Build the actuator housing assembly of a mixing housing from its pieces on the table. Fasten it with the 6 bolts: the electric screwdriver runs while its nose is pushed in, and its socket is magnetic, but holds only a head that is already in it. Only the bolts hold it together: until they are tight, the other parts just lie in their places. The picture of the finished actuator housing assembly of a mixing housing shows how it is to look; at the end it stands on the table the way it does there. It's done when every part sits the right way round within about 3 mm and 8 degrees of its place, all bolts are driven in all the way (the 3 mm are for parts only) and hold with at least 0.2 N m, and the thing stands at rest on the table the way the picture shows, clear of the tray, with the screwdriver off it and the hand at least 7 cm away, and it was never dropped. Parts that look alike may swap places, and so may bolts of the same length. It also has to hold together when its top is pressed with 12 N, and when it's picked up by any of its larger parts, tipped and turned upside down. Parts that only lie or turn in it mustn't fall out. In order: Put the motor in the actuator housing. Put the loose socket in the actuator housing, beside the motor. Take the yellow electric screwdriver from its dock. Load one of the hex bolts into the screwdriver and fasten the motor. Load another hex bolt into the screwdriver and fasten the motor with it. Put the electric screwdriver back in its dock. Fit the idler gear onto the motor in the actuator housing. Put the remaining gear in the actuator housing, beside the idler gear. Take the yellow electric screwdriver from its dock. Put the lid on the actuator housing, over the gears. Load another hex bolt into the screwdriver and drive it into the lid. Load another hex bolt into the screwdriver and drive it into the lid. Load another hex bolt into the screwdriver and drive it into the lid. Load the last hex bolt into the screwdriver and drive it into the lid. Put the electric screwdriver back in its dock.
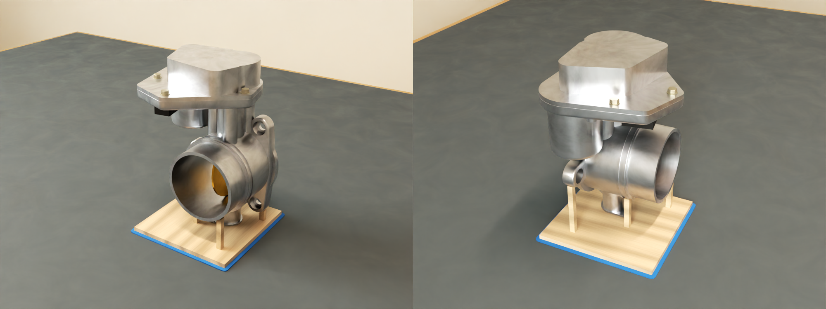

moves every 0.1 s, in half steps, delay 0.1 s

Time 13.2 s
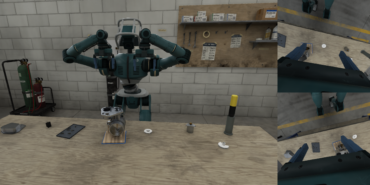C516 R442538529503600495599497490110e379518541 L514539504503600501599497488110e577518522

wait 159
B503500500
B513500500
B528500500
B542500500
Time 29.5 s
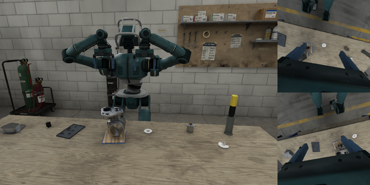C516 R442538526503600495599497490110e378518539 L514539501503600500599497488110e577518520

B550500499
B551500499
B545500500
B532500500
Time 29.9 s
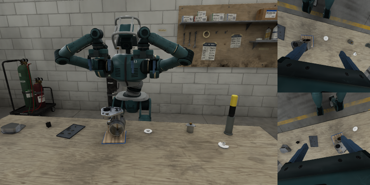C516 R440538504503600495599497490110e376518519 L512539479503600501599497487110e575518500

B516500500
hold
hold
hold
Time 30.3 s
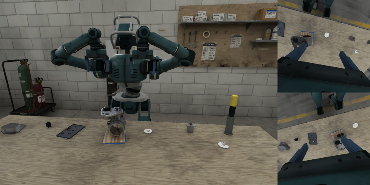C516 R439538498503600495599497490110e375518510 L511539473503600501599497487110e574518491

hold
hold
hold
hold
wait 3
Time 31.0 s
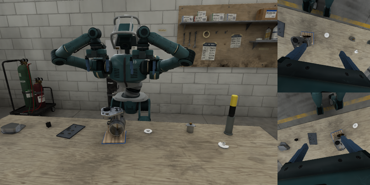C516 R439538498503600495599497490110e375518510 L511539473503600501599497487110e574518491

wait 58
L502502500500498500490
L510510500500488500500e514496510
L520520499500476500492e528490522
L536530499500460500500e544482536
L548540499500446500489e556482546
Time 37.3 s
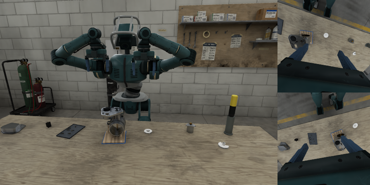C516 R439538498503600495599497490110e375518510 L513542473503600501600497497098e577517493

L555546500500438500500
L557550499500436500487e552518539
L558552497500436500500
L558552497500436500500
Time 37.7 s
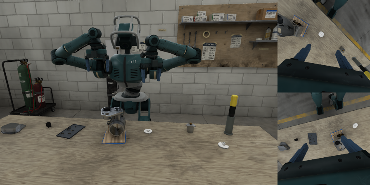C516 R439538498503600495599497490110e375518510 L526553474502600502589497546077e592519505

L556552498500436500500
L556550496500436500489
L556548494500436500500
L554550494500436500486
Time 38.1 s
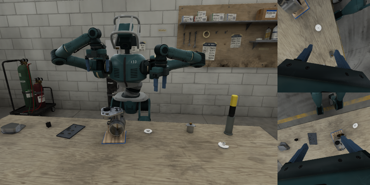C516 R439538498503600495599497490110e375518510 L538564473500600503556497583066e600526512

L554550496500436500500
L554552498498436500486e529522542
L556552498500436498500
L558550495500436500495
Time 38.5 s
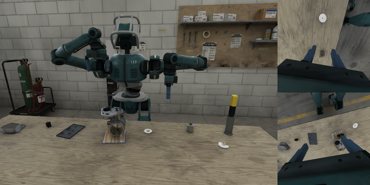C516 R439538498503600495599497490110e375518510 L550576473499600503510497599043e606531521

L560550495500436500500
L560550497500436500500
L556550498500436500500
L554550498500436500500
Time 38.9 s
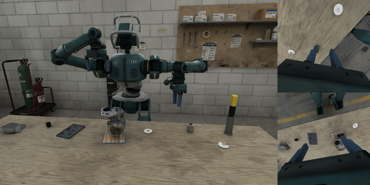C516 R439538498503600495599497490110e375518510 L562587472497600502461497592040e610537529

L554550498500436498500
L556548496500436498503
L552546496500438500500
L548544497498442500495
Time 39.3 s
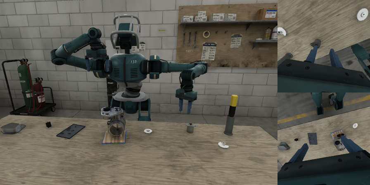C516 R439538498503600495599497490110e375518510 L572596471497600501426497568043e612539534

L536534499498456500500
L524522498500472500500
L512510500500486500500
hold
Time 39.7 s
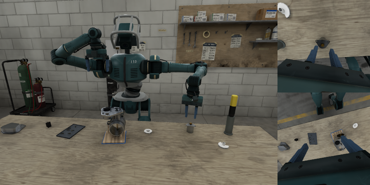C516 R439538498503600495599497490110e375518510 L580604470496600500408497539038e613541537

L500500500
hold
hold
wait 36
L500508500500500500496
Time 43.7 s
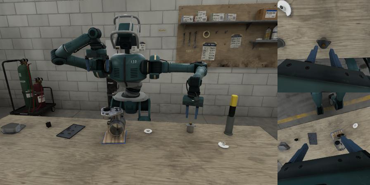C516 R439538498503600495599497490110e375518510 L580604470496600500407497537038e613541537

L502522500
L502536500500500498494
L502544500
L500538500502502500500
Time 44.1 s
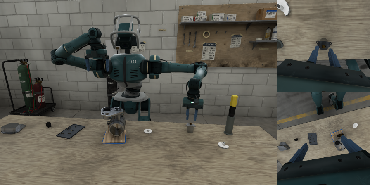C516 R439538498503600495599497490110e375518510 L580610470497600500407497537032e612541536

L500528500
L500518500500500500500
hold
hold
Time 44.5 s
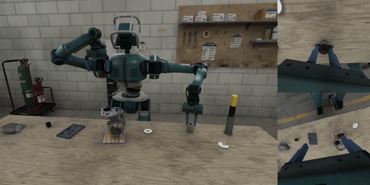C516 R439538498503600495599497490110e375518510 L580616470497600501407497538032e612542535

hold
L500500502500500500467
hold
L500500500
hold
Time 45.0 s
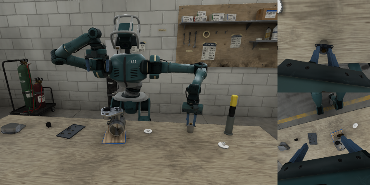C516 R439538498503600495599497490110e375518510 L580616470497600500407497538016e612542535

hold
hold
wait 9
R489508496 L498486498
R472520492500502500500e472504527 L496468499
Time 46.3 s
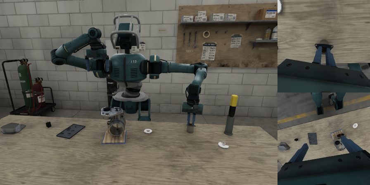C516 R439538498503600495599497490110e375518510 L580616470497600501407497538014e612542535

R450536487500504500500e453498550 L481440497498496500500e500492502
R433546484500506500500e443500563 L464424499498490500500
R426556481500508500500e442504570 L445422496496486499500
R425560483500506500500e447518563 L433430496498484498500
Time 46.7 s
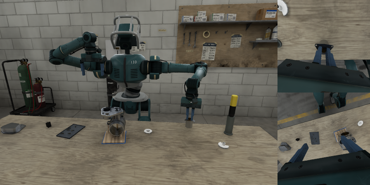C516 R429545495502600495599497487110e366519519 L576605470497600499406497535014e612540535

R423560483498506500500 L424434493496484501500
R420562482500506500500 L416440493496482501500
R422560479500506500500 L412444493496482499500
R426554479498508500500 L410444493496484501500
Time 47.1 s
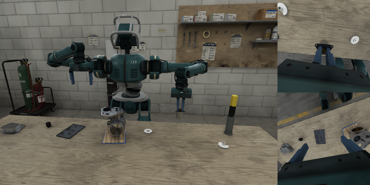C516 R410560491503600495598497482110e354528534 L557589468498600496402499521014e608535524

R439544485 L412448495496484501500
R458530492500504502500 L412452493496482501500e458462440
R477516495 L412456493496482501500
L412458493496482501500
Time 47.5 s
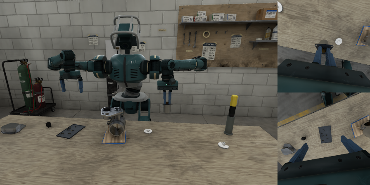C516 R399568488502600495598497478110e351532539 L540580467499600494400499509014e602529514

L412460495496482499500
L410458493496482499500
L408462492496484501500e427458448
L403466490496484501500
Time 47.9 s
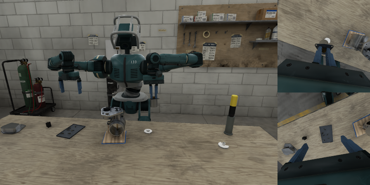C516 R398569488501600495597497478110e351532540 L521571465501600491400500496014e588522500

L402466493496482501500
L402468493496482501500
L404472492496484501500
L404476494494484501500
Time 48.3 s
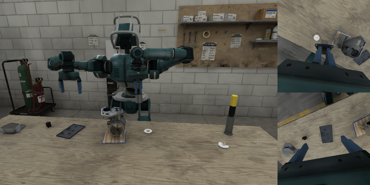C516 R398569488501600495597498478110e351532540 L499564463502599489402500482014e570514490

L402482497494484501500e405474484
Re501496504 L402488497496482499500
L402498497496482499500
L402510495494482501500
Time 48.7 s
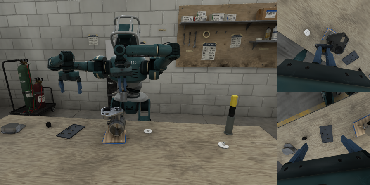C516 R398569488501600495597498478110e351532540 L477561462504599486405500470014e548509486

L414530495496484501500
L430550494496486501500
L457554496496490501500
L482542499
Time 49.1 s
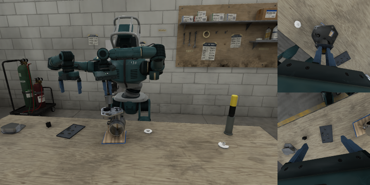C516 R398569488501600495597497478110e351531540 L458568460506598484409499458014e529512485

L498524498
L502508500
hold
hold
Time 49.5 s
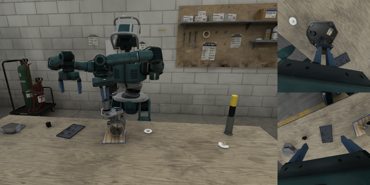C516 R398569488501600495597497478110e351531540 L456574460506598483410498456014e526515484

hold
R500500500
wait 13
L500500502498500502500
hold
L502500502
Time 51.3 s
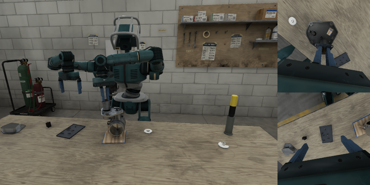C516 R398569488501600495597497478110e351531540 L456574460505598483410497456014e527515484

L500502502
L500502500
L500500502
L499498504
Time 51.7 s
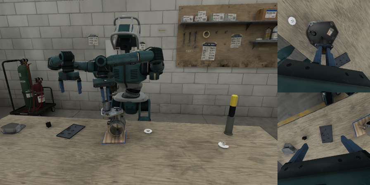C516 R398569487501600495597497478110e351531540 L456575460505598483410497456014e527515483

L499498504
L497498505
L499498504
L499500504
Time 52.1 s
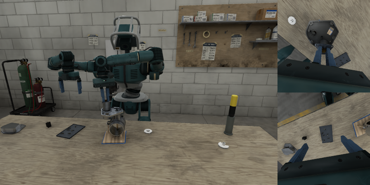C516 R398569487501600495597497478110e351531540 L456575461505598482410497456014e527515483

hold
L500502502504502501500
L502502500507502503500
L502502500511500504500
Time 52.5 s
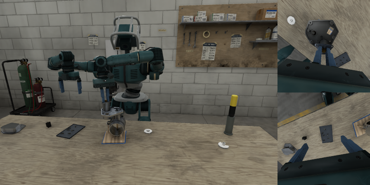C516 R398569487501600495597497478110e351531540 L456576461504599484410496457014e528516483

L502500498513498504500
L504502497513500506500
L504502497513500506500
L504502497513500506500
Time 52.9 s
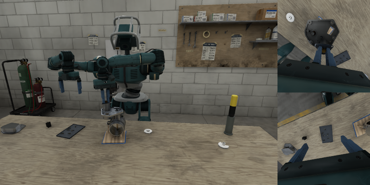C516 R398569487501600495597497478110e351531540 L456577460500600492410496457014e529518482

L504502497513500506500
L502504498511500506500
L502506500509500503500
L502506502
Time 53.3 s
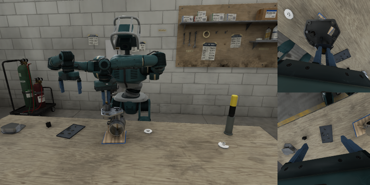C516 R398569487501600495597497478110e351531540 L457578459496600500410496456014e531521481

L500508502500500500500
L500510502496500499500
L502508500492500499500
L502508500490500500500
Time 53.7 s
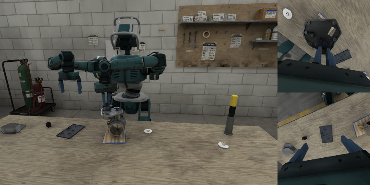C516 R398569487501600495597497478110e351531540 L457581459496600499410496456014e531523481

L502508498492500499500
L502508498
L502510498498500498500
L502514498
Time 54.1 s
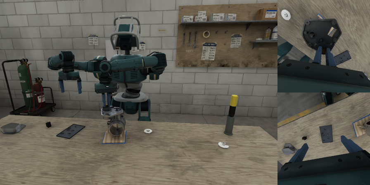C516 R398569488501600495597497478110e351531540 L457582459496600495410494457014e532522481

L500498500500500500500
L500490498
L500492500498500500500
hold
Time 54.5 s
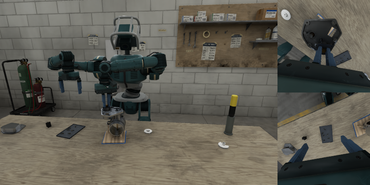C516 R398569488501600495597497478110e351531540 L457582459496600495410495457014e532523481

hold
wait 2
L500496498502500500500
L500496498510500502500
L500498498515500504500
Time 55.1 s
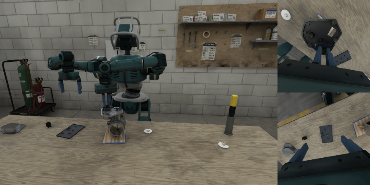C516 R398569488501600495597497478110e351531540 L457582459496600497410495457014e531523480

L500500500510500502500
L502500500500500498500
L500500500487500494500
L500498500482500491500
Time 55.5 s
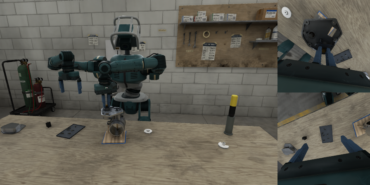C516 R398569488501600495597497478110e351531540 L457583459496600501410497456014e531523480

L500496500489500494500
L502496500498500498500
L502498498505500503500
L502500498509500505500
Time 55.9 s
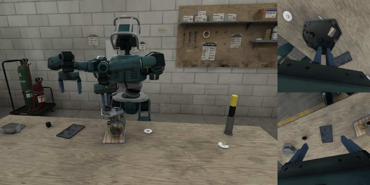C516 R398569488501600495597497478110e351531540 L457583459500600494410497457014e530522481

L500502500
L500506500
L500510500
L502508500
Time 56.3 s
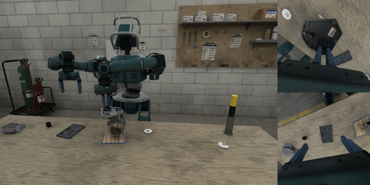C516 R398569488501600495597497478110e351531540 L457584459498600498410497456014e530524480

L502508500
L502510500
L500514500
L500498500
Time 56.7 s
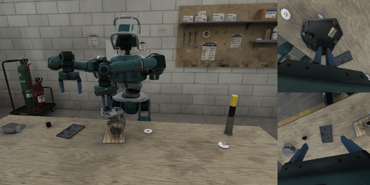C516 R398569488501600495597497478110e351531540 L457584459497600498410496457014e531524480

hold
hold
hold
hold
hold
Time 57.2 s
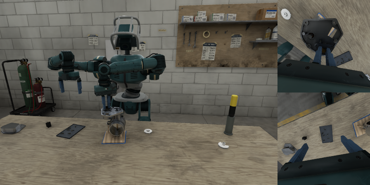C516 R398569488501600495597497478110e351531540 L457584459497600498410497456014e530524480

hold
L502498500501500504500
L502498500502500510500
L502498500502500510500
hold
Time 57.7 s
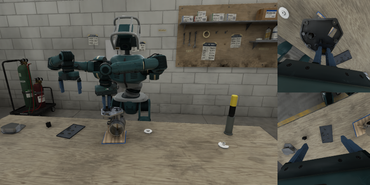C516 R398569488501600495597497478110e351531540 L457584459493600499410493457014e533525480

L500500500499500492500
L500500500495498481500
L500500500495500481500
hold
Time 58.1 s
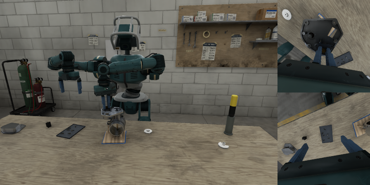C516 R398569488501600495597497478110e351531540 L457585459502600497410501457014e528524481

L502498500497500505500
L502498502492500511500
L502496502494500511500
hold
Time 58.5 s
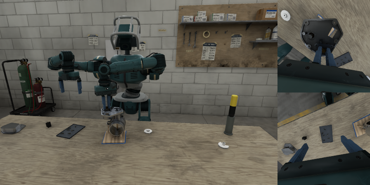C516 R398569487501600495597497478110e351531540 L457585459497600493410495457014e531523480

L500496500510500498500
L500496500521500495500
L500496500518500497500
hold
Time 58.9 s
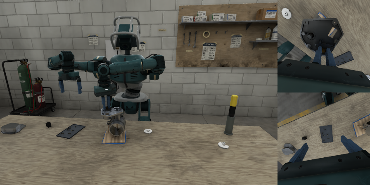C516 R398569487501600495597497478110e351531540 L457585459498600502410500456014e530525480

L502496502496500501500
L502498502490500502500
L500500500492500501500
L500500500496500499500
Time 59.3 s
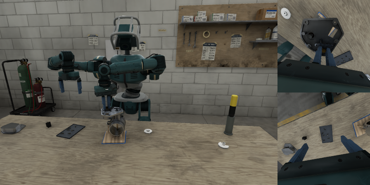C516 R398569488501600495597497478110e351531540 L457585459497600499410497456014e531525480

L500502500
L500504500
L500504500
L500504500
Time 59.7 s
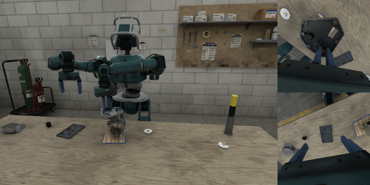C516 R398569488501600495597497478110e351531540 L457586459498600498410497457014e530525480

L500502500
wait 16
L500500500500498500500
L498498500
L498498502
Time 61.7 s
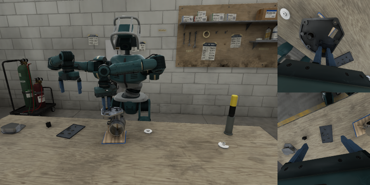C516 R398569488501600495597497478110e351531540 L457587459498600498410497456014e530525480

hold
hold
hold
L498500502
hold
L500502500
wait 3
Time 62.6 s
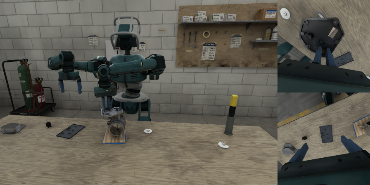C516 R398569488501600495597497478110e351531540 L457587459498600498410497456014e530525480

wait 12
L500500500
L500500500500500502514
L500502500500500502509
hold
L500500500
L500500500500500500504
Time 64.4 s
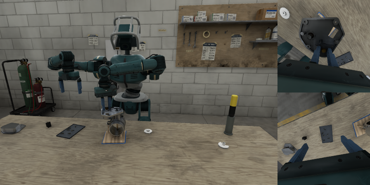C516 R398569488501600495597497478110e351531540 L457587459497600498410497456023e530525480

L500490500
L500472500500500500515
L500462500
L502464502
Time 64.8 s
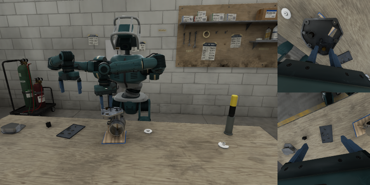C516 R398569488501600495597497478110e351531540 L457583459497600498410497456039e531524480

L502476500
L500490500
hold
hold
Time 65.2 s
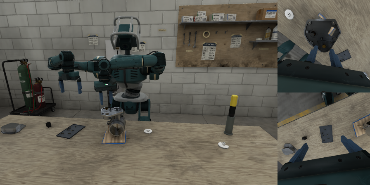C516 R398569488501600495597497478110e351531540 L457579459497600498410497456039e531521481

hold
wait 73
R492508501500502500486 L510496500
R481524505500504500500 L529486502
R465544507500508500481 L552478506
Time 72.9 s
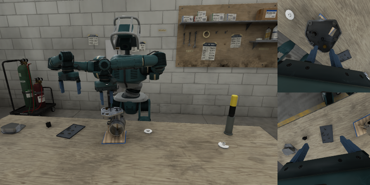C516 R397571488501600495597497477100e351532540 L459578459497600498410497456039e532521481

R451562511500512500500 L576474511
R443572513500516500481 L591472510
R439576511500516500500 L597476512
R439578511500516500477 L599482511
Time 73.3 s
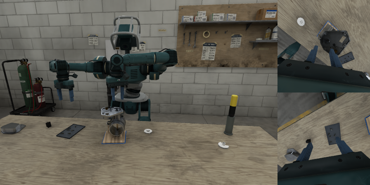C516 R385587490501600495594497466068e347539552 L478572462497600498410496456039e552518483

R439578511500516500500 L601488511
R437576512498516500490 L601492513
R437576512498516500500 L601496513
R439574513500516500500 L601498511e586506546
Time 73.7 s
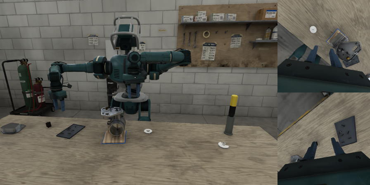C516 R371604493501600494589497455050e346543560 L501570464497600497410496456039e573519491

R441572513500514500500 L601502511
R449562510500512502500 L601502513
R465544507500508502500 L601500515
R480524503498504500500 L599498515
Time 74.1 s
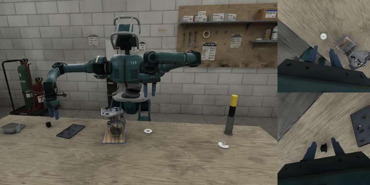C516 R361617495500600495585498447050e346544563 L523570467497600498410496456039e591523503

L597498514
R498500500500502500500 L580498510
L557500505
L533500503
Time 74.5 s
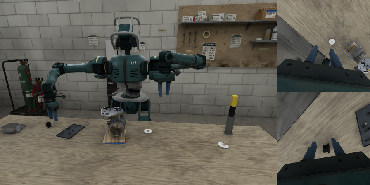C516 R360619496500600494584497446050e346544564 L539570470497600498410496456039e600527513

hold
hold
hold
hold
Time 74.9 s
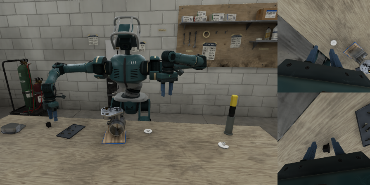C516 R360618496500600494584497446050e346544564 L542570470497600498410497456039e602528516

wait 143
R500500500500502500496
R498496500500512498500
R498490498502526498500
R495484497501544496500
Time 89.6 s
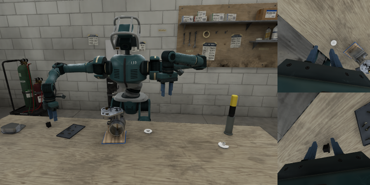C516 R360618496500600494582497442046e346544564 L542570470497600498410497456039e602528515

R495478495501558494494
R493476495501566494500
R493480493503568493500
R488486490503568491500
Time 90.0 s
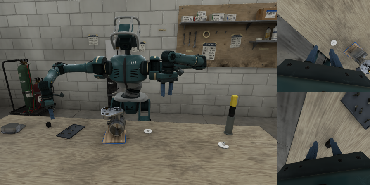C516 R360613494502600495546495411040e346544564 L542570470497600498410497456039e602528515

R486490488501568492496
R484496488501570494500
R482502487501568494500
R483506484501566494500
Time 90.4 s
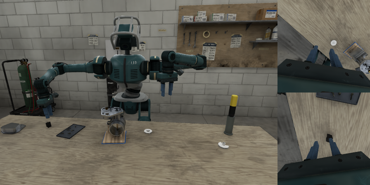C516 R358611491506600494495495400036e346544564 L542570470497600498410497456039e602528515

R484506486501562494500
R486504490501548494500
R491502493501532496500
R495502495500518498500
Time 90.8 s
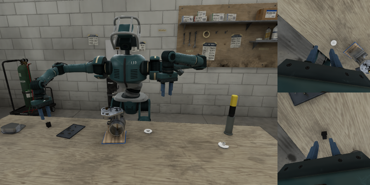C516 R355612487508599493457497410036e346544564 L542570470497600498410497456039e602528515

R498502498500506500500
hold
hold
hold
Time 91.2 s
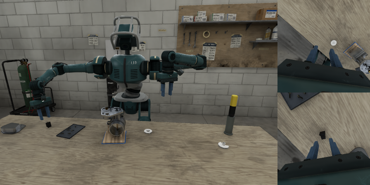C516 R355612486508599493451498413036e346544563 L542570470497600498410497456039e602528515

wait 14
R502506500500500500497
R504520499500500500507
R506536499500498500505
R506544497
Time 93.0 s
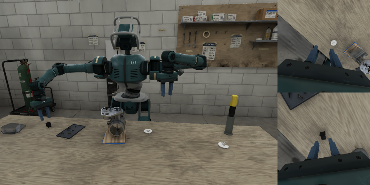C516 R355614486508599493451498413033e346545563 L542570470497600498410497456039e602528515

R506542497
R502532498
R500518500
R502506500
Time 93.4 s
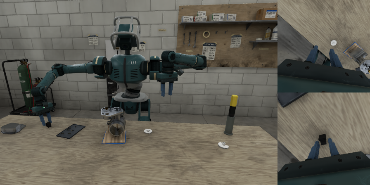C516 R356623486508599493451498413030e346546560 L542570470497600498410497456039e602528515

R502502500
hold
R500500500500500500470
hold
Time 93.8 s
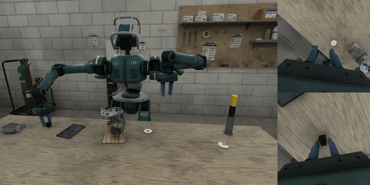C516 R356624486508599493451498413030e346546560 L542570470497600498410497456039e602528515

hold
hold
hold
hold
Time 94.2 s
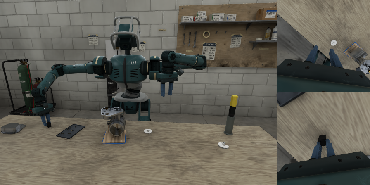C516 R356624486508599493451498413016e346546560 L542570470497600498410497456039e602528515

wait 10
R500496500 L498498500500502500500
R502478500 L488494500494512503500
R506458497500500498500 L473490498489526506500
R524438496497498490500 L455484499483540511500
R546426495495494483500 L441478497480552515500
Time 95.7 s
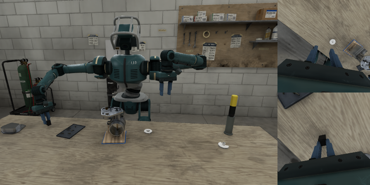C516 R357619486509599493451498413016e346545561 L539568470495600494406493465039e602528515

R568426494492492477500 L433476498478558515500
R584432491492492473500 L433476500476560516500
R592440490492492471500 L434474502476560516500
R598444491491492469500 L432472504476560518500e495496495
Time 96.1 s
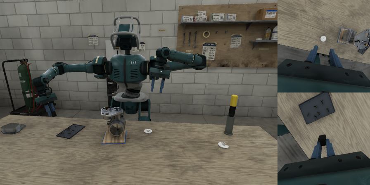C516 R373601484527595488456501410016e346544564 L523562470477596482403479515039e601528513

R600450491491492469500 L430474507476560518500
R599452489492492471500 L430476507476560516504
R601456489492492471500 L430474505476560516500
R602458491492492471500 L430472505478560517500
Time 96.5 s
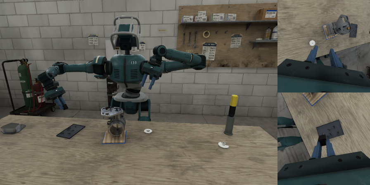C516 R394590482548586484463504407016e346544562 L508557472457588481424476560043e598527510

R602458491492490471500 L432472506478560517497
R602458491490492471500e502496473 L432472506476560516500
R604458490490492471500 L432470506476562516500
R602460491492492471500 L434470508476560518500
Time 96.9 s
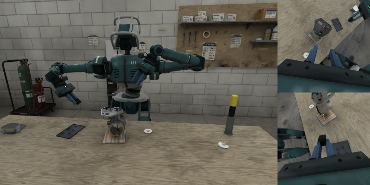C516 R417580481567572482469505405016e346543556 L494550474440579491462482591040e593528503

R602460491492492471500 L438472507476558518500
R602458493492492471500e510506456 L443474509478554515500
R600456493490492471500 L455480507483540511500
R598456493490492471500 L470488505489526508500
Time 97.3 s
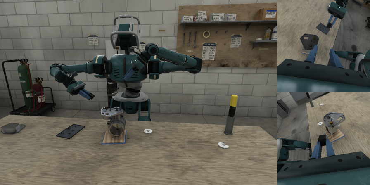C516 R438571479582555483477504403016e349545546 L482545476430571506505496600040e585530495

R598458493492492471500e518514445 L488496502495514505500
R598456493492492471500
R594454494492492471500 L500500500
R587456497492494473500
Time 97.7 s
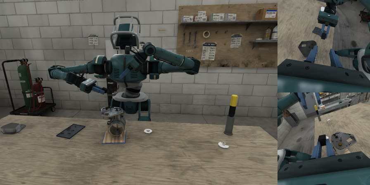C516 R457562478591538485483502402016e352548536 L479544476429570510514500599040e584532494

R564466496493496481500
R542480498496496488500
R520490497497498494500
hold
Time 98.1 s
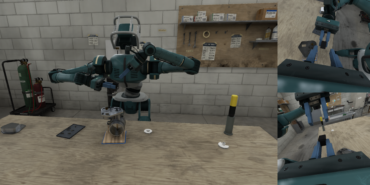C516 R472555477597522488488500401016e358553526 L479544476429569510514500599040e584532494

hold
hold
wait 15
L500500500500500500497
L492506501
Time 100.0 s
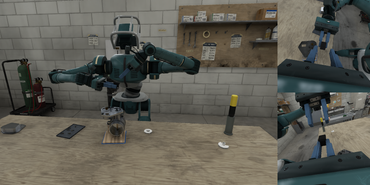C516 R472555477597522488487499401016e358553526 L479544476429569510513500599040e584532494

L482516501502500498497
L472526500
L466528501e482500489
Re498494500 L472526502
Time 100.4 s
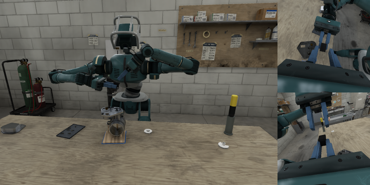C516 R472555477597522488487499401016e358553526 L475547476429570510514499599034e581532492

L482516503
L490510502
hold
hold
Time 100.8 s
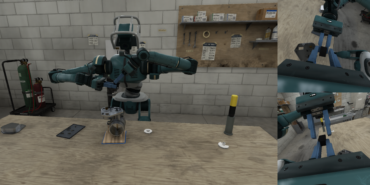C516 R472555477597522488487499401016e358552526 L471551477429570510513499599034e579531491

L502498500500500500466
hold
L500500500
hold
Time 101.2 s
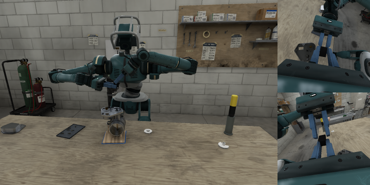C516 R472555477597522488487499401016e358552526 L471551477429570510513499599021e579532491

hold
hold
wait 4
R500500500500500498515
R500500500500500498509
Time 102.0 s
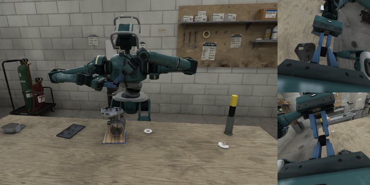C516 R472555477597522487487499401016e358552526 L471551477429570510513499599021e579532491

R500500500500500500500
hold
R494500501
R480496503
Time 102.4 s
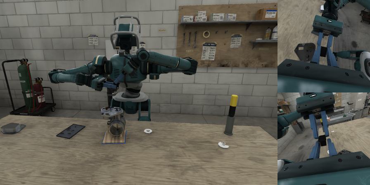C516 R471555477597522487487499401025e358552526 L471551477429570510513499599021e579532491

R464492503
R450492504
R448490504
R460492504
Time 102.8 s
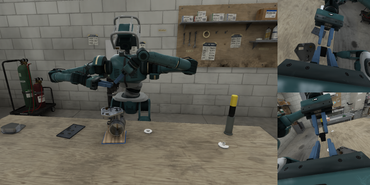C516 R463553478597522487487499401025e355552531 L471551477429570510513499599021e579532491

R474496504
R488498502
hold
hold
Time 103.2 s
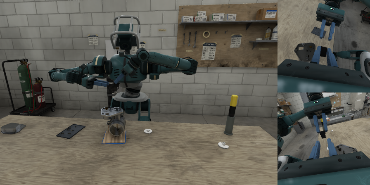C516 R458552478597522487487499401025e353552536 L471551477429570510513499599021e579532491

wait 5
R490504502499496506500 L497504494500490500500
R476508504496492517500 L494508485501478496500
R457514507492488529500 L488514474503462491500
R439520513488482542500 L484520462504446489500
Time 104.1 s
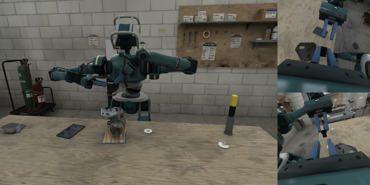C516 R456553479596527490490498401025e352550536 L470552475430571505506499600021e579530491

R429524515485478551500 L485520454504438489500
R427526513486476553500 L487520451506436487500
R423526512486476555500e501466496 L487520451506432487500
R419524512486476557500 L487520453506432487500
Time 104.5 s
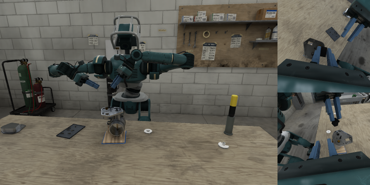C516 R442558482581558499509487401025e351544538 L466557466440577479462496592021e572522489

R417522513484476557500 L489522455506432487500
R417522511484474557500 L491524455506432485500
R416520509486474555500 L491522457506434485500
R416518509486476555500 L492524461506434487500
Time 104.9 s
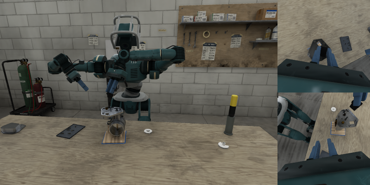C516 R424564485550587503532485407025e352538537 L463561455466584458421498562021e556513485

R418516508486476555500 L495530466504432487500e407488500
R424514507485478551500e499484508 L496534472504434487500
R440512505488482542500 L497540478506436487500
R458506502492486529500 L500548484506440487500
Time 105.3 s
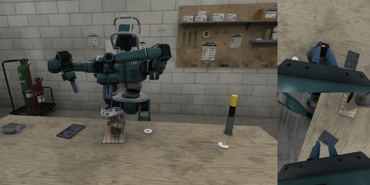C516 R405568487509600497554493416025e351534539 L461569446502588453401507510021e530512484

R476506502496492517500 L500550490503456491500
L499544494501478496500
L500530498
hold
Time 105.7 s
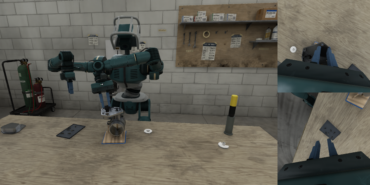C516 R400569487498600495559497419025e351534539 L460578444519589458402513483021e522516484

R500500500
hold
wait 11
L500502498
L499504496498500500500
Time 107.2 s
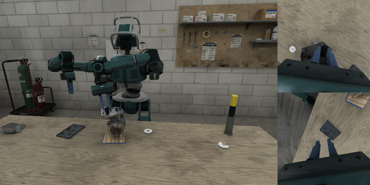C516 R400569487498600495559497419025e351534539 L460580444519589458402513483021e522517484

L497506496
L498506498
L500506500
L500504500
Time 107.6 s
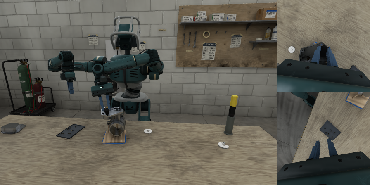C516 R400569487498600495559497419025e351534539 L460581443519589458402513483021e521518483

L499502496
L499502494
L497502494
L497500496498500500500
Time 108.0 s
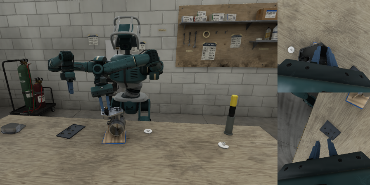C516 R400569488498600495559497419025e351534539 L460582442519589458402513483021e521518483

L499500496492500503500
L500500498489500508500
L500502500487500508500
L500504500485500508500
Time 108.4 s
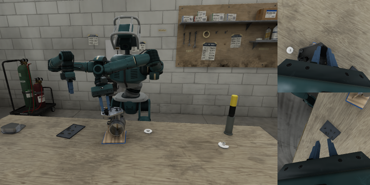C516 R400569488498600495559497419025e351534539 L460582442517587455402510482021e522518483

L500504500485500508500
L500506500487500510500
L500506500489500510500
L500508500493502507500
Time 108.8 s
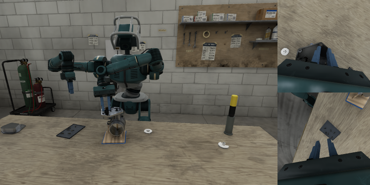C516 R401569488498600495559497419025e351534539 L460582443512583446402502481021e525517483

L500510500496502503500
L500512500498500500500
L500512500
L502510500
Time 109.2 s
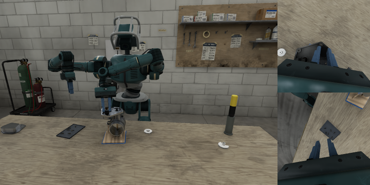C516 R400569487498600495559497419025e351534539 L460584443510581443402499482021e526517483

L502508500
L500506498
hold
hold
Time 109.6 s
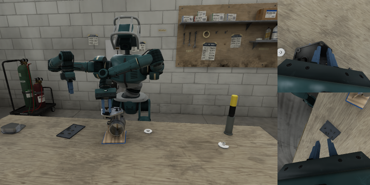C516 R400569488498600495559497419025e351534539 L461586443510581443402499482021e526518483

hold
hold
hold
hold
L500504498
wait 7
Le505510495
hold
L500502500500500502515
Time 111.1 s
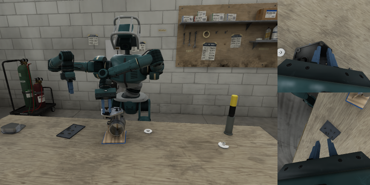C516 R400569488498600495559497419025e351534539 L460586443510581443402499482021e527518482

L500502500500500500504
L500500500500500500507
L500484500
L500466500500500500516
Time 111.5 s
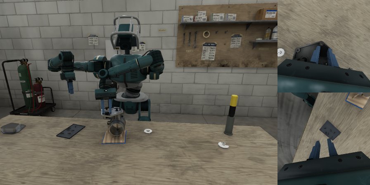C516 R400569487498600495559497419025e351534539 L460585443510581443402499482028e527518482

L502462500
L502468500
L500482500
hold
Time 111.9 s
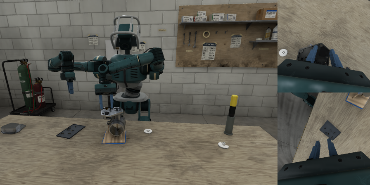C516 R400569487498600495559497419025e351534539 L461578443509581443402499482041e528515483

hold
L500500500
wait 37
R500494500 L500494500
R500484500e500484500 L500484500e500484502
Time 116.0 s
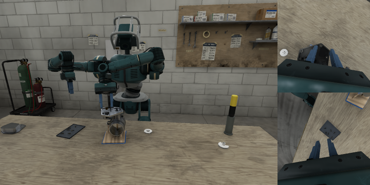C516 R400569487498600495559497419025e351534539 L461577443510581443402499482041e528515483

R500472500e500470500 L500472500e500470502
R500462500e500460500 L500462500e500460500
R500452500e500452500 L500454500e502450500
R500444500e500442500 L500444500e502442500
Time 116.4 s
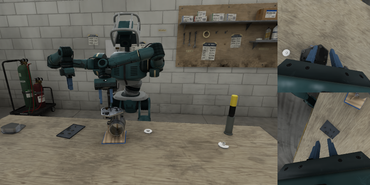C516 R400562487498600495559497419025e351528539 L461570443510581443402499482041e528509483

R500438500e500436500 L500438500e502436498
R500434500e498432498 L500432500e501432496
R500432500e498430498 L500432500e501428492
R500432500e496432499 L500434500e500426490
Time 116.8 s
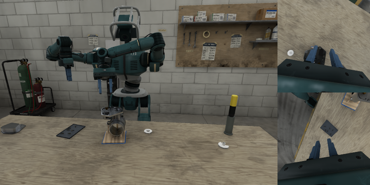C516 R400546487498600495559497419025e352511539 L461554443509581443402499482041e528493485

R500436500e495434497 L500436500e500428486
R500442500e493440495 L500442500e501432482
R500452500e493448495 L500450500e501440478
R500460500e491456495 L500462500e501448478
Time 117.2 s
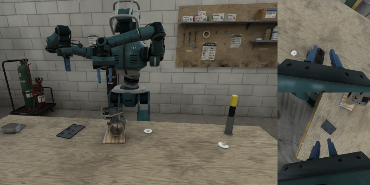C516 R400533487498600495559497419025e352498540 L461541443509581442402499482041e528480486

R500472500e491468495 L500474500e500460476
R500486500e491482495 L500486500e501472478
R500496500 Le499484482
Re495500497
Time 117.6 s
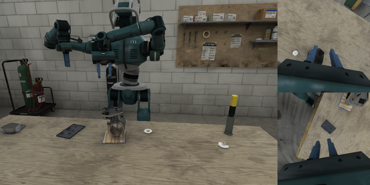C516 R401529487498600495559497419025e352493540 L461538443510581443402499482041e528475484

L500500500
hold
hold
hold
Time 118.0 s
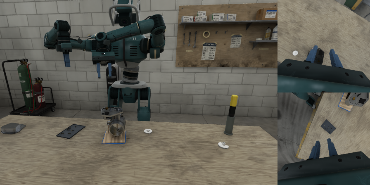C516 R400529487498600495559497419025e351494539 L461538443510581443402499482041e528474483

hold
L508500501500500500504
L527504504502500502500
L554508506506500501497
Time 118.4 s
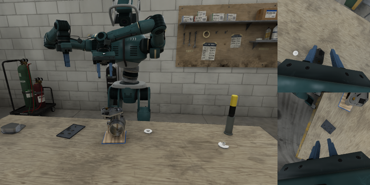C516 R400529487498600495559497419025e351494539 L463538444509582443402498482045e531474483

L580510508508500501500
L595512510509500503500
L599514513510500502500
L599514513512500502503
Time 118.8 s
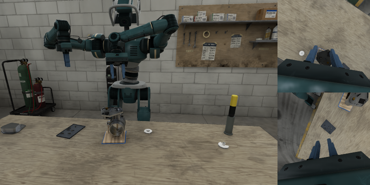C516 R401529487498600495559497419025e351494539 L483541446508585448402498482042e550474484

L601514513510500502500
L603510513510500500500
L603506513510500500500
L601506513510498502503
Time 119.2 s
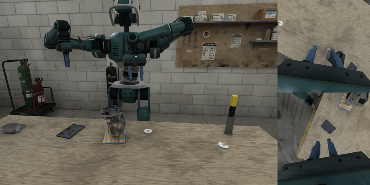C516 R401529487498600495559497419025e351494539 L505543449506589455402498482045e573477491

L603508513510498502500e589516555
L603508511510500500500
L601504511510500500500
L599506511510500502503
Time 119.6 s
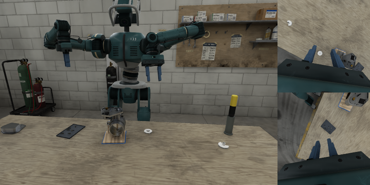C516 R401529487498600495559497419025e351494539 L525544451505592461402497482048e588480501

L601506511510500502500
L603506511510500500500e555526569
L601508513510498500500
L599512513510498500500
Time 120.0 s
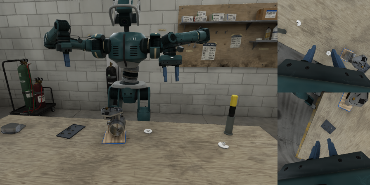C516 R401529487498600495559497419025e351494539 L547546454503595468402497482051e602487516

L599512511510500502500
L599512511510500502503
L601514511510500500500
L601516513510500500500
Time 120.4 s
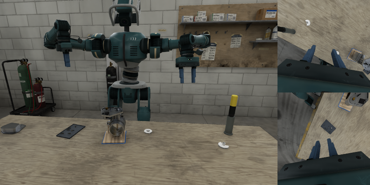C516 R401529487498600495559497419025e351494539 L569548456501597476402496481054e610495530

L601516513510500500500
L601516513510500500500
L601518513510500502500
L599522513509500503505
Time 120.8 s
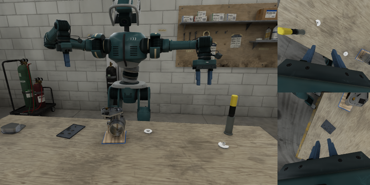C516 R400529487498600495559497419025e351494539 L594552460499599484402496481054e613500540

L601526515508500501500
L603528515510500500500
L601528513510498500497
L595528510510500500500
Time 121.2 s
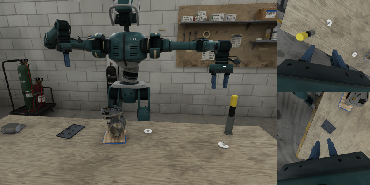C516 R401529488498600495559497419025e351494539 L614558462497600491402496481059e614502542

L591528510508500501500
L578524508508500501500
L555518506
L533510503502500500500
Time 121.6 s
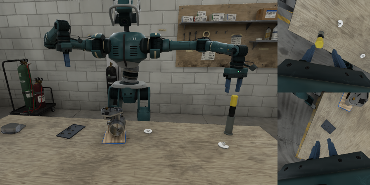C516 R401529487498600495559497419025e351494539 L634564465496600497402495481056e612501536

L514504502
hold
hold
hold
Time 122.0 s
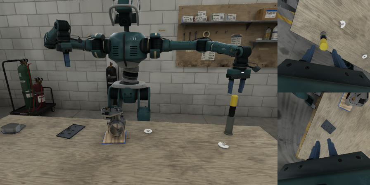C516 R400529487498600495559497419025e351494539 L635564465496600498402496481056e612501535

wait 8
L500502500
L502512498502494498500
L501528496502488498491
L501544496
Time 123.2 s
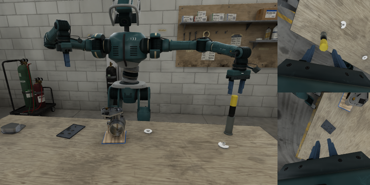C516 R401529488498600495559497419025e351494539 L635566464497600498403497477055e612501535

L502556500500496500493
L500562502
L500560502
L500550502
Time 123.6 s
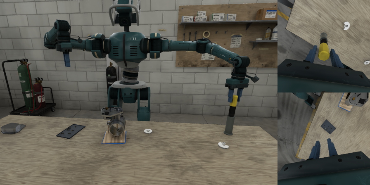C516 R401529487498600495559497419025e351494539 L636579464497600499403497474044e611502532

L500536500
L502518500
hold
hold
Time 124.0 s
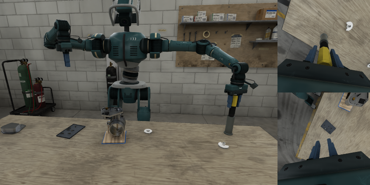C516 R401529487498600495559497419025e351494539 L636585464497600498403497474044e610504529

L498500500500500500460
L500500500500500500460
L500500500500500500460
L500500500500500500465
hold
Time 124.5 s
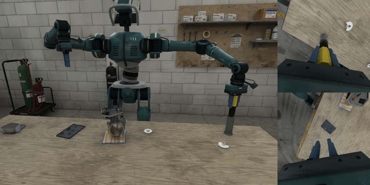C516 R400529487498600495559497419025e351494539 L636585464497600498403497474030e610504529

hold
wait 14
R498500500500500500511 L500498500
R490512500 L500482500
R475526498500500500508 L502460500
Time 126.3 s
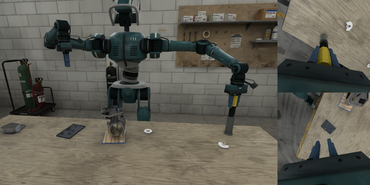C516 R400529487498600495559497419033e351494540 L636585464497600498403497474030e611503530

R457544496 L500440498
R441560495500500500512 L496432499
R441572495 L496430499
R447578496500500500515 L500430500
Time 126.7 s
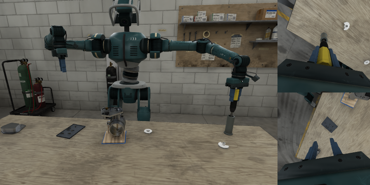C516 R392538486498600495559497419046e349498545 L636574464497600498403497474030e612502533

R454584493 L500432500
R462588488500500500515 L500434500
R474592486 L496432501
R487596484 L490430502500502500500
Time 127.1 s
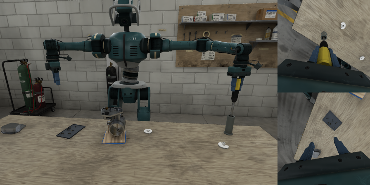C516 R381559484498600496559497419073e348504549 L636557464497600498403497474030e612500536

R501596482e506516475 L462434504500506500500
R511594478498500500512 L430442507500508500500
R523590478 L410454510500508500500
R538588484 L403464513500510502500
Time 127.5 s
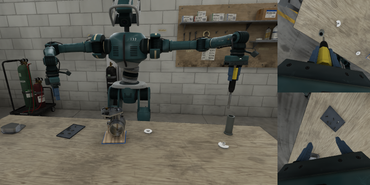C516 R382580480498600495559497419085e350508542 L625544466498600498402497479030e613500540

R548584485 L401474515500510502500
R556578483 L399480515500510502500
R558572483 L395484516502510500500
R556564485 L393486516502510502500
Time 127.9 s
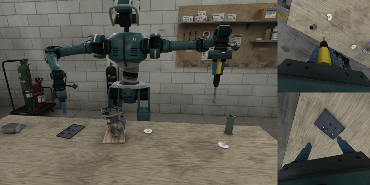C516 R393598476498600495559497419085e356516531 L604539469498600498401497486030e614501542

R547548489 L394488518500510502500
R533530491 L398490520500510502500e498486486
R517514493 L397492518500510502500
L397492516500510502500
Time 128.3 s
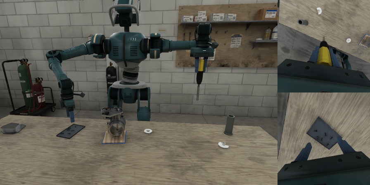C516 R402608474498600495559497419085e361520525 L581536473498600499400497493030e613498539

L395494516502510502500e488476461
L395494514502510500500
L395494514500510500500e480468448
L395496516500510502500
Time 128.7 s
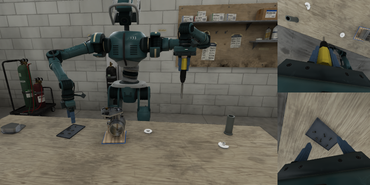C516 R402608473498600495559497419085e361520525 L562535476498600499400498500030e611494531

L395492514500508502500
L395494514500508502500e460462435
L395496516500510502500
L393494516500510500500
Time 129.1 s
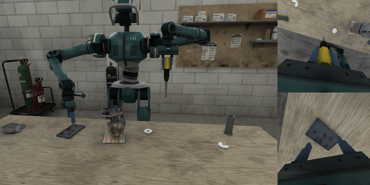C516 R402608474498600495559497419085e361520525 L539534479497600499400497507030e604487518

L393492516500510500500
L395494514500510502500e427462434
L397496514502510502500
L399494515500508502500
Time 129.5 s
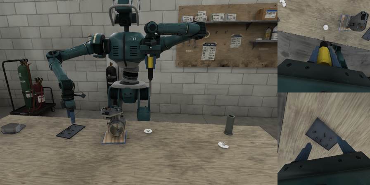C516 R402608473498600495559497419085e361521525 L516533483498600499401498515030e590479503

L397494516500508502500
L395494516500510500500
L393496516500510500500e399476461
L395496516500510502500
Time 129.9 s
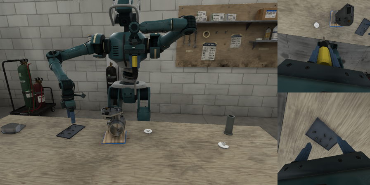C516 R402608474498600495559497419085e361521525 L491532487498600500403498523030e564472489

L397494516500510502500
L399494513500510502500
L397492512500510502500
L399490513498510500500
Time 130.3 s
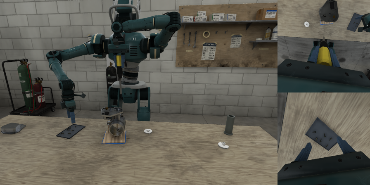C516 R402608474498600495559497419085e361521525 L468531490497600501405497530030e541471485

L403490515498508500500
L407488514500508502500
L427490509500508502500
L450494506
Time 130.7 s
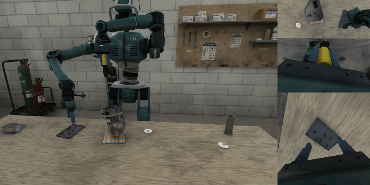C516 R402608474498600495559497419085e361521525 L449530493497600501407497535030e525470485

L474496502
hold
hold
hold
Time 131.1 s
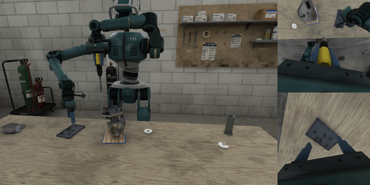C516 R402608474498600495559497419085e361521525 L442529494497600501407497537030e518471487

hold
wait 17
R500500500500500500465
R497502496500510500500
R497506492500522500466
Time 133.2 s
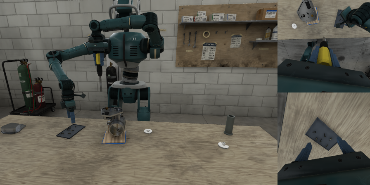C516 R402608473498600495558497419079e361521525 L442529494497600501407497537030e519471487

R494512487500538500500
R491518479500554500460
R488522475500562500460
R490524475500564500462
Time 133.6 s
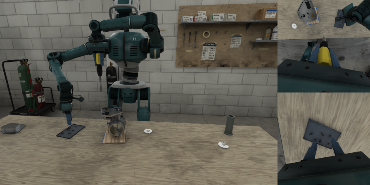C516 R401611469497600496528497404043e362523524 L442529494497600501407497537030e519471487

R490524477500564500500
R491526483500560500500
R494526489500546500500
R497528494500526500500
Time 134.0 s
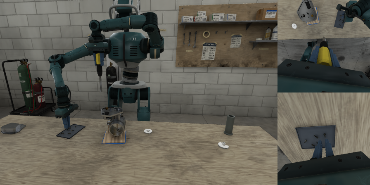C516 R400617464496600499482498402008e366527521 L442529494497600501407497537030e519471487

R497520496
R498510500500502500500
R500502500
hold
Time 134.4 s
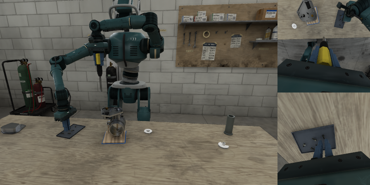C516 R400620463496600499474498403008e367529520 L442529494497600501407497537030e519471487

hold
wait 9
R502508500498500502500
R504524497498498502500
R504530497500496500500
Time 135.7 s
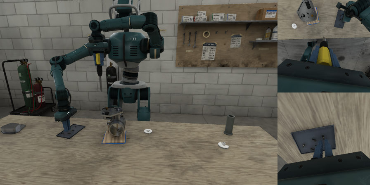C516 R400622463495600498475497403008e368530520 L442529494497600501407497537030e519471487

R502522500
R502512500
hold
hold
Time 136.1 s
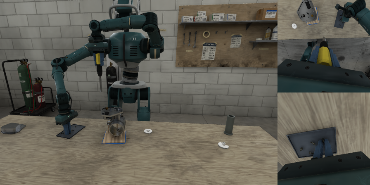C516 R400626463495600499476497403008e370532519 L442529494497600501407497537030e519471487

R500500500498500500491
hold
hold
hold
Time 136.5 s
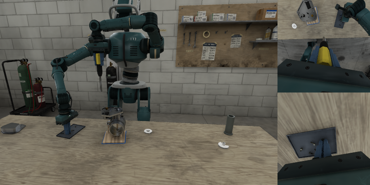C516 R401626463495600498476497403003e370532519 L442529494497600501407497537030e519471487

hold
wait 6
R500498500 L500498500500502500500
R500484500 L498500500
R500466502500500498500 L498504500
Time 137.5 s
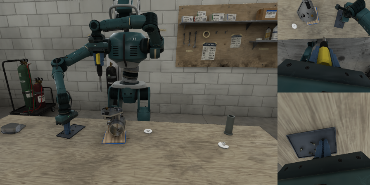C516 R400625463495600498476497403002e369532520 L442529494497600501408497538030e519471487

R507446509496500486500
R517432518492502473500e452462542
R525422529489504457500
R534418539486504448500
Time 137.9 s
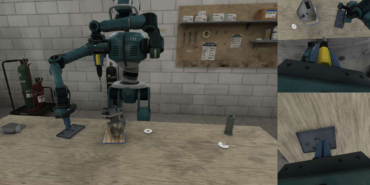C516 R403612465509599493475496403002e360524529 L442530494497600501408497538030e518471487

R542420548483504444500
R545424554483504442500
R549430555483502442500
R551436559483502442500
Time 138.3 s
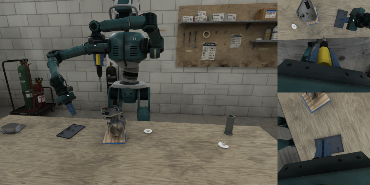C516 R410596475543589482470495405002e351520544 L442530494497600501408497538030e518471487

R558442560483504442500
R565444557483506442500
R576450549483504442500
R583458538481504442500
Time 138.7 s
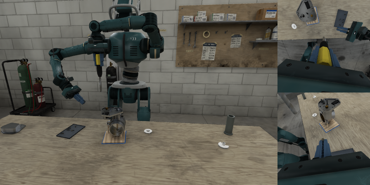C516 R423581489577556469465497406002e347518561 L442530494497600501408497538030e518471487

R580468522484506450500
R576478509488504461500
R561490499492502477500
R540500494
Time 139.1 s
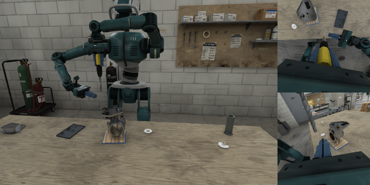C516 R439575493590524463462499408002e350528561 L442530494497600501408497538030e518471487

R520502497
hold
R500500500
hold
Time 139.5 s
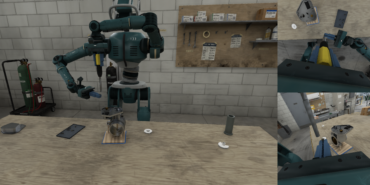C516 R443575492590522462462499408002e351530561 L442530494497600501408497538030e518471487

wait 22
L495502495
L488506486
L488510486
L495510493
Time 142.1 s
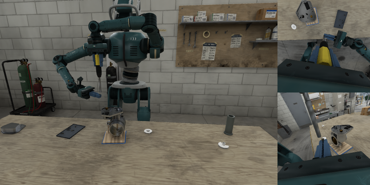C516 R443575492590522462462499408002e351530561 L441531492497600501408497538030e517472487

L500508498
L500506500
L500504500500524500500
L500504500498562500500
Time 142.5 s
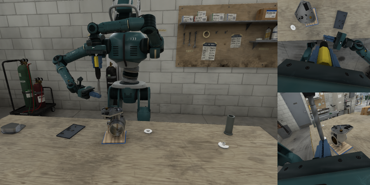C516 R443575493590523462461499408002e351530561 L440533492497600501408497538030e516473486

L500504500498586500500
L500504500500590500500
L500504500500548500500
L500502500500480500500
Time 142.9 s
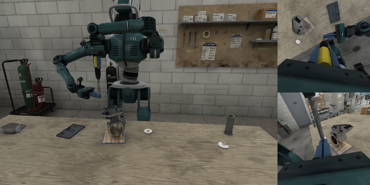C516 R443576492590523462461499408003e351530560 L441533492498600502446497584030e516477485

L500502500500440502500
L500504502500428502500e501482506
L500504502500424500500
L500504500500424500500
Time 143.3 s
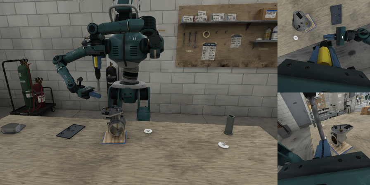C516 R443575493590523462462499408002e351530560 L440533492497600501420497560030e517475486

R500496500 L500504500500426500500
L500504500500426500500
R500496500500500498500 L500504502500424500500
L500504502500424500500
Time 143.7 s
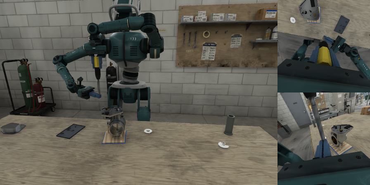C516 R443575493590523462462499408002e351530560 L440533491497600499400497502030e516470488

L500504500500468500500
L500504500500536500500
L500506502500578500500
L500506502500590500500
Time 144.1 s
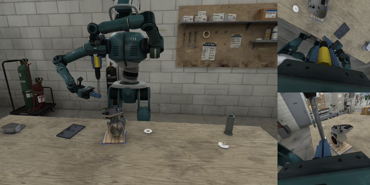C516 R443575492590523462462500408003e351530560 L440533490497600499400497492030e516470488

L502504502500568500500
L502504502500530500500
hold
hold
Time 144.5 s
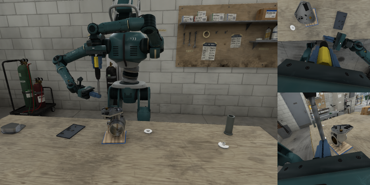C516 R443575492590523462462500408002e351530560 L440533491496600500408497538030e517473486

L500504500
hold
hold
hold
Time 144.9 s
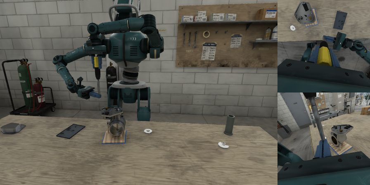C516 R443575492590523462462500408002e351530560 L440533491496600500408497538030e516473486

L502498502
L502492502
L505488505
L507486509
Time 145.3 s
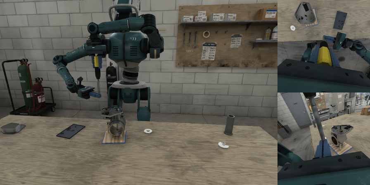C516 R443575492590522463462500408002e351530560 L440533491496600500408497538030e517473486

L510486511
L512490512
L507494509
hold
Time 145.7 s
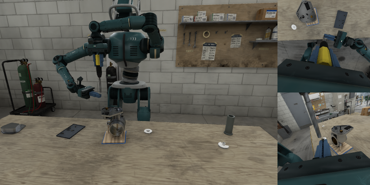C516 R443575492590522463462500408002e351530561 L442530494497600500408497538030e519471487

R500502500
hold
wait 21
L495502493
L487504484
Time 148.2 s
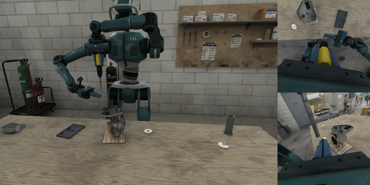C516 R443575492590522462462500408002e351530560 L442530494497600500408497538030e519471487

L488508488
L495508497
L500506500
L500504502500504500500
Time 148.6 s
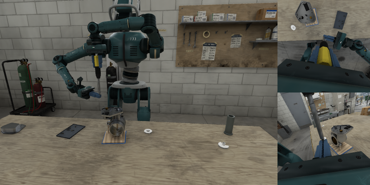C516 R443575492590522462462500408002e351530560 L440532492497600500408497538030e517472486

L500504502500536500500
L500502502500572500500
L502502500500588500500
L502502500500582500500
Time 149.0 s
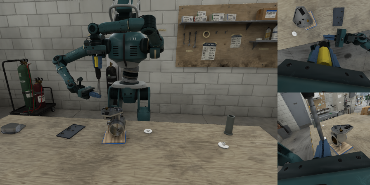C516 R443575493590522463462500408002e351530560 L441533492497600501421497562030e517475486

L500502500502528500500
L498502500502464500500
R500496500 L498502500500432500500
L500502502500426500500
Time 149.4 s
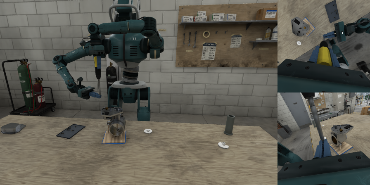C516 R443575492590523463462500408002e351530560 L441533492497600502431497572030e517475485

L500502502500428500500
L500502500500428500500
L498502500500426500500
L498504500500426500500e496480511
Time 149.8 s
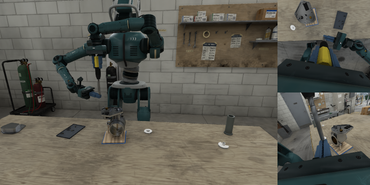C516 R443575493590523463462500408002e351530560 L440533492497600500405497531030e517473486

L498504500500428500500
L498502500500436500500
L498502500500490500500
L500504502500554502500
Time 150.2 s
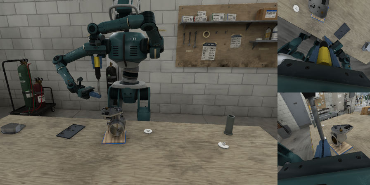C516 R443575493590523462462500408002e351530560 L440533491498600498402497478030e516469489

L502504502502586502500
L502504502502588500500
L500504502500560500500
hold
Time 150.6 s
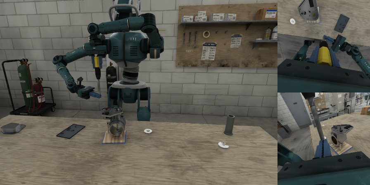C516 R443575492590523463462500408002e351530560 L440533492497600500404497528030e516472487

hold
hold
hold
L500502500500484500500
L500500500500448500500
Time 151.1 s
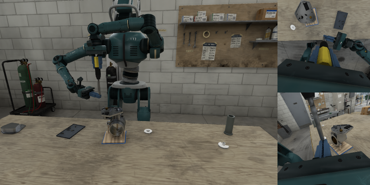C516 R443575492590523462462500408002e351530560 L440533492497600500407497537030e516473486

L500500498500420500500
L500502500500412500500
L500502500500440500500
L500502502500506500500
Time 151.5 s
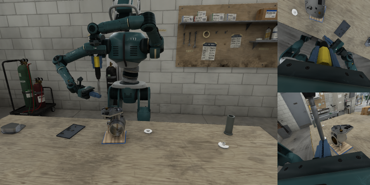C516 R443575492590522463462500408002e351530560 L440533491497600499401497486030e516470488

L500502502500556500500
L502504500500572500500
L502504500500574500500
L502502500500576500500
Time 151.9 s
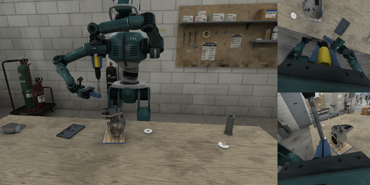C516 R443575492590523462462500408002e351530560 L440533491497600499402497517030e517472487

L502502500500576500500
L502502500500576500500
L502504500500576500500
L500502500500576500500
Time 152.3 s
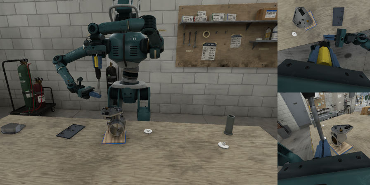C516 R443575492590522463462500408002e351530560 L441533492497600501426497567030e517476485

hold
L500500500500476500500
L498500500500428500500
L498500500500410500500
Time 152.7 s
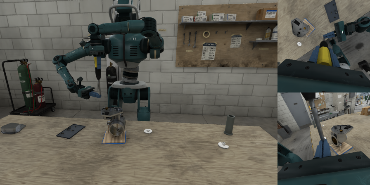C516 R443575492590522463462500408002e351530561 L441534492497600502438497578030e517477485

L500500500500426500500
L500500500500462502500
hold
hold
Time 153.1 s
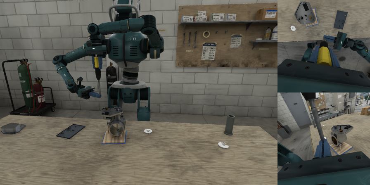C516 R443575492590522463462500408003e351530561 L441534492497600500408497538030e517474486

hold
R500500500500500500514
R500500500500500500510
hold
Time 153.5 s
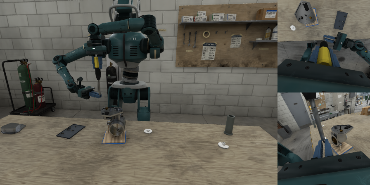C516 R443575493590522463462500408013e351530561 L440534491496600500408497538030e517474486

hold
R498500502 L500496500
R487498508 L500486500
R472496512 L502476500
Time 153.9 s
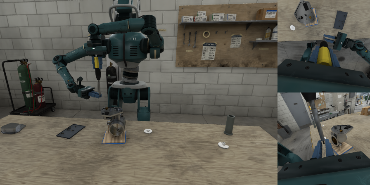C516 R442575493590522463462500408013e351529561 L440533492496600501408496538030e517474486

R468496513 L500472500
R471496510 L498474502
R481496507 L500484502
hold
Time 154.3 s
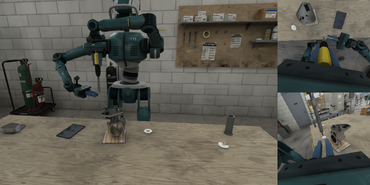C516 R436574495590522462462500408013e349526564 L440528492496600500408496538030e517472487

R500500500 L500498500
hold
hold
L500498500
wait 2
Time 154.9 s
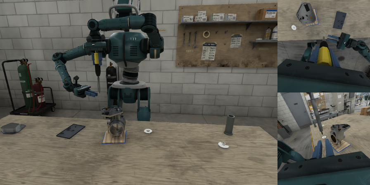C516 R436574495590522462462500408013e349525564 L440528492496600500408496538030e517472487

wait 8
R497504496508498499500 L507498491
R493512493522496497500e501496482 L519496477
R488520488538494496500 L534496458
R481526483552490498503 L546496440
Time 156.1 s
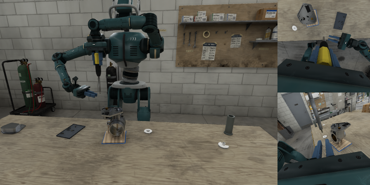C516 R435575495591524466463507407013e349525562 L442528489496600500408496538030e519472486

R477530479563490501500 L552496429
R475530480566494506495 L554494427
R473532482567498512500 L556502429
R473532482565500516500 L557516433
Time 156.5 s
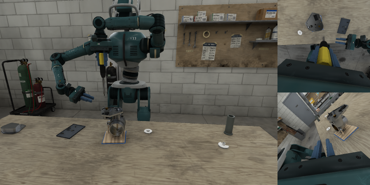C516 R430580489592535484468546417015e351525554 L453528475496600501408496538030e529473483

R473532480564504523500 L546534444
R471532480563508527500 L532550461
R469532480559514531500 L517550477
R471530482556518534500 L505538493
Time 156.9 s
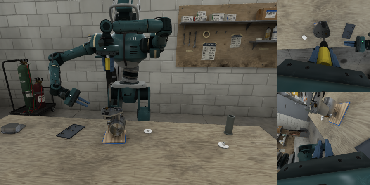C516 R424588483585552504457574448010e353525544 L463535463496600500408496538030e537478481

R471530480550522539500 L502522500
R470532478547526541500e511478456
R473532480543532542500 Le496494503
R473532482537536545503
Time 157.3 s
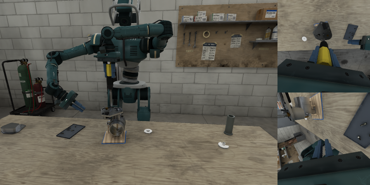C516 R418596477570570515431571487010e356521534 L464541462496600500408496538030e538482480

R473534482531538546500
R475534482527542546500
R475534482521546545496
R475534484515548544500
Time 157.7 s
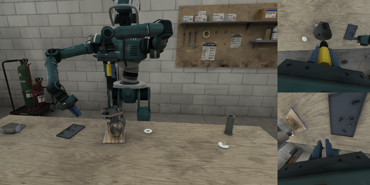C516 R412604473548586518413543525013e359517526 L464541462496600500408496538030e538481481

R478536485509550545500
R479536485505552544500
R482534487498552541500
R484532490494552537500
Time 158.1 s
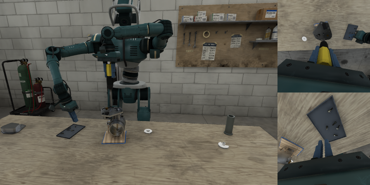C516 R406612469522597512421511560008e363514519 L464541462496600500408496538030e538481481

R489530494494542529500e519512481
R493532495496524517500
R496526499497512509500
hold
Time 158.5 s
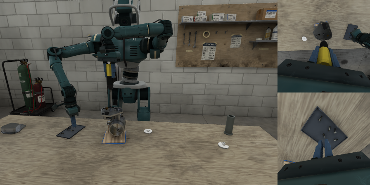C516 R403619467504600505440498580008e368515514 L464541462496600500408496538030e538481481

hold
hold
hold
hold
hold
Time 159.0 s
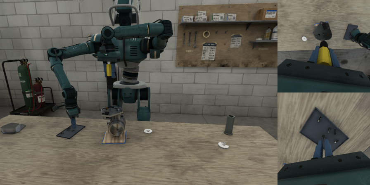C516 R403621467503600504442498581008e368516514 L464541462496600500408496538030e538481481

hold
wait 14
R498502500
R496512501502498500500 L500502498
R494526501502494500500 L501506496
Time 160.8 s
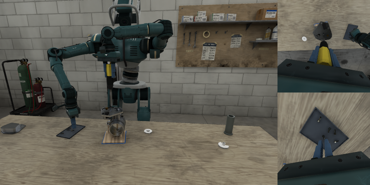C516 R402621467503600504442498581008e369517514 L464541462496600500408496538030e538481481

R496526501 L502508498
R498518500 L502506500
R500508500 L500504502
R502502500500500500492 L500502500
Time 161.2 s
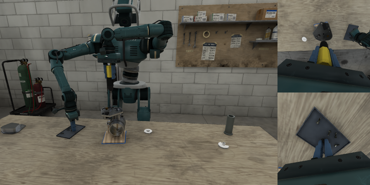C516 R402626467503600505440497580008e370519513 L464543461496600500408496538030e538482480

L500504500
L500506500
hold
hold
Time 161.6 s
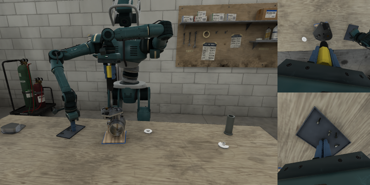C516 R402626467503600505440498580003e370519513 L464543461496600500408496538030e538482480

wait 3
L502504500
L504500501
hold
L501500504
L497500505
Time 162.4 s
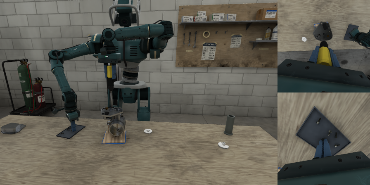C516 R402626467503600505440497580003e370519513 L465543461496600500408496538030e539482480

L496500503
L496500501
L496500499
L495500497
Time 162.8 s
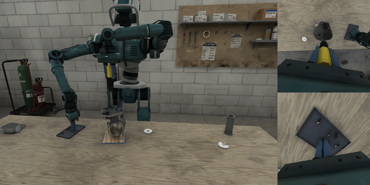C516 R402626467503600505440497580003e370519513 L464543462497600500408497538030e538482480

L497500494
L499500494
L503498495
L504498499
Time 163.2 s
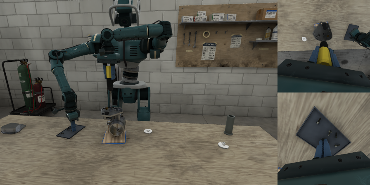C516 R402626467503600505440497580003e370519513 L464543461497600501408497538030e537482480

L504496501
L504498501
L503498504
L501500504
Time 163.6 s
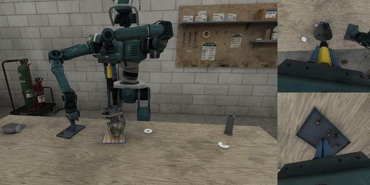C516 R402626467503600505440498580003e370519513 L465543461496600501408496538030e539482480

L496502501
L496502499500500498500
hold
hold
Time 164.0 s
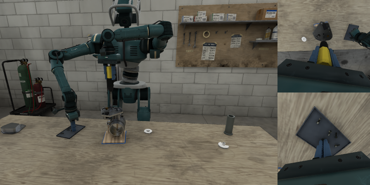C516 R402626467503600505440497580003e370519513 L464544461497600500408497538030e538482480

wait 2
L500500500
L500504500
L500508500
L500512500
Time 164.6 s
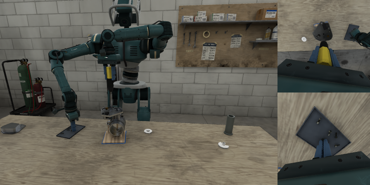C516 R402626467503600505440497580003e370519513 L464544461497600500408497538030e538482480

L500514500
L500514500
L500512500
L500512500
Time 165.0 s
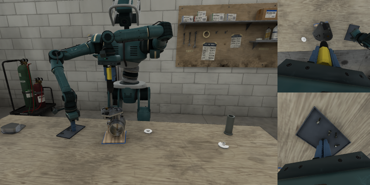C516 R402626467503600505440498580003e370519513 L464546461497600500407497538030e538483480

L500514500
L500514500
L500516500
hold
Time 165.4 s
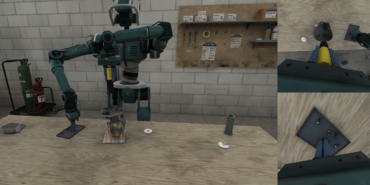C516 R402626467503600505440498580003e370519513 L464546461497600500407497538030e538483480

hold
hold
L500516500
hold
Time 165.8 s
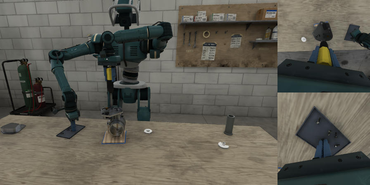C516 R402626467503600505440498580003e370519513 L464546461497600500407497538030e538483480

hold
L500516500
hold
hold
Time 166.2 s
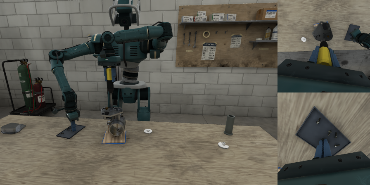C516 R402626467503600505440498580003e370519513 L464546461497600500407497538030e538484480

L500516500
hold
hold
L500516500
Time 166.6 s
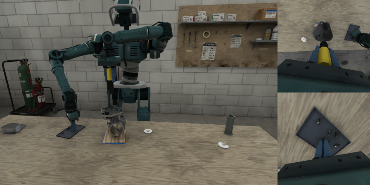C516 R402626467503600505440498580003e370519513 L464547461497600500407497538030e538484480

hold
hold
L500516500
hold
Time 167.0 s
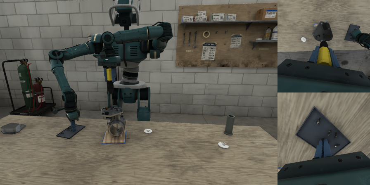C516 R402626467503600505440498580003e370519513 L464547461497600500407497538030e538484480

L500516500
hold
hold
L500516500
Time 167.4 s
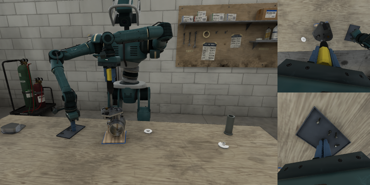C516 R402626467503600505440498580003e370519513 L464547461497600500407497537030e538484480

hold
hold
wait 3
Le508556489
hold
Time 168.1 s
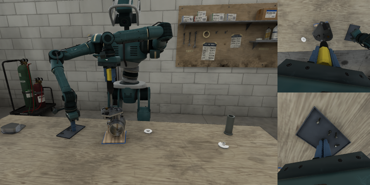C516 R402626467503600505440498580003e370519513 L464547461497600500407497538030e537484480

R500502500
hold
hold
hold
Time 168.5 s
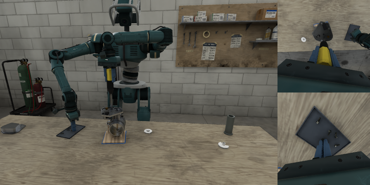C516 R402626468503600505440498580003e370519513 L464547461497600500407497538030e538490479

R500488498 L502506500
R500470500500498498500 L502486500
R505456503502486490500 L502464500
R509448507506470475500 L500444502
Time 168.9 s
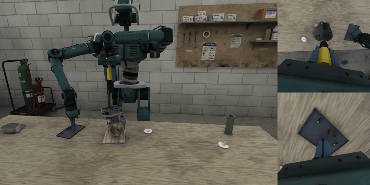C516 R402622468504600505438498579003e369517514 L464545461496600500408497538030e539489479

R514448510507458465500 L494432511
R517456516504454459500 L484432527
R519462517500452458500 L470444545
R519462517495452456500 L455462565
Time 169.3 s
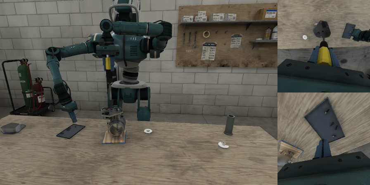C516 R406611470527595514419515556003e362515521 L462531465496600500407497538030e537483480

R521462519489454455500 L447484577
R521462521481456454500 L444502581
R521462521475458453500 L445512579
R521462521471462454500 L451512574
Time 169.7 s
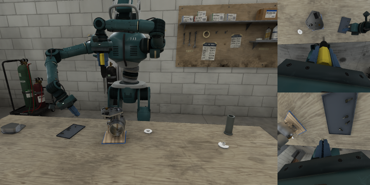C516 R411602475552583517415548523003e357517529 L450529482497600500408497538030e528479482

R522462523467464456500 L461506561
R522462525461468457500 L472502543
R524462525456474460500 L484500525
R524462523450478463500
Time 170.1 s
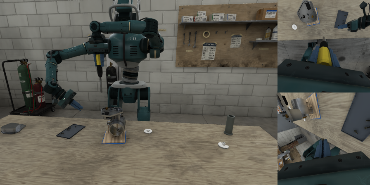C516 R417591481575565511437576481003e353521541 L442530494497600500408497538030e518478484

R524464523446480466500
R526464522445484470500
R530466522442488475500
R532468521438492477500
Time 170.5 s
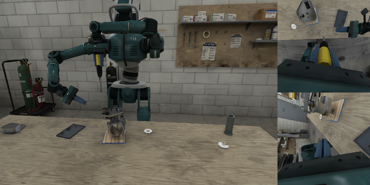C516 R422582487587548497459571443003e350521551 L442530494497600500408497538030e518478484

R533470519436496481500
R535472515435498488500
R538476510436500492500
R542480508435504496500e499506518
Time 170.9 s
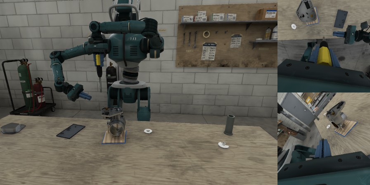C516 R428577492592535481466545417003e349522557 L442530494497600500408497538030e518478484

R547486501437506499500
R554490494442506503500
R551496492458504504500
R541502490480502503500
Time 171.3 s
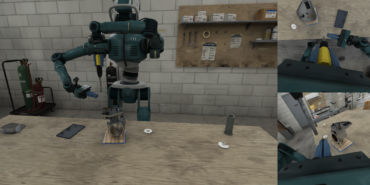C516 R439575493591523465463505407003e350525560 L442530494497600500408497538030e518479484

R525502492494502501500
R510502497
hold
hold
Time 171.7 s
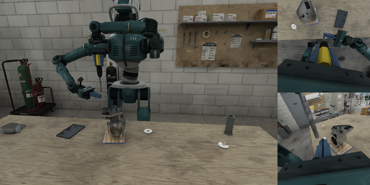C516 R444575492590522462461500408003e351530559 L442530494497600500408497538030e518478484

hold
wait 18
L497500492
L493504481
L493506481
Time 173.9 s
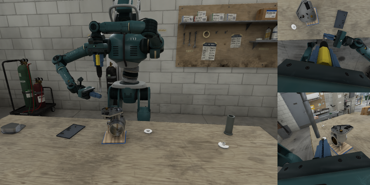C516 R444575492590522462461500408003e351530559 L442531493497600500408497538030e518479484

L497508490
L500508498
L500506502
L500504500500524500500
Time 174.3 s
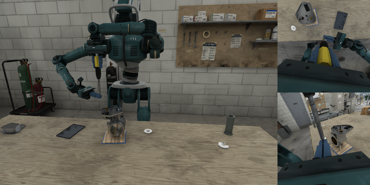C516 R444575492590522462461500408003e351530559 L441533491497600500408497538030e517480484

R500498500 L502502500500562500500
L502502500500584500500
L502502498500590498500
L500504498500548498500
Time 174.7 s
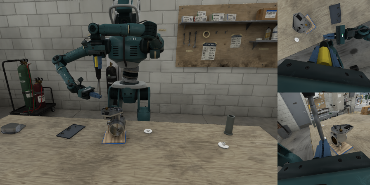C516 R444576492590523462461500408003e351530559 L442533491497600502442497582030e517483483

L498504500500480500500
L500504502500438500500
L498502502500426500500
L498502500500424500500
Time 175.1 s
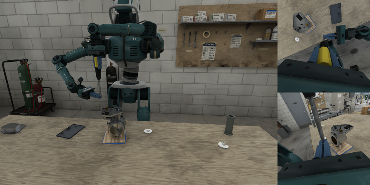C516 R444576492590523462461500408003e351530559 L441533491498600502424497565030e517482483

L498502500498424500500
R500500500498500498500 L500500500500426502500
L500500500500426502500
L498500500500426500500
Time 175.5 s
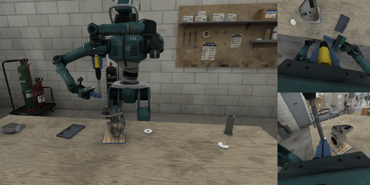C516 R444575492590522462462499408002e351530559 L441534490497600500401497514030e517480484

L498500500500428500500
L498500500500470502500
L500500500500538502500
L500500500500580502500
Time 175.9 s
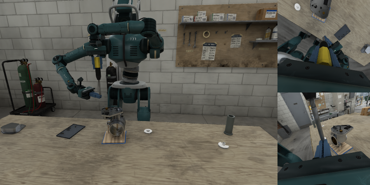C516 R443575492590522462461499408003e351530559 L440534490498600499401498483030e517478485

L502502500500590502500
L500502500500568500500
L500500500500530500500
hold
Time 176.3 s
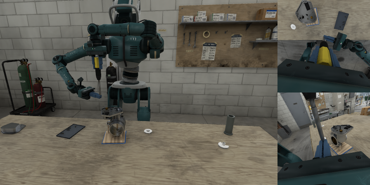C516 R444576492590522462461499408002e351530559 L441534491498600501407497537030e517481483

hold
hold
R500498500500500500514
R500500500500500500511
hold
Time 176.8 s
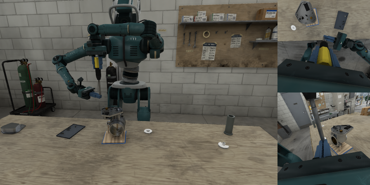C516 R444575492590522462462499408007e351530559 L441534490497600500407497538030e517481483

R500500500 L500500502
R494500503 L500494500
R481498509 L500484500
R468496513 L500476500
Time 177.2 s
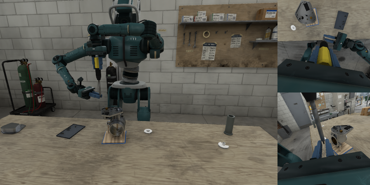C516 R443575492590522462462499408013e351529560 L441534491497600501407497538030e517480484

R466494513 L500472502
R474496512 L500476500
R487498508 L500486500
hold
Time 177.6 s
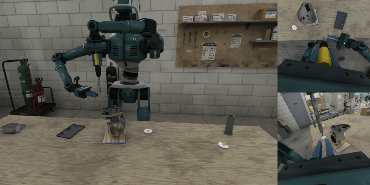C516 R437574495590522462461499408013e349525563 L441529491497600501407497538030e517479484

hold
hold
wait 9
R498500498499496504500 L503498491
R492498499496488511500 L510496474
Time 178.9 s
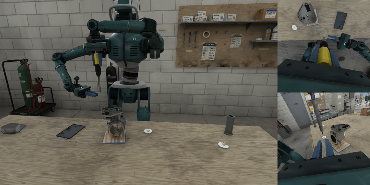C516 R436574495590522463462499408013e349525563 L441529491497600501407497538030e517478484

R484496498489478520500 L517494453
R475496498482468531500 L526494433
R471496498479462538500 L532494420
R467496499480458539500 L533492412
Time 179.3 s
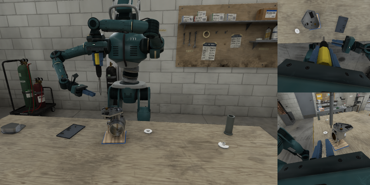C516 R431573495590539480486481403013e348520559 L446528477497600501407497538030e522480483

R465496497480458541500 L529498413
R463496496478458542500 L528514417
R463496494478458542500 L525534427
R463496494478458542500 L518548447
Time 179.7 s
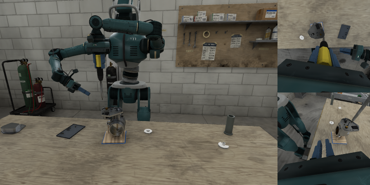C516 R423573494577564499525468409013e348517554 L453531459497600501407497538030e525483481

R460496492476458542500 L509550466
R460496492476456542500e505488469 L502542488
R460494490478456542500 L500526498
R460494490478458542500 L500510502
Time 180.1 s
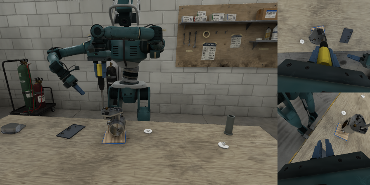C516 R414572492552585507563467430013e349515548 L454541454497600501407497538030e525488480

R460492490478458542500
R458490488478458542500
R460490488480460541500
R460490488480462539500
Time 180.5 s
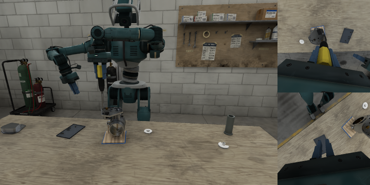C516 R404571490521598503589483458013e350514543 L454541454497600501407497537030e525488480

R468492489483466533500
R478494491487476522500
R487494494492486513500
hold
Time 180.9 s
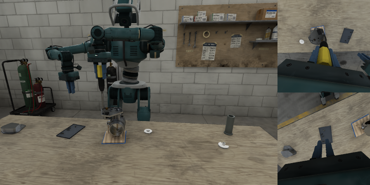C516 R399569488503600495597496477013e351513542 L454541454497600501407497537030e525488480

hold
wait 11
L500500500
L498504500
L498506500
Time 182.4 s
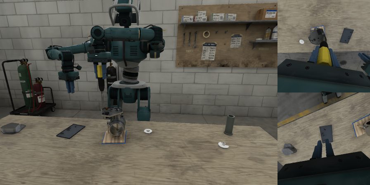C516 R398569488502600495597497478013e351513542 L454541454497600501407497537030e525488480

L500506500
L500504500
L500504500
L500504500
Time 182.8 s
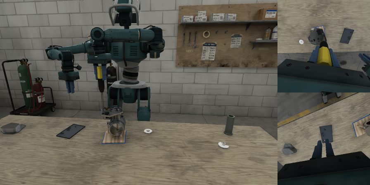C516 R398569488502600495597497478013e351513542 L454543454497600501407497537030e525489480

L500504500
hold
hold
hold
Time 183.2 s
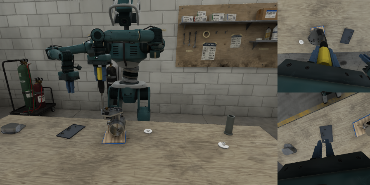C516 R398569488502600495597497478013e351513542 L454544454497600501407497537030e525490480

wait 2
L500500502
L500504502
L500510500
L500512500
L500514500
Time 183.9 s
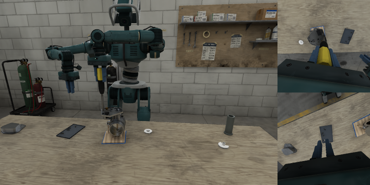C516 R398569488502600495597497478013e351513542 L454545454497600500407497537030e525490480

L500514500
L500512500
L500512500
L500514500
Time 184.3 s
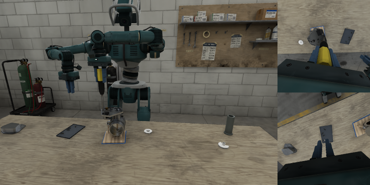C516 R398569488502600495597497478013e351513542 L454546454497600500407497537030e525491479

hold
L500514500
L500516500
hold
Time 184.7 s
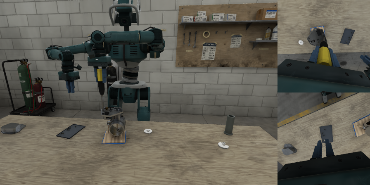C516 R398569488502600495597497478013e351513542 L454546454497600500407497537030e525491479

hold
hold
L500516500
hold
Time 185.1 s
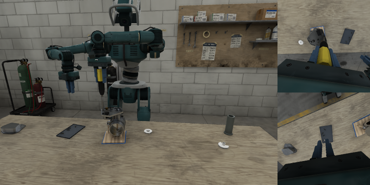C516 R398569488502600495597497478013e351513542 L454546454497600500407497537030e525491479

hold
hold
L500516500
hold
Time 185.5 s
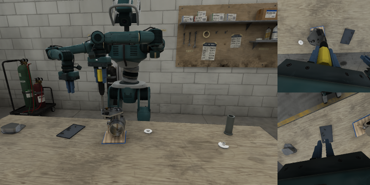C516 R398569488502600495597497478013e351513542 L454546454497600500407497537030e525491479

hold
L500516500
hold
L500516500
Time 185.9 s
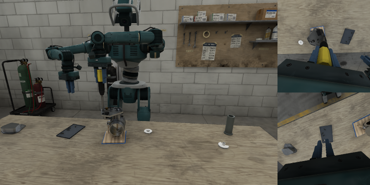C516 R398569488502600495597497478013e351513542 L454547454497600500407497537030e525491479

hold
L500516500
hold
L500516500
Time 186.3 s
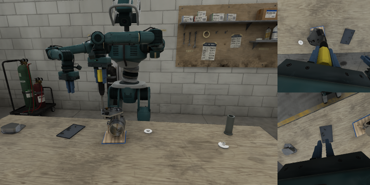C516 R398569488502600495597497478013e351513542 L454547454497600500407497537030e525491479

hold
L500516500
hold
L500518500
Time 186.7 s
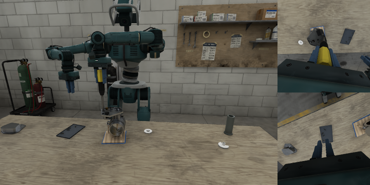C516 R398569488502600495597497478013e351513542 L454547454497600500407497537030e525491479

hold
hold
hold
hold
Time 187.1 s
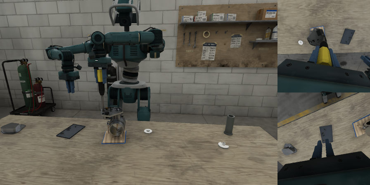C516 R398569488502600495597497478013e351513542 L454547454497600500407497537030e525491479

Le504522497
L500510500
L500498498
L500480498
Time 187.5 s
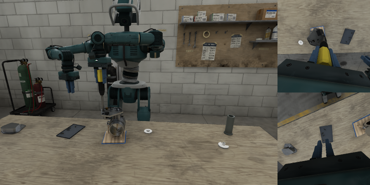C516 R398569488502600495597497478013e351513542 L454546454497600501407497537030e525493479

L498460500
L498446500
L498452502
L498468500
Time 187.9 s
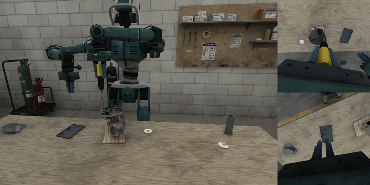C516 R398569488502600495597497478013e351513542 L453537454497600501407497538030e524488480

L500486500
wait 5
L500498500
hold
hold
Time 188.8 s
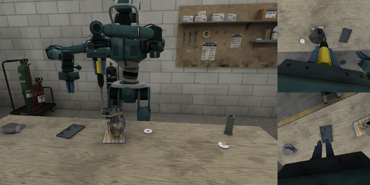C516 R398569488502600495597497478013e351513542 L453536454497600501407497538030e524487480

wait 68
L502488502
L509470503
L525456506
L554448512
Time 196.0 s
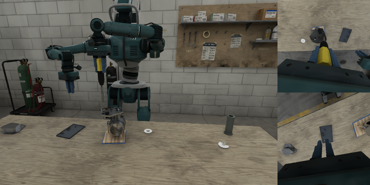C516 R398569488502600495597497478013e351513542 L456531455497600501407497538030e527485480

L579454514
L593474516
L600490517
L602502519
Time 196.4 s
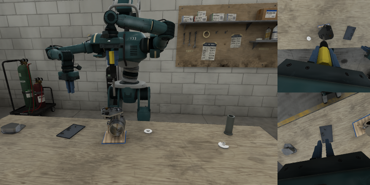C516 R398569488502600495597497478013e351513542 L472524457497600500407497537030e541482480

L602508521500500500500
L603512523
L603516523
L600518521
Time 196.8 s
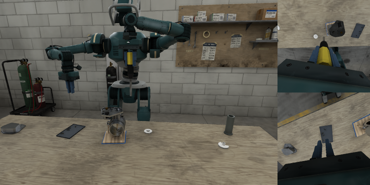C516 R398569488502600495597497478013e351513542 L497527462496600499407497537030e569485486

L598518519
L598518518
L598516519
L596516522e577514565
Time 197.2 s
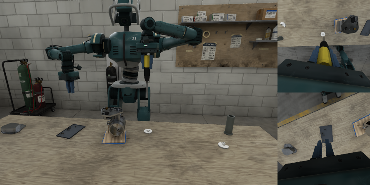C516 R398569488502600495597497478013e351513542 L516531466496600500407497537030e583489494

L596514522
L592510520
L580506518
L557504514
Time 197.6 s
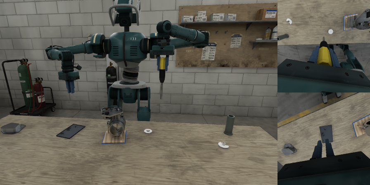C516 R398569488502600495597497478013e351513542 L539534471496600500407497537030e601494512

L533502507
L512500502
hold
hold
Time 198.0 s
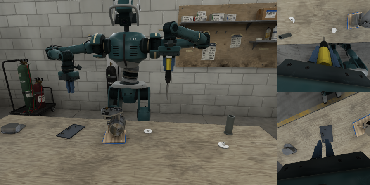C516 R398569488502600495597497478013e351513542 L543535472497600500407497538030e603495516

L500498500500500502500
hold
L500498500500500500500
hold
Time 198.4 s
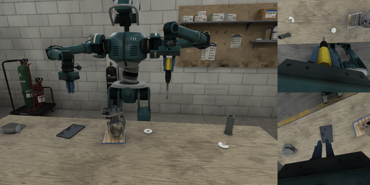C516 R398569488502600495597497478013e351513542 L543535472496600500407496538030e604495516

B500503500
B500508500
B500515500
B500522500
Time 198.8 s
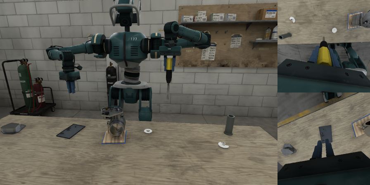C516 R400569487502600495597497478013e352513542 L545535472496600500407497538030e605495515

B500527500
B500531500
B500533500
B500533499
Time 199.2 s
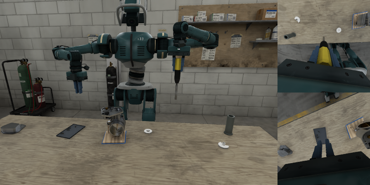C516 R414569486502600495597497478013e367513540 L559535470496600500407497538030e620495514

B499532499
B499530500
B500526500
B500521500
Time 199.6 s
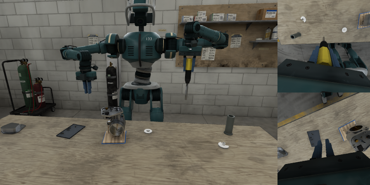C516 R426569485502600495597497478013e377513540 L571535469496600500407496538030e630495513

B500515500
B500508500
hold
hold
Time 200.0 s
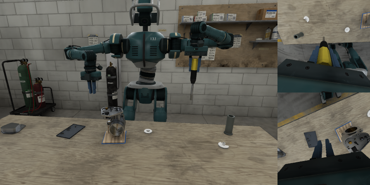C516 R432569485502600495597497478013e384513539 L577535469496600500407496538030e637495512

hold
hold
hold
hold
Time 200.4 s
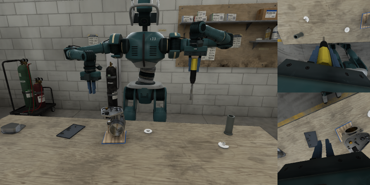C516 R432569485502600495597497478013e384513539 L577535469496600500407497538030e637495512

hold
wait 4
R500500500500500500504
R513506506500502500500
R532516511500506500500
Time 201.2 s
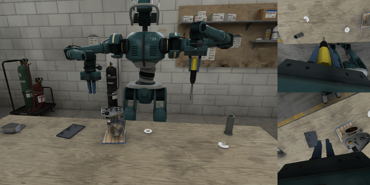C516 R432569485502600495597497478017e384513539 L577535469496600500407497538030e637495512

R555528518500510500500
R572538523500514500508
R585544526500516500500
R593546524500518500504
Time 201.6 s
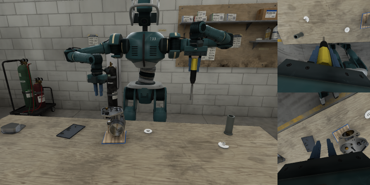C516 R443575488501600495595497470025e387517534 L577535469496600500407497538030e637495512

R593548516500518500500
R594548504500516500504
R594548496500516500500
R590546492500518498504
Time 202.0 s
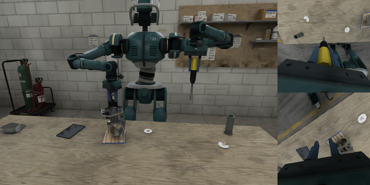C516 R464585492500600495591498458033e397528521 L577535469496600500407497538030e637495512

R589546486500518498500
R590546480500516500500
R589546474498516500500
R586546469498518500500
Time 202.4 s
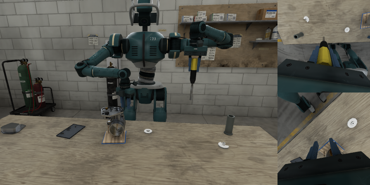C516 R487597488499600496584498445037e419541508 L577535469496600500407497538030e637495512

R585546463500516498500
R586546457500516498504
R582544451498516500500
R573540450498516500497
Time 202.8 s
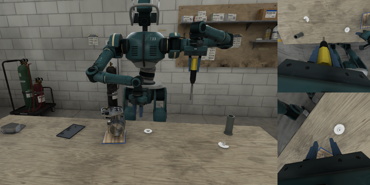C516 R507608480499600496576498435041e440546502 L577535469496600500407497538030e637495512

R556532459500514498500
R538522472500508498500
R518512485498504498500
R505504493
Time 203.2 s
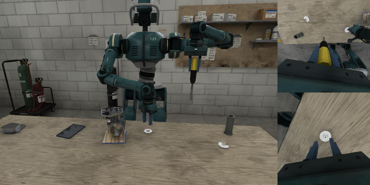C516 R518614473498600496570499429038e451547501 L577535469496600500407497538030e637495512

hold
hold
R500500500
hold
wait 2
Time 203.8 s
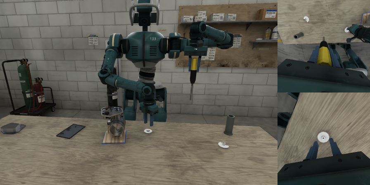C516 R518614472499600495570497428038e451547501 L577535469496600500407497538030e637495512

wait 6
R498502500500502500500
R498506500500512500500
R498514498500524500494
R498532498500524500500
R498546500500518500500
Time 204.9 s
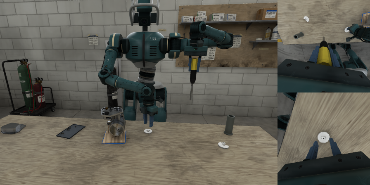C516 R518616472498600496563498422035e452548502 L577535469496600500407497538030e637495512

R498546500500510500500
R498534498498504500500
R498518500
hold
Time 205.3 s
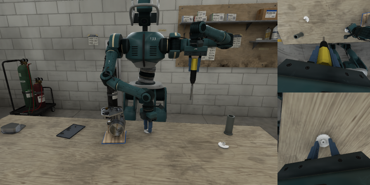C516 R518625471498600496555498417032e454551504 L577535469496600500407497538030e637495512

R500502500
R500502500500500500468
hold
hold
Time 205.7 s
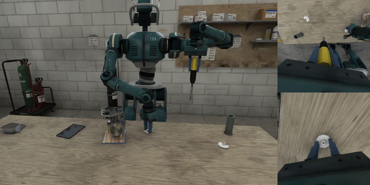C516 R518625471498600495555497417028e454551504 L577535469496600500407497538030e637495512

hold
hold
hold
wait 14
R500488500 L486502500500492500500
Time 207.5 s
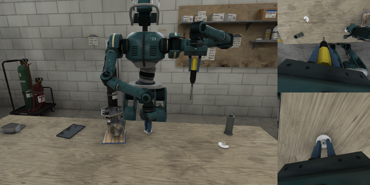C516 R518625471498600495555497417018e454551504 L577535469496600500407497538030e637495512

R500470502 L466506501500480500500
R502446510502508488500 L439510501500468500500
R502432526506518473500 L417512500500456500500
R497424535508526458500e413514529 L403514501500448500500
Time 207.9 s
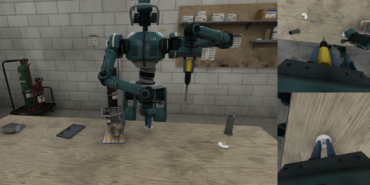C516 R519615474507600497549493413018e446550504 L564537468496600499401497515030e631494504

R494418539511530450500 L397516501500444500500
R489414536512532446500 L401516503500446500500
R484412529512534446500 L409516502500448500500e431488446
R478412515510534446500 L429512501500458500500
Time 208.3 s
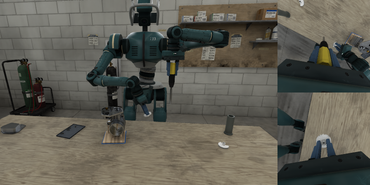C516 R516595481544590498523486404018e424553516 L543541468498600498403497475030e616492490

R472410502510534446500 L450504502500472502500
R466410489510534444500 L474502502500484502500
R462412475510534444500 L490500502
R462416463510534444500
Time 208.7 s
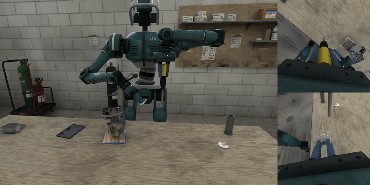C516 R510578480571569489496489401018e412553527 L536542468497600498408497461030e611492486

R461418455510534444500
R462422451510532446500
R464428447509532450500e502520540
R470444452506526461500
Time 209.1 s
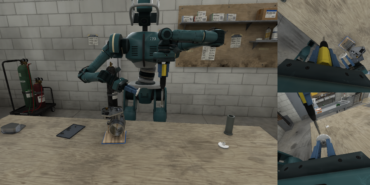C516 R500558468589534471467506406018e405555541 L536542468497600498408497461030e610492486

R479462467504518471500
R489480481504510483500
R497494492501504494500
hold
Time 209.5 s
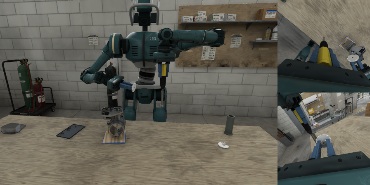C516 R497552463591522464461513409018e407557544 L536542468497600498408497461030e610492486

hold
hold
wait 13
R496502499506506499500 L512498498
R491504495514512500500 L530500497
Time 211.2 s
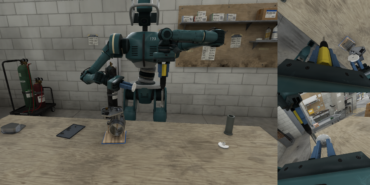C516 R497553463590522463460514409018e407557544 L536542468497600498408497461030e610492486

R485506492524522500500 L554504496
R478508487536534501500 L576508496
R470510486542540500500e474474504 L593510498
R468510487547540501500 L599510497
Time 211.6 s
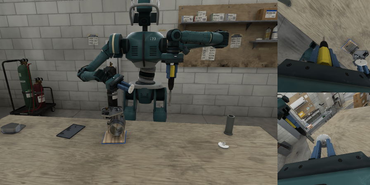C516 R492554460580534450440535428018e400552545 L552544467497600498408496461030e624494496

R466512489549542501500e504506501 L597510497
R464512487549546501500 L593510498
R464514487548546499500 L579510500
R464514489548544499500 L557506499500500498500
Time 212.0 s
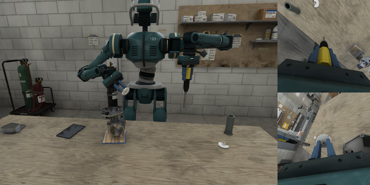C516 R485557456562554443423555467018e402554544 L572547467497600498408496461030e636498509

R465514493549544501500 L530500499
R463514494549544501500 L510498498
R465514493549544501500 L502498500
R467516495549544501500
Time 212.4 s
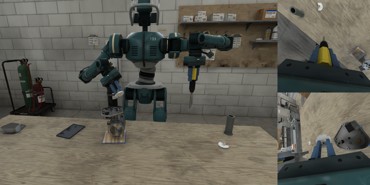C516 R476560453544574449420558515018e407555537 L576547466498600498408497461030e637498512

R467518499549542501500
R468520501549542501500
R472522500549544501500
R474522502547544501500
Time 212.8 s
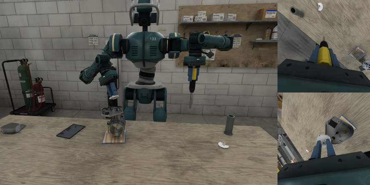C516 R470565452532588465430547554018e411554530 L576547466498600498408497461030e637498512

R479528505545540501500
R483536507542538500500e512484470
R488538504535530501500e495476479
R492534501516516502500
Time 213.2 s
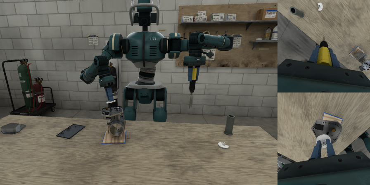C516 R465573452524596488451523584018e415552522 L576547466498600498408497461030e637498512

R496526501504504499500 L500498500
hold
R500502500500500500500
hold
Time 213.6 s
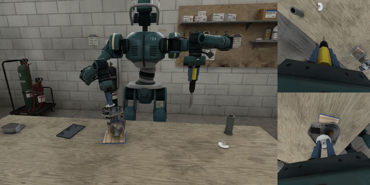C516 R464577453524597491455519587018e414551521 L576547466498600498408497461030e637498512

hold
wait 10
R498504500
R496508503
R498508502
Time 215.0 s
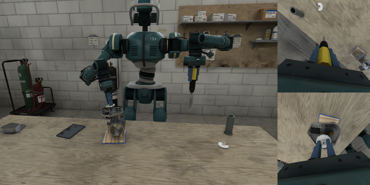C516 R464578453524597492455519587018e415551521 L576547466498600498408497461030e637498512

R500506500
R500504500
hold
R500502500
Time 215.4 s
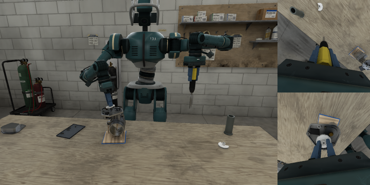C516 R464579453524597492455519587018e414551522 L576547466498600498408497461030e637498512

hold
R502502498
R504502497503500504500
R502502498508500513500
R502500498511500519500e511474464
R502502498513500520500e506466461
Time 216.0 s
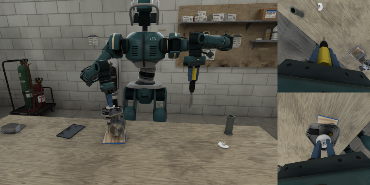C516 R464580453515599497453510588018e416549517 L576547466498600498408497461030e637498512

R502504498511500519500e505466465
R500504498508500513500
R500506498503500508500e500484488
R500508498500500502500
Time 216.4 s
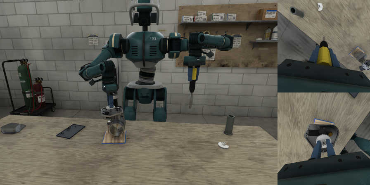C516 R464580452505600504453499588018e418544512 L576547466498600498408497461030e637498512

R500508498
R502508498
R502508498
R502506500
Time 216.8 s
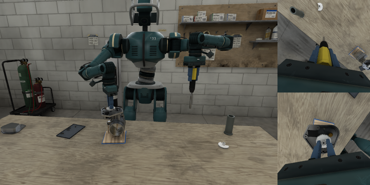C516 R464582452504600504453498588018e417543512 L576547466498600498408497461030e637498512

R502506500
R502506498500500500500
R502506498500500502500
R502506498
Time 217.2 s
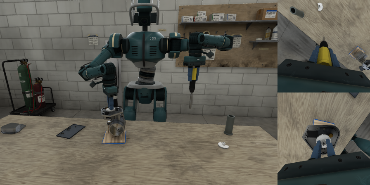C516 R464583452504600505453498588018e417544512 L576547466498600498408497461030e637498512

R500506498
hold
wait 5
R500500498
R500500498500500500515
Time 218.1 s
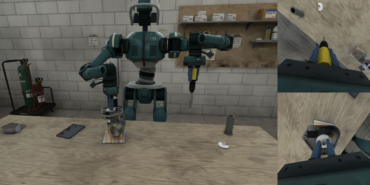C516 R464584452503600504453498588018e418544512 L576547466498600498408497461030e637498512

R500500498500500500508
hold
hold
R500500502
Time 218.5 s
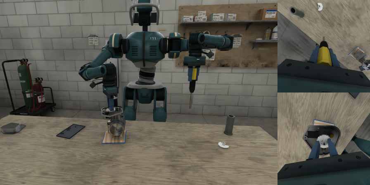C516 R464584452503600505453498588026e418544512 L576547466498600498408497461030e637498512

hold
R500490502500500500503
R500474502e488478490
R500464500500500500516e481464485
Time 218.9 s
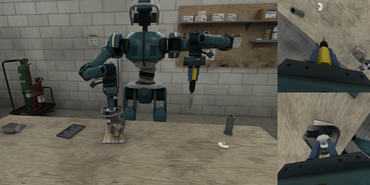C516 R464582452503600505453498588029e417542511 L576547466498600498408497461030e637498512

R500464498e483462484
R500474500
R500488500
hold
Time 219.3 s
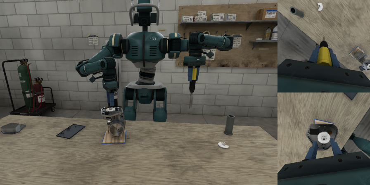C516 R464576452503600504453498588042e415537509 L576547466498600498408497461030e637498512

hold
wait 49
R498500502
R487498510500498500500 L500486500e500490502
R471494523500496500500e469490521 L500472502
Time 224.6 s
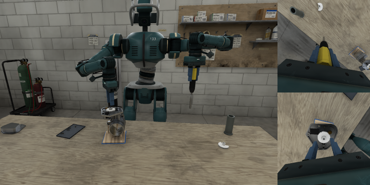C516 R464576452503600505453498588042e415537509 L576547466498600498408497461030e637498512

R450488542500492500500 L501456504
R432484557500490498500 L501446504
R424484562500490498500 L501454504
R425482564500490500500 L498466500
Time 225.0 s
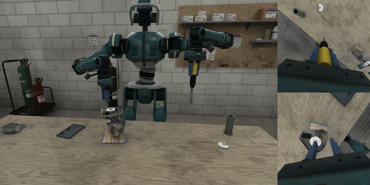C516 R454574461504600504448498586042e404534517 L577539467497600498408497461030e637494513

R426484562502490502500 L500482500
R428484558502490502500
R442488545502492500500
R462492530500494500500 L500498500
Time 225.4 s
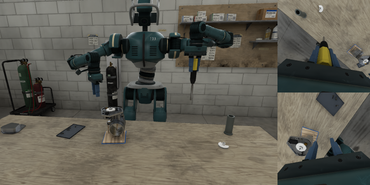C516 R436569475503600505441498581042e389526537 L577535467498600498408497461030e637493512

R480498515
R493498505
hold
R500500500
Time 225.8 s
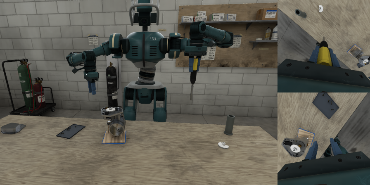C516 R433569478503600505440498580042e387525540 L577535467498600498408497461030e637493512

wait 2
B500502500
B500506500
B500510500
B500512500
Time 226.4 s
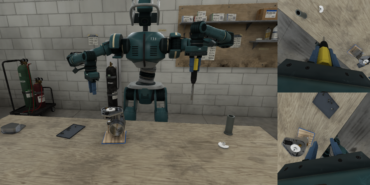C516 R434569478503600505440498580042e388525540 L578535467498600498408497461030e638493512

B500515500
B500518500
B500521500
B500523500
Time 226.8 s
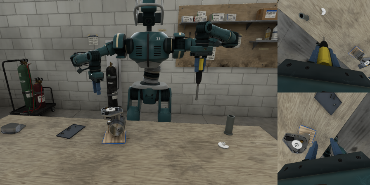C516 R441569477503600505440498580042e394525539 L585535466498600498408497461030e645493511

B500526500
B500528500
B500530500
B500532500
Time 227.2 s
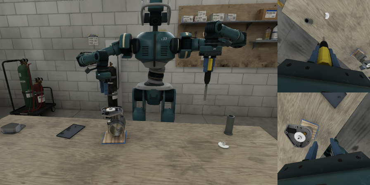C516 R453569476503600505440498580042e406525538 L597535465498600498408497461030e656493510

B500534500
B500535499
B500537499
B500538500
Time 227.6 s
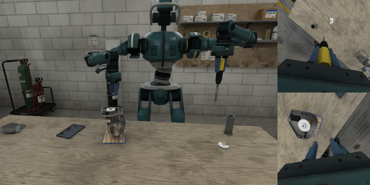C516 R470569474503600505440498580042e424525536 L614535463498600498408497462030e674493508

B499538500
B499538500
B500538500
B500539500
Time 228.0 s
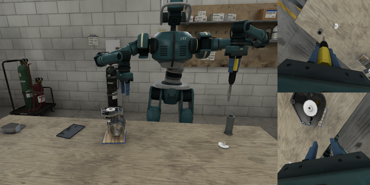C516 R485569473503600505440498580042e437525535 L629535462498600498408497462030e687493507

B500539500
B500538500
B500537500
B500536500
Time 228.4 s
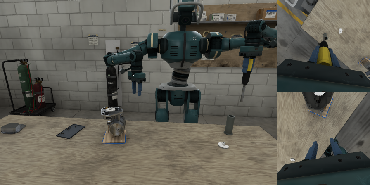C516 R502569471503600505440498580042e454525533 L646535460497600498408497461030e704493505

B500534500
B500533500
B500531500
B500529499
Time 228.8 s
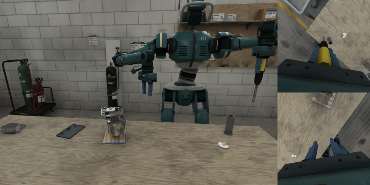C516 R517569470503600505440498580042e469525532 L661535458498600498408497462030e719493504

B500527499
B500525500
B500522500
B500519500
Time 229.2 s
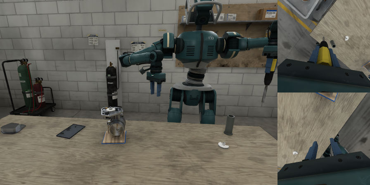C516 R528569469503600505440498580042e481525530 L672535457497600498408497462030e731493502

B500517500
B500514500
B500511500
B500507500
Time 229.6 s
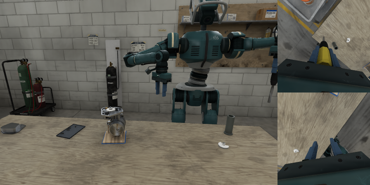C516 R535569468503600505440498580042e489525530 L679535456497600498408497462030e739493501

B500504500
hold
hold
hold
hold
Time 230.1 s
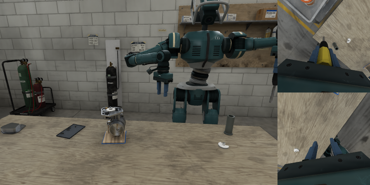C516 R537569468503600505440498580042e491525529 L680535456498600498408497462030e741493501

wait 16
R500500500500500500505
R511506494500498500500
R528514488500496500500
R547524477500494500500
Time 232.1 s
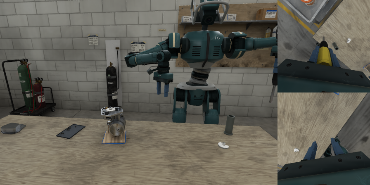C516 R538569467503600505440498580047e491525529 L680535456498600498408497462030e741493501

R564534470500492500509
R575540464500490500500
R579542460500490500507
R579542460498490500500
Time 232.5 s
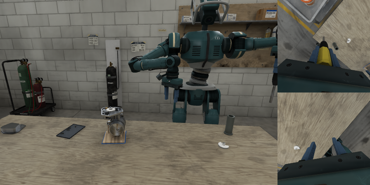C516 R553578460502600505434497575060e503535514 L680535456498600498408497462030e741493501

R577542462498488500505
R579542462500488500500
R581542459500490498505
R581542459500490498500
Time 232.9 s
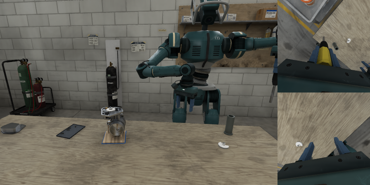C516 R571587451502600506428497570071e518542503 L680535456498600498408497462030e741493501

R581542463498490500503
R581542463498490500500
R581542459498490498500
R581542457498488498500
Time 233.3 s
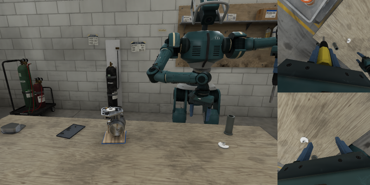C516 R587595444501600506424497565075e530544496 L680535456498600498408497462030e741493501

R579542460500488500500
R577542464500490500500
R574540469498490500500
R559532473498492498500
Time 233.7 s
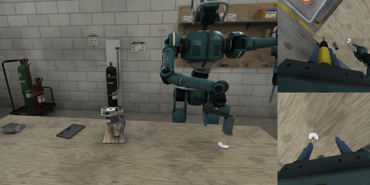C516 R607606434501600506418497557075e555544489 L680535456498600498408497462030e741493501

R539522480498496498500
R518512487
hold
R500500498500498500500
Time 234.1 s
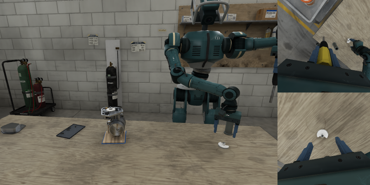C516 R614610430501600505416498555075e563543488 L680535456498600498408497462030e741493501

R500500500
hold
hold
hold
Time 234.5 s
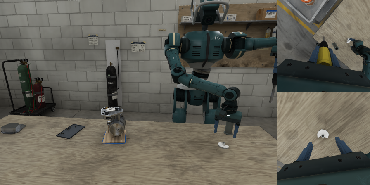C516 R615610430501600506416498554075e564543488 L680535456498600498408497462030e741493501

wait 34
R492496503 L492500501
R477488512 L475504506500502500500
R459480520 L449506510500504500500
R439470527 L423506514500506500500
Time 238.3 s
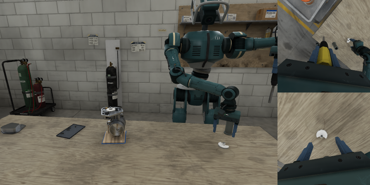C516 R612609431500600505416497554075e560544488 L678535457497600498408497462030e740493500

R426462533 L410506518500508500500
R421458538 L405506516500508500500
R419456541 L405510516500508500500e438486441
R421458538 L405520516500508502500
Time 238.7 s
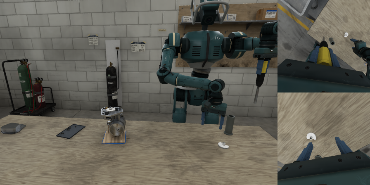C516 R597601438501600505416498554075e540544492 L660537460498600498406497467030e730491488

R423458536 L412532517500508502500
R421456538 L425544515500508500500
R419456541 L443546513500506500500
R421458540 L467538507
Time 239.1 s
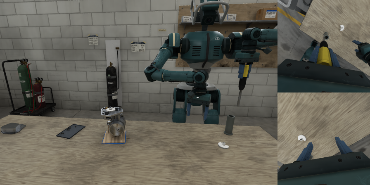C516 R580591447501600505416498554075e522542499 L640545464498600499404497473030e716492476

R423458540 L486526502
R421458540 L498510500
R419458541 L500502500498502500500
R421458538 L500498502
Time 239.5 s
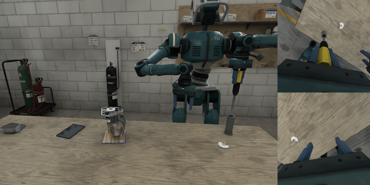C516 R563582455501600505416498554075e507536509 L636551465497600499404497474030e712494474

R423458536
R427462537
R436468534
R455478523
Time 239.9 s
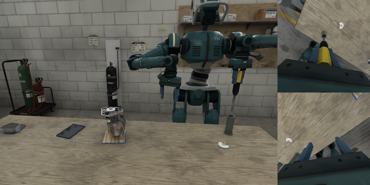C516 R545573464501600505416498554075e495528522 L636551465497600498403497475030e712494474

R474486514
R489496506
hold
hold
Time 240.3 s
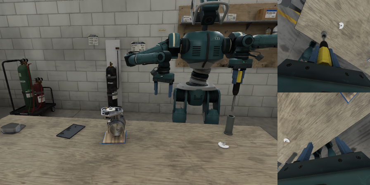C516 R539570467501600505416498554075e491524529 L636551465497600498403497475030e712494474

R500500500
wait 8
L500504498
L499518496502500500500
L499534494
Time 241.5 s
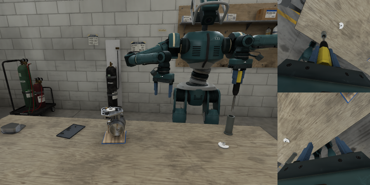C516 R539570467501600505416498554075e491524528 L636551465497600498403497475030e712495474

L499552496
L500564500e500526498
L500570500
L498570500
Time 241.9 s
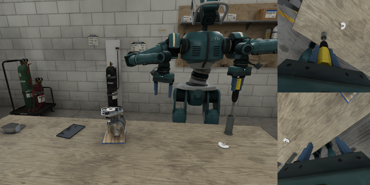C516 R539570467501600505416498554075e491524528 L636563464497600499403497475030e712500473

L498568502
L500560502
L502546502
L502528500
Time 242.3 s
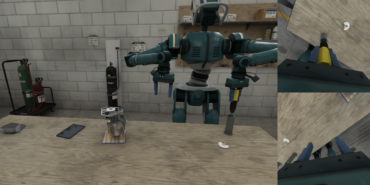C516 R539570467501600505416498554075e491524528 L636578464497600499403497475030e710508472

L500512500
hold
hold
hold
hold
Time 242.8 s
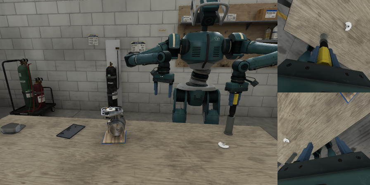C516 R539570467501600505416498554075e491524528 L636582464497600499403497475030e710510472

L500502500
L500508500
L500510502
L500508502
L500508500
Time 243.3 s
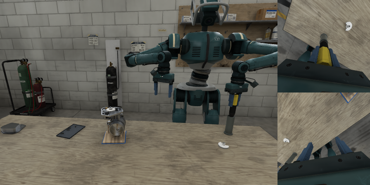C516 R539570467501600505416498554075e491524528 L636584464497600499403497475030e710511472

L500508500
L500506500
hold
hold
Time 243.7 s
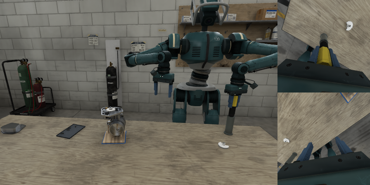C516 R539570467501600505416498554075e491524528 L636585464497600499403497475030e710512472

L500498498
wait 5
L500500498498500500515
L502500498498500500514
hold
hold
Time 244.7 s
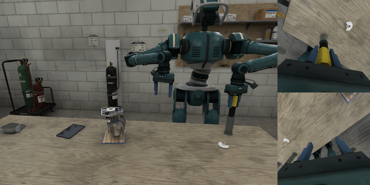C516 R539570467501600505416498554075e491524528 L636585464497600498403497475044e710512472

L500498502
L500484502
L500468502
L498450500
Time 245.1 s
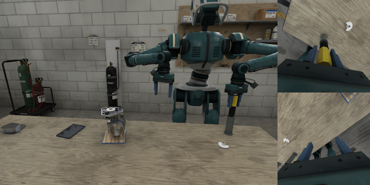C516 R539570467501600505416498554075e491524528 L636584464497600498403497475044e710511472

L498438500
L500434498
L500440500
L500456500
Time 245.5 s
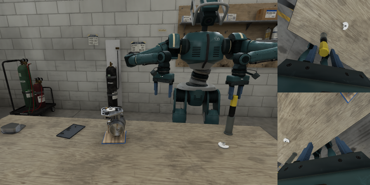C516 R539570467501600505416498554075e491524528 L636571464497600498403497475044e711505473

L500472500
L500488500
hold
hold
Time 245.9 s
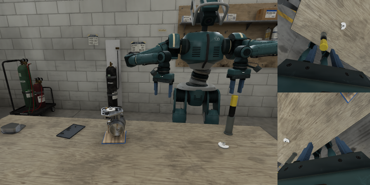C516 R539570467501600505416498554075e491524528 L636564464497600498403497475044e712502473

L500500500
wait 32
L504498499
L518488497
L536478497
L555470492
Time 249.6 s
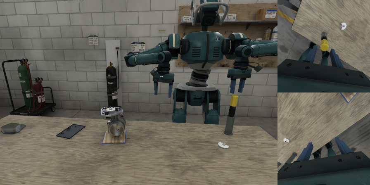C516 R539570467501600505416498554075e491524528 L638562464497600498403497475044e715501475

L571470485e561482543
L585478485
L591488486
L591496486
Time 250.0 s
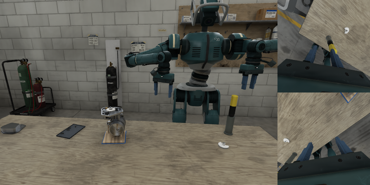C516 R539570467501600505416498554075e491525528 L655557461497600498403497475044e730499486

L587504487
L585504487
L577502486
L557500489e524498537
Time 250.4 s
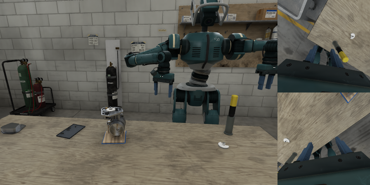C516 R539570467501600505416498554075e491525528 L672557458497600498403496475044e738501497

L536500495
hold
L504500499
hold
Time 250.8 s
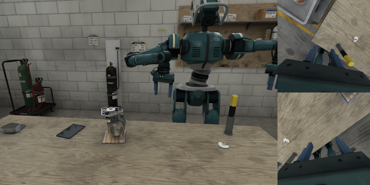C516 R539570467501600505416498554075e491525528 L680557457497600498403497475044e742501502

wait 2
B500499500
B500496500
B500493500
B500490500
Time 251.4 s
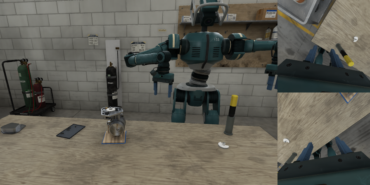C516 R538570467501600505416498554075e490525528 L680557457497600498403497475044e741501502

B500486500
B500483500
L498500500 B500481500
B500478501
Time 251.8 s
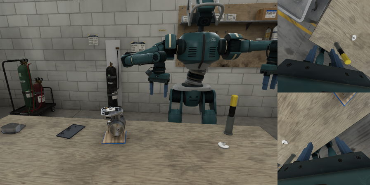C516 R531570468501600505416498554075e484525529 L673557458497600498403497475044e736501503

B500475501
B500473500
B500471500
B500469500
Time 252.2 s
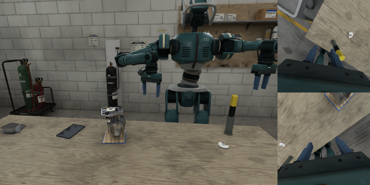C516 R518570469501600505416498554075e471525530 L660557459497600498403497475044e722501505

B501467501
B501465501
B500464500
B500463500
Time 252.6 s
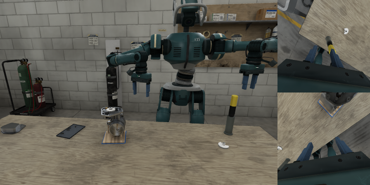C516 R506570470501600505416498554075e459525531 L647557460497600498403497475044e711501506

B500462500
B500462501
B500461501
B500461501
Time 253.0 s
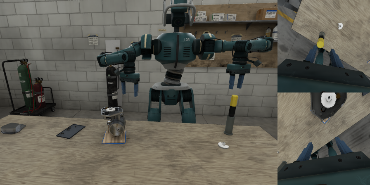C516 R489570472501600505416498554075e443525532 L631557462497600498403497474044e694501508

B500462500
B500462500
B500462500
B500464501
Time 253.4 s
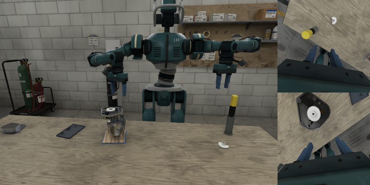C516 R472570474501600505416498553075e426525534 L614557464497600498403497474044e677501509

B501465501
B501466500
B500468500
B500470500
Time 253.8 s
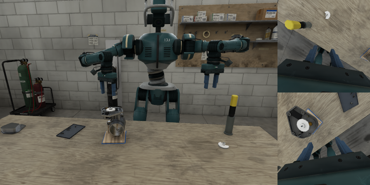C516 R457570475501600505415498553075e410525535 L599557465497600498403497474044e662501511

B500472501
B500475501
B500478500
B500480500
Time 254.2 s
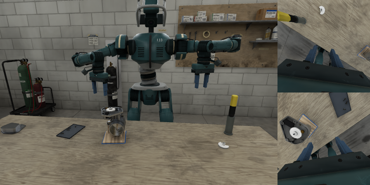C516 R445570476501600505415498553075e398525536 L587557467497600498403497474044e650501512

B500483500
B500485500
B500488500
B500492500
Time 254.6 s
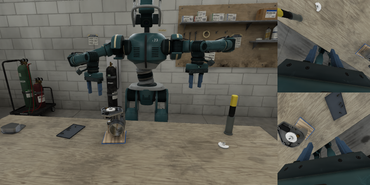C516 R437570477501600505415498553075e389525537 L579557467497600498403497474044e641501513

B500495500
hold
hold
hold
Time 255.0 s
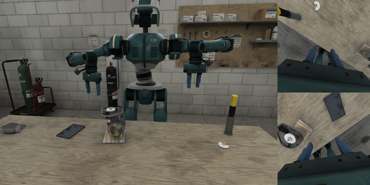C516 R436570477501600505415498553075e388525537 L578557468497600498403497474044e639501513

hold
hold
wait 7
L505508495500498500503
L514524486500496500500
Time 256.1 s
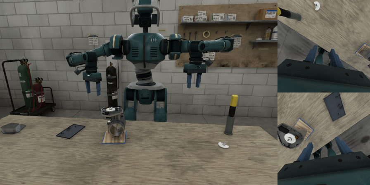C516 R436570477501600505415498553075e388525537 L578557468497600498403497474044e639501513

L524542474500492500497
L534558460500488500500
L541570453502488500493
L547576450502488500500
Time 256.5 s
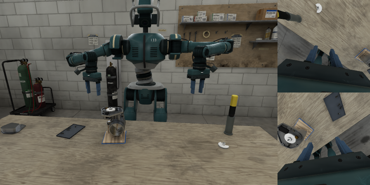C516 R436570477501600505415498553075e388525537 L584568461497600499406497467038e639504512

L549578450500486498500
L549576452500484498500
L547574452500486500496
L545572449498486500500
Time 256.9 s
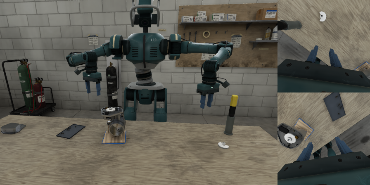C516 R436570477501600505415498553075e388525537 L594583451498600500409498458038e637508509

L543572449498486498500e475522467
L545574451500486498500
L545572451500486500500
L542572455500486500500
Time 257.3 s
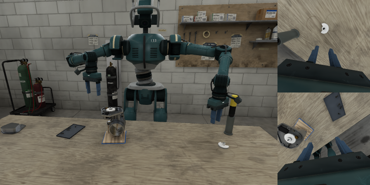C516 R436570477501600505415498553075e388526537 L604599440498600500414499449034e631514503

L533562463500488500500
L522544472498492500500
L514524484498496498500
L505508493
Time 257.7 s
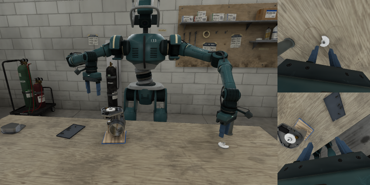C516 R436570477501600505415498553075e388525537 L611612432498600501419499441034e624522496

hold
hold
hold
hold
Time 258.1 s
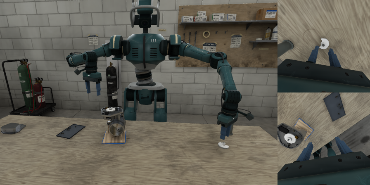C516 R436570477501600505415498553075e388525537 L612613431499600500419499441034e623523496

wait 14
L500502500500500500496
L502512500
L502526502
L502538502
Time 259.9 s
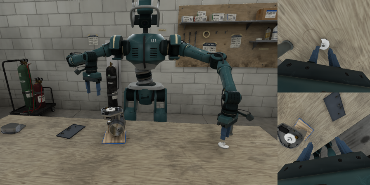C516 R436570477501600505415498553075e388526537 L612615431499600500419499441030e622523496

L503544504500498500500
L502538502
L500526500498500498503
L500514500
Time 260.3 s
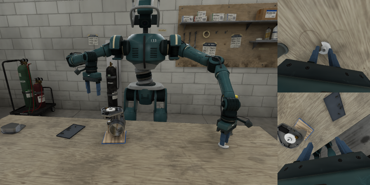C516 R436570477501600505415498553075e388526537 L613624431499600500420499440030e618529494

L500504500500500500497
L500500500
L500500500500500500472
hold
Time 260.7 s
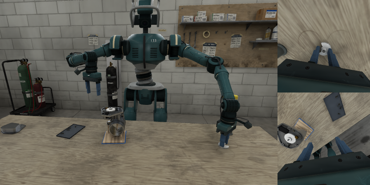C516 R436570477501600505415498553075e388526537 L613625431499600500420499440018e618529494

hold
hold
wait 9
R500500500500500500503
R512498498497498492500 L500488500
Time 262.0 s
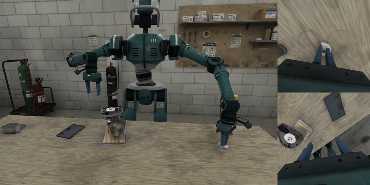C516 R436570477501600505415498553075e388526537 L613625432499600500420499440013e618529494

R532492495493494483495 L498468500
R556486494489490467500 L487446506505498509500
R578482492485486454500 L468430517511492521500
R592476490482484446500 L445424525517490530500
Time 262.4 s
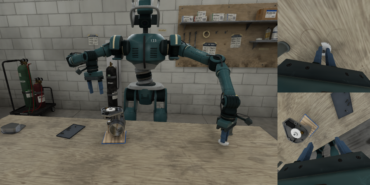C516 R443568476514599501414512549073e387526538 L612618432497600501420498440013e621526496

R599472487481482442496 L428428531520488535500
R601470485481480440500 L416438533522486539500
R601470485479482441500 L410442532522486541500
R597470487479482441500 L406446535522486541500e505494503
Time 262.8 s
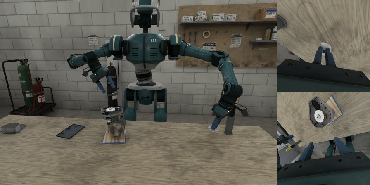C516 R464561473554584493422553533069e387529541 L597602438472595512428487432013e626521499

R596468491479482441500 L404450535522486539500
R592468492481484442500 L402452533522486539500
R586470493482484446500 L404454533522486541500
R568476494485486456500 L408454532522486541500
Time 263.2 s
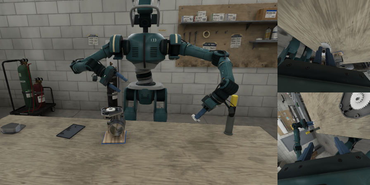C516 R484554472585552492450585514069e392540541 L577591445444580522441480422013e627521500

R546482495489490469500 L408456534522486541500
R526490498493496483500 L404458537522484539500
L400458537520484539500
R502500502500500498500 L402456535520486539500
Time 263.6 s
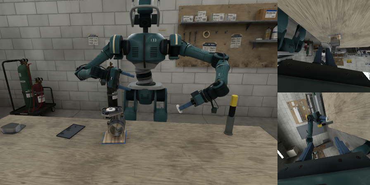C516 R495550471596528495472596503069e400550539 L554580453418551526458478412013e628526503

R500500500 L404456535522486541500
L408456534522486541500
L414454533520486539500
L416450531520486539500
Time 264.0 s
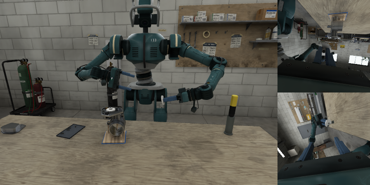C516 R495550471596528495472596503069e400550539 L533570461405520522474483405013e627534505

L416450531520486539500
L417452529520486537500
L421454528520486535500
L437462524517488530500e473542510
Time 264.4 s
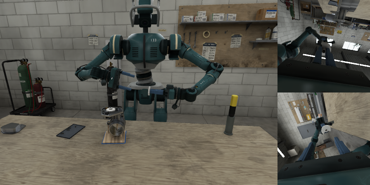C516 R495550471596528495472596503069e400550539 L515559467401489513488492401013e622544508

L458474515511492521500
L477486508506496511500
L490496503
L498500500500500502500
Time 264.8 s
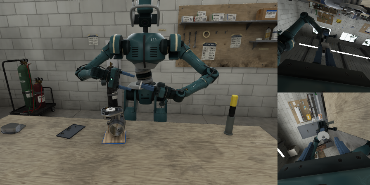C516 R495550471596528495472596503069e400550539 L507555470403475506494499400013e619548509

L500500500
hold
hold
hold
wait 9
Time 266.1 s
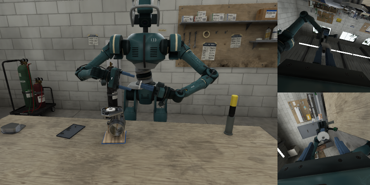C516 R495550471596528495472596503069e400550539 L507555470403475506494499400013e618549509

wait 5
R502500500500500500495
R514502498
R528506498500500502500
R536510497498502502500
R540510496498502502500
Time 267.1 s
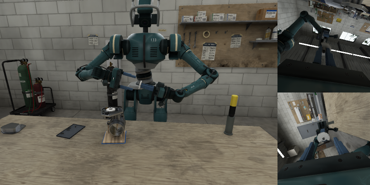C516 R498550470596528495472596503064e401551538 L507555470403475506494499400013e618549509

R532508495
R519506495500500502503
R510504498
hold
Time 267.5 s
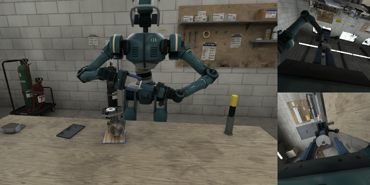C516 R505552469595530494470595503067e405553534 L507555470403475506494499400013e618549509

R500500500500500500495
R500500500500500500460
R500500500500500500460
R500500500500500500460
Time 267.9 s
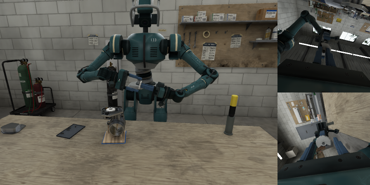C516 R505552469595530494470595503059e405553534 L507555470403475506494499400013e618549509

R500500500500500500460
R500500500500500500490
R500502500500500500490
R500502500500500500490
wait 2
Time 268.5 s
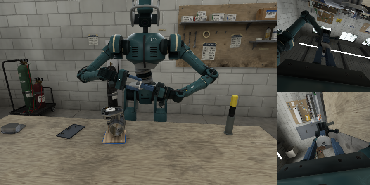C516 R505552469595530494470596503049e405553534 L507555470403475506494499400013e618549509

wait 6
L500498500500500500514
L500498500500500500509
hold
hold
L508504499
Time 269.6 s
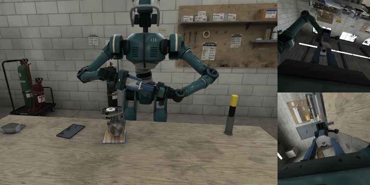C516 R505553469595530494470595503049e405553534 L507554470403475506494499400022e619549509

L522506499
L538510496
L550516494
L549516492
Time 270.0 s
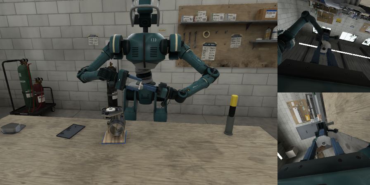C516 R505553469595530494470595503049e405553534 L513556470403475506494499400022e622547511

L538512494
L524506496
hold
L502502500
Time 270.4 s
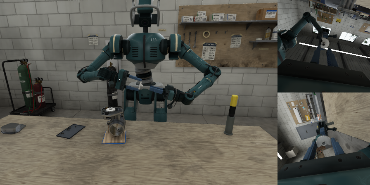C516 R505553469595530494470595503049e405553534 L520558469403475506494499400022e624546513

hold
L500500500
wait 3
R498500498500502502500 L502500502498502498500
R491506493504504514500 L510502502491506493500
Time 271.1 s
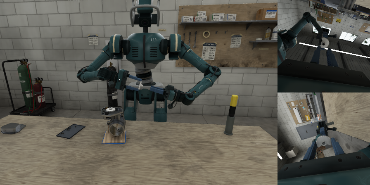C516 R505553469595530494470595503049e405553534 L520558468403475506494499400022e624546513

R482512487510506529500 L519506503482512487500
R471518480517510544500 L531508505470522478500
R462524475520514554500 L541510506462528473500
R455524472523516559500 L547512505457530470500
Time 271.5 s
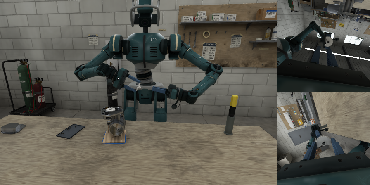C516 R501556466584553492448584514049e402542526 L525559470403490522480483403022e627538509

R451524473524516563500 L551514504455532468500
R450522475524516563500 L553516502455532468500
R450520475524518563500 L553514502455532468500
R450520475524518563500 L555514500457534468500
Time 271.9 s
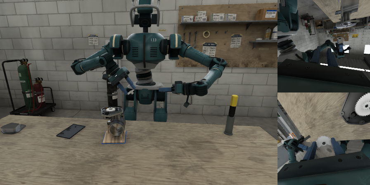C516 R492561460555583496422554532049e405534515 L535562471410519540456462418022e628531506

R452522479523516561500 L556514498457532468500
R455524481523514561500 L556514498455532468500
R457528484523514561500e562458444 L557512499455532468500
R462536488521514559500e563448448 L558512497457532468500
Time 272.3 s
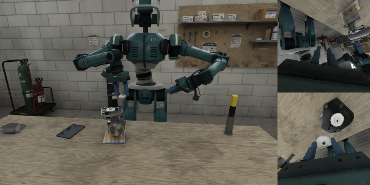C516 R480568455506599511413500549049e419523498 L548565471433558547426453452022e630521504

R469540493518512552500e560450456 L558512493457532468500
R481540495511508533500e542470473 L557512491455532468500
R491536497504504514500 L557510491455532470500
R498522500 L557508489455532468500
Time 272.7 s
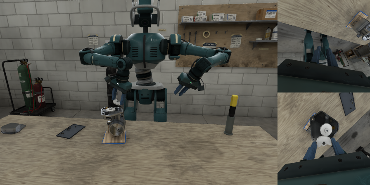C516 R475576453477595522422468554049e428516492 L559568470457582538410461483022e633516505

L557506489457532468500
R500500500 L555504490459530470500
L549502489462526473500
L535502491473520480500
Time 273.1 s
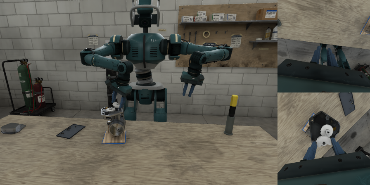C516 R474578453475594523423467554049e429517492 L571569469485598514403483515022e636512509

L521502495484512488500
L510500497491506495500
L504500499
hold
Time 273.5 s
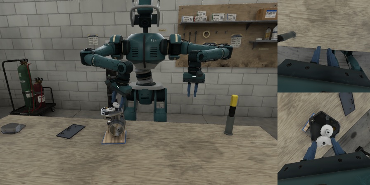C516 R474578453475594523423467554049e429517492 L577570468496600500404496527022e639511513

hold
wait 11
R502500498
R503502495
hold
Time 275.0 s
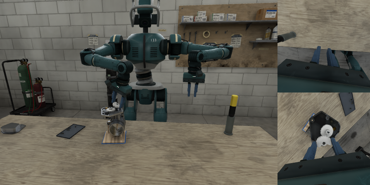C516 R474578453475594523423467554049e429517492 L577570468496600500404496527022e639511513

R502504498
R502504500
R500504500
hold
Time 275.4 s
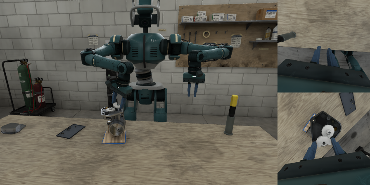C516 R475579452475594523423467554049e430517492 L577570468496600500404496527022e639511513

R496502503
R495502505
R494502503
R496502503499500496500
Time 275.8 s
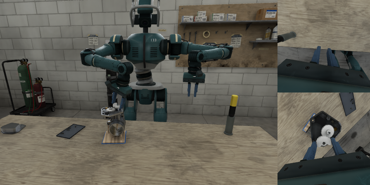C516 R474579453476594522423467554049e429518492 L577570468496600500404496527022e639511513

R496502503495500491500
R496502503490500485500
R496502503487500482500
R496502503487500482500
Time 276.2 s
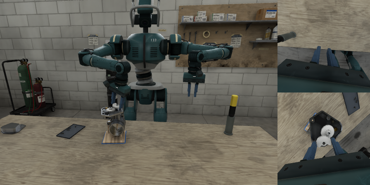C516 R474580453482597518421475555049e424518494 L577570468496600500404496527022e639511513

R496504503487500482500
R498504500489500483500
R498506500490500485500
R500506500493500491500
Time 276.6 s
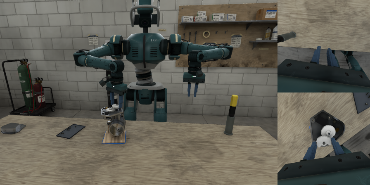C516 R473580453497600508418493557049e414520501 L577570468496600500404496527022e639511513

R500504498
R500504498
R500506500
R500508500
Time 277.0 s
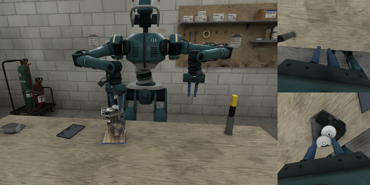C516 R473581454500600506418497557049e413520502 L577570468496600500404496527022e639511513

R502508500
R502506500
R500506498
R500506498500500498500
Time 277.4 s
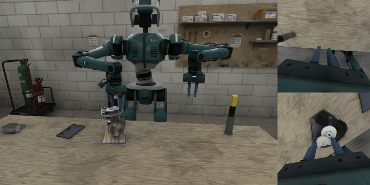C516 R473582454500600506418497557049e413521502 L577570468496600500404496527022e639511513

hold
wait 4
R502502498
R502500498500500500515
R502500498500500500507
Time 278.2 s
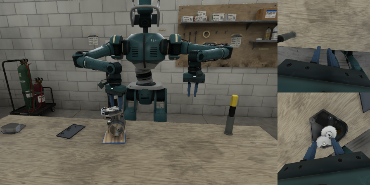C516 R473583454500600506418497557049e413521502 L577570468496600500404496527022e639511513

hold
hold
R500494500500500500504
R500478500
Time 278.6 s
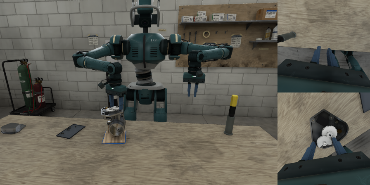C516 R473583453500600506418497557056e414521501 L577570468496600500404496527022e639511513

R500466500500500500516
R498464500
R498470500
R500484500
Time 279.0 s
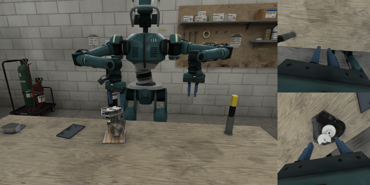C516 R473577453501600506418497557072e413519501 L577570468496600500404496527022e639511513

hold
hold
hold
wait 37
R493498505 L508498499500500500510
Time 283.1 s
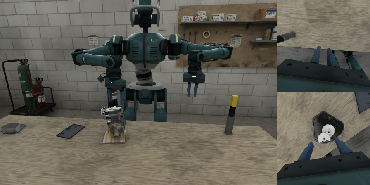C516 R473575453500600506418497557072e413518501 L577570468496600500404496527022e639511513

R480496513 L526496498500502500500
R463494524 L548490497500506500500
R445492537 L570484495500510500500
R432492545 L586478495500510498509
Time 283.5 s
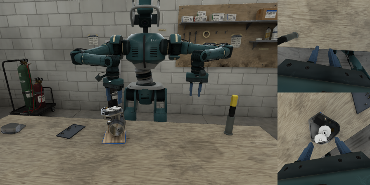C516 R469574456500600506418497557072e409517504 L583569467496600500404496529032e641510516

R426492548 L593474498500512498500
R424492548500500500500e440482570 L595474498500512500510
R424490546 L594478496502512500500
R428490545 L594482494502512498506
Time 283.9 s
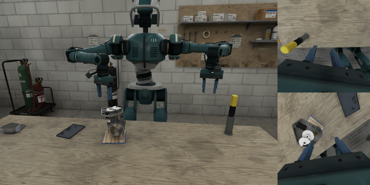C516 R451572467501600505418498557072e393514522 L605563467496600500408496538050e647506531

R430492545 L596490493500512500500
R441494537 L594500496500510500500
R460494526 L589508499500510498500
R476496516 L574514497500510498500
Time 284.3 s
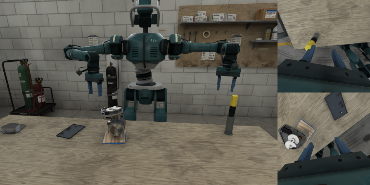C516 R437570476501600505418498557072e386511536 L626561466496600501411496546055e648505537

L552514496500508498500
R498500500 L530510497
R500500498500500498500 L512504500
hold
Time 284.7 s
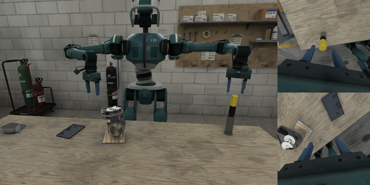C516 R435570478501600505418498557072e385511537 L636564465497600501414497550055e648505538

R500500500
hold
hold
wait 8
L500512498
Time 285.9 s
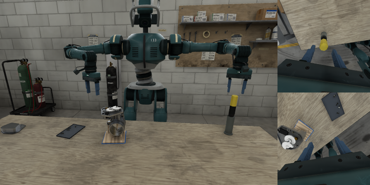C516 R435569477501600505418498557072e385511537 L636564465497600501414497550055e648505538

L500530498498498502492
L500546500
L500558502500500500490
L500564500
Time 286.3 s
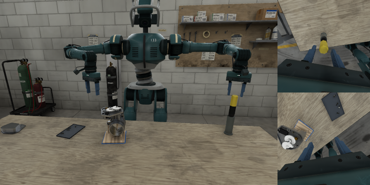C516 R435569477501600505418498557072e385511537 L636571465496600500413497549044e648506538

L500566498
L502554498
L502538500
L502518500
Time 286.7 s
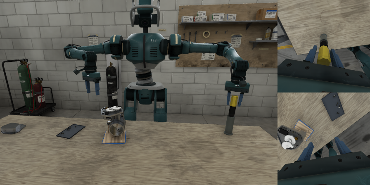C516 R435569477501600505418498557072e385511537 L636584465497600501413497550044e648508535

L500506500
hold
L500500500500500500460
L500500500500500500460
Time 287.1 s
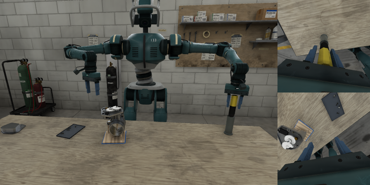C516 R435569477501600505418498557072e385511537 L636586465497600500413497550044e648508535

L500500500500500500460
hold
hold
hold
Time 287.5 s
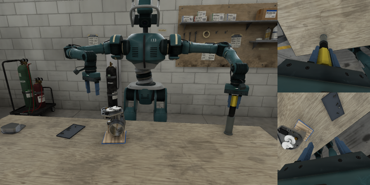C516 R435569477501600505418498557072e385511538 L636586465496600501413496550030e648508535

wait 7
L504488497
L502470498
L500450498
L498438498
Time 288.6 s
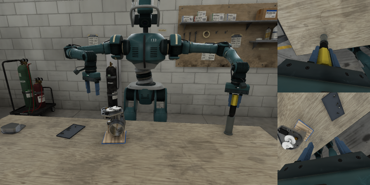C516 R435569477501600505418498557072e385511537 L636583465496600500413497550030e648507535

L500434498
L500434500
L500436500
L498438500
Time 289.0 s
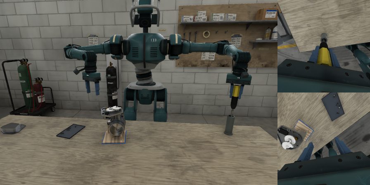C516 R435569477501600505418498557072e385511537 L636570465497600500413497550030e648505538

L498436500
L498434500
L488430500
L470426503
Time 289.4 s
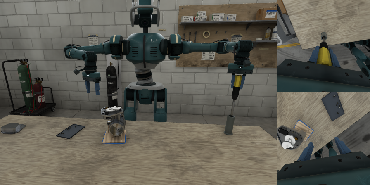C516 R435569477501600505418498557072e385511537 L636556465497600500413497550030e648504538

L450430504
L432442502
L419460502e494492471
L411474503
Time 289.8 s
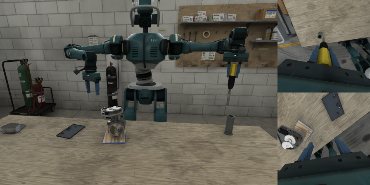C516 R435569477501600505418498557072e385511537 L626541465497600500413497550030e648504535

L410484504
L408490504e488496459
Re500504498 L406490504
L402492505e480494446
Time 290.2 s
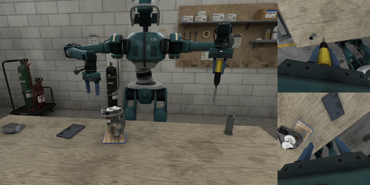C516 R435569477501600505418498557072e385510537 L606537466497600500413497550030e645503527

Re500506500 L404492505
L406488504e471484444
Re500508500 L424492505
L448490502e481488468
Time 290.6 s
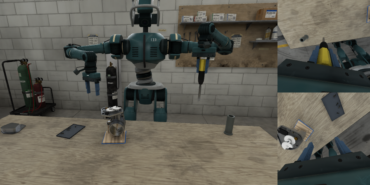C516 R435570477501600505418498557072e385510537 L585536467497600501413497550030e640503514

Re500508500 L472498502
Le497492494
Re500504500
Le503494504
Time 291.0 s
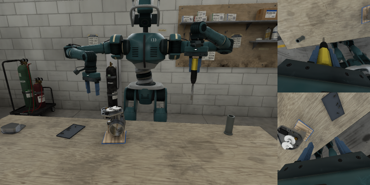C516 R435570477501600505418498557072e385510537 L577535467497600501413497550030e637502509

hold
hold
L500500502
hold
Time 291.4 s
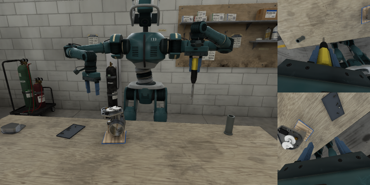C516 R435569477501600505418498557072e385510537 L577535467497600500413497550030e637501509

B500498500
B500494500
B500488500
B500483500
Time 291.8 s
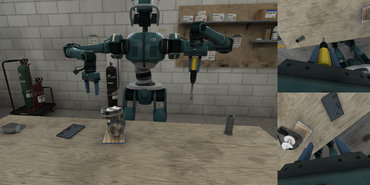C516 R433569478501600505418498557072e384510537 L576535468496600500413497550030e636501509

B500478500
B500475501
B499471501
B499468500
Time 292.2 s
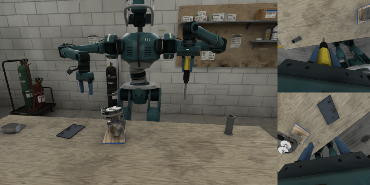C516 R423569478501600505418498557072e375510538 L566535469497600500413497550030e627501510

B500466500
B500465500
B500464501
B499464501
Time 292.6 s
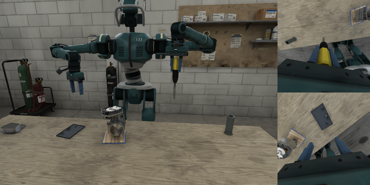C516 R408570480501600505418498557072e360510540 L551535470497600500413497550030e612501512

B499465500
B500467500
B500469500
B500472501
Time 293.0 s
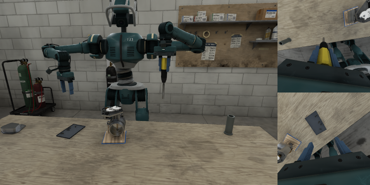C516 R393569482501600505418498557072e345510541 L536535472497600500413497549030e597501514

B500476501
B500481500
B499486500
B499490500
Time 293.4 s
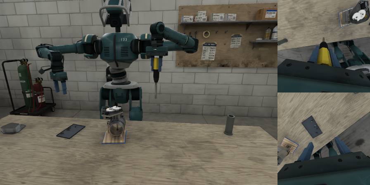C516 R383570482502600505418498557072e334510542 L526535473497600500413497549030e586501515

hold
hold
hold
hold
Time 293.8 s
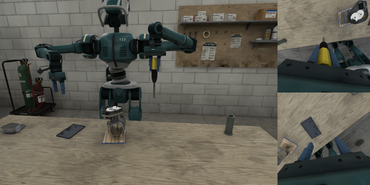C516 R382569483501600505418498557072e332510543 L525535473497600500413497549030e584501516

hold
hold
hold
L500498500
hold
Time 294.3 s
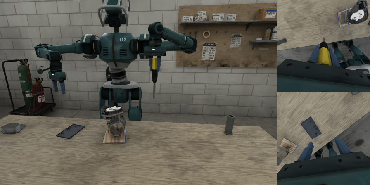C516 R382569483501600505418498557072e332510543 L524535474497600500413497549030e584501516

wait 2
R500502500 L500500500
R500510500 L500508500
R500524500e500524500 L500522500e500524500
R500538500e500542500 L500536500e500542500
R500548500e500552500 L500546500e500552498
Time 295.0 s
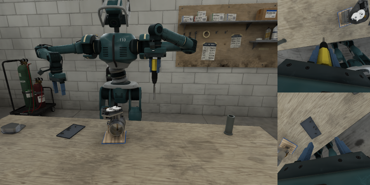C516 R382573483501600505418498557072e332515543 L524539474497600500413497549030e584506516

R500554500e500558500 L500552500e500558500
R500560500e500564500 L498558502e500562500
R498564500e498566500 L498562502e500564500
R498564500e498564498 L500562500e500564500
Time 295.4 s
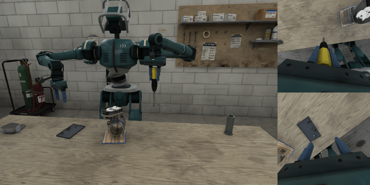C516 R382584483501600505418498557072e332525543 L524550474496600500413497549030e584516516

R500560500e498560498 L500558500e500562500
R500554500e495554497 L500552500e500554500
R500544500e495546497 L500542500e500544500
R500532500e493534497 L500530500
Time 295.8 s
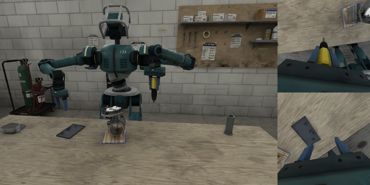C516 R382598483501600505418498557072e332538543 L524563474497600500413497549030e584530516

R500518502 L500516500
hold
hold
hold
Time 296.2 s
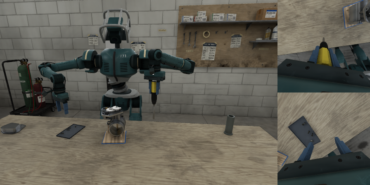C516 R382602483501600505418498557072e332542543 L524568473497600500413497549030e583535515

hold
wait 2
R498500500500500500507
R486502498500510500500
R469504497500524500500
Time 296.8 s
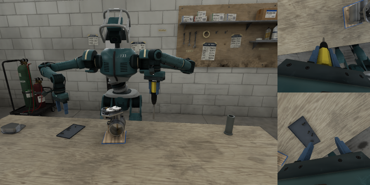C516 R381602483501600505419498559079e332542544 L524568473497600500413497549030e583535516

R446508494500542500500
R427510489500556500507
R417510486500564500500
R415508487498568500506
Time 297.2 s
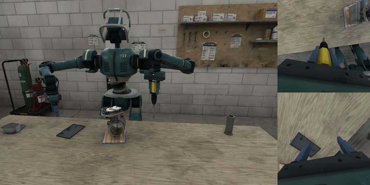C516 R367604481503600505443498582086e330541548 L524568473497600500413497549030e583535516

R415508487498568500500
R415510485500568500507
R417512484500568500500
R417514486500568502506
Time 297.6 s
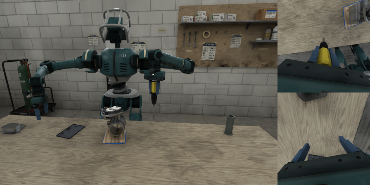C516 R347606478505600502492498600099e329540553 L524568473497600500413497549030e584535516

R415512487500568502500
R417510484498568500505
R415510487498568500500
R413512489500568502500
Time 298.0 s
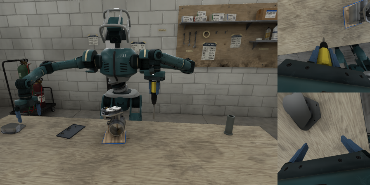C516 R325609477506600499549498587110e329541552 L524568473497600500413497549030e584535516

R413512489500568502500
R415510487498568500500e508504472
R417510486498566500500
R423510485500562502500
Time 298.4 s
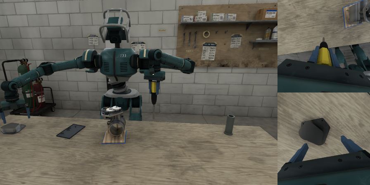C516 R306611476505600496586498551110e331542546 L524568473497600500413497549030e584534516

R438510489500550502500
R456506492498534502500
R477502497498518502500
R492500499
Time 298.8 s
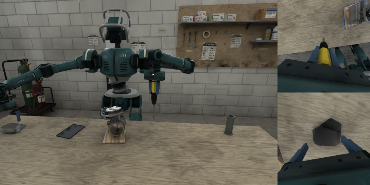C516 R297613475503600495597499525110e334544540 L524568473497600500413497549030e584534516

R498500498500502500500
hold
hold
hold
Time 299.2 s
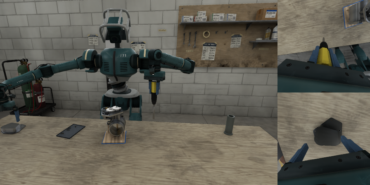C516 R296613475503600495597499524110e334545538 L524568473497600500413497549030e584534516

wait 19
R502506502
R509518503502498500500
R509530503
R506542501
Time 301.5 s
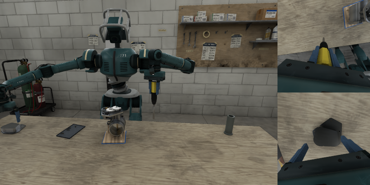C516 R297615475503600495597498524110e334545539 L524568473497600500413497549030e584534516

R504544501
R502534500
R500520500
R500510500
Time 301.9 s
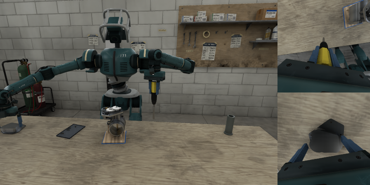C516 R298623475503600496597498524110e336549537 L524568473497600500413497549030e584534516

R500502502
hold
R500500500500500500460
R500500500500500500460
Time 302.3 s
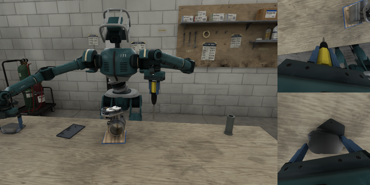C516 R298624475503600496597498524110e336549537 L524568473497600500413497549030e584534516

R500500500500500500460
R498500500500500500460
R498500500500500500490
R498500500500500500490
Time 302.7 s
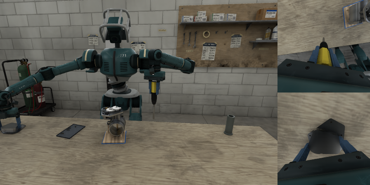C516 R298624475503600496597498525091e336549536 L524568473497600500413497549030e584534516

R500500500500500500490
hold
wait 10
R500486500
R502466502500498500500
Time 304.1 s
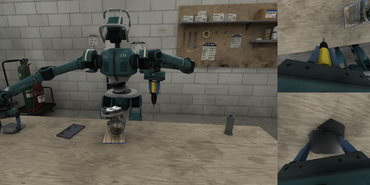C516 R299624475503600496597498525091e336549537 L524568473497600500413497549030e584534516

R518446501500486500500
R545432501500470500500
R565430500500456500500
R579436498500446498500
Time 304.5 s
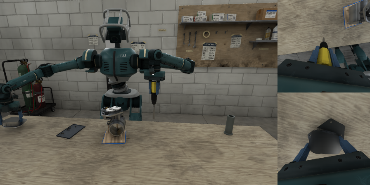C516 R305612475503600496592499539091e333544542 L524568473497600500413497549030e584534516

R589444497500442498500
R592450496502444500500
R596454495502444500500
R598458495500442498500
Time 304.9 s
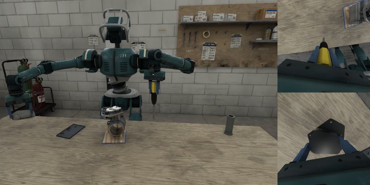C516 R326599472504600498563499578091e330539548 L524568473497600500413497549030e584534516

R599460497500442498500
R599462499502442498500
R599462501502442498500e505492477
R599464499500442498500
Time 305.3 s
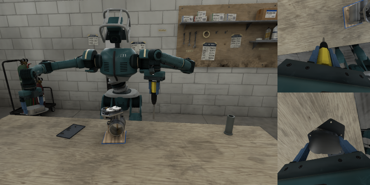C516 R346592471505600500529498596091e331539546 L524568473497600500413497549030e584534516

R599464499500444500500
R601466501502444500500
R601470499502442500500
R599470497500442500500
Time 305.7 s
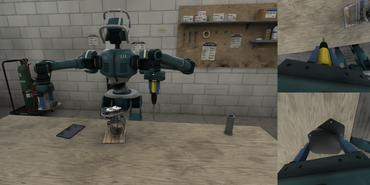C516 R369584470504600503485498599091e333538539 L524568473497600500413497549030e583535515

R599468497500444498500
R599470499500444498500
R601472501500444500500
R603474500500444500500
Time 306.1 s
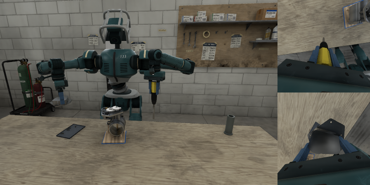C516 R392578469503600504445498583091e339538527 L524568473497600500413497549030e583535515

R603474500502444500500
R603474500500444500500e557480437
R601478501500444500500e560464442 Le502494502
R601478501500444500500
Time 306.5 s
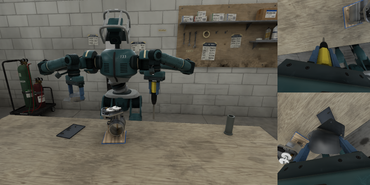C516 R419572469500600505412498547091e354533509 L524568473497600500413497549030e583535515

R603480497500444498500
R603486497500444498500e579482450
R603490497500442500500e581464457 Le500500502
R603494497500444500500
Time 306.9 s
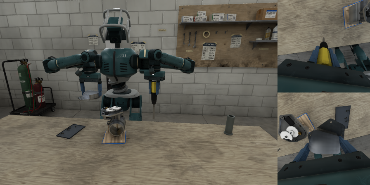C516 R440569469498600505401498511091e367530500 L524568473497600500413497549030e584534516

R598504495500446500500
R594512496500446498500
R573520499500460498500
R541528502498478500500
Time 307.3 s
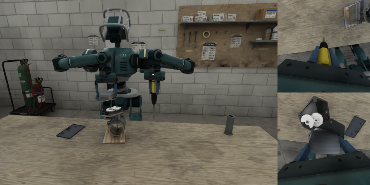C516 R462571469497600505405498470091e386527493 L524568473497600500413497549030e583535516

R516522502
R504510499
hold
R498498500500500500500
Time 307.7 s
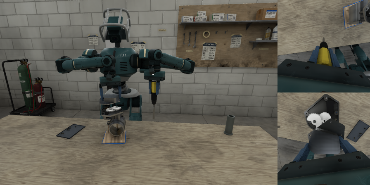C516 R466575470496600504407498464091e391529492 L524568473497600500413497549030e583535516

hold
hold
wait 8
R503500493
R507500479
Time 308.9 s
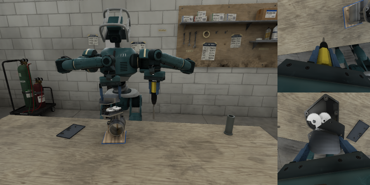C516 R466574469496600504407498464091e392529492 L524568473497600500413497549030e583535516

R513500464
R519498453
R520498448500500498500
R519502451
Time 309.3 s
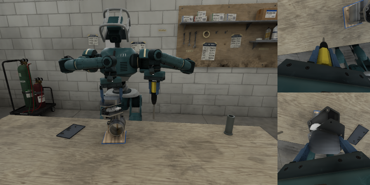C516 R470575459496600504407498464091e398528491 L524568473497600500413497549030e583535516

R516508461
R511518480
R505518493
hold
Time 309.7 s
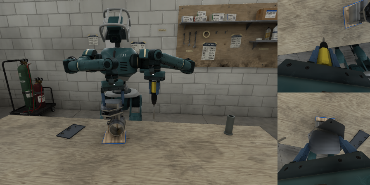C516 R472578454497600504407499464091e403529491 L524568473497600500413497549030e583535516

R500500500
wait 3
R498502500
R498506500
R500508500
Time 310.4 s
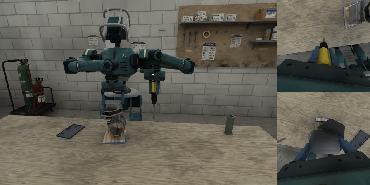C516 R472578454497600504407499464091e403530491 L524568473497600500413497549030e583535516

R500508500
R500508500
R498506500
R498504500
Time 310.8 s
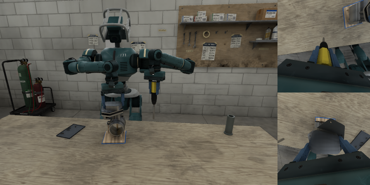C516 R472580454497600504407499464091e403531491 L524568473497600500413497549030e583535516

R498504500
hold
R498500498
R500502498
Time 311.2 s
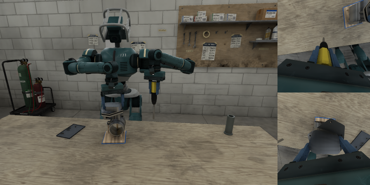C516 R472581454497600504407498464091e402531491 L524568473497600500413497549030e583535516

hold
R500502502500498500500
hold
R500502502500500500500
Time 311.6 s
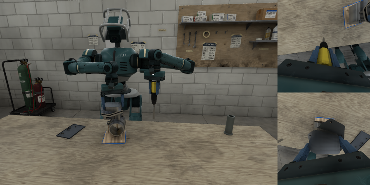C516 R472581454497600504407498464091e403531491 L524568474497600500413497549030e583535516

R498504500
R500506500
R500508500
R500510500 L500498500
R500512500
R500500500
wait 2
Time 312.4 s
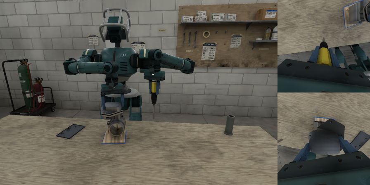C516 R472581454496600504407498464091e403531491 L524568474497600500413497549030e583535516

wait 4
R500500502
hold
hold
R502500500
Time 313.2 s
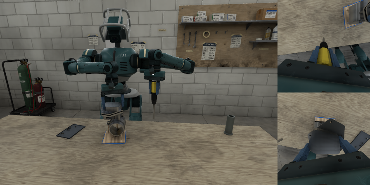C516 R472582454496600504407498464091e403531491 L524568474497600500413497549030e583535516

R502500500
hold
R500502500
R498502500
hold
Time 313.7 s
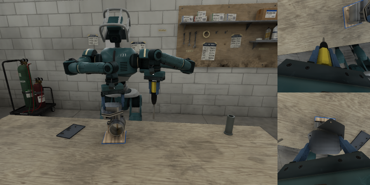C516 R472582454496600504407498464091e403532491 L524568474497600500413497549030e583535516

R497502496
R499502496
R499506496
R500508498
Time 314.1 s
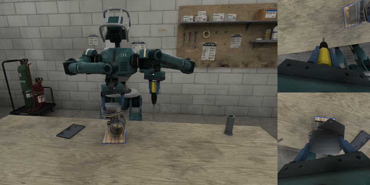C516 R472582454497600505407498464091e403532491 L524568474497600500413497549030e583535516

R500506498
hold
R500502498
hold
hold
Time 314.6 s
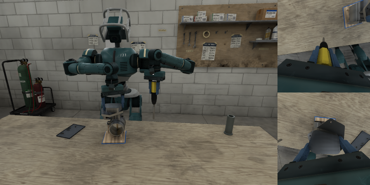C516 R472583454497600504407498464091e403532491 L524568474497600500413497549030e583535516

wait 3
R500502498500500500514
R500502498500500500508
hold
hold
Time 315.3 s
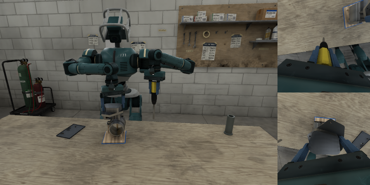C516 R472583454496600504407498464099e403532491 L524568473497600500413497549030e583535516

R500496502500500500503
R500480502
R500466500500500500507
R500464500
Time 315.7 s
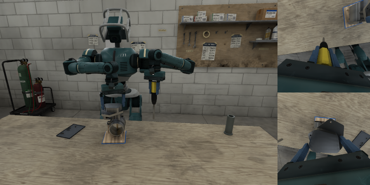C516 R472580454497600504407498464107e403531491 L524568473497600500413497549030e583535516

R502470500
R500482500
hold
hold
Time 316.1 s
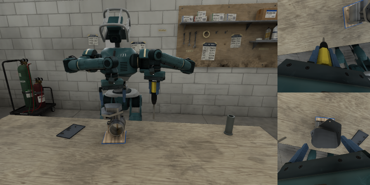C516 R472575454496600504407498464109e403528491 L524568474497600500413497549030e583535516

R500500500
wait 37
R500490500 L500488500e500490500
R500472500 L500470500e500472500
R500458500e500460500 L498456500e500458500
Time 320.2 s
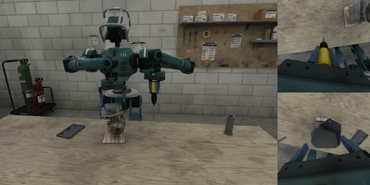C516 R472574454496600504407498464109e403527491 L524567473497600501413497549030e583534516

R500454500e500456500 L498452500e500452500
R500458500e500456500 L500456500e500454500
R500468502 L500466500
R500484502 L500482500e500484500
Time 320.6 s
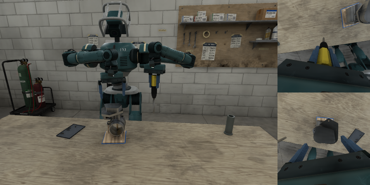C516 R472564454496600504407498464109e403517491 L524556473497600500413497549030e583523515

L500494500
hold
hold
hold
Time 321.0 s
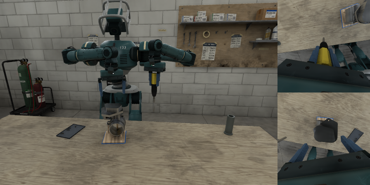C516 R472563454496600504407498464109e403516491 L524556474497600500413497549030e583522516

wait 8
R500500500
hold
hold
hold
hold
hold
R494502501500502500484 L496494499
R477504506500512500500 L485480496500504500500
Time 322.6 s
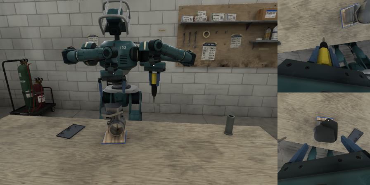C516 R472563454496600504407498464107e403516491 L524555473497600500413497549030e583522515

R455508511500524500500 L471464492500506500500e481480470
R429514515500536500500 L456446489500508500500e472458460
R412516519500544500485e409516516 L443434486500512500500e463440455
R406516520500548500500 L433434486500514500500e457430454
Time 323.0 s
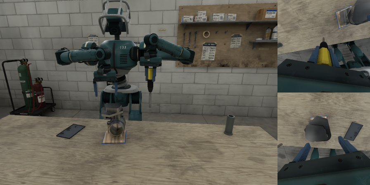C516 R460565456497600504401498485089e393517492 L517546471496600501416496554030e579518510

R406520520502548500478 L431436484500512500500e449428459
R408520520500550500500 L428436481498512500500e446420466
R408528522500550500477 L426440481498512500500e441424469
R412530519500550500500 L422446481500514500500e435428473
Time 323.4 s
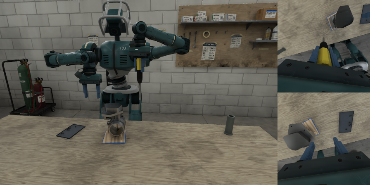C516 R438570460500600505403499522058e373521498 L502533468497600501422497562030e568502500

R414536517502550500477 L418454482500514500500e429440472
R416542517502550500500 L418458478498512500500
R420548516500550502477 L415466476498512502500
R426560517500550502500 L412476479500514500500
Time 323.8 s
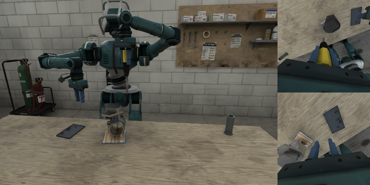C516 R416580464502600505421498561022e354526510 L481523463497600501429497570030e548488492

R431568514500550500487 L410484479500514500500
R435576514500550500500 L408496478500512500500
R446582514500550500500 L408506478498512500500
R455588511500548500500 L410516479498514500500
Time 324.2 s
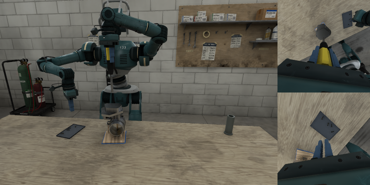C516 R402594467504600504446498584008e347531518 L464521459497600502436497576030e533486488

R465590507500548500500 L414524479500514502500
R475588506500546500500 L422530479500512502500
R481580505500538502500 L434532482498510500500
R490560503500524502500e504520501 L451524485498508500500
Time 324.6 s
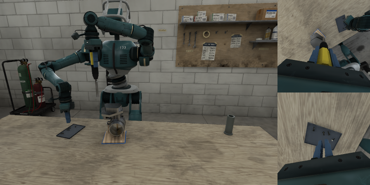C516 R393616469505600503482497598008e346540524 L444528454497600502444497583030e510489486

R496536503498510500500 L470516490
R500514500 L487506496
hold
R500498500500500500500
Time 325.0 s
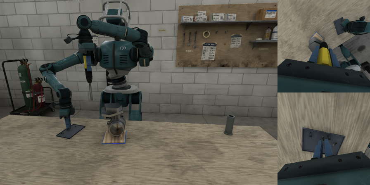C516 R393621469505600502487498599008e346542524 L440530453497600502446497584030e505491486

hold
hold
hold
R500500500
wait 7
R500500500500500500525
R502496498500492500500
R504492497500480500535
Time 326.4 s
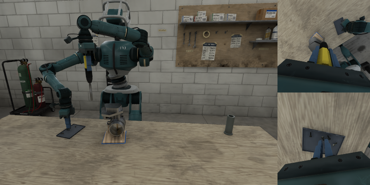C516 R393621469505600503487498599008e346542524 L440530453497600502445497584030e505491486

R505484495500464500500
R507478493500452500540
R507474491500444500540
R507474491500442500536
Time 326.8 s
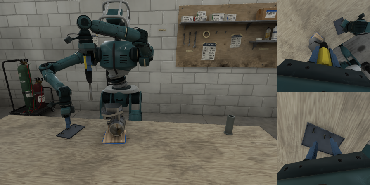C516 R395617467504600504457498590049e346539522 L440530453497600502445497584030e505491486

R507474491500440500500
R507474491500440500522
R507474491500444500500
R505478493500448502505e504480489
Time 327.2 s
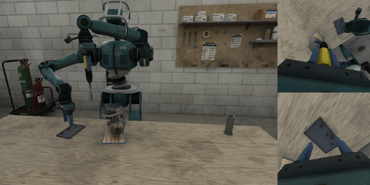C516 R397612465502600505425498567080e347537521 L440530453497600502445497584030e505491486

R505482495500460500500
R503488495500474500500
R502494498500486500500 L500500500
hold
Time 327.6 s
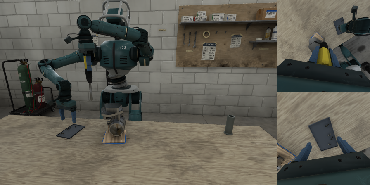C516 R399608464500600505409498541085e347534519 L440530453497600502445497584030e506491486

R500500500
hold
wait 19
R500500500500500500473
R498502502500508500500
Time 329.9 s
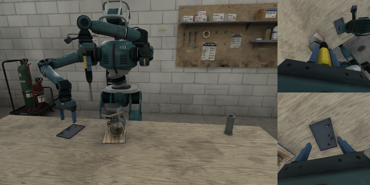C516 R399608464500600505408498539085e347534519 L440530453497600502445497584030e505491486

R499506504500520500464
R497510505500534500500
R495514507500548500460
R493518509500558500460
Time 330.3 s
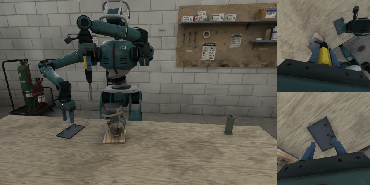C516 R398610465501600505421498561048e347536520 L440530453497600502445497584030e505491486

R494518513500562500465
R494518511500562500500
R493520509500562500478
R493520507500562500500
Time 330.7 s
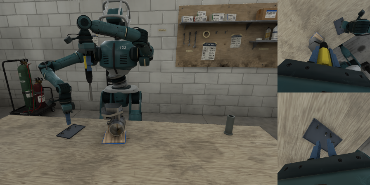C516 R395614467504600504457498590012e346539522 L440530453497600502445497584030e505491486

R495520507500558500500e499508504
R499522504500544500500
R498526502500526500500
R500520502500510500500
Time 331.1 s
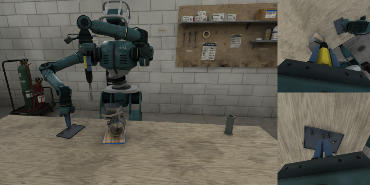C516 R393618469505600503488498599007e346540523 L440530453497600502445497584030e505491486

R500510500
R500502500500500500500
hold
hold
hold
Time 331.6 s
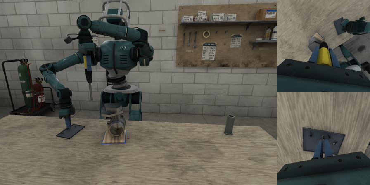C516 R393620469505600503490497599007e347542523 L440530453497600502445497584030e505491486

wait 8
R500508500500502500500
R502524500500504500500
R502528500500504500500
R500522498
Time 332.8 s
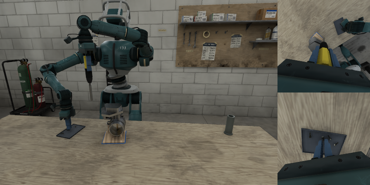C516 R393624469505600503492497600007e348544523 L440530453497600502445497584030e505491486

R498512498500502500500
hold
hold
R500500500500500500493
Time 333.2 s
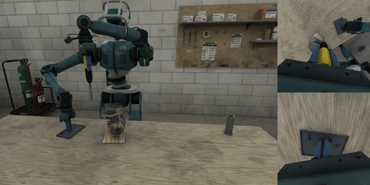C516 R393626468505600503493497600007e348544523 L440530453497600502445497584030e505491486

hold
hold
hold
hold
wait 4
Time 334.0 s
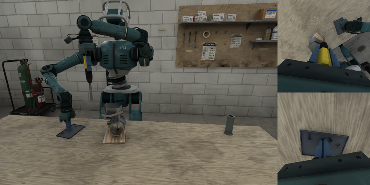C516 R393626468505600503493497600003e348544523 L440530453497600502445497584030e505491486

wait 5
R500498500
R500480500 L498500500
R502458500498494498500 L498502498500502500500
R508446497491476491500
R514444496483460484500
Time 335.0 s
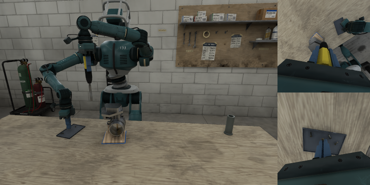C516 R394620468506600502489499599003e347542523 L439531452497600502446496584030e505491486

R517450495479450479500
R521458495477444479500
R523462494473444480500
R525460494469446480500
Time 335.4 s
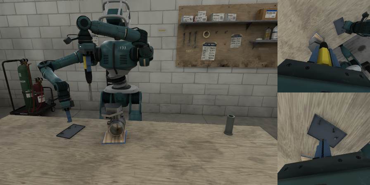C516 R399609467522597490453519586003e341538530 L439531452497600502446496584030e505491486

R528460496463446483500e477482534
R530460495461448484500
R532458495457452486500
R536458495454454489500
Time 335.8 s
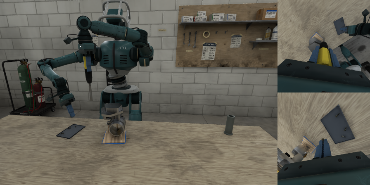C516 R406600465541588477429547553003e336535537 L439531452497600502446496584030e505491486

R538458494450456491500
R537460492448460492500
R537460490445466496500
R539460490443470501500
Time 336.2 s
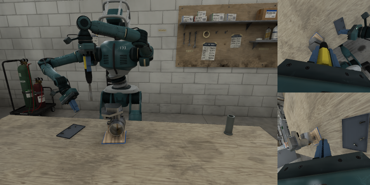C516 R416588465557571458422563501003e333534544 L439531452497600502446496584030e505491486

R543460487440474503500
R544464485438478505500
R544468483439484511500
R541468478439490513500
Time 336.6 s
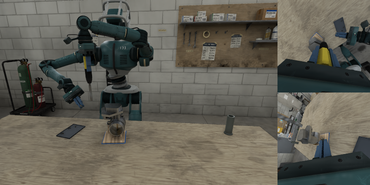C516 R424581463562553442423553465003e334538545 L439531452497600502446497584030e505491486

R540472472440494517500e540602522
R540476468439500523500e561626531
R536482460443506525500
R534488454449508524500
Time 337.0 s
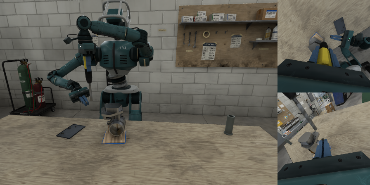C516 R434575459558532425419519445003e342559549 L439531452497600502446497584030e505491486

R529498461468506515500e594596520
R524504470487502506500e563552501
R515502481496500503500
R507500493
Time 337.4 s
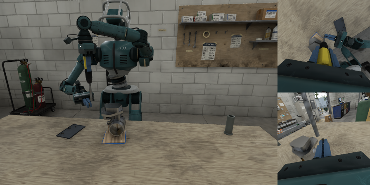C516 R440575451553521418416500446003e362580552 L439531452497600502446496584030e505491486

hold
hold
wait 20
L496500499
L487504494
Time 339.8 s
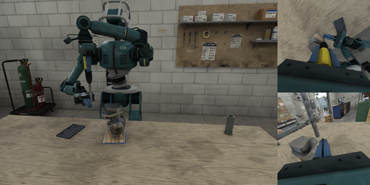C516 R440575451553521418416500446003e362580552 L439531452497600502446497584030e505492486

L484508490
L491510493
L496510499
L498506500
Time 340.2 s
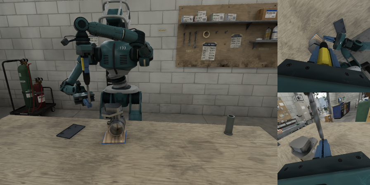C516 R440575451553521418416500446003e362580552 L437533451497600502446497584030e502493486

L498504500500514500500
L498504502500550500500
L500504502500580500500
L500502502500590500500
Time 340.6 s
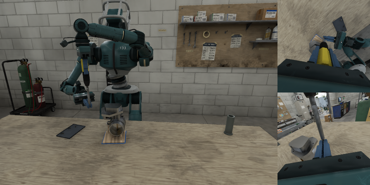C516 R440576451553522418416500446003e362580552 L437534451498600503461497592030e501494486

L500502502500564500500
R500494502 L498502500500502500500
L500502498500448500500
L500502498500428500500
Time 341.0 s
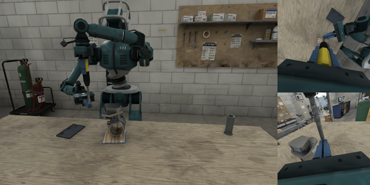C516 R440576451553522418416500446003e362580552 L437534451499600504499496600030e501494486

L502504498500426500500e502492502
L502504500500424500500
L502502500500424500500
L500504502500424500500
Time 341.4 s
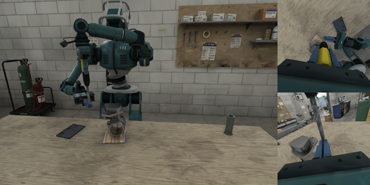C516 R440576451553522418416500446003e362579552 L437534450497600502448497585030e501493486

L500504502502424500500
L502504502502424502500
L502504502502450500500
L500504502500516500500
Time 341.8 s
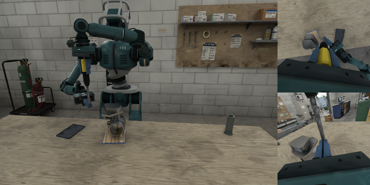C516 R440576451553522418416500446003e362579552 L436534450496600500410497544030e502492486

L496504503500568500500
L498504502500588500500
L498506502500578500500
L500506502500542500500
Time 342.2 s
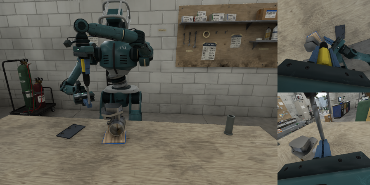C516 R440575451553522418416500446003e362579552 L436534451497600502437497578030e501493486

hold
R500496500 L500504500
hold
hold
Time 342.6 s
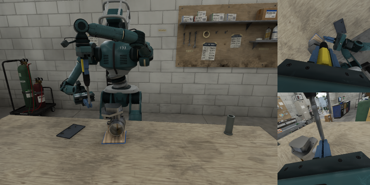C516 R440576451553522418416500446002e362579552 L437534451497600502446497584030e502493486

L500500500
L500494500
L502490502
L507488505
L509486509
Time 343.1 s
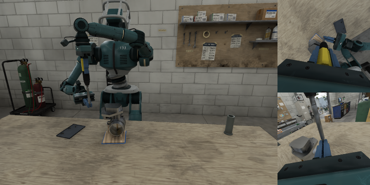C516 R440575451553521418416500446002e362579552 L437533451497600502446497584030e502492486

L512486510
L509490509
R500504500 L505494503502500500500
hold
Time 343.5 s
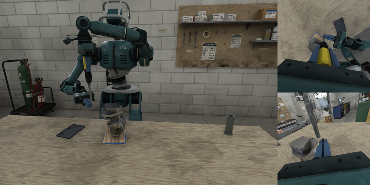C516 R440575451553521418416500446002e362579552 L439531453497600502446497584030e505491486

L498498500
hold
hold
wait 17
L493502493
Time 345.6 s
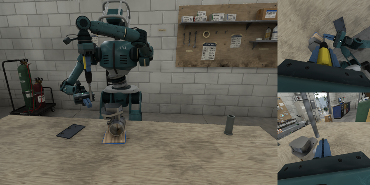C516 R440575451553521418416500446002e362579552 L439531453497600503446496584030e504491486

L486506486
L488508488
L495508497
R500498502 L500508500
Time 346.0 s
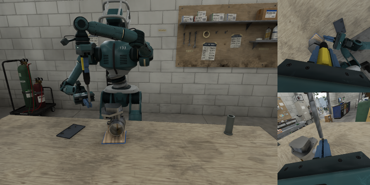C516 R440575451553521418416500446002e362579552 L437532450497600503446496584030e501492486

L502506500498502500500
L500504500500530500500
L498504502500568500500
L499502504498588500500
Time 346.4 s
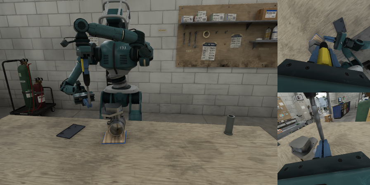C516 R440575451553521418416500446002e362579552 L437534451498600503454496589030e501493486

L501498504500586500500
L500498500500534500500
L500500498500470500500
L500500498500436500500
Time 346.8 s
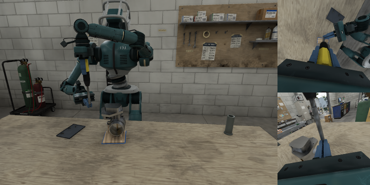C516 R440575451553521418416500446003e362579552 L438534451499600504503496600030e501494486

L502498498498428500500
L502498498498426500500
L502498498500426500500
L502498498500428500500
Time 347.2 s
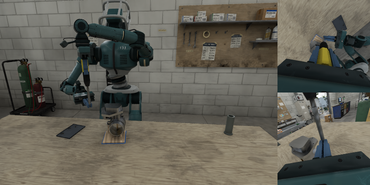C516 R440575451553522418416500446002e362579552 L437534450497600503446496584030e501493486

L502498500500428500500
L502500500500426500500
L504500499500430500500
L500500500500484500500
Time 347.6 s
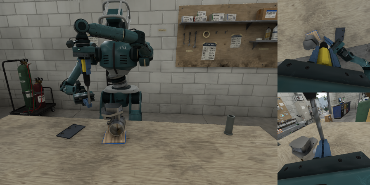C516 R440575451553522418416500446003e362579552 L437534449496600501410496543030e502492486

L498500502500550500500
L496500503498584500500
L496500503500588500500
L498500502500560500500
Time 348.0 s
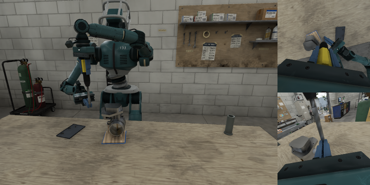C516 R440575451553522418416500446003e362579552 L437534450497600502425496567030e502493486

L498500502500524500500
L500500500
hold
hold
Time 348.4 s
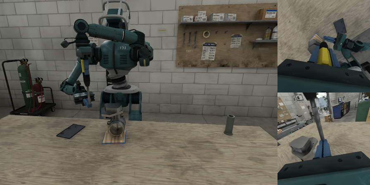C516 R440575451553522418416500446002e362579552 L437534451498600503446496584030e501494486

R500500500500500500514
R500500500500500500511
R500500500
hold
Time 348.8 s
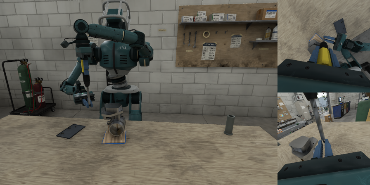C516 R440575451553522418416500446013e362579552 L437535450497600503446496584030e501494486

R497500505 L500492500
R489498518e495504523 L500482500
R480496529 L500474500
R480496529e494504537 L500472500
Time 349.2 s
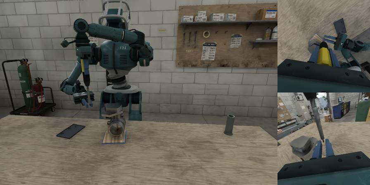C516 R439575453553522418416500446013e360579556 L437533450497600503446496584030e501493486

R485496521 L500478500
R494498511 L500488500
R498498502
hold
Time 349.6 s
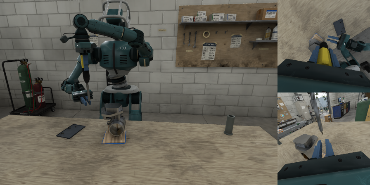C516 R436574457553522418416500446013e360580560 L437529450497600503446496584030e500491487

hold
hold
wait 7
R496504503502500502503 L506498499
R483518511511500508500e493494509 L521496495
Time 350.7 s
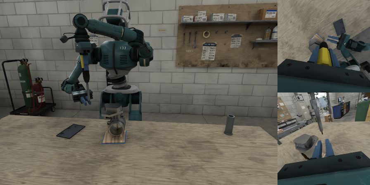C516 R436574457553522418416500446013e360580560 L437529450497600503446496584030e500491487

R471534523525500518495 L543494487
R457550535539498529500 L565490478
R444560543550498535500 L581492472
R437566548554498538500 L588500468e572496495
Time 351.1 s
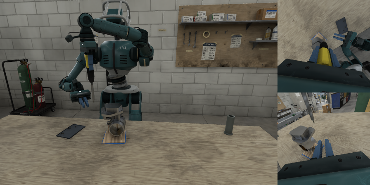C516 R430581461549542424416499445011e354575561 L446528447497600503446496584030e508491485

R433564551554498538500e464458475 L583514471
R431564551555498540500 L561534479
R435566550557498540500 L536548486
R437570548557500540503 L515544494
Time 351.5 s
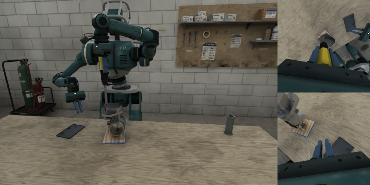C516 R415597472529584455418497443011e345565554 L464534441497600503446496584030e523494484

R444572545555498540500 L504530499
R455574537552498539495 L500514500
R466568527545498532500
R480554517529500520500 L500498500
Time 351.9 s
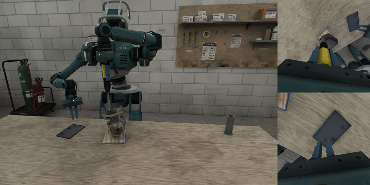C516 R404614481502600493419497441009e350566543 L465540440497600503446496584030e525496483

R492536511514500510500
R497516505
hold
hold
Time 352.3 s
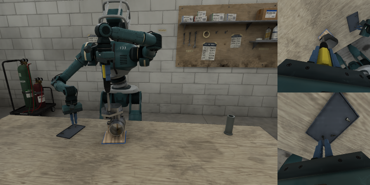C516 R402621483495600502420498440008e352567542 L465540440497600503446496584030e525496483

hold
hold
hold
hold
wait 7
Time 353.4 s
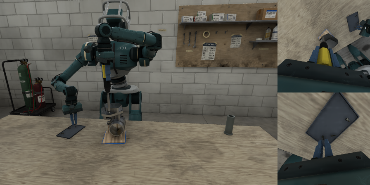C516 R402621483495600502420498441008e352567542 L465540440497600503446496584030e525496483

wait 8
R500506502500506500500 L498500500
R502512502500514500500 L498506498
R504516501500520500500 L498508498
R502518502500520500500 L498506498
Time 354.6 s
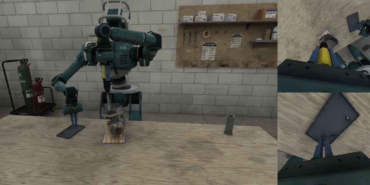C516 R402623483496600503416498446008e353569543 L464541440497600503446496584030e524497483

R500516502500514500500 L498504500
R500514500500508500500 L500504500
L500504500
R500504500 L500506500
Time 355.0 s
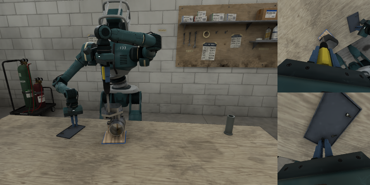C516 R402626482496600503411498455008e354570543 L464541440497600503446496584030e524497483

hold
R500502500500500500492 L500506500
hold
hold
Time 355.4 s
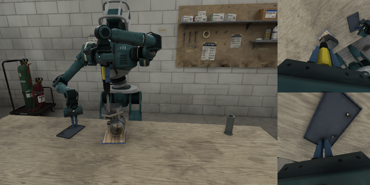C516 R402626482496600503411498455003e354570543 L464542440497600503446496584030e524497483

hold
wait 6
L502502500
L504500499
L504500501
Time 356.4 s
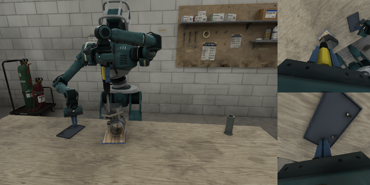C516 R402626482496600503411498455003e354570543 L464542440497600503446496584030e524497483

L500500502
L498500502
L494500501
L494498501
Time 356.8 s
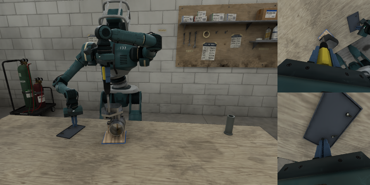C516 R402626482496600503411498455003e354570543 L464542440497600503446496584030e525497483

L496498499
L497496496
hold
L501498496
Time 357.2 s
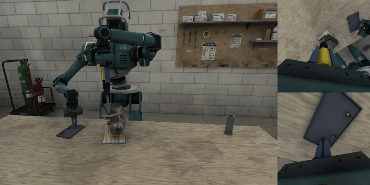C516 R402626482496600503411498455003e354570543 L464542440498600503446496584030e523497483

hold
L504498499
L504498501
L504498501
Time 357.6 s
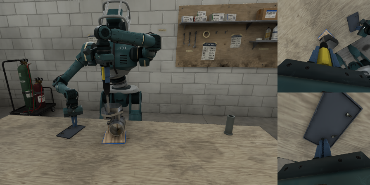C516 R402626482496600503411498455003e354570543 L464542440497600503446496584030e524498483

L503500504498500498500
L498500502
L498502498
L498502498
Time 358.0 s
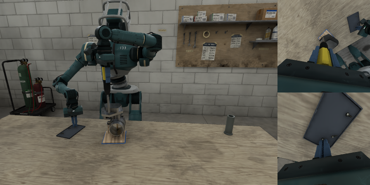C516 R402626482496600503411498455003e354570543 L464542440497600502446497584030e525498483

hold
hold
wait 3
L500504498
L500510498
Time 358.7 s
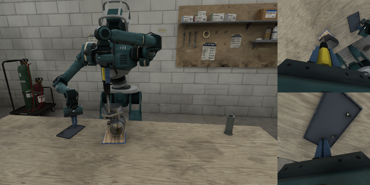C516 R402626482496600503411498455003e354570543 L464543440498600503446497584030e524498483

L500514500
L500514500
L500514498
L500514498
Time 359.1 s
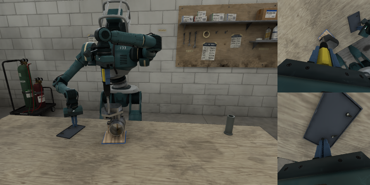C516 R402626482496600503411498455003e354570543 L464544440498600502446497584030e525499483

L500514498
hold
L500514498
L500516498
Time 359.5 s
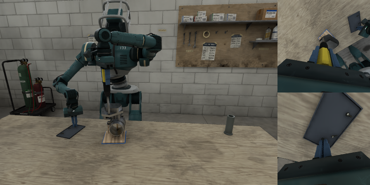C516 R402626482496600503411498455003e354570543 L464545440498600502446497584030e525499483

hold
hold
L499516496
hold
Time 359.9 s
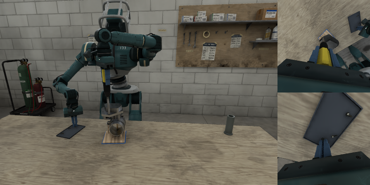C516 R402626483496600503411498455003e354570543 L464545440498600502446497584030e525499483

L500518498
hold
hold
hold
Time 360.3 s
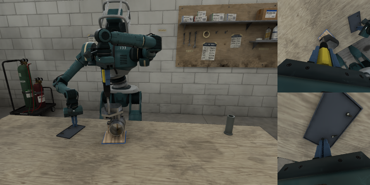C516 R402626483496600503411498455003e354570543 L464545440498600502446497584030e525499483

hold
hold
hold
L500516498
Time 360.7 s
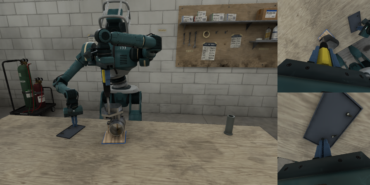C516 R402626483496600503411498455003e354570543 L464545440498600502446497584030e525499483

hold
L500518498
hold
hold
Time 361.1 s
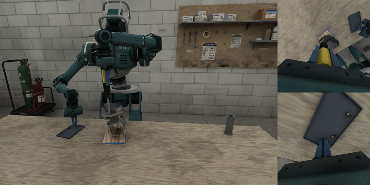C516 R402626483496600503411498455003e354570543 L464546440498600502446497584030e525499482

hold
hold
hold
L499518496
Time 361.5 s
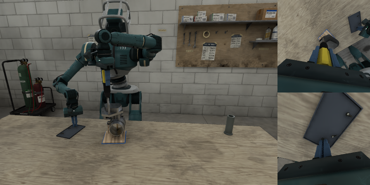C516 R402626483496600503411498455003e354570543 L464546440498600502445497583030e525499483

hold
hold
hold
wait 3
Le505536493
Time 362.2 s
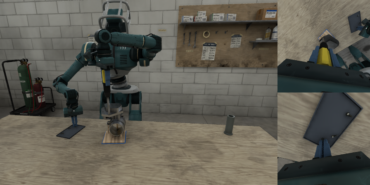C516 R402626483496600503411498455003e354570543 L464546440498600503446497584030e524499482

hold
R500496498 L502512498
R502478498 L500496498
R505454493493498497500 L500476498
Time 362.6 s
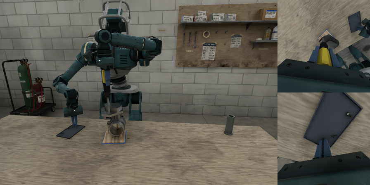C516 R402625483496600503411498455003e354570543 L464545440498600503446497584030e525503482

R514432488480498487500 L500456500
R523416480464498477500 L494434503
R535412475451496471500 L478426513
R546412467445496468500e475490548 L456430519
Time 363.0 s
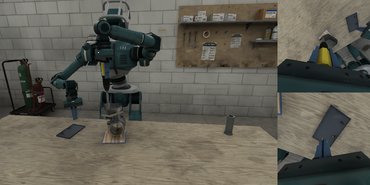C516 R407606479511597478412499453003e347565549 L462533441498600502446497584030e521496483

R555416461444494466500 L434450530
R561422460442494464500 L419474539
R566428456442496464500 L419502537498500500500
R569432451442496464500 L430520533
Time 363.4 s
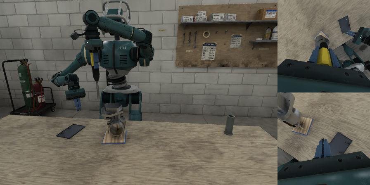C516 R420588471535573442414501450003e346567557 L446527448498600502446497584030e508493485

R570438443442494464500 L451526522
R569448437442496466500 L470522513
R563464434449496471500e575564499 L487512506
R555480437460496478500e583560489
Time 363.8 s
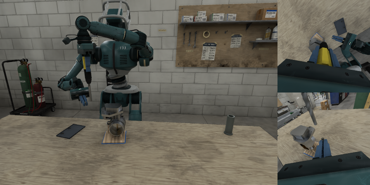C516 R432577460550538422415501447003e354575560 L438531452498600502446497584030e503494485

R541492449476500486500
R527500466e550526484
R514502484
R505502495
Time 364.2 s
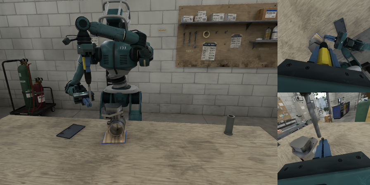C516 R440575451553521418416500446003e368584557 L438531452498600502446497584030e503495485

R502502500500498500500
R500502500
R500502500500500500500
R500500500
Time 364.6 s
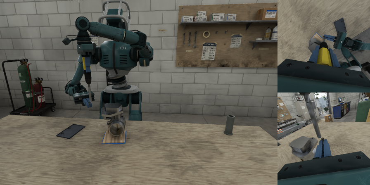C516 R440575451553521418416500446003e368584556 L438532452498600502446497584030e503495485

hold
hold
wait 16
L494496499
L487496496
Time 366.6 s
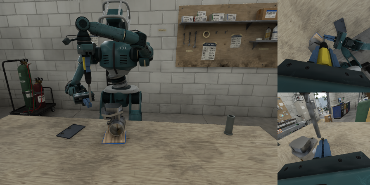C516 R440575451553521418416500446003e369585556 L438531452498600502446497584030e503495485

L489500496
L496504499
L500506500
L500506502500504500500
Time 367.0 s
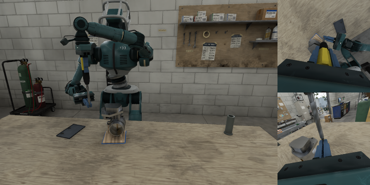C516 R440575451553521418416500446003e369585556 L436532451498600502446497584030e501495486

L500504502502534500500
L500502502502570500500
L501502504500588500500
L501502504500584502500
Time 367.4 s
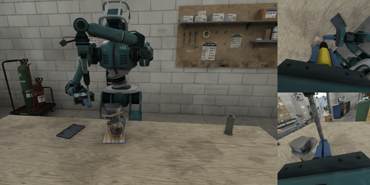C516 R440575451553522418416500446003e369585556 L437533452499600503487497599030e501496485

L500502502500528502500
L500502498500464500500
L498502498500434500500
L498500498500428500500
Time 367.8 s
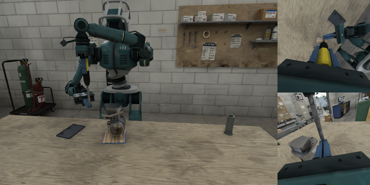C516 R440575451553522418416500446003e369585556 L437533451498600503477497597030e501496485

L500500498500426500500
L502502498500426500500
L504502499500428500500
L504502499500426500500
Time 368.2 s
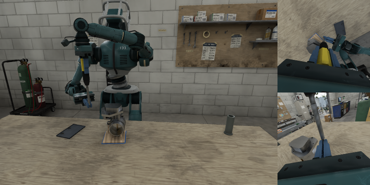C516 R440575451553522418416500446003e369585556 L436533451497600501434497575030e501495485

L504502497502426500500
L502504500502436500500
L500504502500490500500
L499502504500554500500
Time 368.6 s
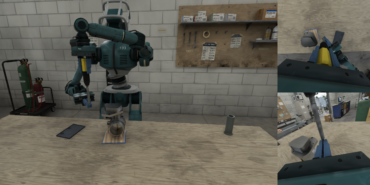C516 R440575451553522418416500446003e369585556 L436533450496600500407497537030e502495485

L496502503502586498500
L496502503502588498500
L498502502500560500500
L500502502
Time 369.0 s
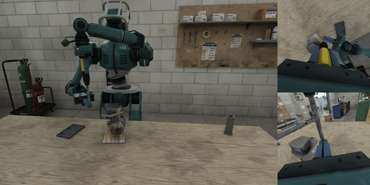C516 R440575451553522418416500446003e369585556 L436533451498600502441497581030e501495485

L500500502502506502500
hold
L498500502
hold
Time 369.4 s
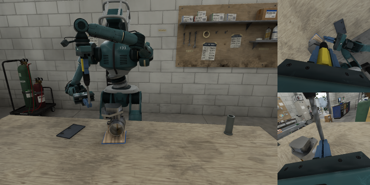C516 R440575451553522418416500446002e369585556 L437534451498600502446497584030e501496485

L498500502502482502500
L500500500502446502500
L500498498500420502500
L502500498500410502500
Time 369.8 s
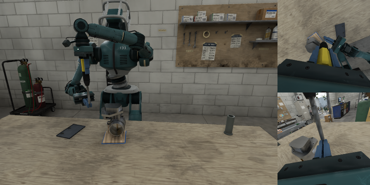C516 R440575451553522418416500446002e369585556 L436534450497600501420497560030e501495485

L500500500500440502500
L500500502502506502500
L498500502502554502500
L496500503502572502500
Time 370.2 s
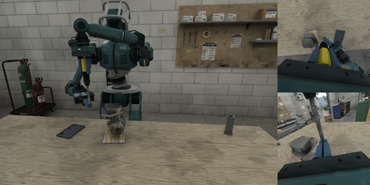C516 R440575451553522418416500446002e369585556 L436534450497600500413497549030e501495485

L497500505500574500500
L499500504500574502500
L501500504502572502500
L502500502502572502500
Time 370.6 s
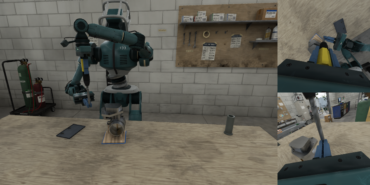C516 R440575451553522418416500446002e369585556 L437534451498600502452497588030e501496485

L501500504502574500500
L501500504502574500500
hold
L500500500500476500500
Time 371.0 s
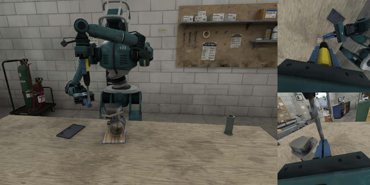C516 R440575451553522418416500446002e369585556 L438534452499600503503497600030e502497485

L500502498500426500500
L500500498502410500500
L500500498500426500500
L500500500500462500500
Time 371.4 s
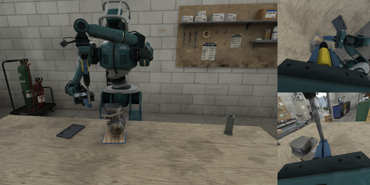C516 R440575451553522418416500446003e369585556 L437534451498600502450497586030e501496485

hold
hold
hold
R500498500500500500515
R500498500500500500510
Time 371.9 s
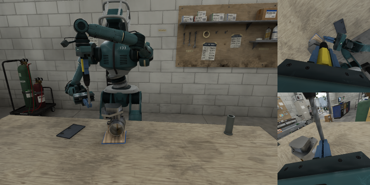C516 R440575451553522418416500446003e369585556 L437534451498600502446497584030e501496485

hold
hold
R498502502 L500496500
R492500513 L500488500
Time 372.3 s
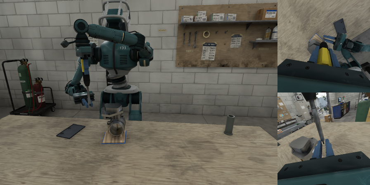C516 R440575451553522418416500446013e369585556 L437534451497600502446497584030e501496485

R482496525e495502531 L500478500
R479496532 L500472502
R482496529e493500533 L500474502
R488498516 L498484502
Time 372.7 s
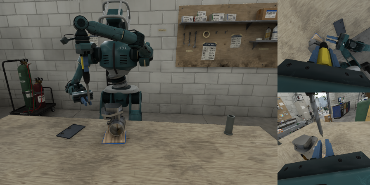C516 R436574456553522418416500446013e367584561 L437530451497600502446497584030e500494486

R497500505
L500496500
hold
hold
hold
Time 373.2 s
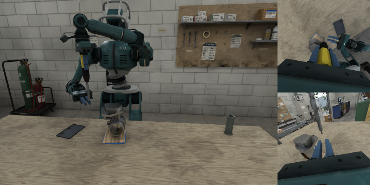C516 R435574457553522418416500446013e366584564 L436529451497600502446497584030e500493486

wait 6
R496504501503498504500 L507498503
R484514500508494515500 L522496511
R472526500518490528500 L541494518
R460538500526486540500 L559490527e578484494
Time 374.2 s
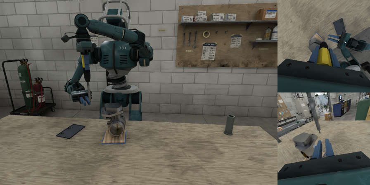C516 R434575457553527420417498444013e363582562 L438529452498600502446497584030e503493486

R448546502532482550503 L570488536e589476501
R440548505534482553500 L577488539
R436548508537482555496 L577498539
R434546508537480555500 L576514537
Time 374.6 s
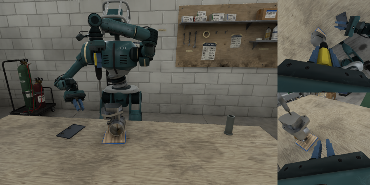C516 R422587458544565439430483431015e349567548 L455527460497600501446497584030e526491485

R432544506536480553500 L567532530
R432544508536480553500 L548546521
R434544508537480555500 L524548513
R434546508535482555500 L509538505
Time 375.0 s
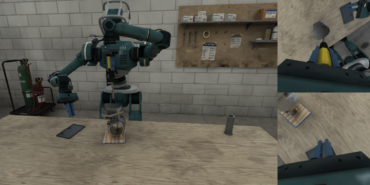C516 R410596459523590462447479418010e348561538 L467533466497600501446497584030e538494486

R437548510535482555500 L502524500
R441552511535482555503
R449552508534482553500
R458552506534482551496
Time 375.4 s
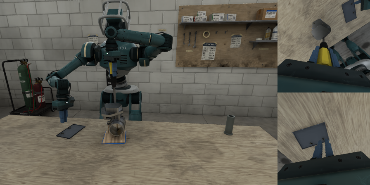C516 R396608461486598489468485406013e354557526 L468540466498600502446497584030e540497486

R470548505527484542500e544496455
R482542503516490526500 Le500494502
R490530502506496511500
hold
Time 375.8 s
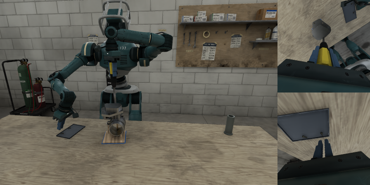C516 R389619462457590505482497402008e363557517 L468540466497600502446497584030e540497486

hold
hold
hold
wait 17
R500504500 L500500500
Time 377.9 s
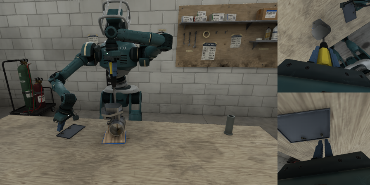C516 R389621462456590505483497402008e363558517 L468540466497600502446497584030e540497486

R502516502502504500500 L498504500
R505528503502506500500 L498506498
R505526503 L498506498
R500516502500502500500 L498504498
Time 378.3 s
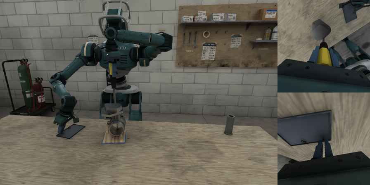C516 R389625463456590507480498402008e365559516 L468541466497600502446497584030e540497486

R498508500 L498502500
R500502500500500500492 L500502500
L500504500
L500506500
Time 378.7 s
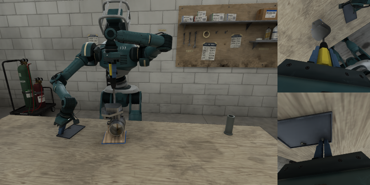C516 R389626463456590507479498402003e366560516 L468541466497600502446497584030e540498486

hold
hold
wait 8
L502502500
L504500499
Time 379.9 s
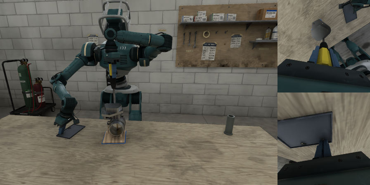C516 R389626463456590507479498402003e366560517 L468542466498600502446497584030e539498486

L504498501
L501500504
hold
L496498501
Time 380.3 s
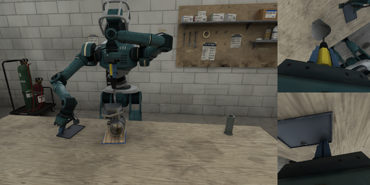C516 R389626463456590507479498402003e366560517 L468542466497600502446497584030e540498486

L494498499
hold
L497498496
L499498494
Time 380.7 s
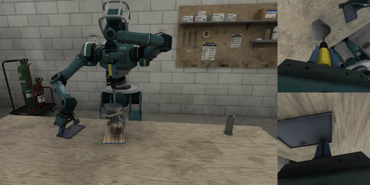C516 R389626463456590507479498402003e366560517 L467542466498600502446498584030e539498486

L501498496500500502500
L501498496
L502498498
L504498499
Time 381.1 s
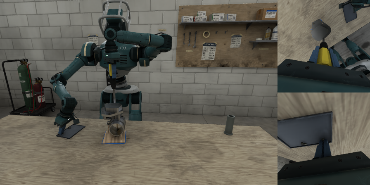C516 R389626463456590507479498402003e366560517 L468542466498600503446496584030e539498485

L504498501
L503498504
L499498504
L496500501
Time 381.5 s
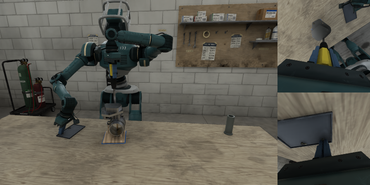C516 R389626463456590507479498402003e366560517 L468542466497600502446496584030e540498486

hold
hold
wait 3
L498500500
L498504500
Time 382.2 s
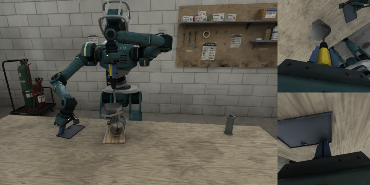C516 R389626463456590507479498402002e366560517 L468542466497600502446497584030e540498486

L500510500
L500512500
L500512500
L498514498
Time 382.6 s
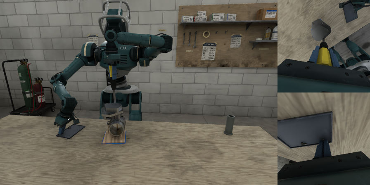C516 R389626463456590507479498402003e366560517 L468544466498600502446497584030e540499485

L498512498
L500512498
L500512500
L500512500
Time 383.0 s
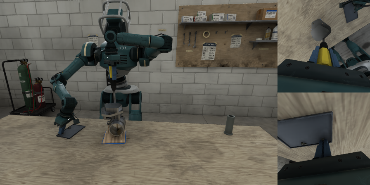C516 R389626463456590507479498402003e366560517 L468545466498600502446497584030e540499485

L500514498
L500514498
hold
hold
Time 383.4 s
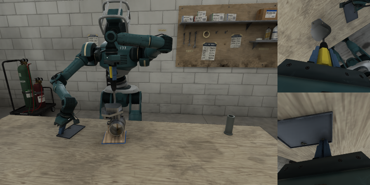C516 R389626463456590507479498402003e366560517 L468545466498600502446497584030e540499485

L500514498
hold
L500516498
hold
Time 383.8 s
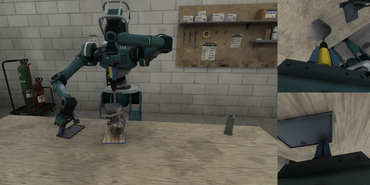C516 R389626463456590507479498402003e366560517 L468545466498600502446497584030e540500485

hold
hold
hold
hold
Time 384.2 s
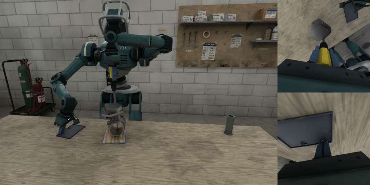C516 R389626463456590507479498402002e366560517 L468545466498600502446497584030e540500485

L498514500
hold
L498516498
hold
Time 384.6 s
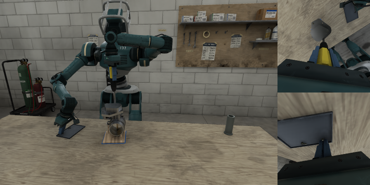C516 R389626463456590507479498402002e366560517 L468545466498600502446497584030e540500485

L500514498
hold
L500516498
hold
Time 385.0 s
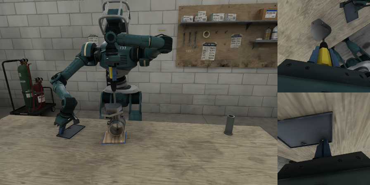C516 R389626463456590507479498402002e366560517 L468546466498600502446497584030e540500485

hold
hold
hold
hold
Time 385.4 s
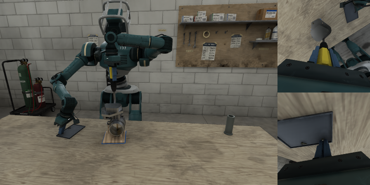C516 R389626463456590507479498402002e366560517 L468546466498600502446497584030e540500485

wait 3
Le498562488
hold
L500514498
R502486500 L500502498
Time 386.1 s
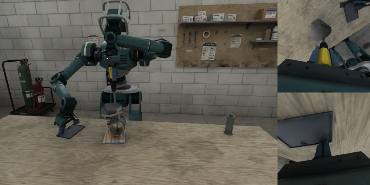C516 R389626463456590507479498402002e366559517 L468546466498600502446497584030e539507484

R502466500500502498500 L500484498e503482504
R510446498492506489500 L500462498e501458508
R520432501484512476500 L500444500
R533422503476520463500 L490432498e485446508
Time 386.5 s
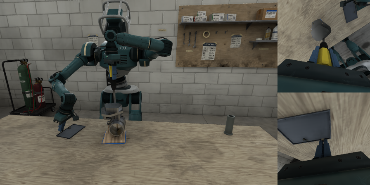C516 R391619463460591506477496403002e363558517 L468542466497600503446496584030e539503484

R545420503471524456500 L476434489e469442509
R553422504468526452500 L456442478
R559428505468526450500 L439454471e428456503
R565428502468526450500 L428474466
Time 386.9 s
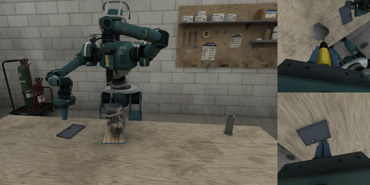C516 R402599463494599487456485412002e351556528 L461527462497600503446496584030e528489486

R571430501468526452500 L422494465
R576434496468526452500 L426516465
R582438492468524450500 L432528468
R584448483466524451500 L450528475
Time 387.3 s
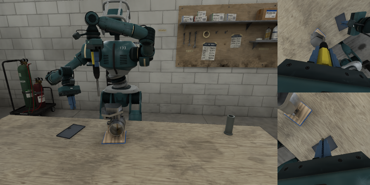C516 R417582462524589462434486426002e349559535 L445527455497600503446496584030e509490486

R585458473466526451500 L467520483
R579476464469522456500 L484512490
R570492457475518465500 L495504497
R551506462485512478500
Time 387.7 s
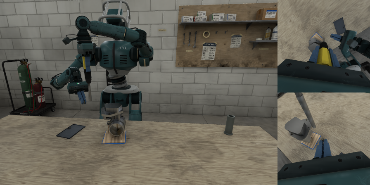C516 R434574456542566437419496442002e358571538 L438531452497600502446497584030e503492486

R530514473492506489500
R514512486
hold
R500502498
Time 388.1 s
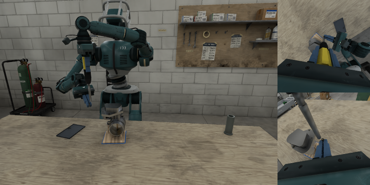C516 R440576451544559432416500445002e362574538 L438531452497600502446497584030e503492486

hold
hold
hold
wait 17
L498500498
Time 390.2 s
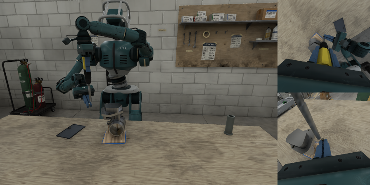C516 R440576451544559432416500445002e362574538 L438531452497600502446497584030e503492486

L491502493
L489506494
R500498502 L493508497
R500498502 L498508498
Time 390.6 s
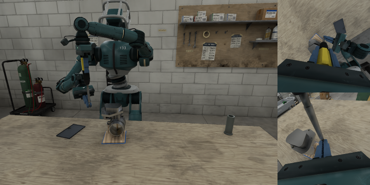C516 R440576451544559432416500445002e362574538 L437533451497600502446497584030e501493486

L500506500
L500504500500516500500
L500504502500554500500
L499502504500582500500
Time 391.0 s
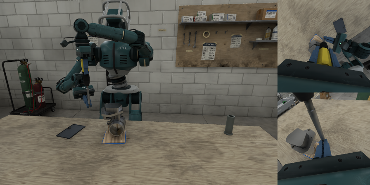C516 R440576451544559433416500445002e362574538 L437534450497600503455496589030e501493486

L499502504500590500500
L500502502500560500500
L502502500500494500500
L502502500500444500500
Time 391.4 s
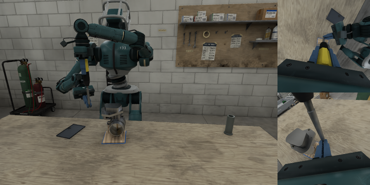C516 R440576451544560433416500445003e362574538 L437534451498600504497496600030e502494486

L500502500500428500500
L500502500500426500500
L500502500502426500500e501490504
L500502500502428500500
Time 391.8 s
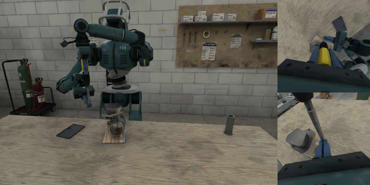C516 R440576451544560433416500445002e362574538 L437534451497600502451497587030e502494486

L500502500500428500500
L502502500500426500500
L502500500502426502500
hold
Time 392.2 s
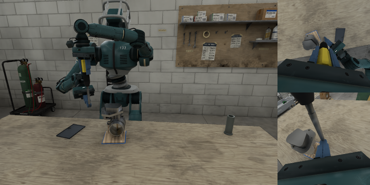C516 R440576451544559432416500445000e362574538 L436535450497600501412497548030e502492486

L498500502500524500500
L496502503500574502500
L498502502500590502500
L498500502502574502500
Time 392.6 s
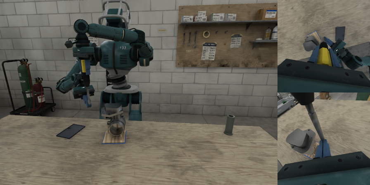C516 R440576451544559432416500445001e362574538 L436535450497600501426497567030e502492486

L500500502502538500500
hold
hold
hold
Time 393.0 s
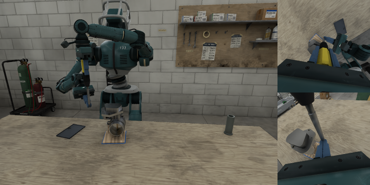C516 R440576451544559432416500445001e362574538 L437535451497600502446497584030e502493486

R500500500500500500511
hold
hold
R500500500 L498498500500500502500
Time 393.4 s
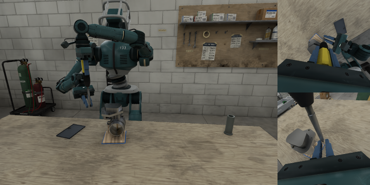C516 R440576451544559433416500445012e362574538 L437535451498600503446496584030e502493486

L500496500
R494492511 L500488500
R487482522 L500478502
R484480527 L498472502
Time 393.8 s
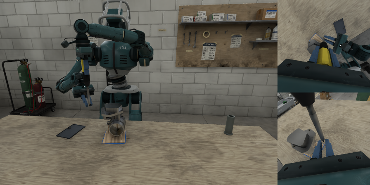C516 R439574452544559432416499445012e361574538 L437534451497600503446496584030e502493486

R486482524 L500474500
R490488514 L502482500
R497496505
hold
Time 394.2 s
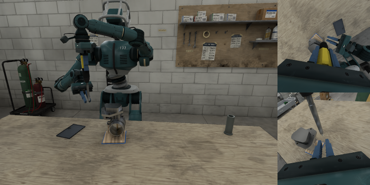C516 R436571456544559432416500445012e358572541 L437529451497600503446496584030e501491487

hold
hold
L500498500
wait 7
R496500503500500502500 L504498501
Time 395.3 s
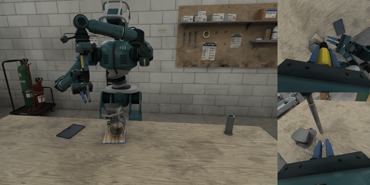C516 R436571456544559432416500445012e358572541 L437529451497600503446496584030e501491487

R481500511507498505500 L522496501
R465498522516498512500 L545492501
R447498534525498518500 L571488501
R430498545532496523500 L590486505
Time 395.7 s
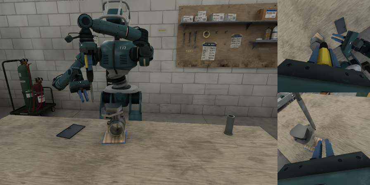C516 R429571461539570440417499444012e352566540 L446528451497600502446496584030e511490485

R420496549534494527500 L598484505
R414494549537494529500 L598486507
R412494550539496529500 L600498505
R411494552539496530500 L596518504
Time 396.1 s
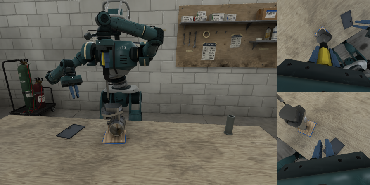C516 R414571470527588460420497441012e345557540 L465526452497600502446496584030e527489486

R411494554539494530500 L573544503
R413494554537494529500 L547558503
R418494547534496527500e474448502 L520552501e527518504
R427492539532496523500e476442502 L504536501
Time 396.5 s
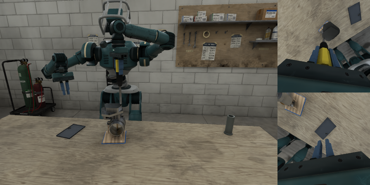C516 R395570481507599486423497437012e339547541 L479536453497600503446496584030e543495488

R444494531525498518500e482452503 L500516502
R463496522516498512500
R481498511e494484503 L500498500
R494500503502500502500
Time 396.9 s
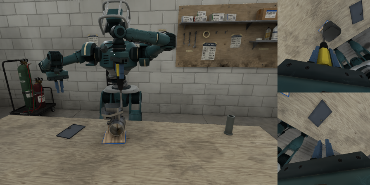C516 R385569486496600502424498435012e335537541 L479540453497600503446496584030e545496488

hold
hold
hold
hold
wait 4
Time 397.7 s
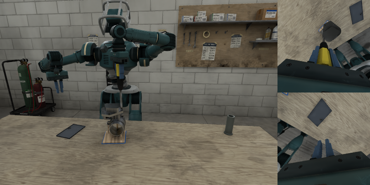C516 R385569486495600502424498435012e334536542 L479540453497600503446496584030e545496488

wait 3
L500500498
L500502498
L498504498
L498506500
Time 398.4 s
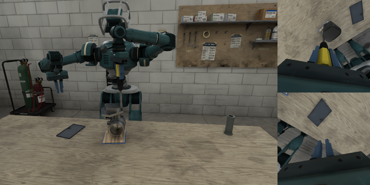C516 R385569486495600502424498435012e334536542 L479541452497600503446496584030e544496488

L500504500
L500502500
L500504500
L500506500
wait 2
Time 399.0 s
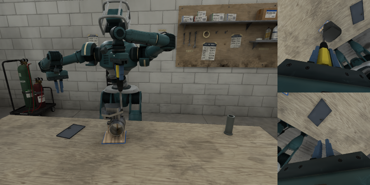C516 R385569486495600502424498435012e334536542 L479542452497600502446496584030e544497487

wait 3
L502502500
L504500501
L504500501
L503500504
L499500504
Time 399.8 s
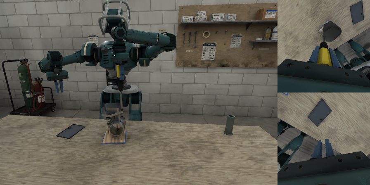C516 R385569486495600502424498435012e334536542 L479541452496600502446496584030e545497488

L494500503
L494498499
L495498497
L497498496
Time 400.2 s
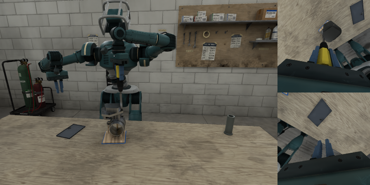C516 R385569486495600502424498435012e334536542 L479542453497600502446497584030e544497487

L499498496
L501498496
L503498495
L504498497
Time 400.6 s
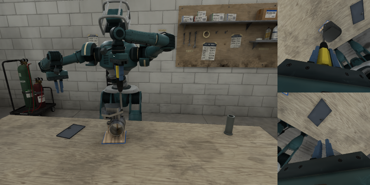C516 R385569486495600502424498435012e334536542 L479542452497600503446496584030e544497487

L504498501
L503498504
hold
L498498502
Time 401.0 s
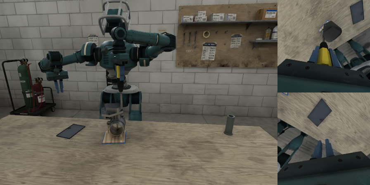C516 R385569486495600502424498435012e334536542 L479542452497600503446496584030e545497488

L498502500
L498502498
hold
L500498500498500500500
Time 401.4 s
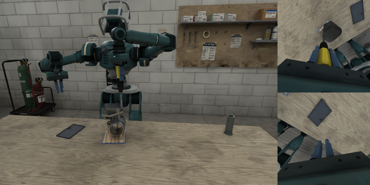C516 R385569486495600502424498435012e334536542 L479543452497600503446496584030e545497487

L500498500
hold
hold
L500504498
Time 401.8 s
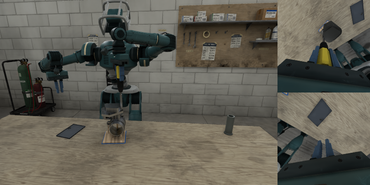C516 R385569486495600502424498435012e334536542 L479543452497600503446496584030e545498487

L500510500
L500514500
L500514498
L500514498
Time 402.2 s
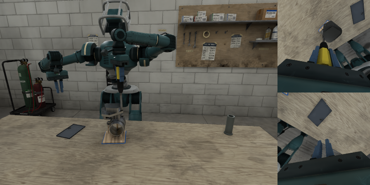C516 R385569487495600502424498435012e334536542 L479544453497600503446496584030e545498487

L500514498
hold
L500514498
hold
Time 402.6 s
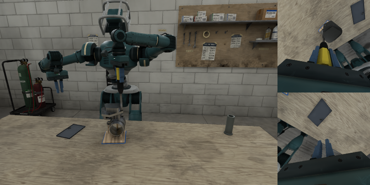C516 R385569487495600502424498435012e334536542 L479545453497600503446496584030e545498487

L500516498
hold
hold
hold
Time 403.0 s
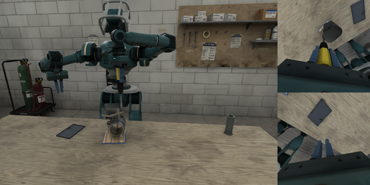C516 R385569487495600502424498435012e334536542 L479545453497600503446496584030e545499487

L500516498
hold
hold
L499516496
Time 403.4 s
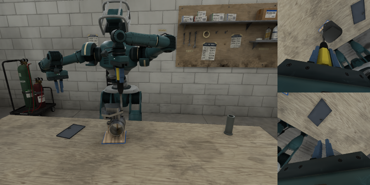C516 R385569487495600502424498435012e334536542 L479545453497600503445496584030e545499487

hold
L500516498
hold
hold
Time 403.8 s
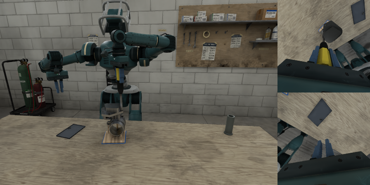C516 R385569487495600502424498435012e334536542 L479545453497600503445496584030e545499487

L499516496
hold
L500516498
hold
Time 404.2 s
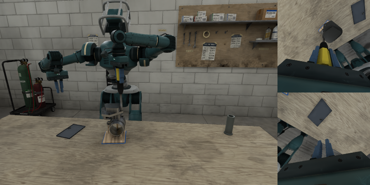C516 R385569487495600502424498435012e334536542 L479545453497600503445496584030e545499487

hold
L501516496
hold
L500516498
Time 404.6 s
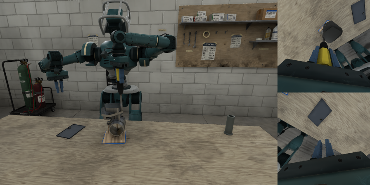C516 R385569487495600502424498435012e334536542 L479546453497600503446496584030e545499487

hold
L499518496
hold
hold
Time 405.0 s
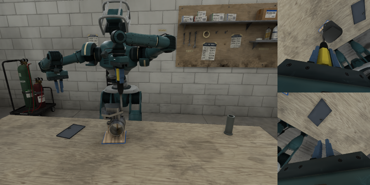C516 R385569487495600502424498435012e334536542 L479546453497600503445496584030e545499487

hold
hold
hold
Le502572488
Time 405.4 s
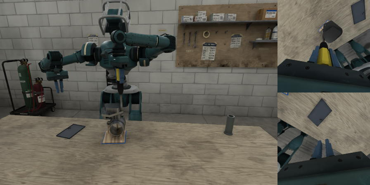C516 R385569487495600502424498435012e334536542 L479546453497600503445496584030e545499487

hold
hold
hold
R502502498500498500500 L500514498
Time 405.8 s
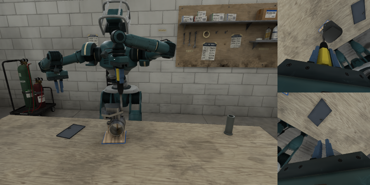C516 R385569487495600502424498435012e334536542 L479546453497600503446496584030e544507485

R505516493500488500500e500496498 L500498498
R511532490500476500500 L500476498
R516550485500460500500e507506491 L498454498e497462505
R524566484500446500500 L494434501e491444507
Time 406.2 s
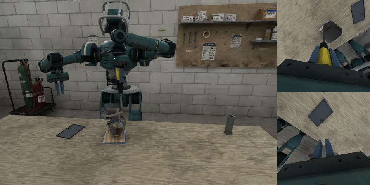C516 R386574485495600501433498425012e335537540 L479543452497600503445496584030e544503486

R526574484500438500500 L476426500e471434506
R528578482500436500500 L453426497
R528578482500436500500 L429440497e427446499
R528580484500436498504 L413458499e413450503
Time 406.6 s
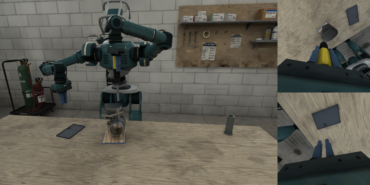C516 R392590483495600499474498403012e339543536 L472527452497600503446496584030e533491486

R524580486498434498500 L405482500
R521580489498436500497 L403502501
R517580489500438500500 L409522500
R511576492500444500500 L417534500
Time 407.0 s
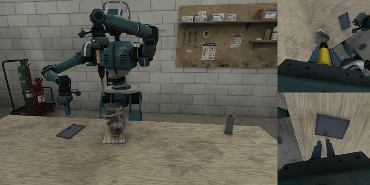C516 R396608481496600497523498403013e344550533 L451525452497600503446496584030e513488486

R505560495498462500500 L437532499498500500500
R504542499498482500500 L460522500
R502522500 L482510501
R500506500500498500500
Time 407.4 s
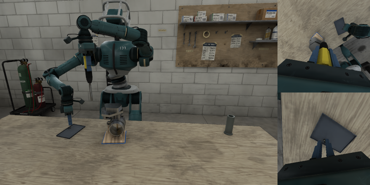C516 R396620481497600496545498411013e346553532 L439531452497600502446497584030e504490486

hold
hold
L500498500
hold
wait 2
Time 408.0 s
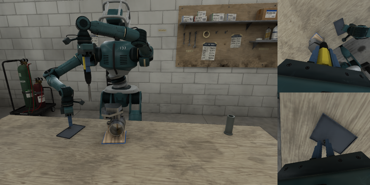C516 R396620480497600496546498411013e346553533 L438531452497600502446497584030e504491486

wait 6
R500506500500504498500
R502518500500508498500
R500524498500508500500
R500522498500506500500
R500514500
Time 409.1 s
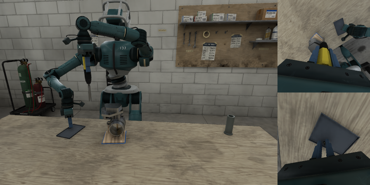C516 R396624480497600496542497409013e346554533 L438531452497600502446497584030e504491486

hold
hold
R500498500500500500486
hold
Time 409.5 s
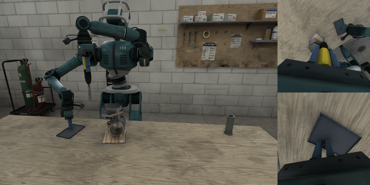C516 R397625480497600496541497409013e347555533 L438531452497600502446497584030e504491486

hold
R500500500
R502500500
R510500502500496500500
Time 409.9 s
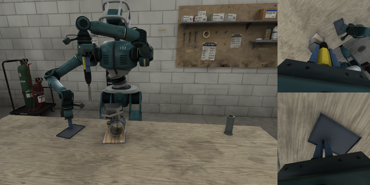C516 R397625480497600496541497409008e347555533 L438531452497600502446497584030e504491486

R521500503500494500500
R523500503500494500500
R521502503500494500500
hold
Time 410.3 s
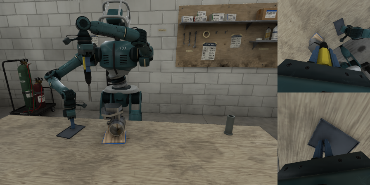C516 R401625481498600496545497411008e349556531 L439531452497600502446497584030e504491486

R504502501500500500515
R500502500500500500505
hold
hold
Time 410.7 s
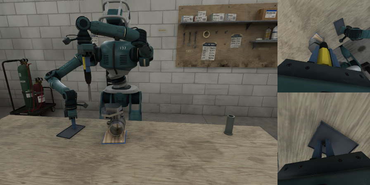C516 R401626481498600496545497411013e349556531 L438531452497600502446497584030e504491486

R500498502
R500488500
R500478500
R500474500
R500478500
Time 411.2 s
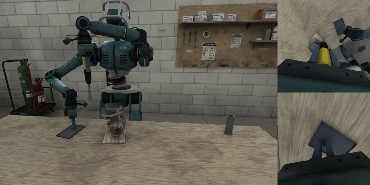C516 R401622481498600495545497411013e348555531 L438531452497600502446497584030e504491486

R500486500
hold
hold
hold
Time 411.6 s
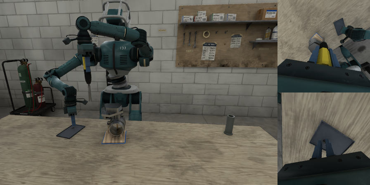C516 R401620481498600496545497411013e348554531 L438531452497600502446497584030e504491486

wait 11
R496498499500500500496
R485490492500502500500
R478486487
R482502491500502500500
R489516496
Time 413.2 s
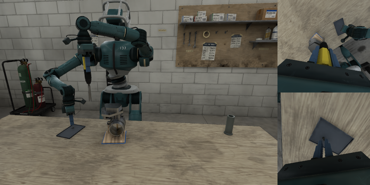C516 R399618479498600495545497411008e347553531 L438531452497600502446497584030e504491486

R496514499
hold
hold
hold
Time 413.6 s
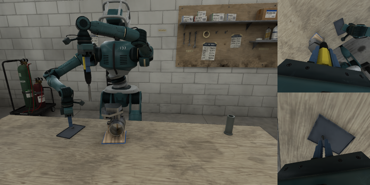C516 R397621479498600496544497410008e347553531 L438531452497600502446497584030e504491486

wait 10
R500506502500502500500
R500520502500504500500
R500526500500506500500
R500522500
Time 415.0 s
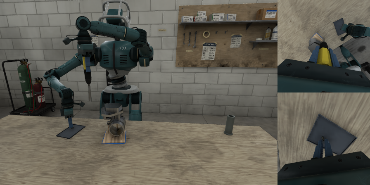C516 R397623479497600496542497409008e347554531 L438531452497600502446497584030e504491486

R500514500
hold
hold
R502498500500500500492
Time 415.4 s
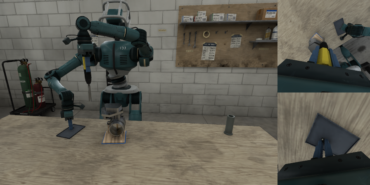C516 R397626479497600496541497409008e348555532 L438531452497600502446497584030e504491486

hold
hold
hold
hold
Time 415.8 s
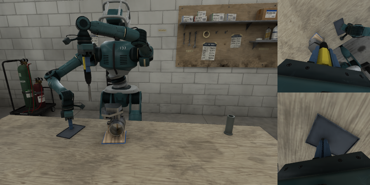C516 R398626479497600496541497409003e348555531 L438531452497600502446497584030e504491486

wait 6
R500498500
R500482502 L500496500
R502462502497502496500 L500494502502500498500
R510442498496514484500 L500494502
R517430495493526469500
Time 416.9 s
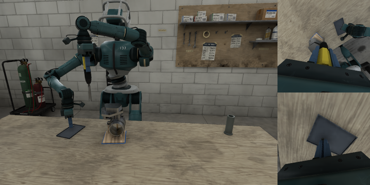C516 R398622479499600495541496409003e347554532 L439531452497600502446497584030e503491487

R531428493489532457500
R539432492487536453500
R545436487487540451500
R546440485486540449500
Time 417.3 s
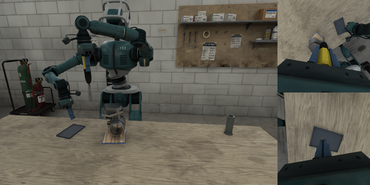C516 R404606477525596485515481403003e340550540 L439531452498600503446497584030e503491487

R548442483486538449500
R549444478484538450500
R551446476484540450500
R551450474486540449500
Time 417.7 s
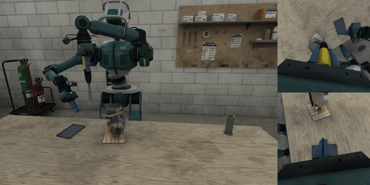C516 R415592472550578464476472407003e337549548 L439531452498600503446497584030e503491487

R552452472486538449500
R556456469484538450500
R553460464484540450500
R551464460486540449500
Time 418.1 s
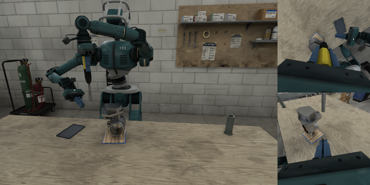C516 R426581466561551440441479422003e339556553 L439531452498600503446497584030e503491487

R545474453487536455500
R540484445488532463500
R534492454494522477500e612578507
R525500468498510490500
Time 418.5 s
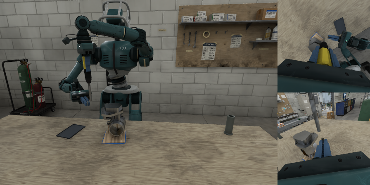C516 R436575455555524420418497442003e360580558 L439531452498600503446497584030e503491487

R515502481
R505502493
hold
hold
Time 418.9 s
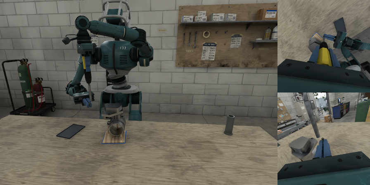C516 R440575451553521418416500446003e370585557 L438531452498600503446497584030e503490487

hold
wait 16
L495500497
L487502492
L487506492
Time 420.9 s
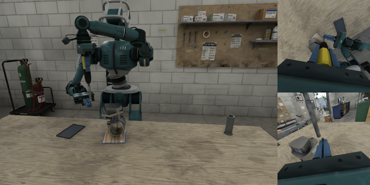C516 R440575451553521418416500446003e370585557 L437531451498600503446496584030e501491487

R500498500 L493508495
L500508498
L500506500
L500504500500520500500
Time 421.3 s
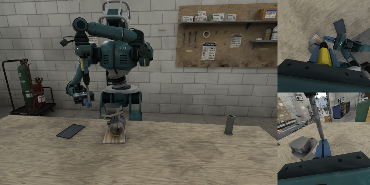C516 R440575451553522418416500446003e370585556 L436533450498600503446497584030e500492487

L498504502500558500500
L499504504498584500500
R500496502498500498500 L499502504498592500500
L500502502500554500500
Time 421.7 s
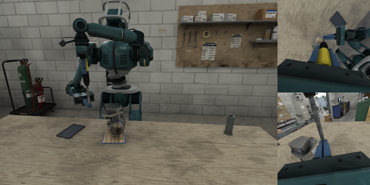C516 R440575451553522418416500446003e370585557 L437533451499600503498497600030e500493486

L500504498500486500500
L502502498498442500500
L502502498498428500500
L502502498498424500500
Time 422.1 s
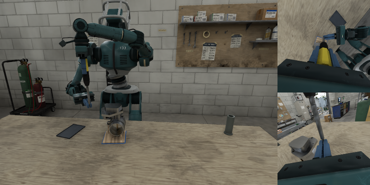C516 R440575451553522418416500446003e370585557 L437534451499600503477497597030e500493486

R500496500 L500504498500424500500
L500504498500424500500
L500502498500426500500
L502502500500426500500
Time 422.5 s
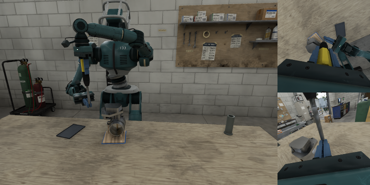C516 R440575451553521418416500446003e370585557 L436534450498600502428497570030e500492487

L502502500500426500500
L500502500500464502500
L498502502500530502500
L496502503500576500500
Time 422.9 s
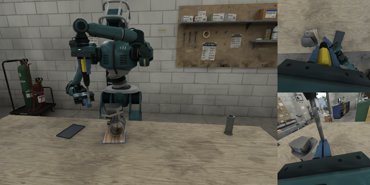C516 R440575451553521418416500446002e370585557 L436534449497600501409497542030e500492487

L496502503500592500500
L498502502500572502500
L500502500500534502500
hold
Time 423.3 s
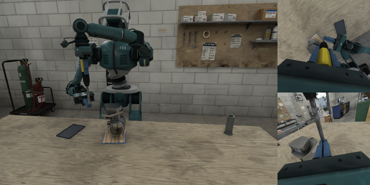C516 R440575451553521418416500446003e370585557 L436534450498600502445497583030e500493486

L498502500500502500500
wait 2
L500500500
hold
L500498500
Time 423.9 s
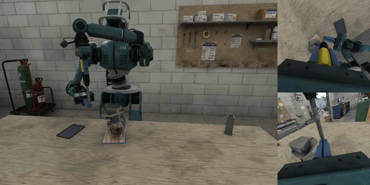C516 R440575451553521418416500446003e370585557 L436534450498600503446497584030e500493486

hold
R500500500500500500514
R500500500500500500510
hold
hold
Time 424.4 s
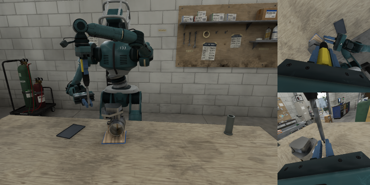C516 R440575451553521418416500446013e370585557 L436534450498600502446497584030e500493486

R498502502 L500496502
R490500514 L498486502
R482496527 L498476502
R480496531 L498472502
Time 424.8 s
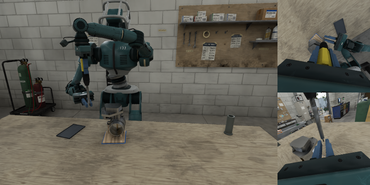C516 R438574453553521418416500446013e369585558 L436533450498600503446497584030e500492487

R484496527 L500474500
R490498516 L500484498
L500494500
hold
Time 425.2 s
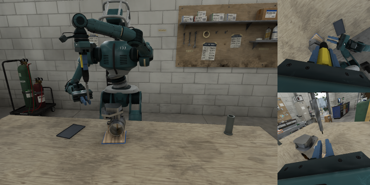C516 R435574457553521418416500446013e365584563 L436529451498600502446497584030e498490488

hold
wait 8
R498500500 L502498500
R485498508507496509500 L518498499
R470498517517494520500 L538500498
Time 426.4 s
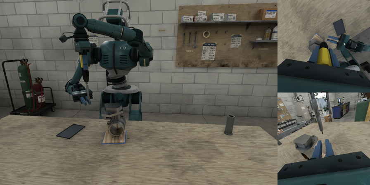C516 R435574457553521418416500446013e365584563 L436529450498600502446497584030e499490488

R452498528529490530500 L562502495
R433498539538486539500 L578506492e583496489
R420496545543484544500 L568524494
R416494549546484548500 L544542497
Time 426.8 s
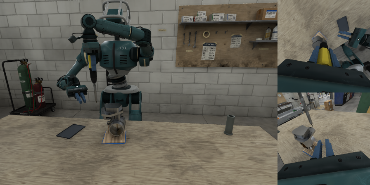C516 R426573463551548429421494439013e350571559 L449530449498600502446497584030e513490485

R414494549548484547500 L520546499
R414490549548484547500 L506534499
R412488550548484547500 L500518500
R415488551546484548500
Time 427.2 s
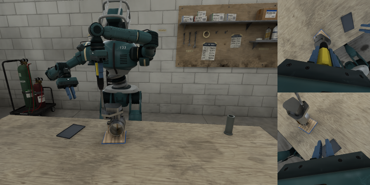C516 R408572473534583457431491428013e337551551 L455539449498600502446497584030e520494483

R415486551545484546500
R420486547543486542500
R439486536533490533500e497470470
R459490524522492523500e495468483
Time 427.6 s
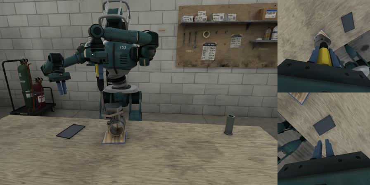C516 R389570484503600493444496418013e335541542 L455540449498600502446497584030e520495483

R478494513512496512500
L500498502
hold
hold
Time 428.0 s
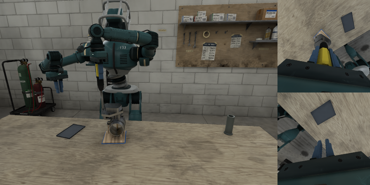C516 R385569487495600500446498416013e335538541 L455540449498600502446497584030e520494483

hold
hold
hold
hold
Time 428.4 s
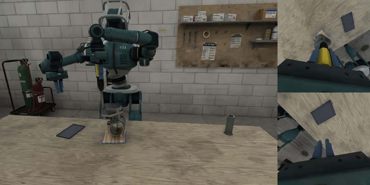C516 R385569487495600500446498416013e335538541 L455540449498600502446497584030e520495483

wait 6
L500498500
L498502500
L496506501
L496506501
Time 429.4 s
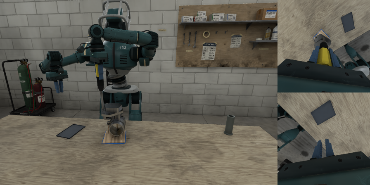C516 R385569487495600500446498416013e335538541 L454540449498600502446497584030e520495483

L498504500
L500504500
L500504500
L500502500
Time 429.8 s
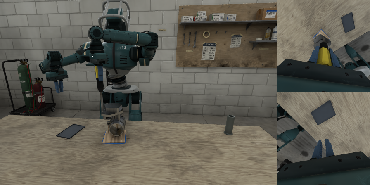C516 R385569487495600500446498416013e335538541 L454542449498600502446497584030e520495483

L500502502
hold
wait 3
L500498500
L500502500
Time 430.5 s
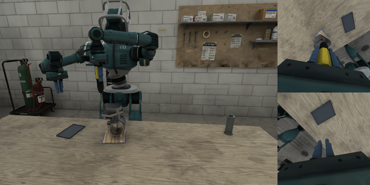C516 R385569487495600500446498416013e335538541 L454543449498600502446497584030e520496483

L500508500
L500510500
L500512500
L500514500
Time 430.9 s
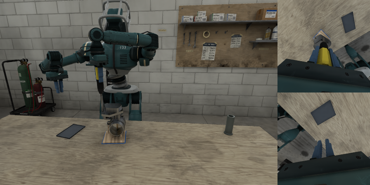C516 R385569487495600500446498416013e335538541 L454544449498600502446497584030e520497483

L500514500
hold
L500514500
L500514498
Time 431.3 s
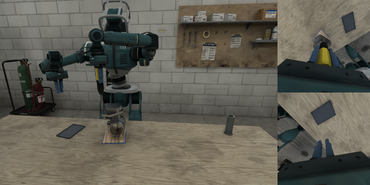C516 R385569487495600500446498416013e335538541 L454545449498600502446497584030e520497483

L500516498
hold
L500516500
hold
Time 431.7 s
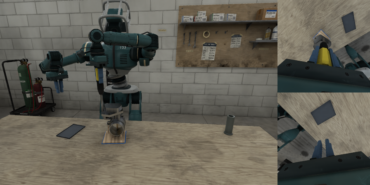C516 R385569487495600500446498416013e335538541 L454545449498600502446497584030e520497483

L500516500
L500516498
L500518498
hold
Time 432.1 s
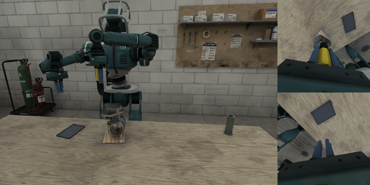C516 R385569487495600500446498416013e335538541 L454545449498600502446497584030e520497483

hold
hold
hold
hold
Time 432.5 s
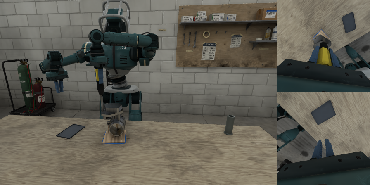C516 R385569487495600500446498416013e335538541 L454545449498600502446497584030e520497483

hold
L500518500
hold
hold
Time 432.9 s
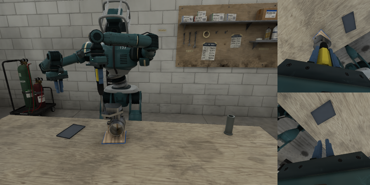C516 R385569487495600500446498416013e335538541 L454545449498600502446497584030e520497483

L500516498
hold
hold
L500516500
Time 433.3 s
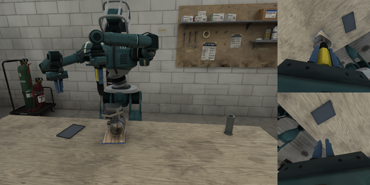C516 R385569487495600500446498416013e335538541 L454546449498600502446497584030e520497483

L500518500
hold
hold
hold
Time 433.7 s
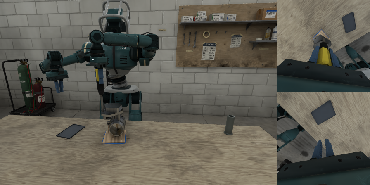C516 R385569487495600500446498416013e335538541 L454546449498600502445497584030e520497483

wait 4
L498514498e501538492
L498504498
L500490498
R498500500 L500470500
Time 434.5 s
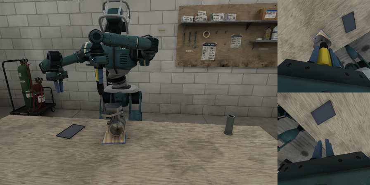C516 R385569487495600500446498416013e335538541 L454545449498600503446497584030e520501482

L500454502
L500446502
L498458500
L498478498
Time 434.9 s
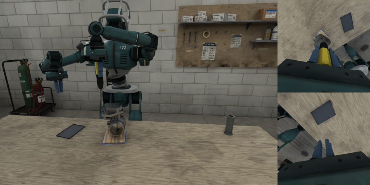C516 R384569487495600500446498416013e335538541 L454536449498600502446497584030e519497483

hold
hold
hold
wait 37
L505490503
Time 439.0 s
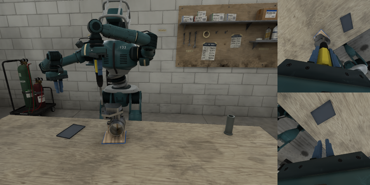C516 R384569487495600500446498416013e335538542 L454535449498600502446497584030e518496483

L513476506
L528462510
L551456518e551468517
L575462525
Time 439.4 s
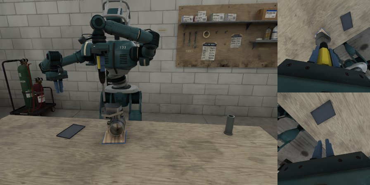C516 R384569487496600500446498416013e335538542 L458529450498600502446497584030e521494483

L590478531e592482522
L594494532e598480530
L592508533
L590516533e592508535
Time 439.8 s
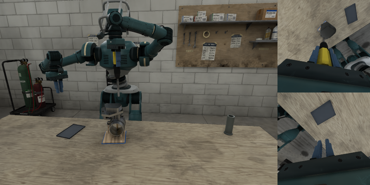C516 R385569487496600500446498416013e335539541 L478526457498600502446497584030e540489489

L590522533
L588528533
L588534533
L588536531500500502500
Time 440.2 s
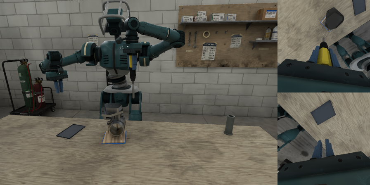C516 R384569487496600500446498416013e335539541 L497532464498600502446497584030e560492497

L585538529
L581542530
L575546527
L564542523
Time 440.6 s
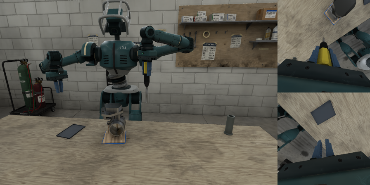C516 R384569487496600500446498416013e335539541 L518542472497600502446497584030e580503512

L547530517
L530516512
hold
hold
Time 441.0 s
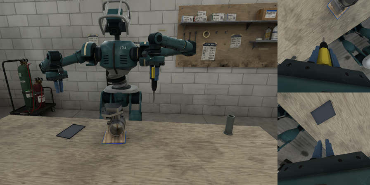C516 R384569487495600500446498416013e335539541 L525547474497600502446497584030e584506518

hold
L500498500
hold
B500504500
B500511500
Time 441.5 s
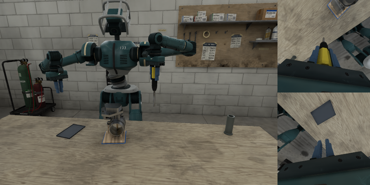C516 R384569487495600500446498416013e335539541 L525547474497600502446497584030e584506518

B500519500
B500526500
B501528500
B501526500
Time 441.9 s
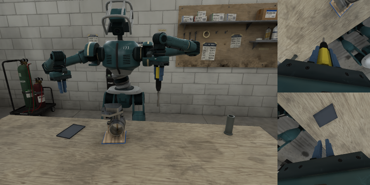C516 R392569486496600500446498416013e343539541 L532547474497600502446497584030e592506517

B500521500
B500514500
hold
hold
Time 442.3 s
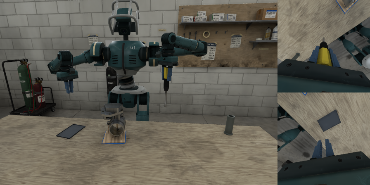C516 R402569485495600500446498416013e352539540 L542547472497600502446497584030e601506516

hold
hold
hold
hold
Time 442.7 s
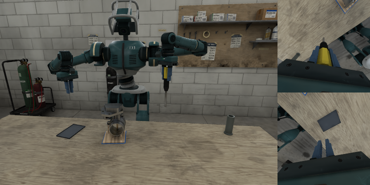C516 R401569485495600500446498416013e352539539 L542547472497600502446497584030e601506516

hold
hold
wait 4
L512498500500498500500
L532498499500496500500
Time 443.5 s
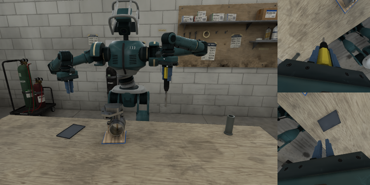C516 R401569485495600500446498416013e352539540 L542547472497600502446497584030e602506517

L560496497500492500500
L584492495500488500500
L596490495500486500500
L598488493500486500500
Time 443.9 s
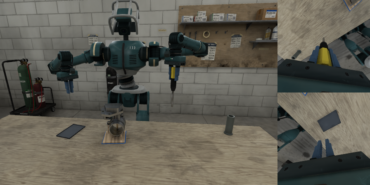C516 R401569485496600500446498416013e352539540 L554547472497600502441496581030e605509524

L600488493500486500500
L602490493498486498500
L602490495498486498500
L600486495500484500500
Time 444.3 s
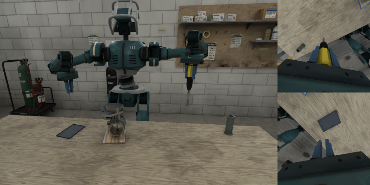C516 R401569485496600500446498416013e352539540 L576545470496600501432497574030e610512534

L600486495500484500500
L600488495500486498500
L602490495500486498500
L604492492500486500500
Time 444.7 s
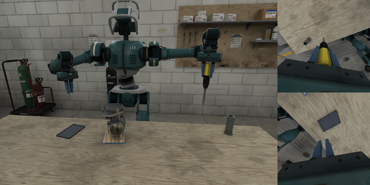C516 R401569485495600500446498416013e352539540 L598542469496600500424496565030e611513538

L604498490500486500500
L602506491498486498500
L596520490498486498500
L585538489500486498500e495492483
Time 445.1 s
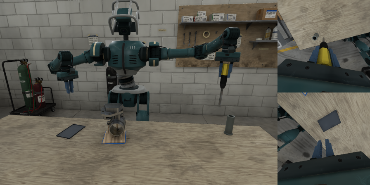C516 R401569485495600500446498416013e352539540 L621543467495600500418496557030e610513537

Re500500500 L563544490500490498500
L535536493500494498500e497500492
Re500504498 L514522496
Le500496500
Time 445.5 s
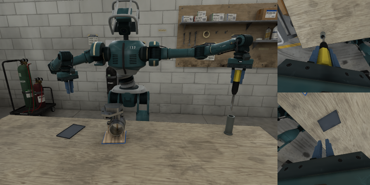C516 R401569485495600500446498416013e352538540 L636551466495600499413496550030e610513533

Re500506498
Le500494500
Re502506498
Le500494502
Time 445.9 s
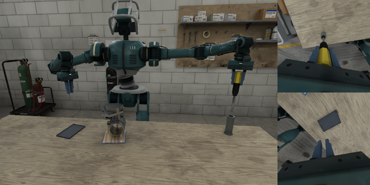C516 R401569485495600500446498416013e352538540 L636552465496600499413497550030e610513533

Re500506498
Le500494502
Re500504498
Le500494502
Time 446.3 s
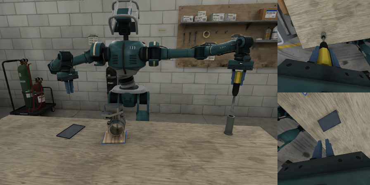C516 R401569485495600500446498416013e352538540 L636552465496600499413497550030e610513533

Re502506498
Le500492502
Re500506498
Le500496502
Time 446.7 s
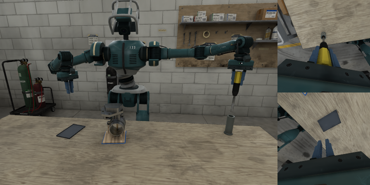C516 R401569485495600500446498416013e352538540 L636552465496600499413497550030e610513533

Re500506498
Le500492502
Re502506498
Le500494502
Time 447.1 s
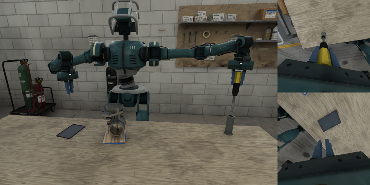C516 R401569485495600500446498416013e352538540 L636552465496600499413497550030e610513533

Re500508498
Le500494502
Re500504498
Le500492502
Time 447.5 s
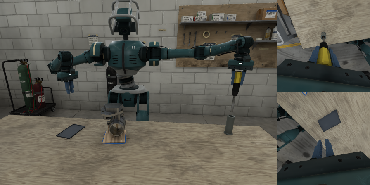C516 R401569485495600501446498416013e352538540 L636552465496600499413497550030e610513533

Re502508498
Le500494502
Re500506498
Le500494502
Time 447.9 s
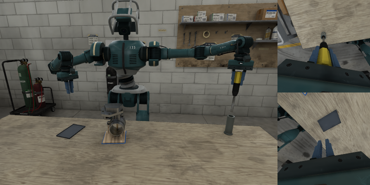C516 R401569485495600500446498416013e352538540 L636552465496600499413497550030e610513533

Re500506498
Le500492502
hold
hold
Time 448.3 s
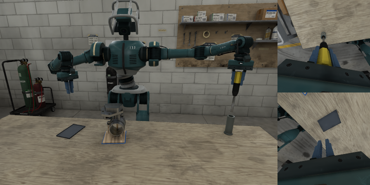C516 R401569485495600501446498416013e352538540 L636552465496600499413497550030e610513533

hold
hold
hold
L500506500
L500522498
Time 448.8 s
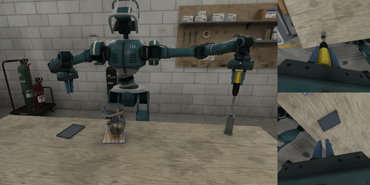C516 R401569485495600500446498416013e352537540 L636552465496600499413497550030e610512533

L502540500500498500500
L502554502
L500564502
L498566500
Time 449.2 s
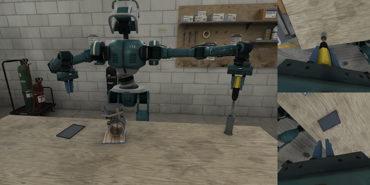C516 R401569485495600500446498416013e352537540 L636561465496600499413497549030e610514534

L496566499
L498566498
L500556498
L500542500
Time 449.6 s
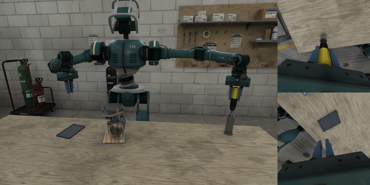C516 R401569485495600500446498416013e352537540 L636576465496600499413497549030e610516535

L500522500
hold
hold
hold
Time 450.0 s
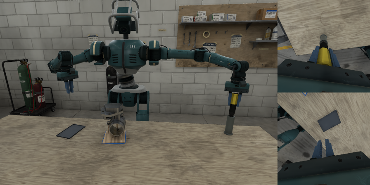C516 R401569485495600500446498416013e352537540 L636583465496600499413497549030e610517534

hold
L500498500
L500502500
L500506500
L500508502
L500508502
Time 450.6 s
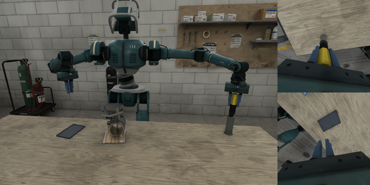C516 R401569485495600500446498416013e352537540 L636584465496600499413497549030e610517533

L500508500
L500508500
hold
hold
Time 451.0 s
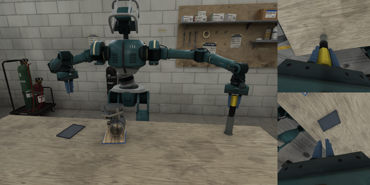C516 R401569485495600500446498416013e352537540 L636586465496600499413497549030e610518533

hold
hold
hold
L500502498498500500514
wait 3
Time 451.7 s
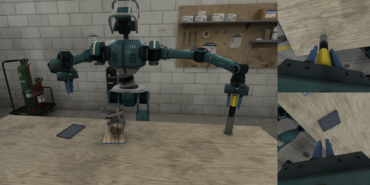C516 R401569485495600500446498416013e352537540 L636586465496600499413497549044e610518533

L500492502
L500476500
L500458500
L502442502
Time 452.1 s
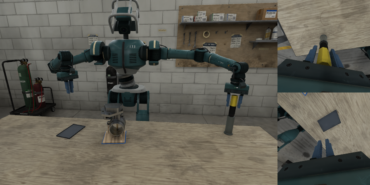C516 R401569485495600500446498416013e352537540 L636584465496600499413497549044e610517534

L502434500
L500436498
L500448498
L500462498
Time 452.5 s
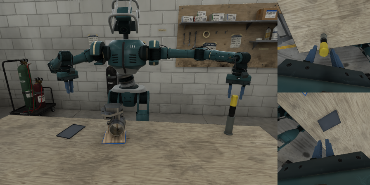C516 R401569485495600500446498416013e352537540 L636570465496600498413497549044e610515535

L500478500
L500492500
hold
hold
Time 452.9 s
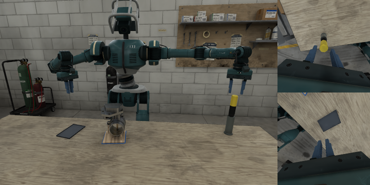C516 R401569485495600500446498416013e352537540 L636565465496600499413497549044e610515534

hold
hold
hold
hold
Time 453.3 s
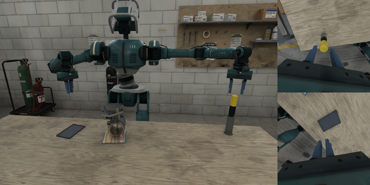C516 R401569485495600500446498416013e352537540 L636565465496600499413497549044e610515534

hold
hold
hold
hold
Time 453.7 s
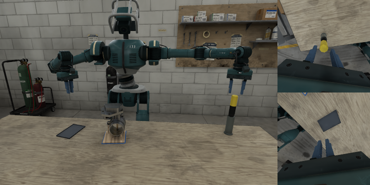C516 R401569485495600500446498416013e352537540 L636565465496600499413497549044e610515534

done
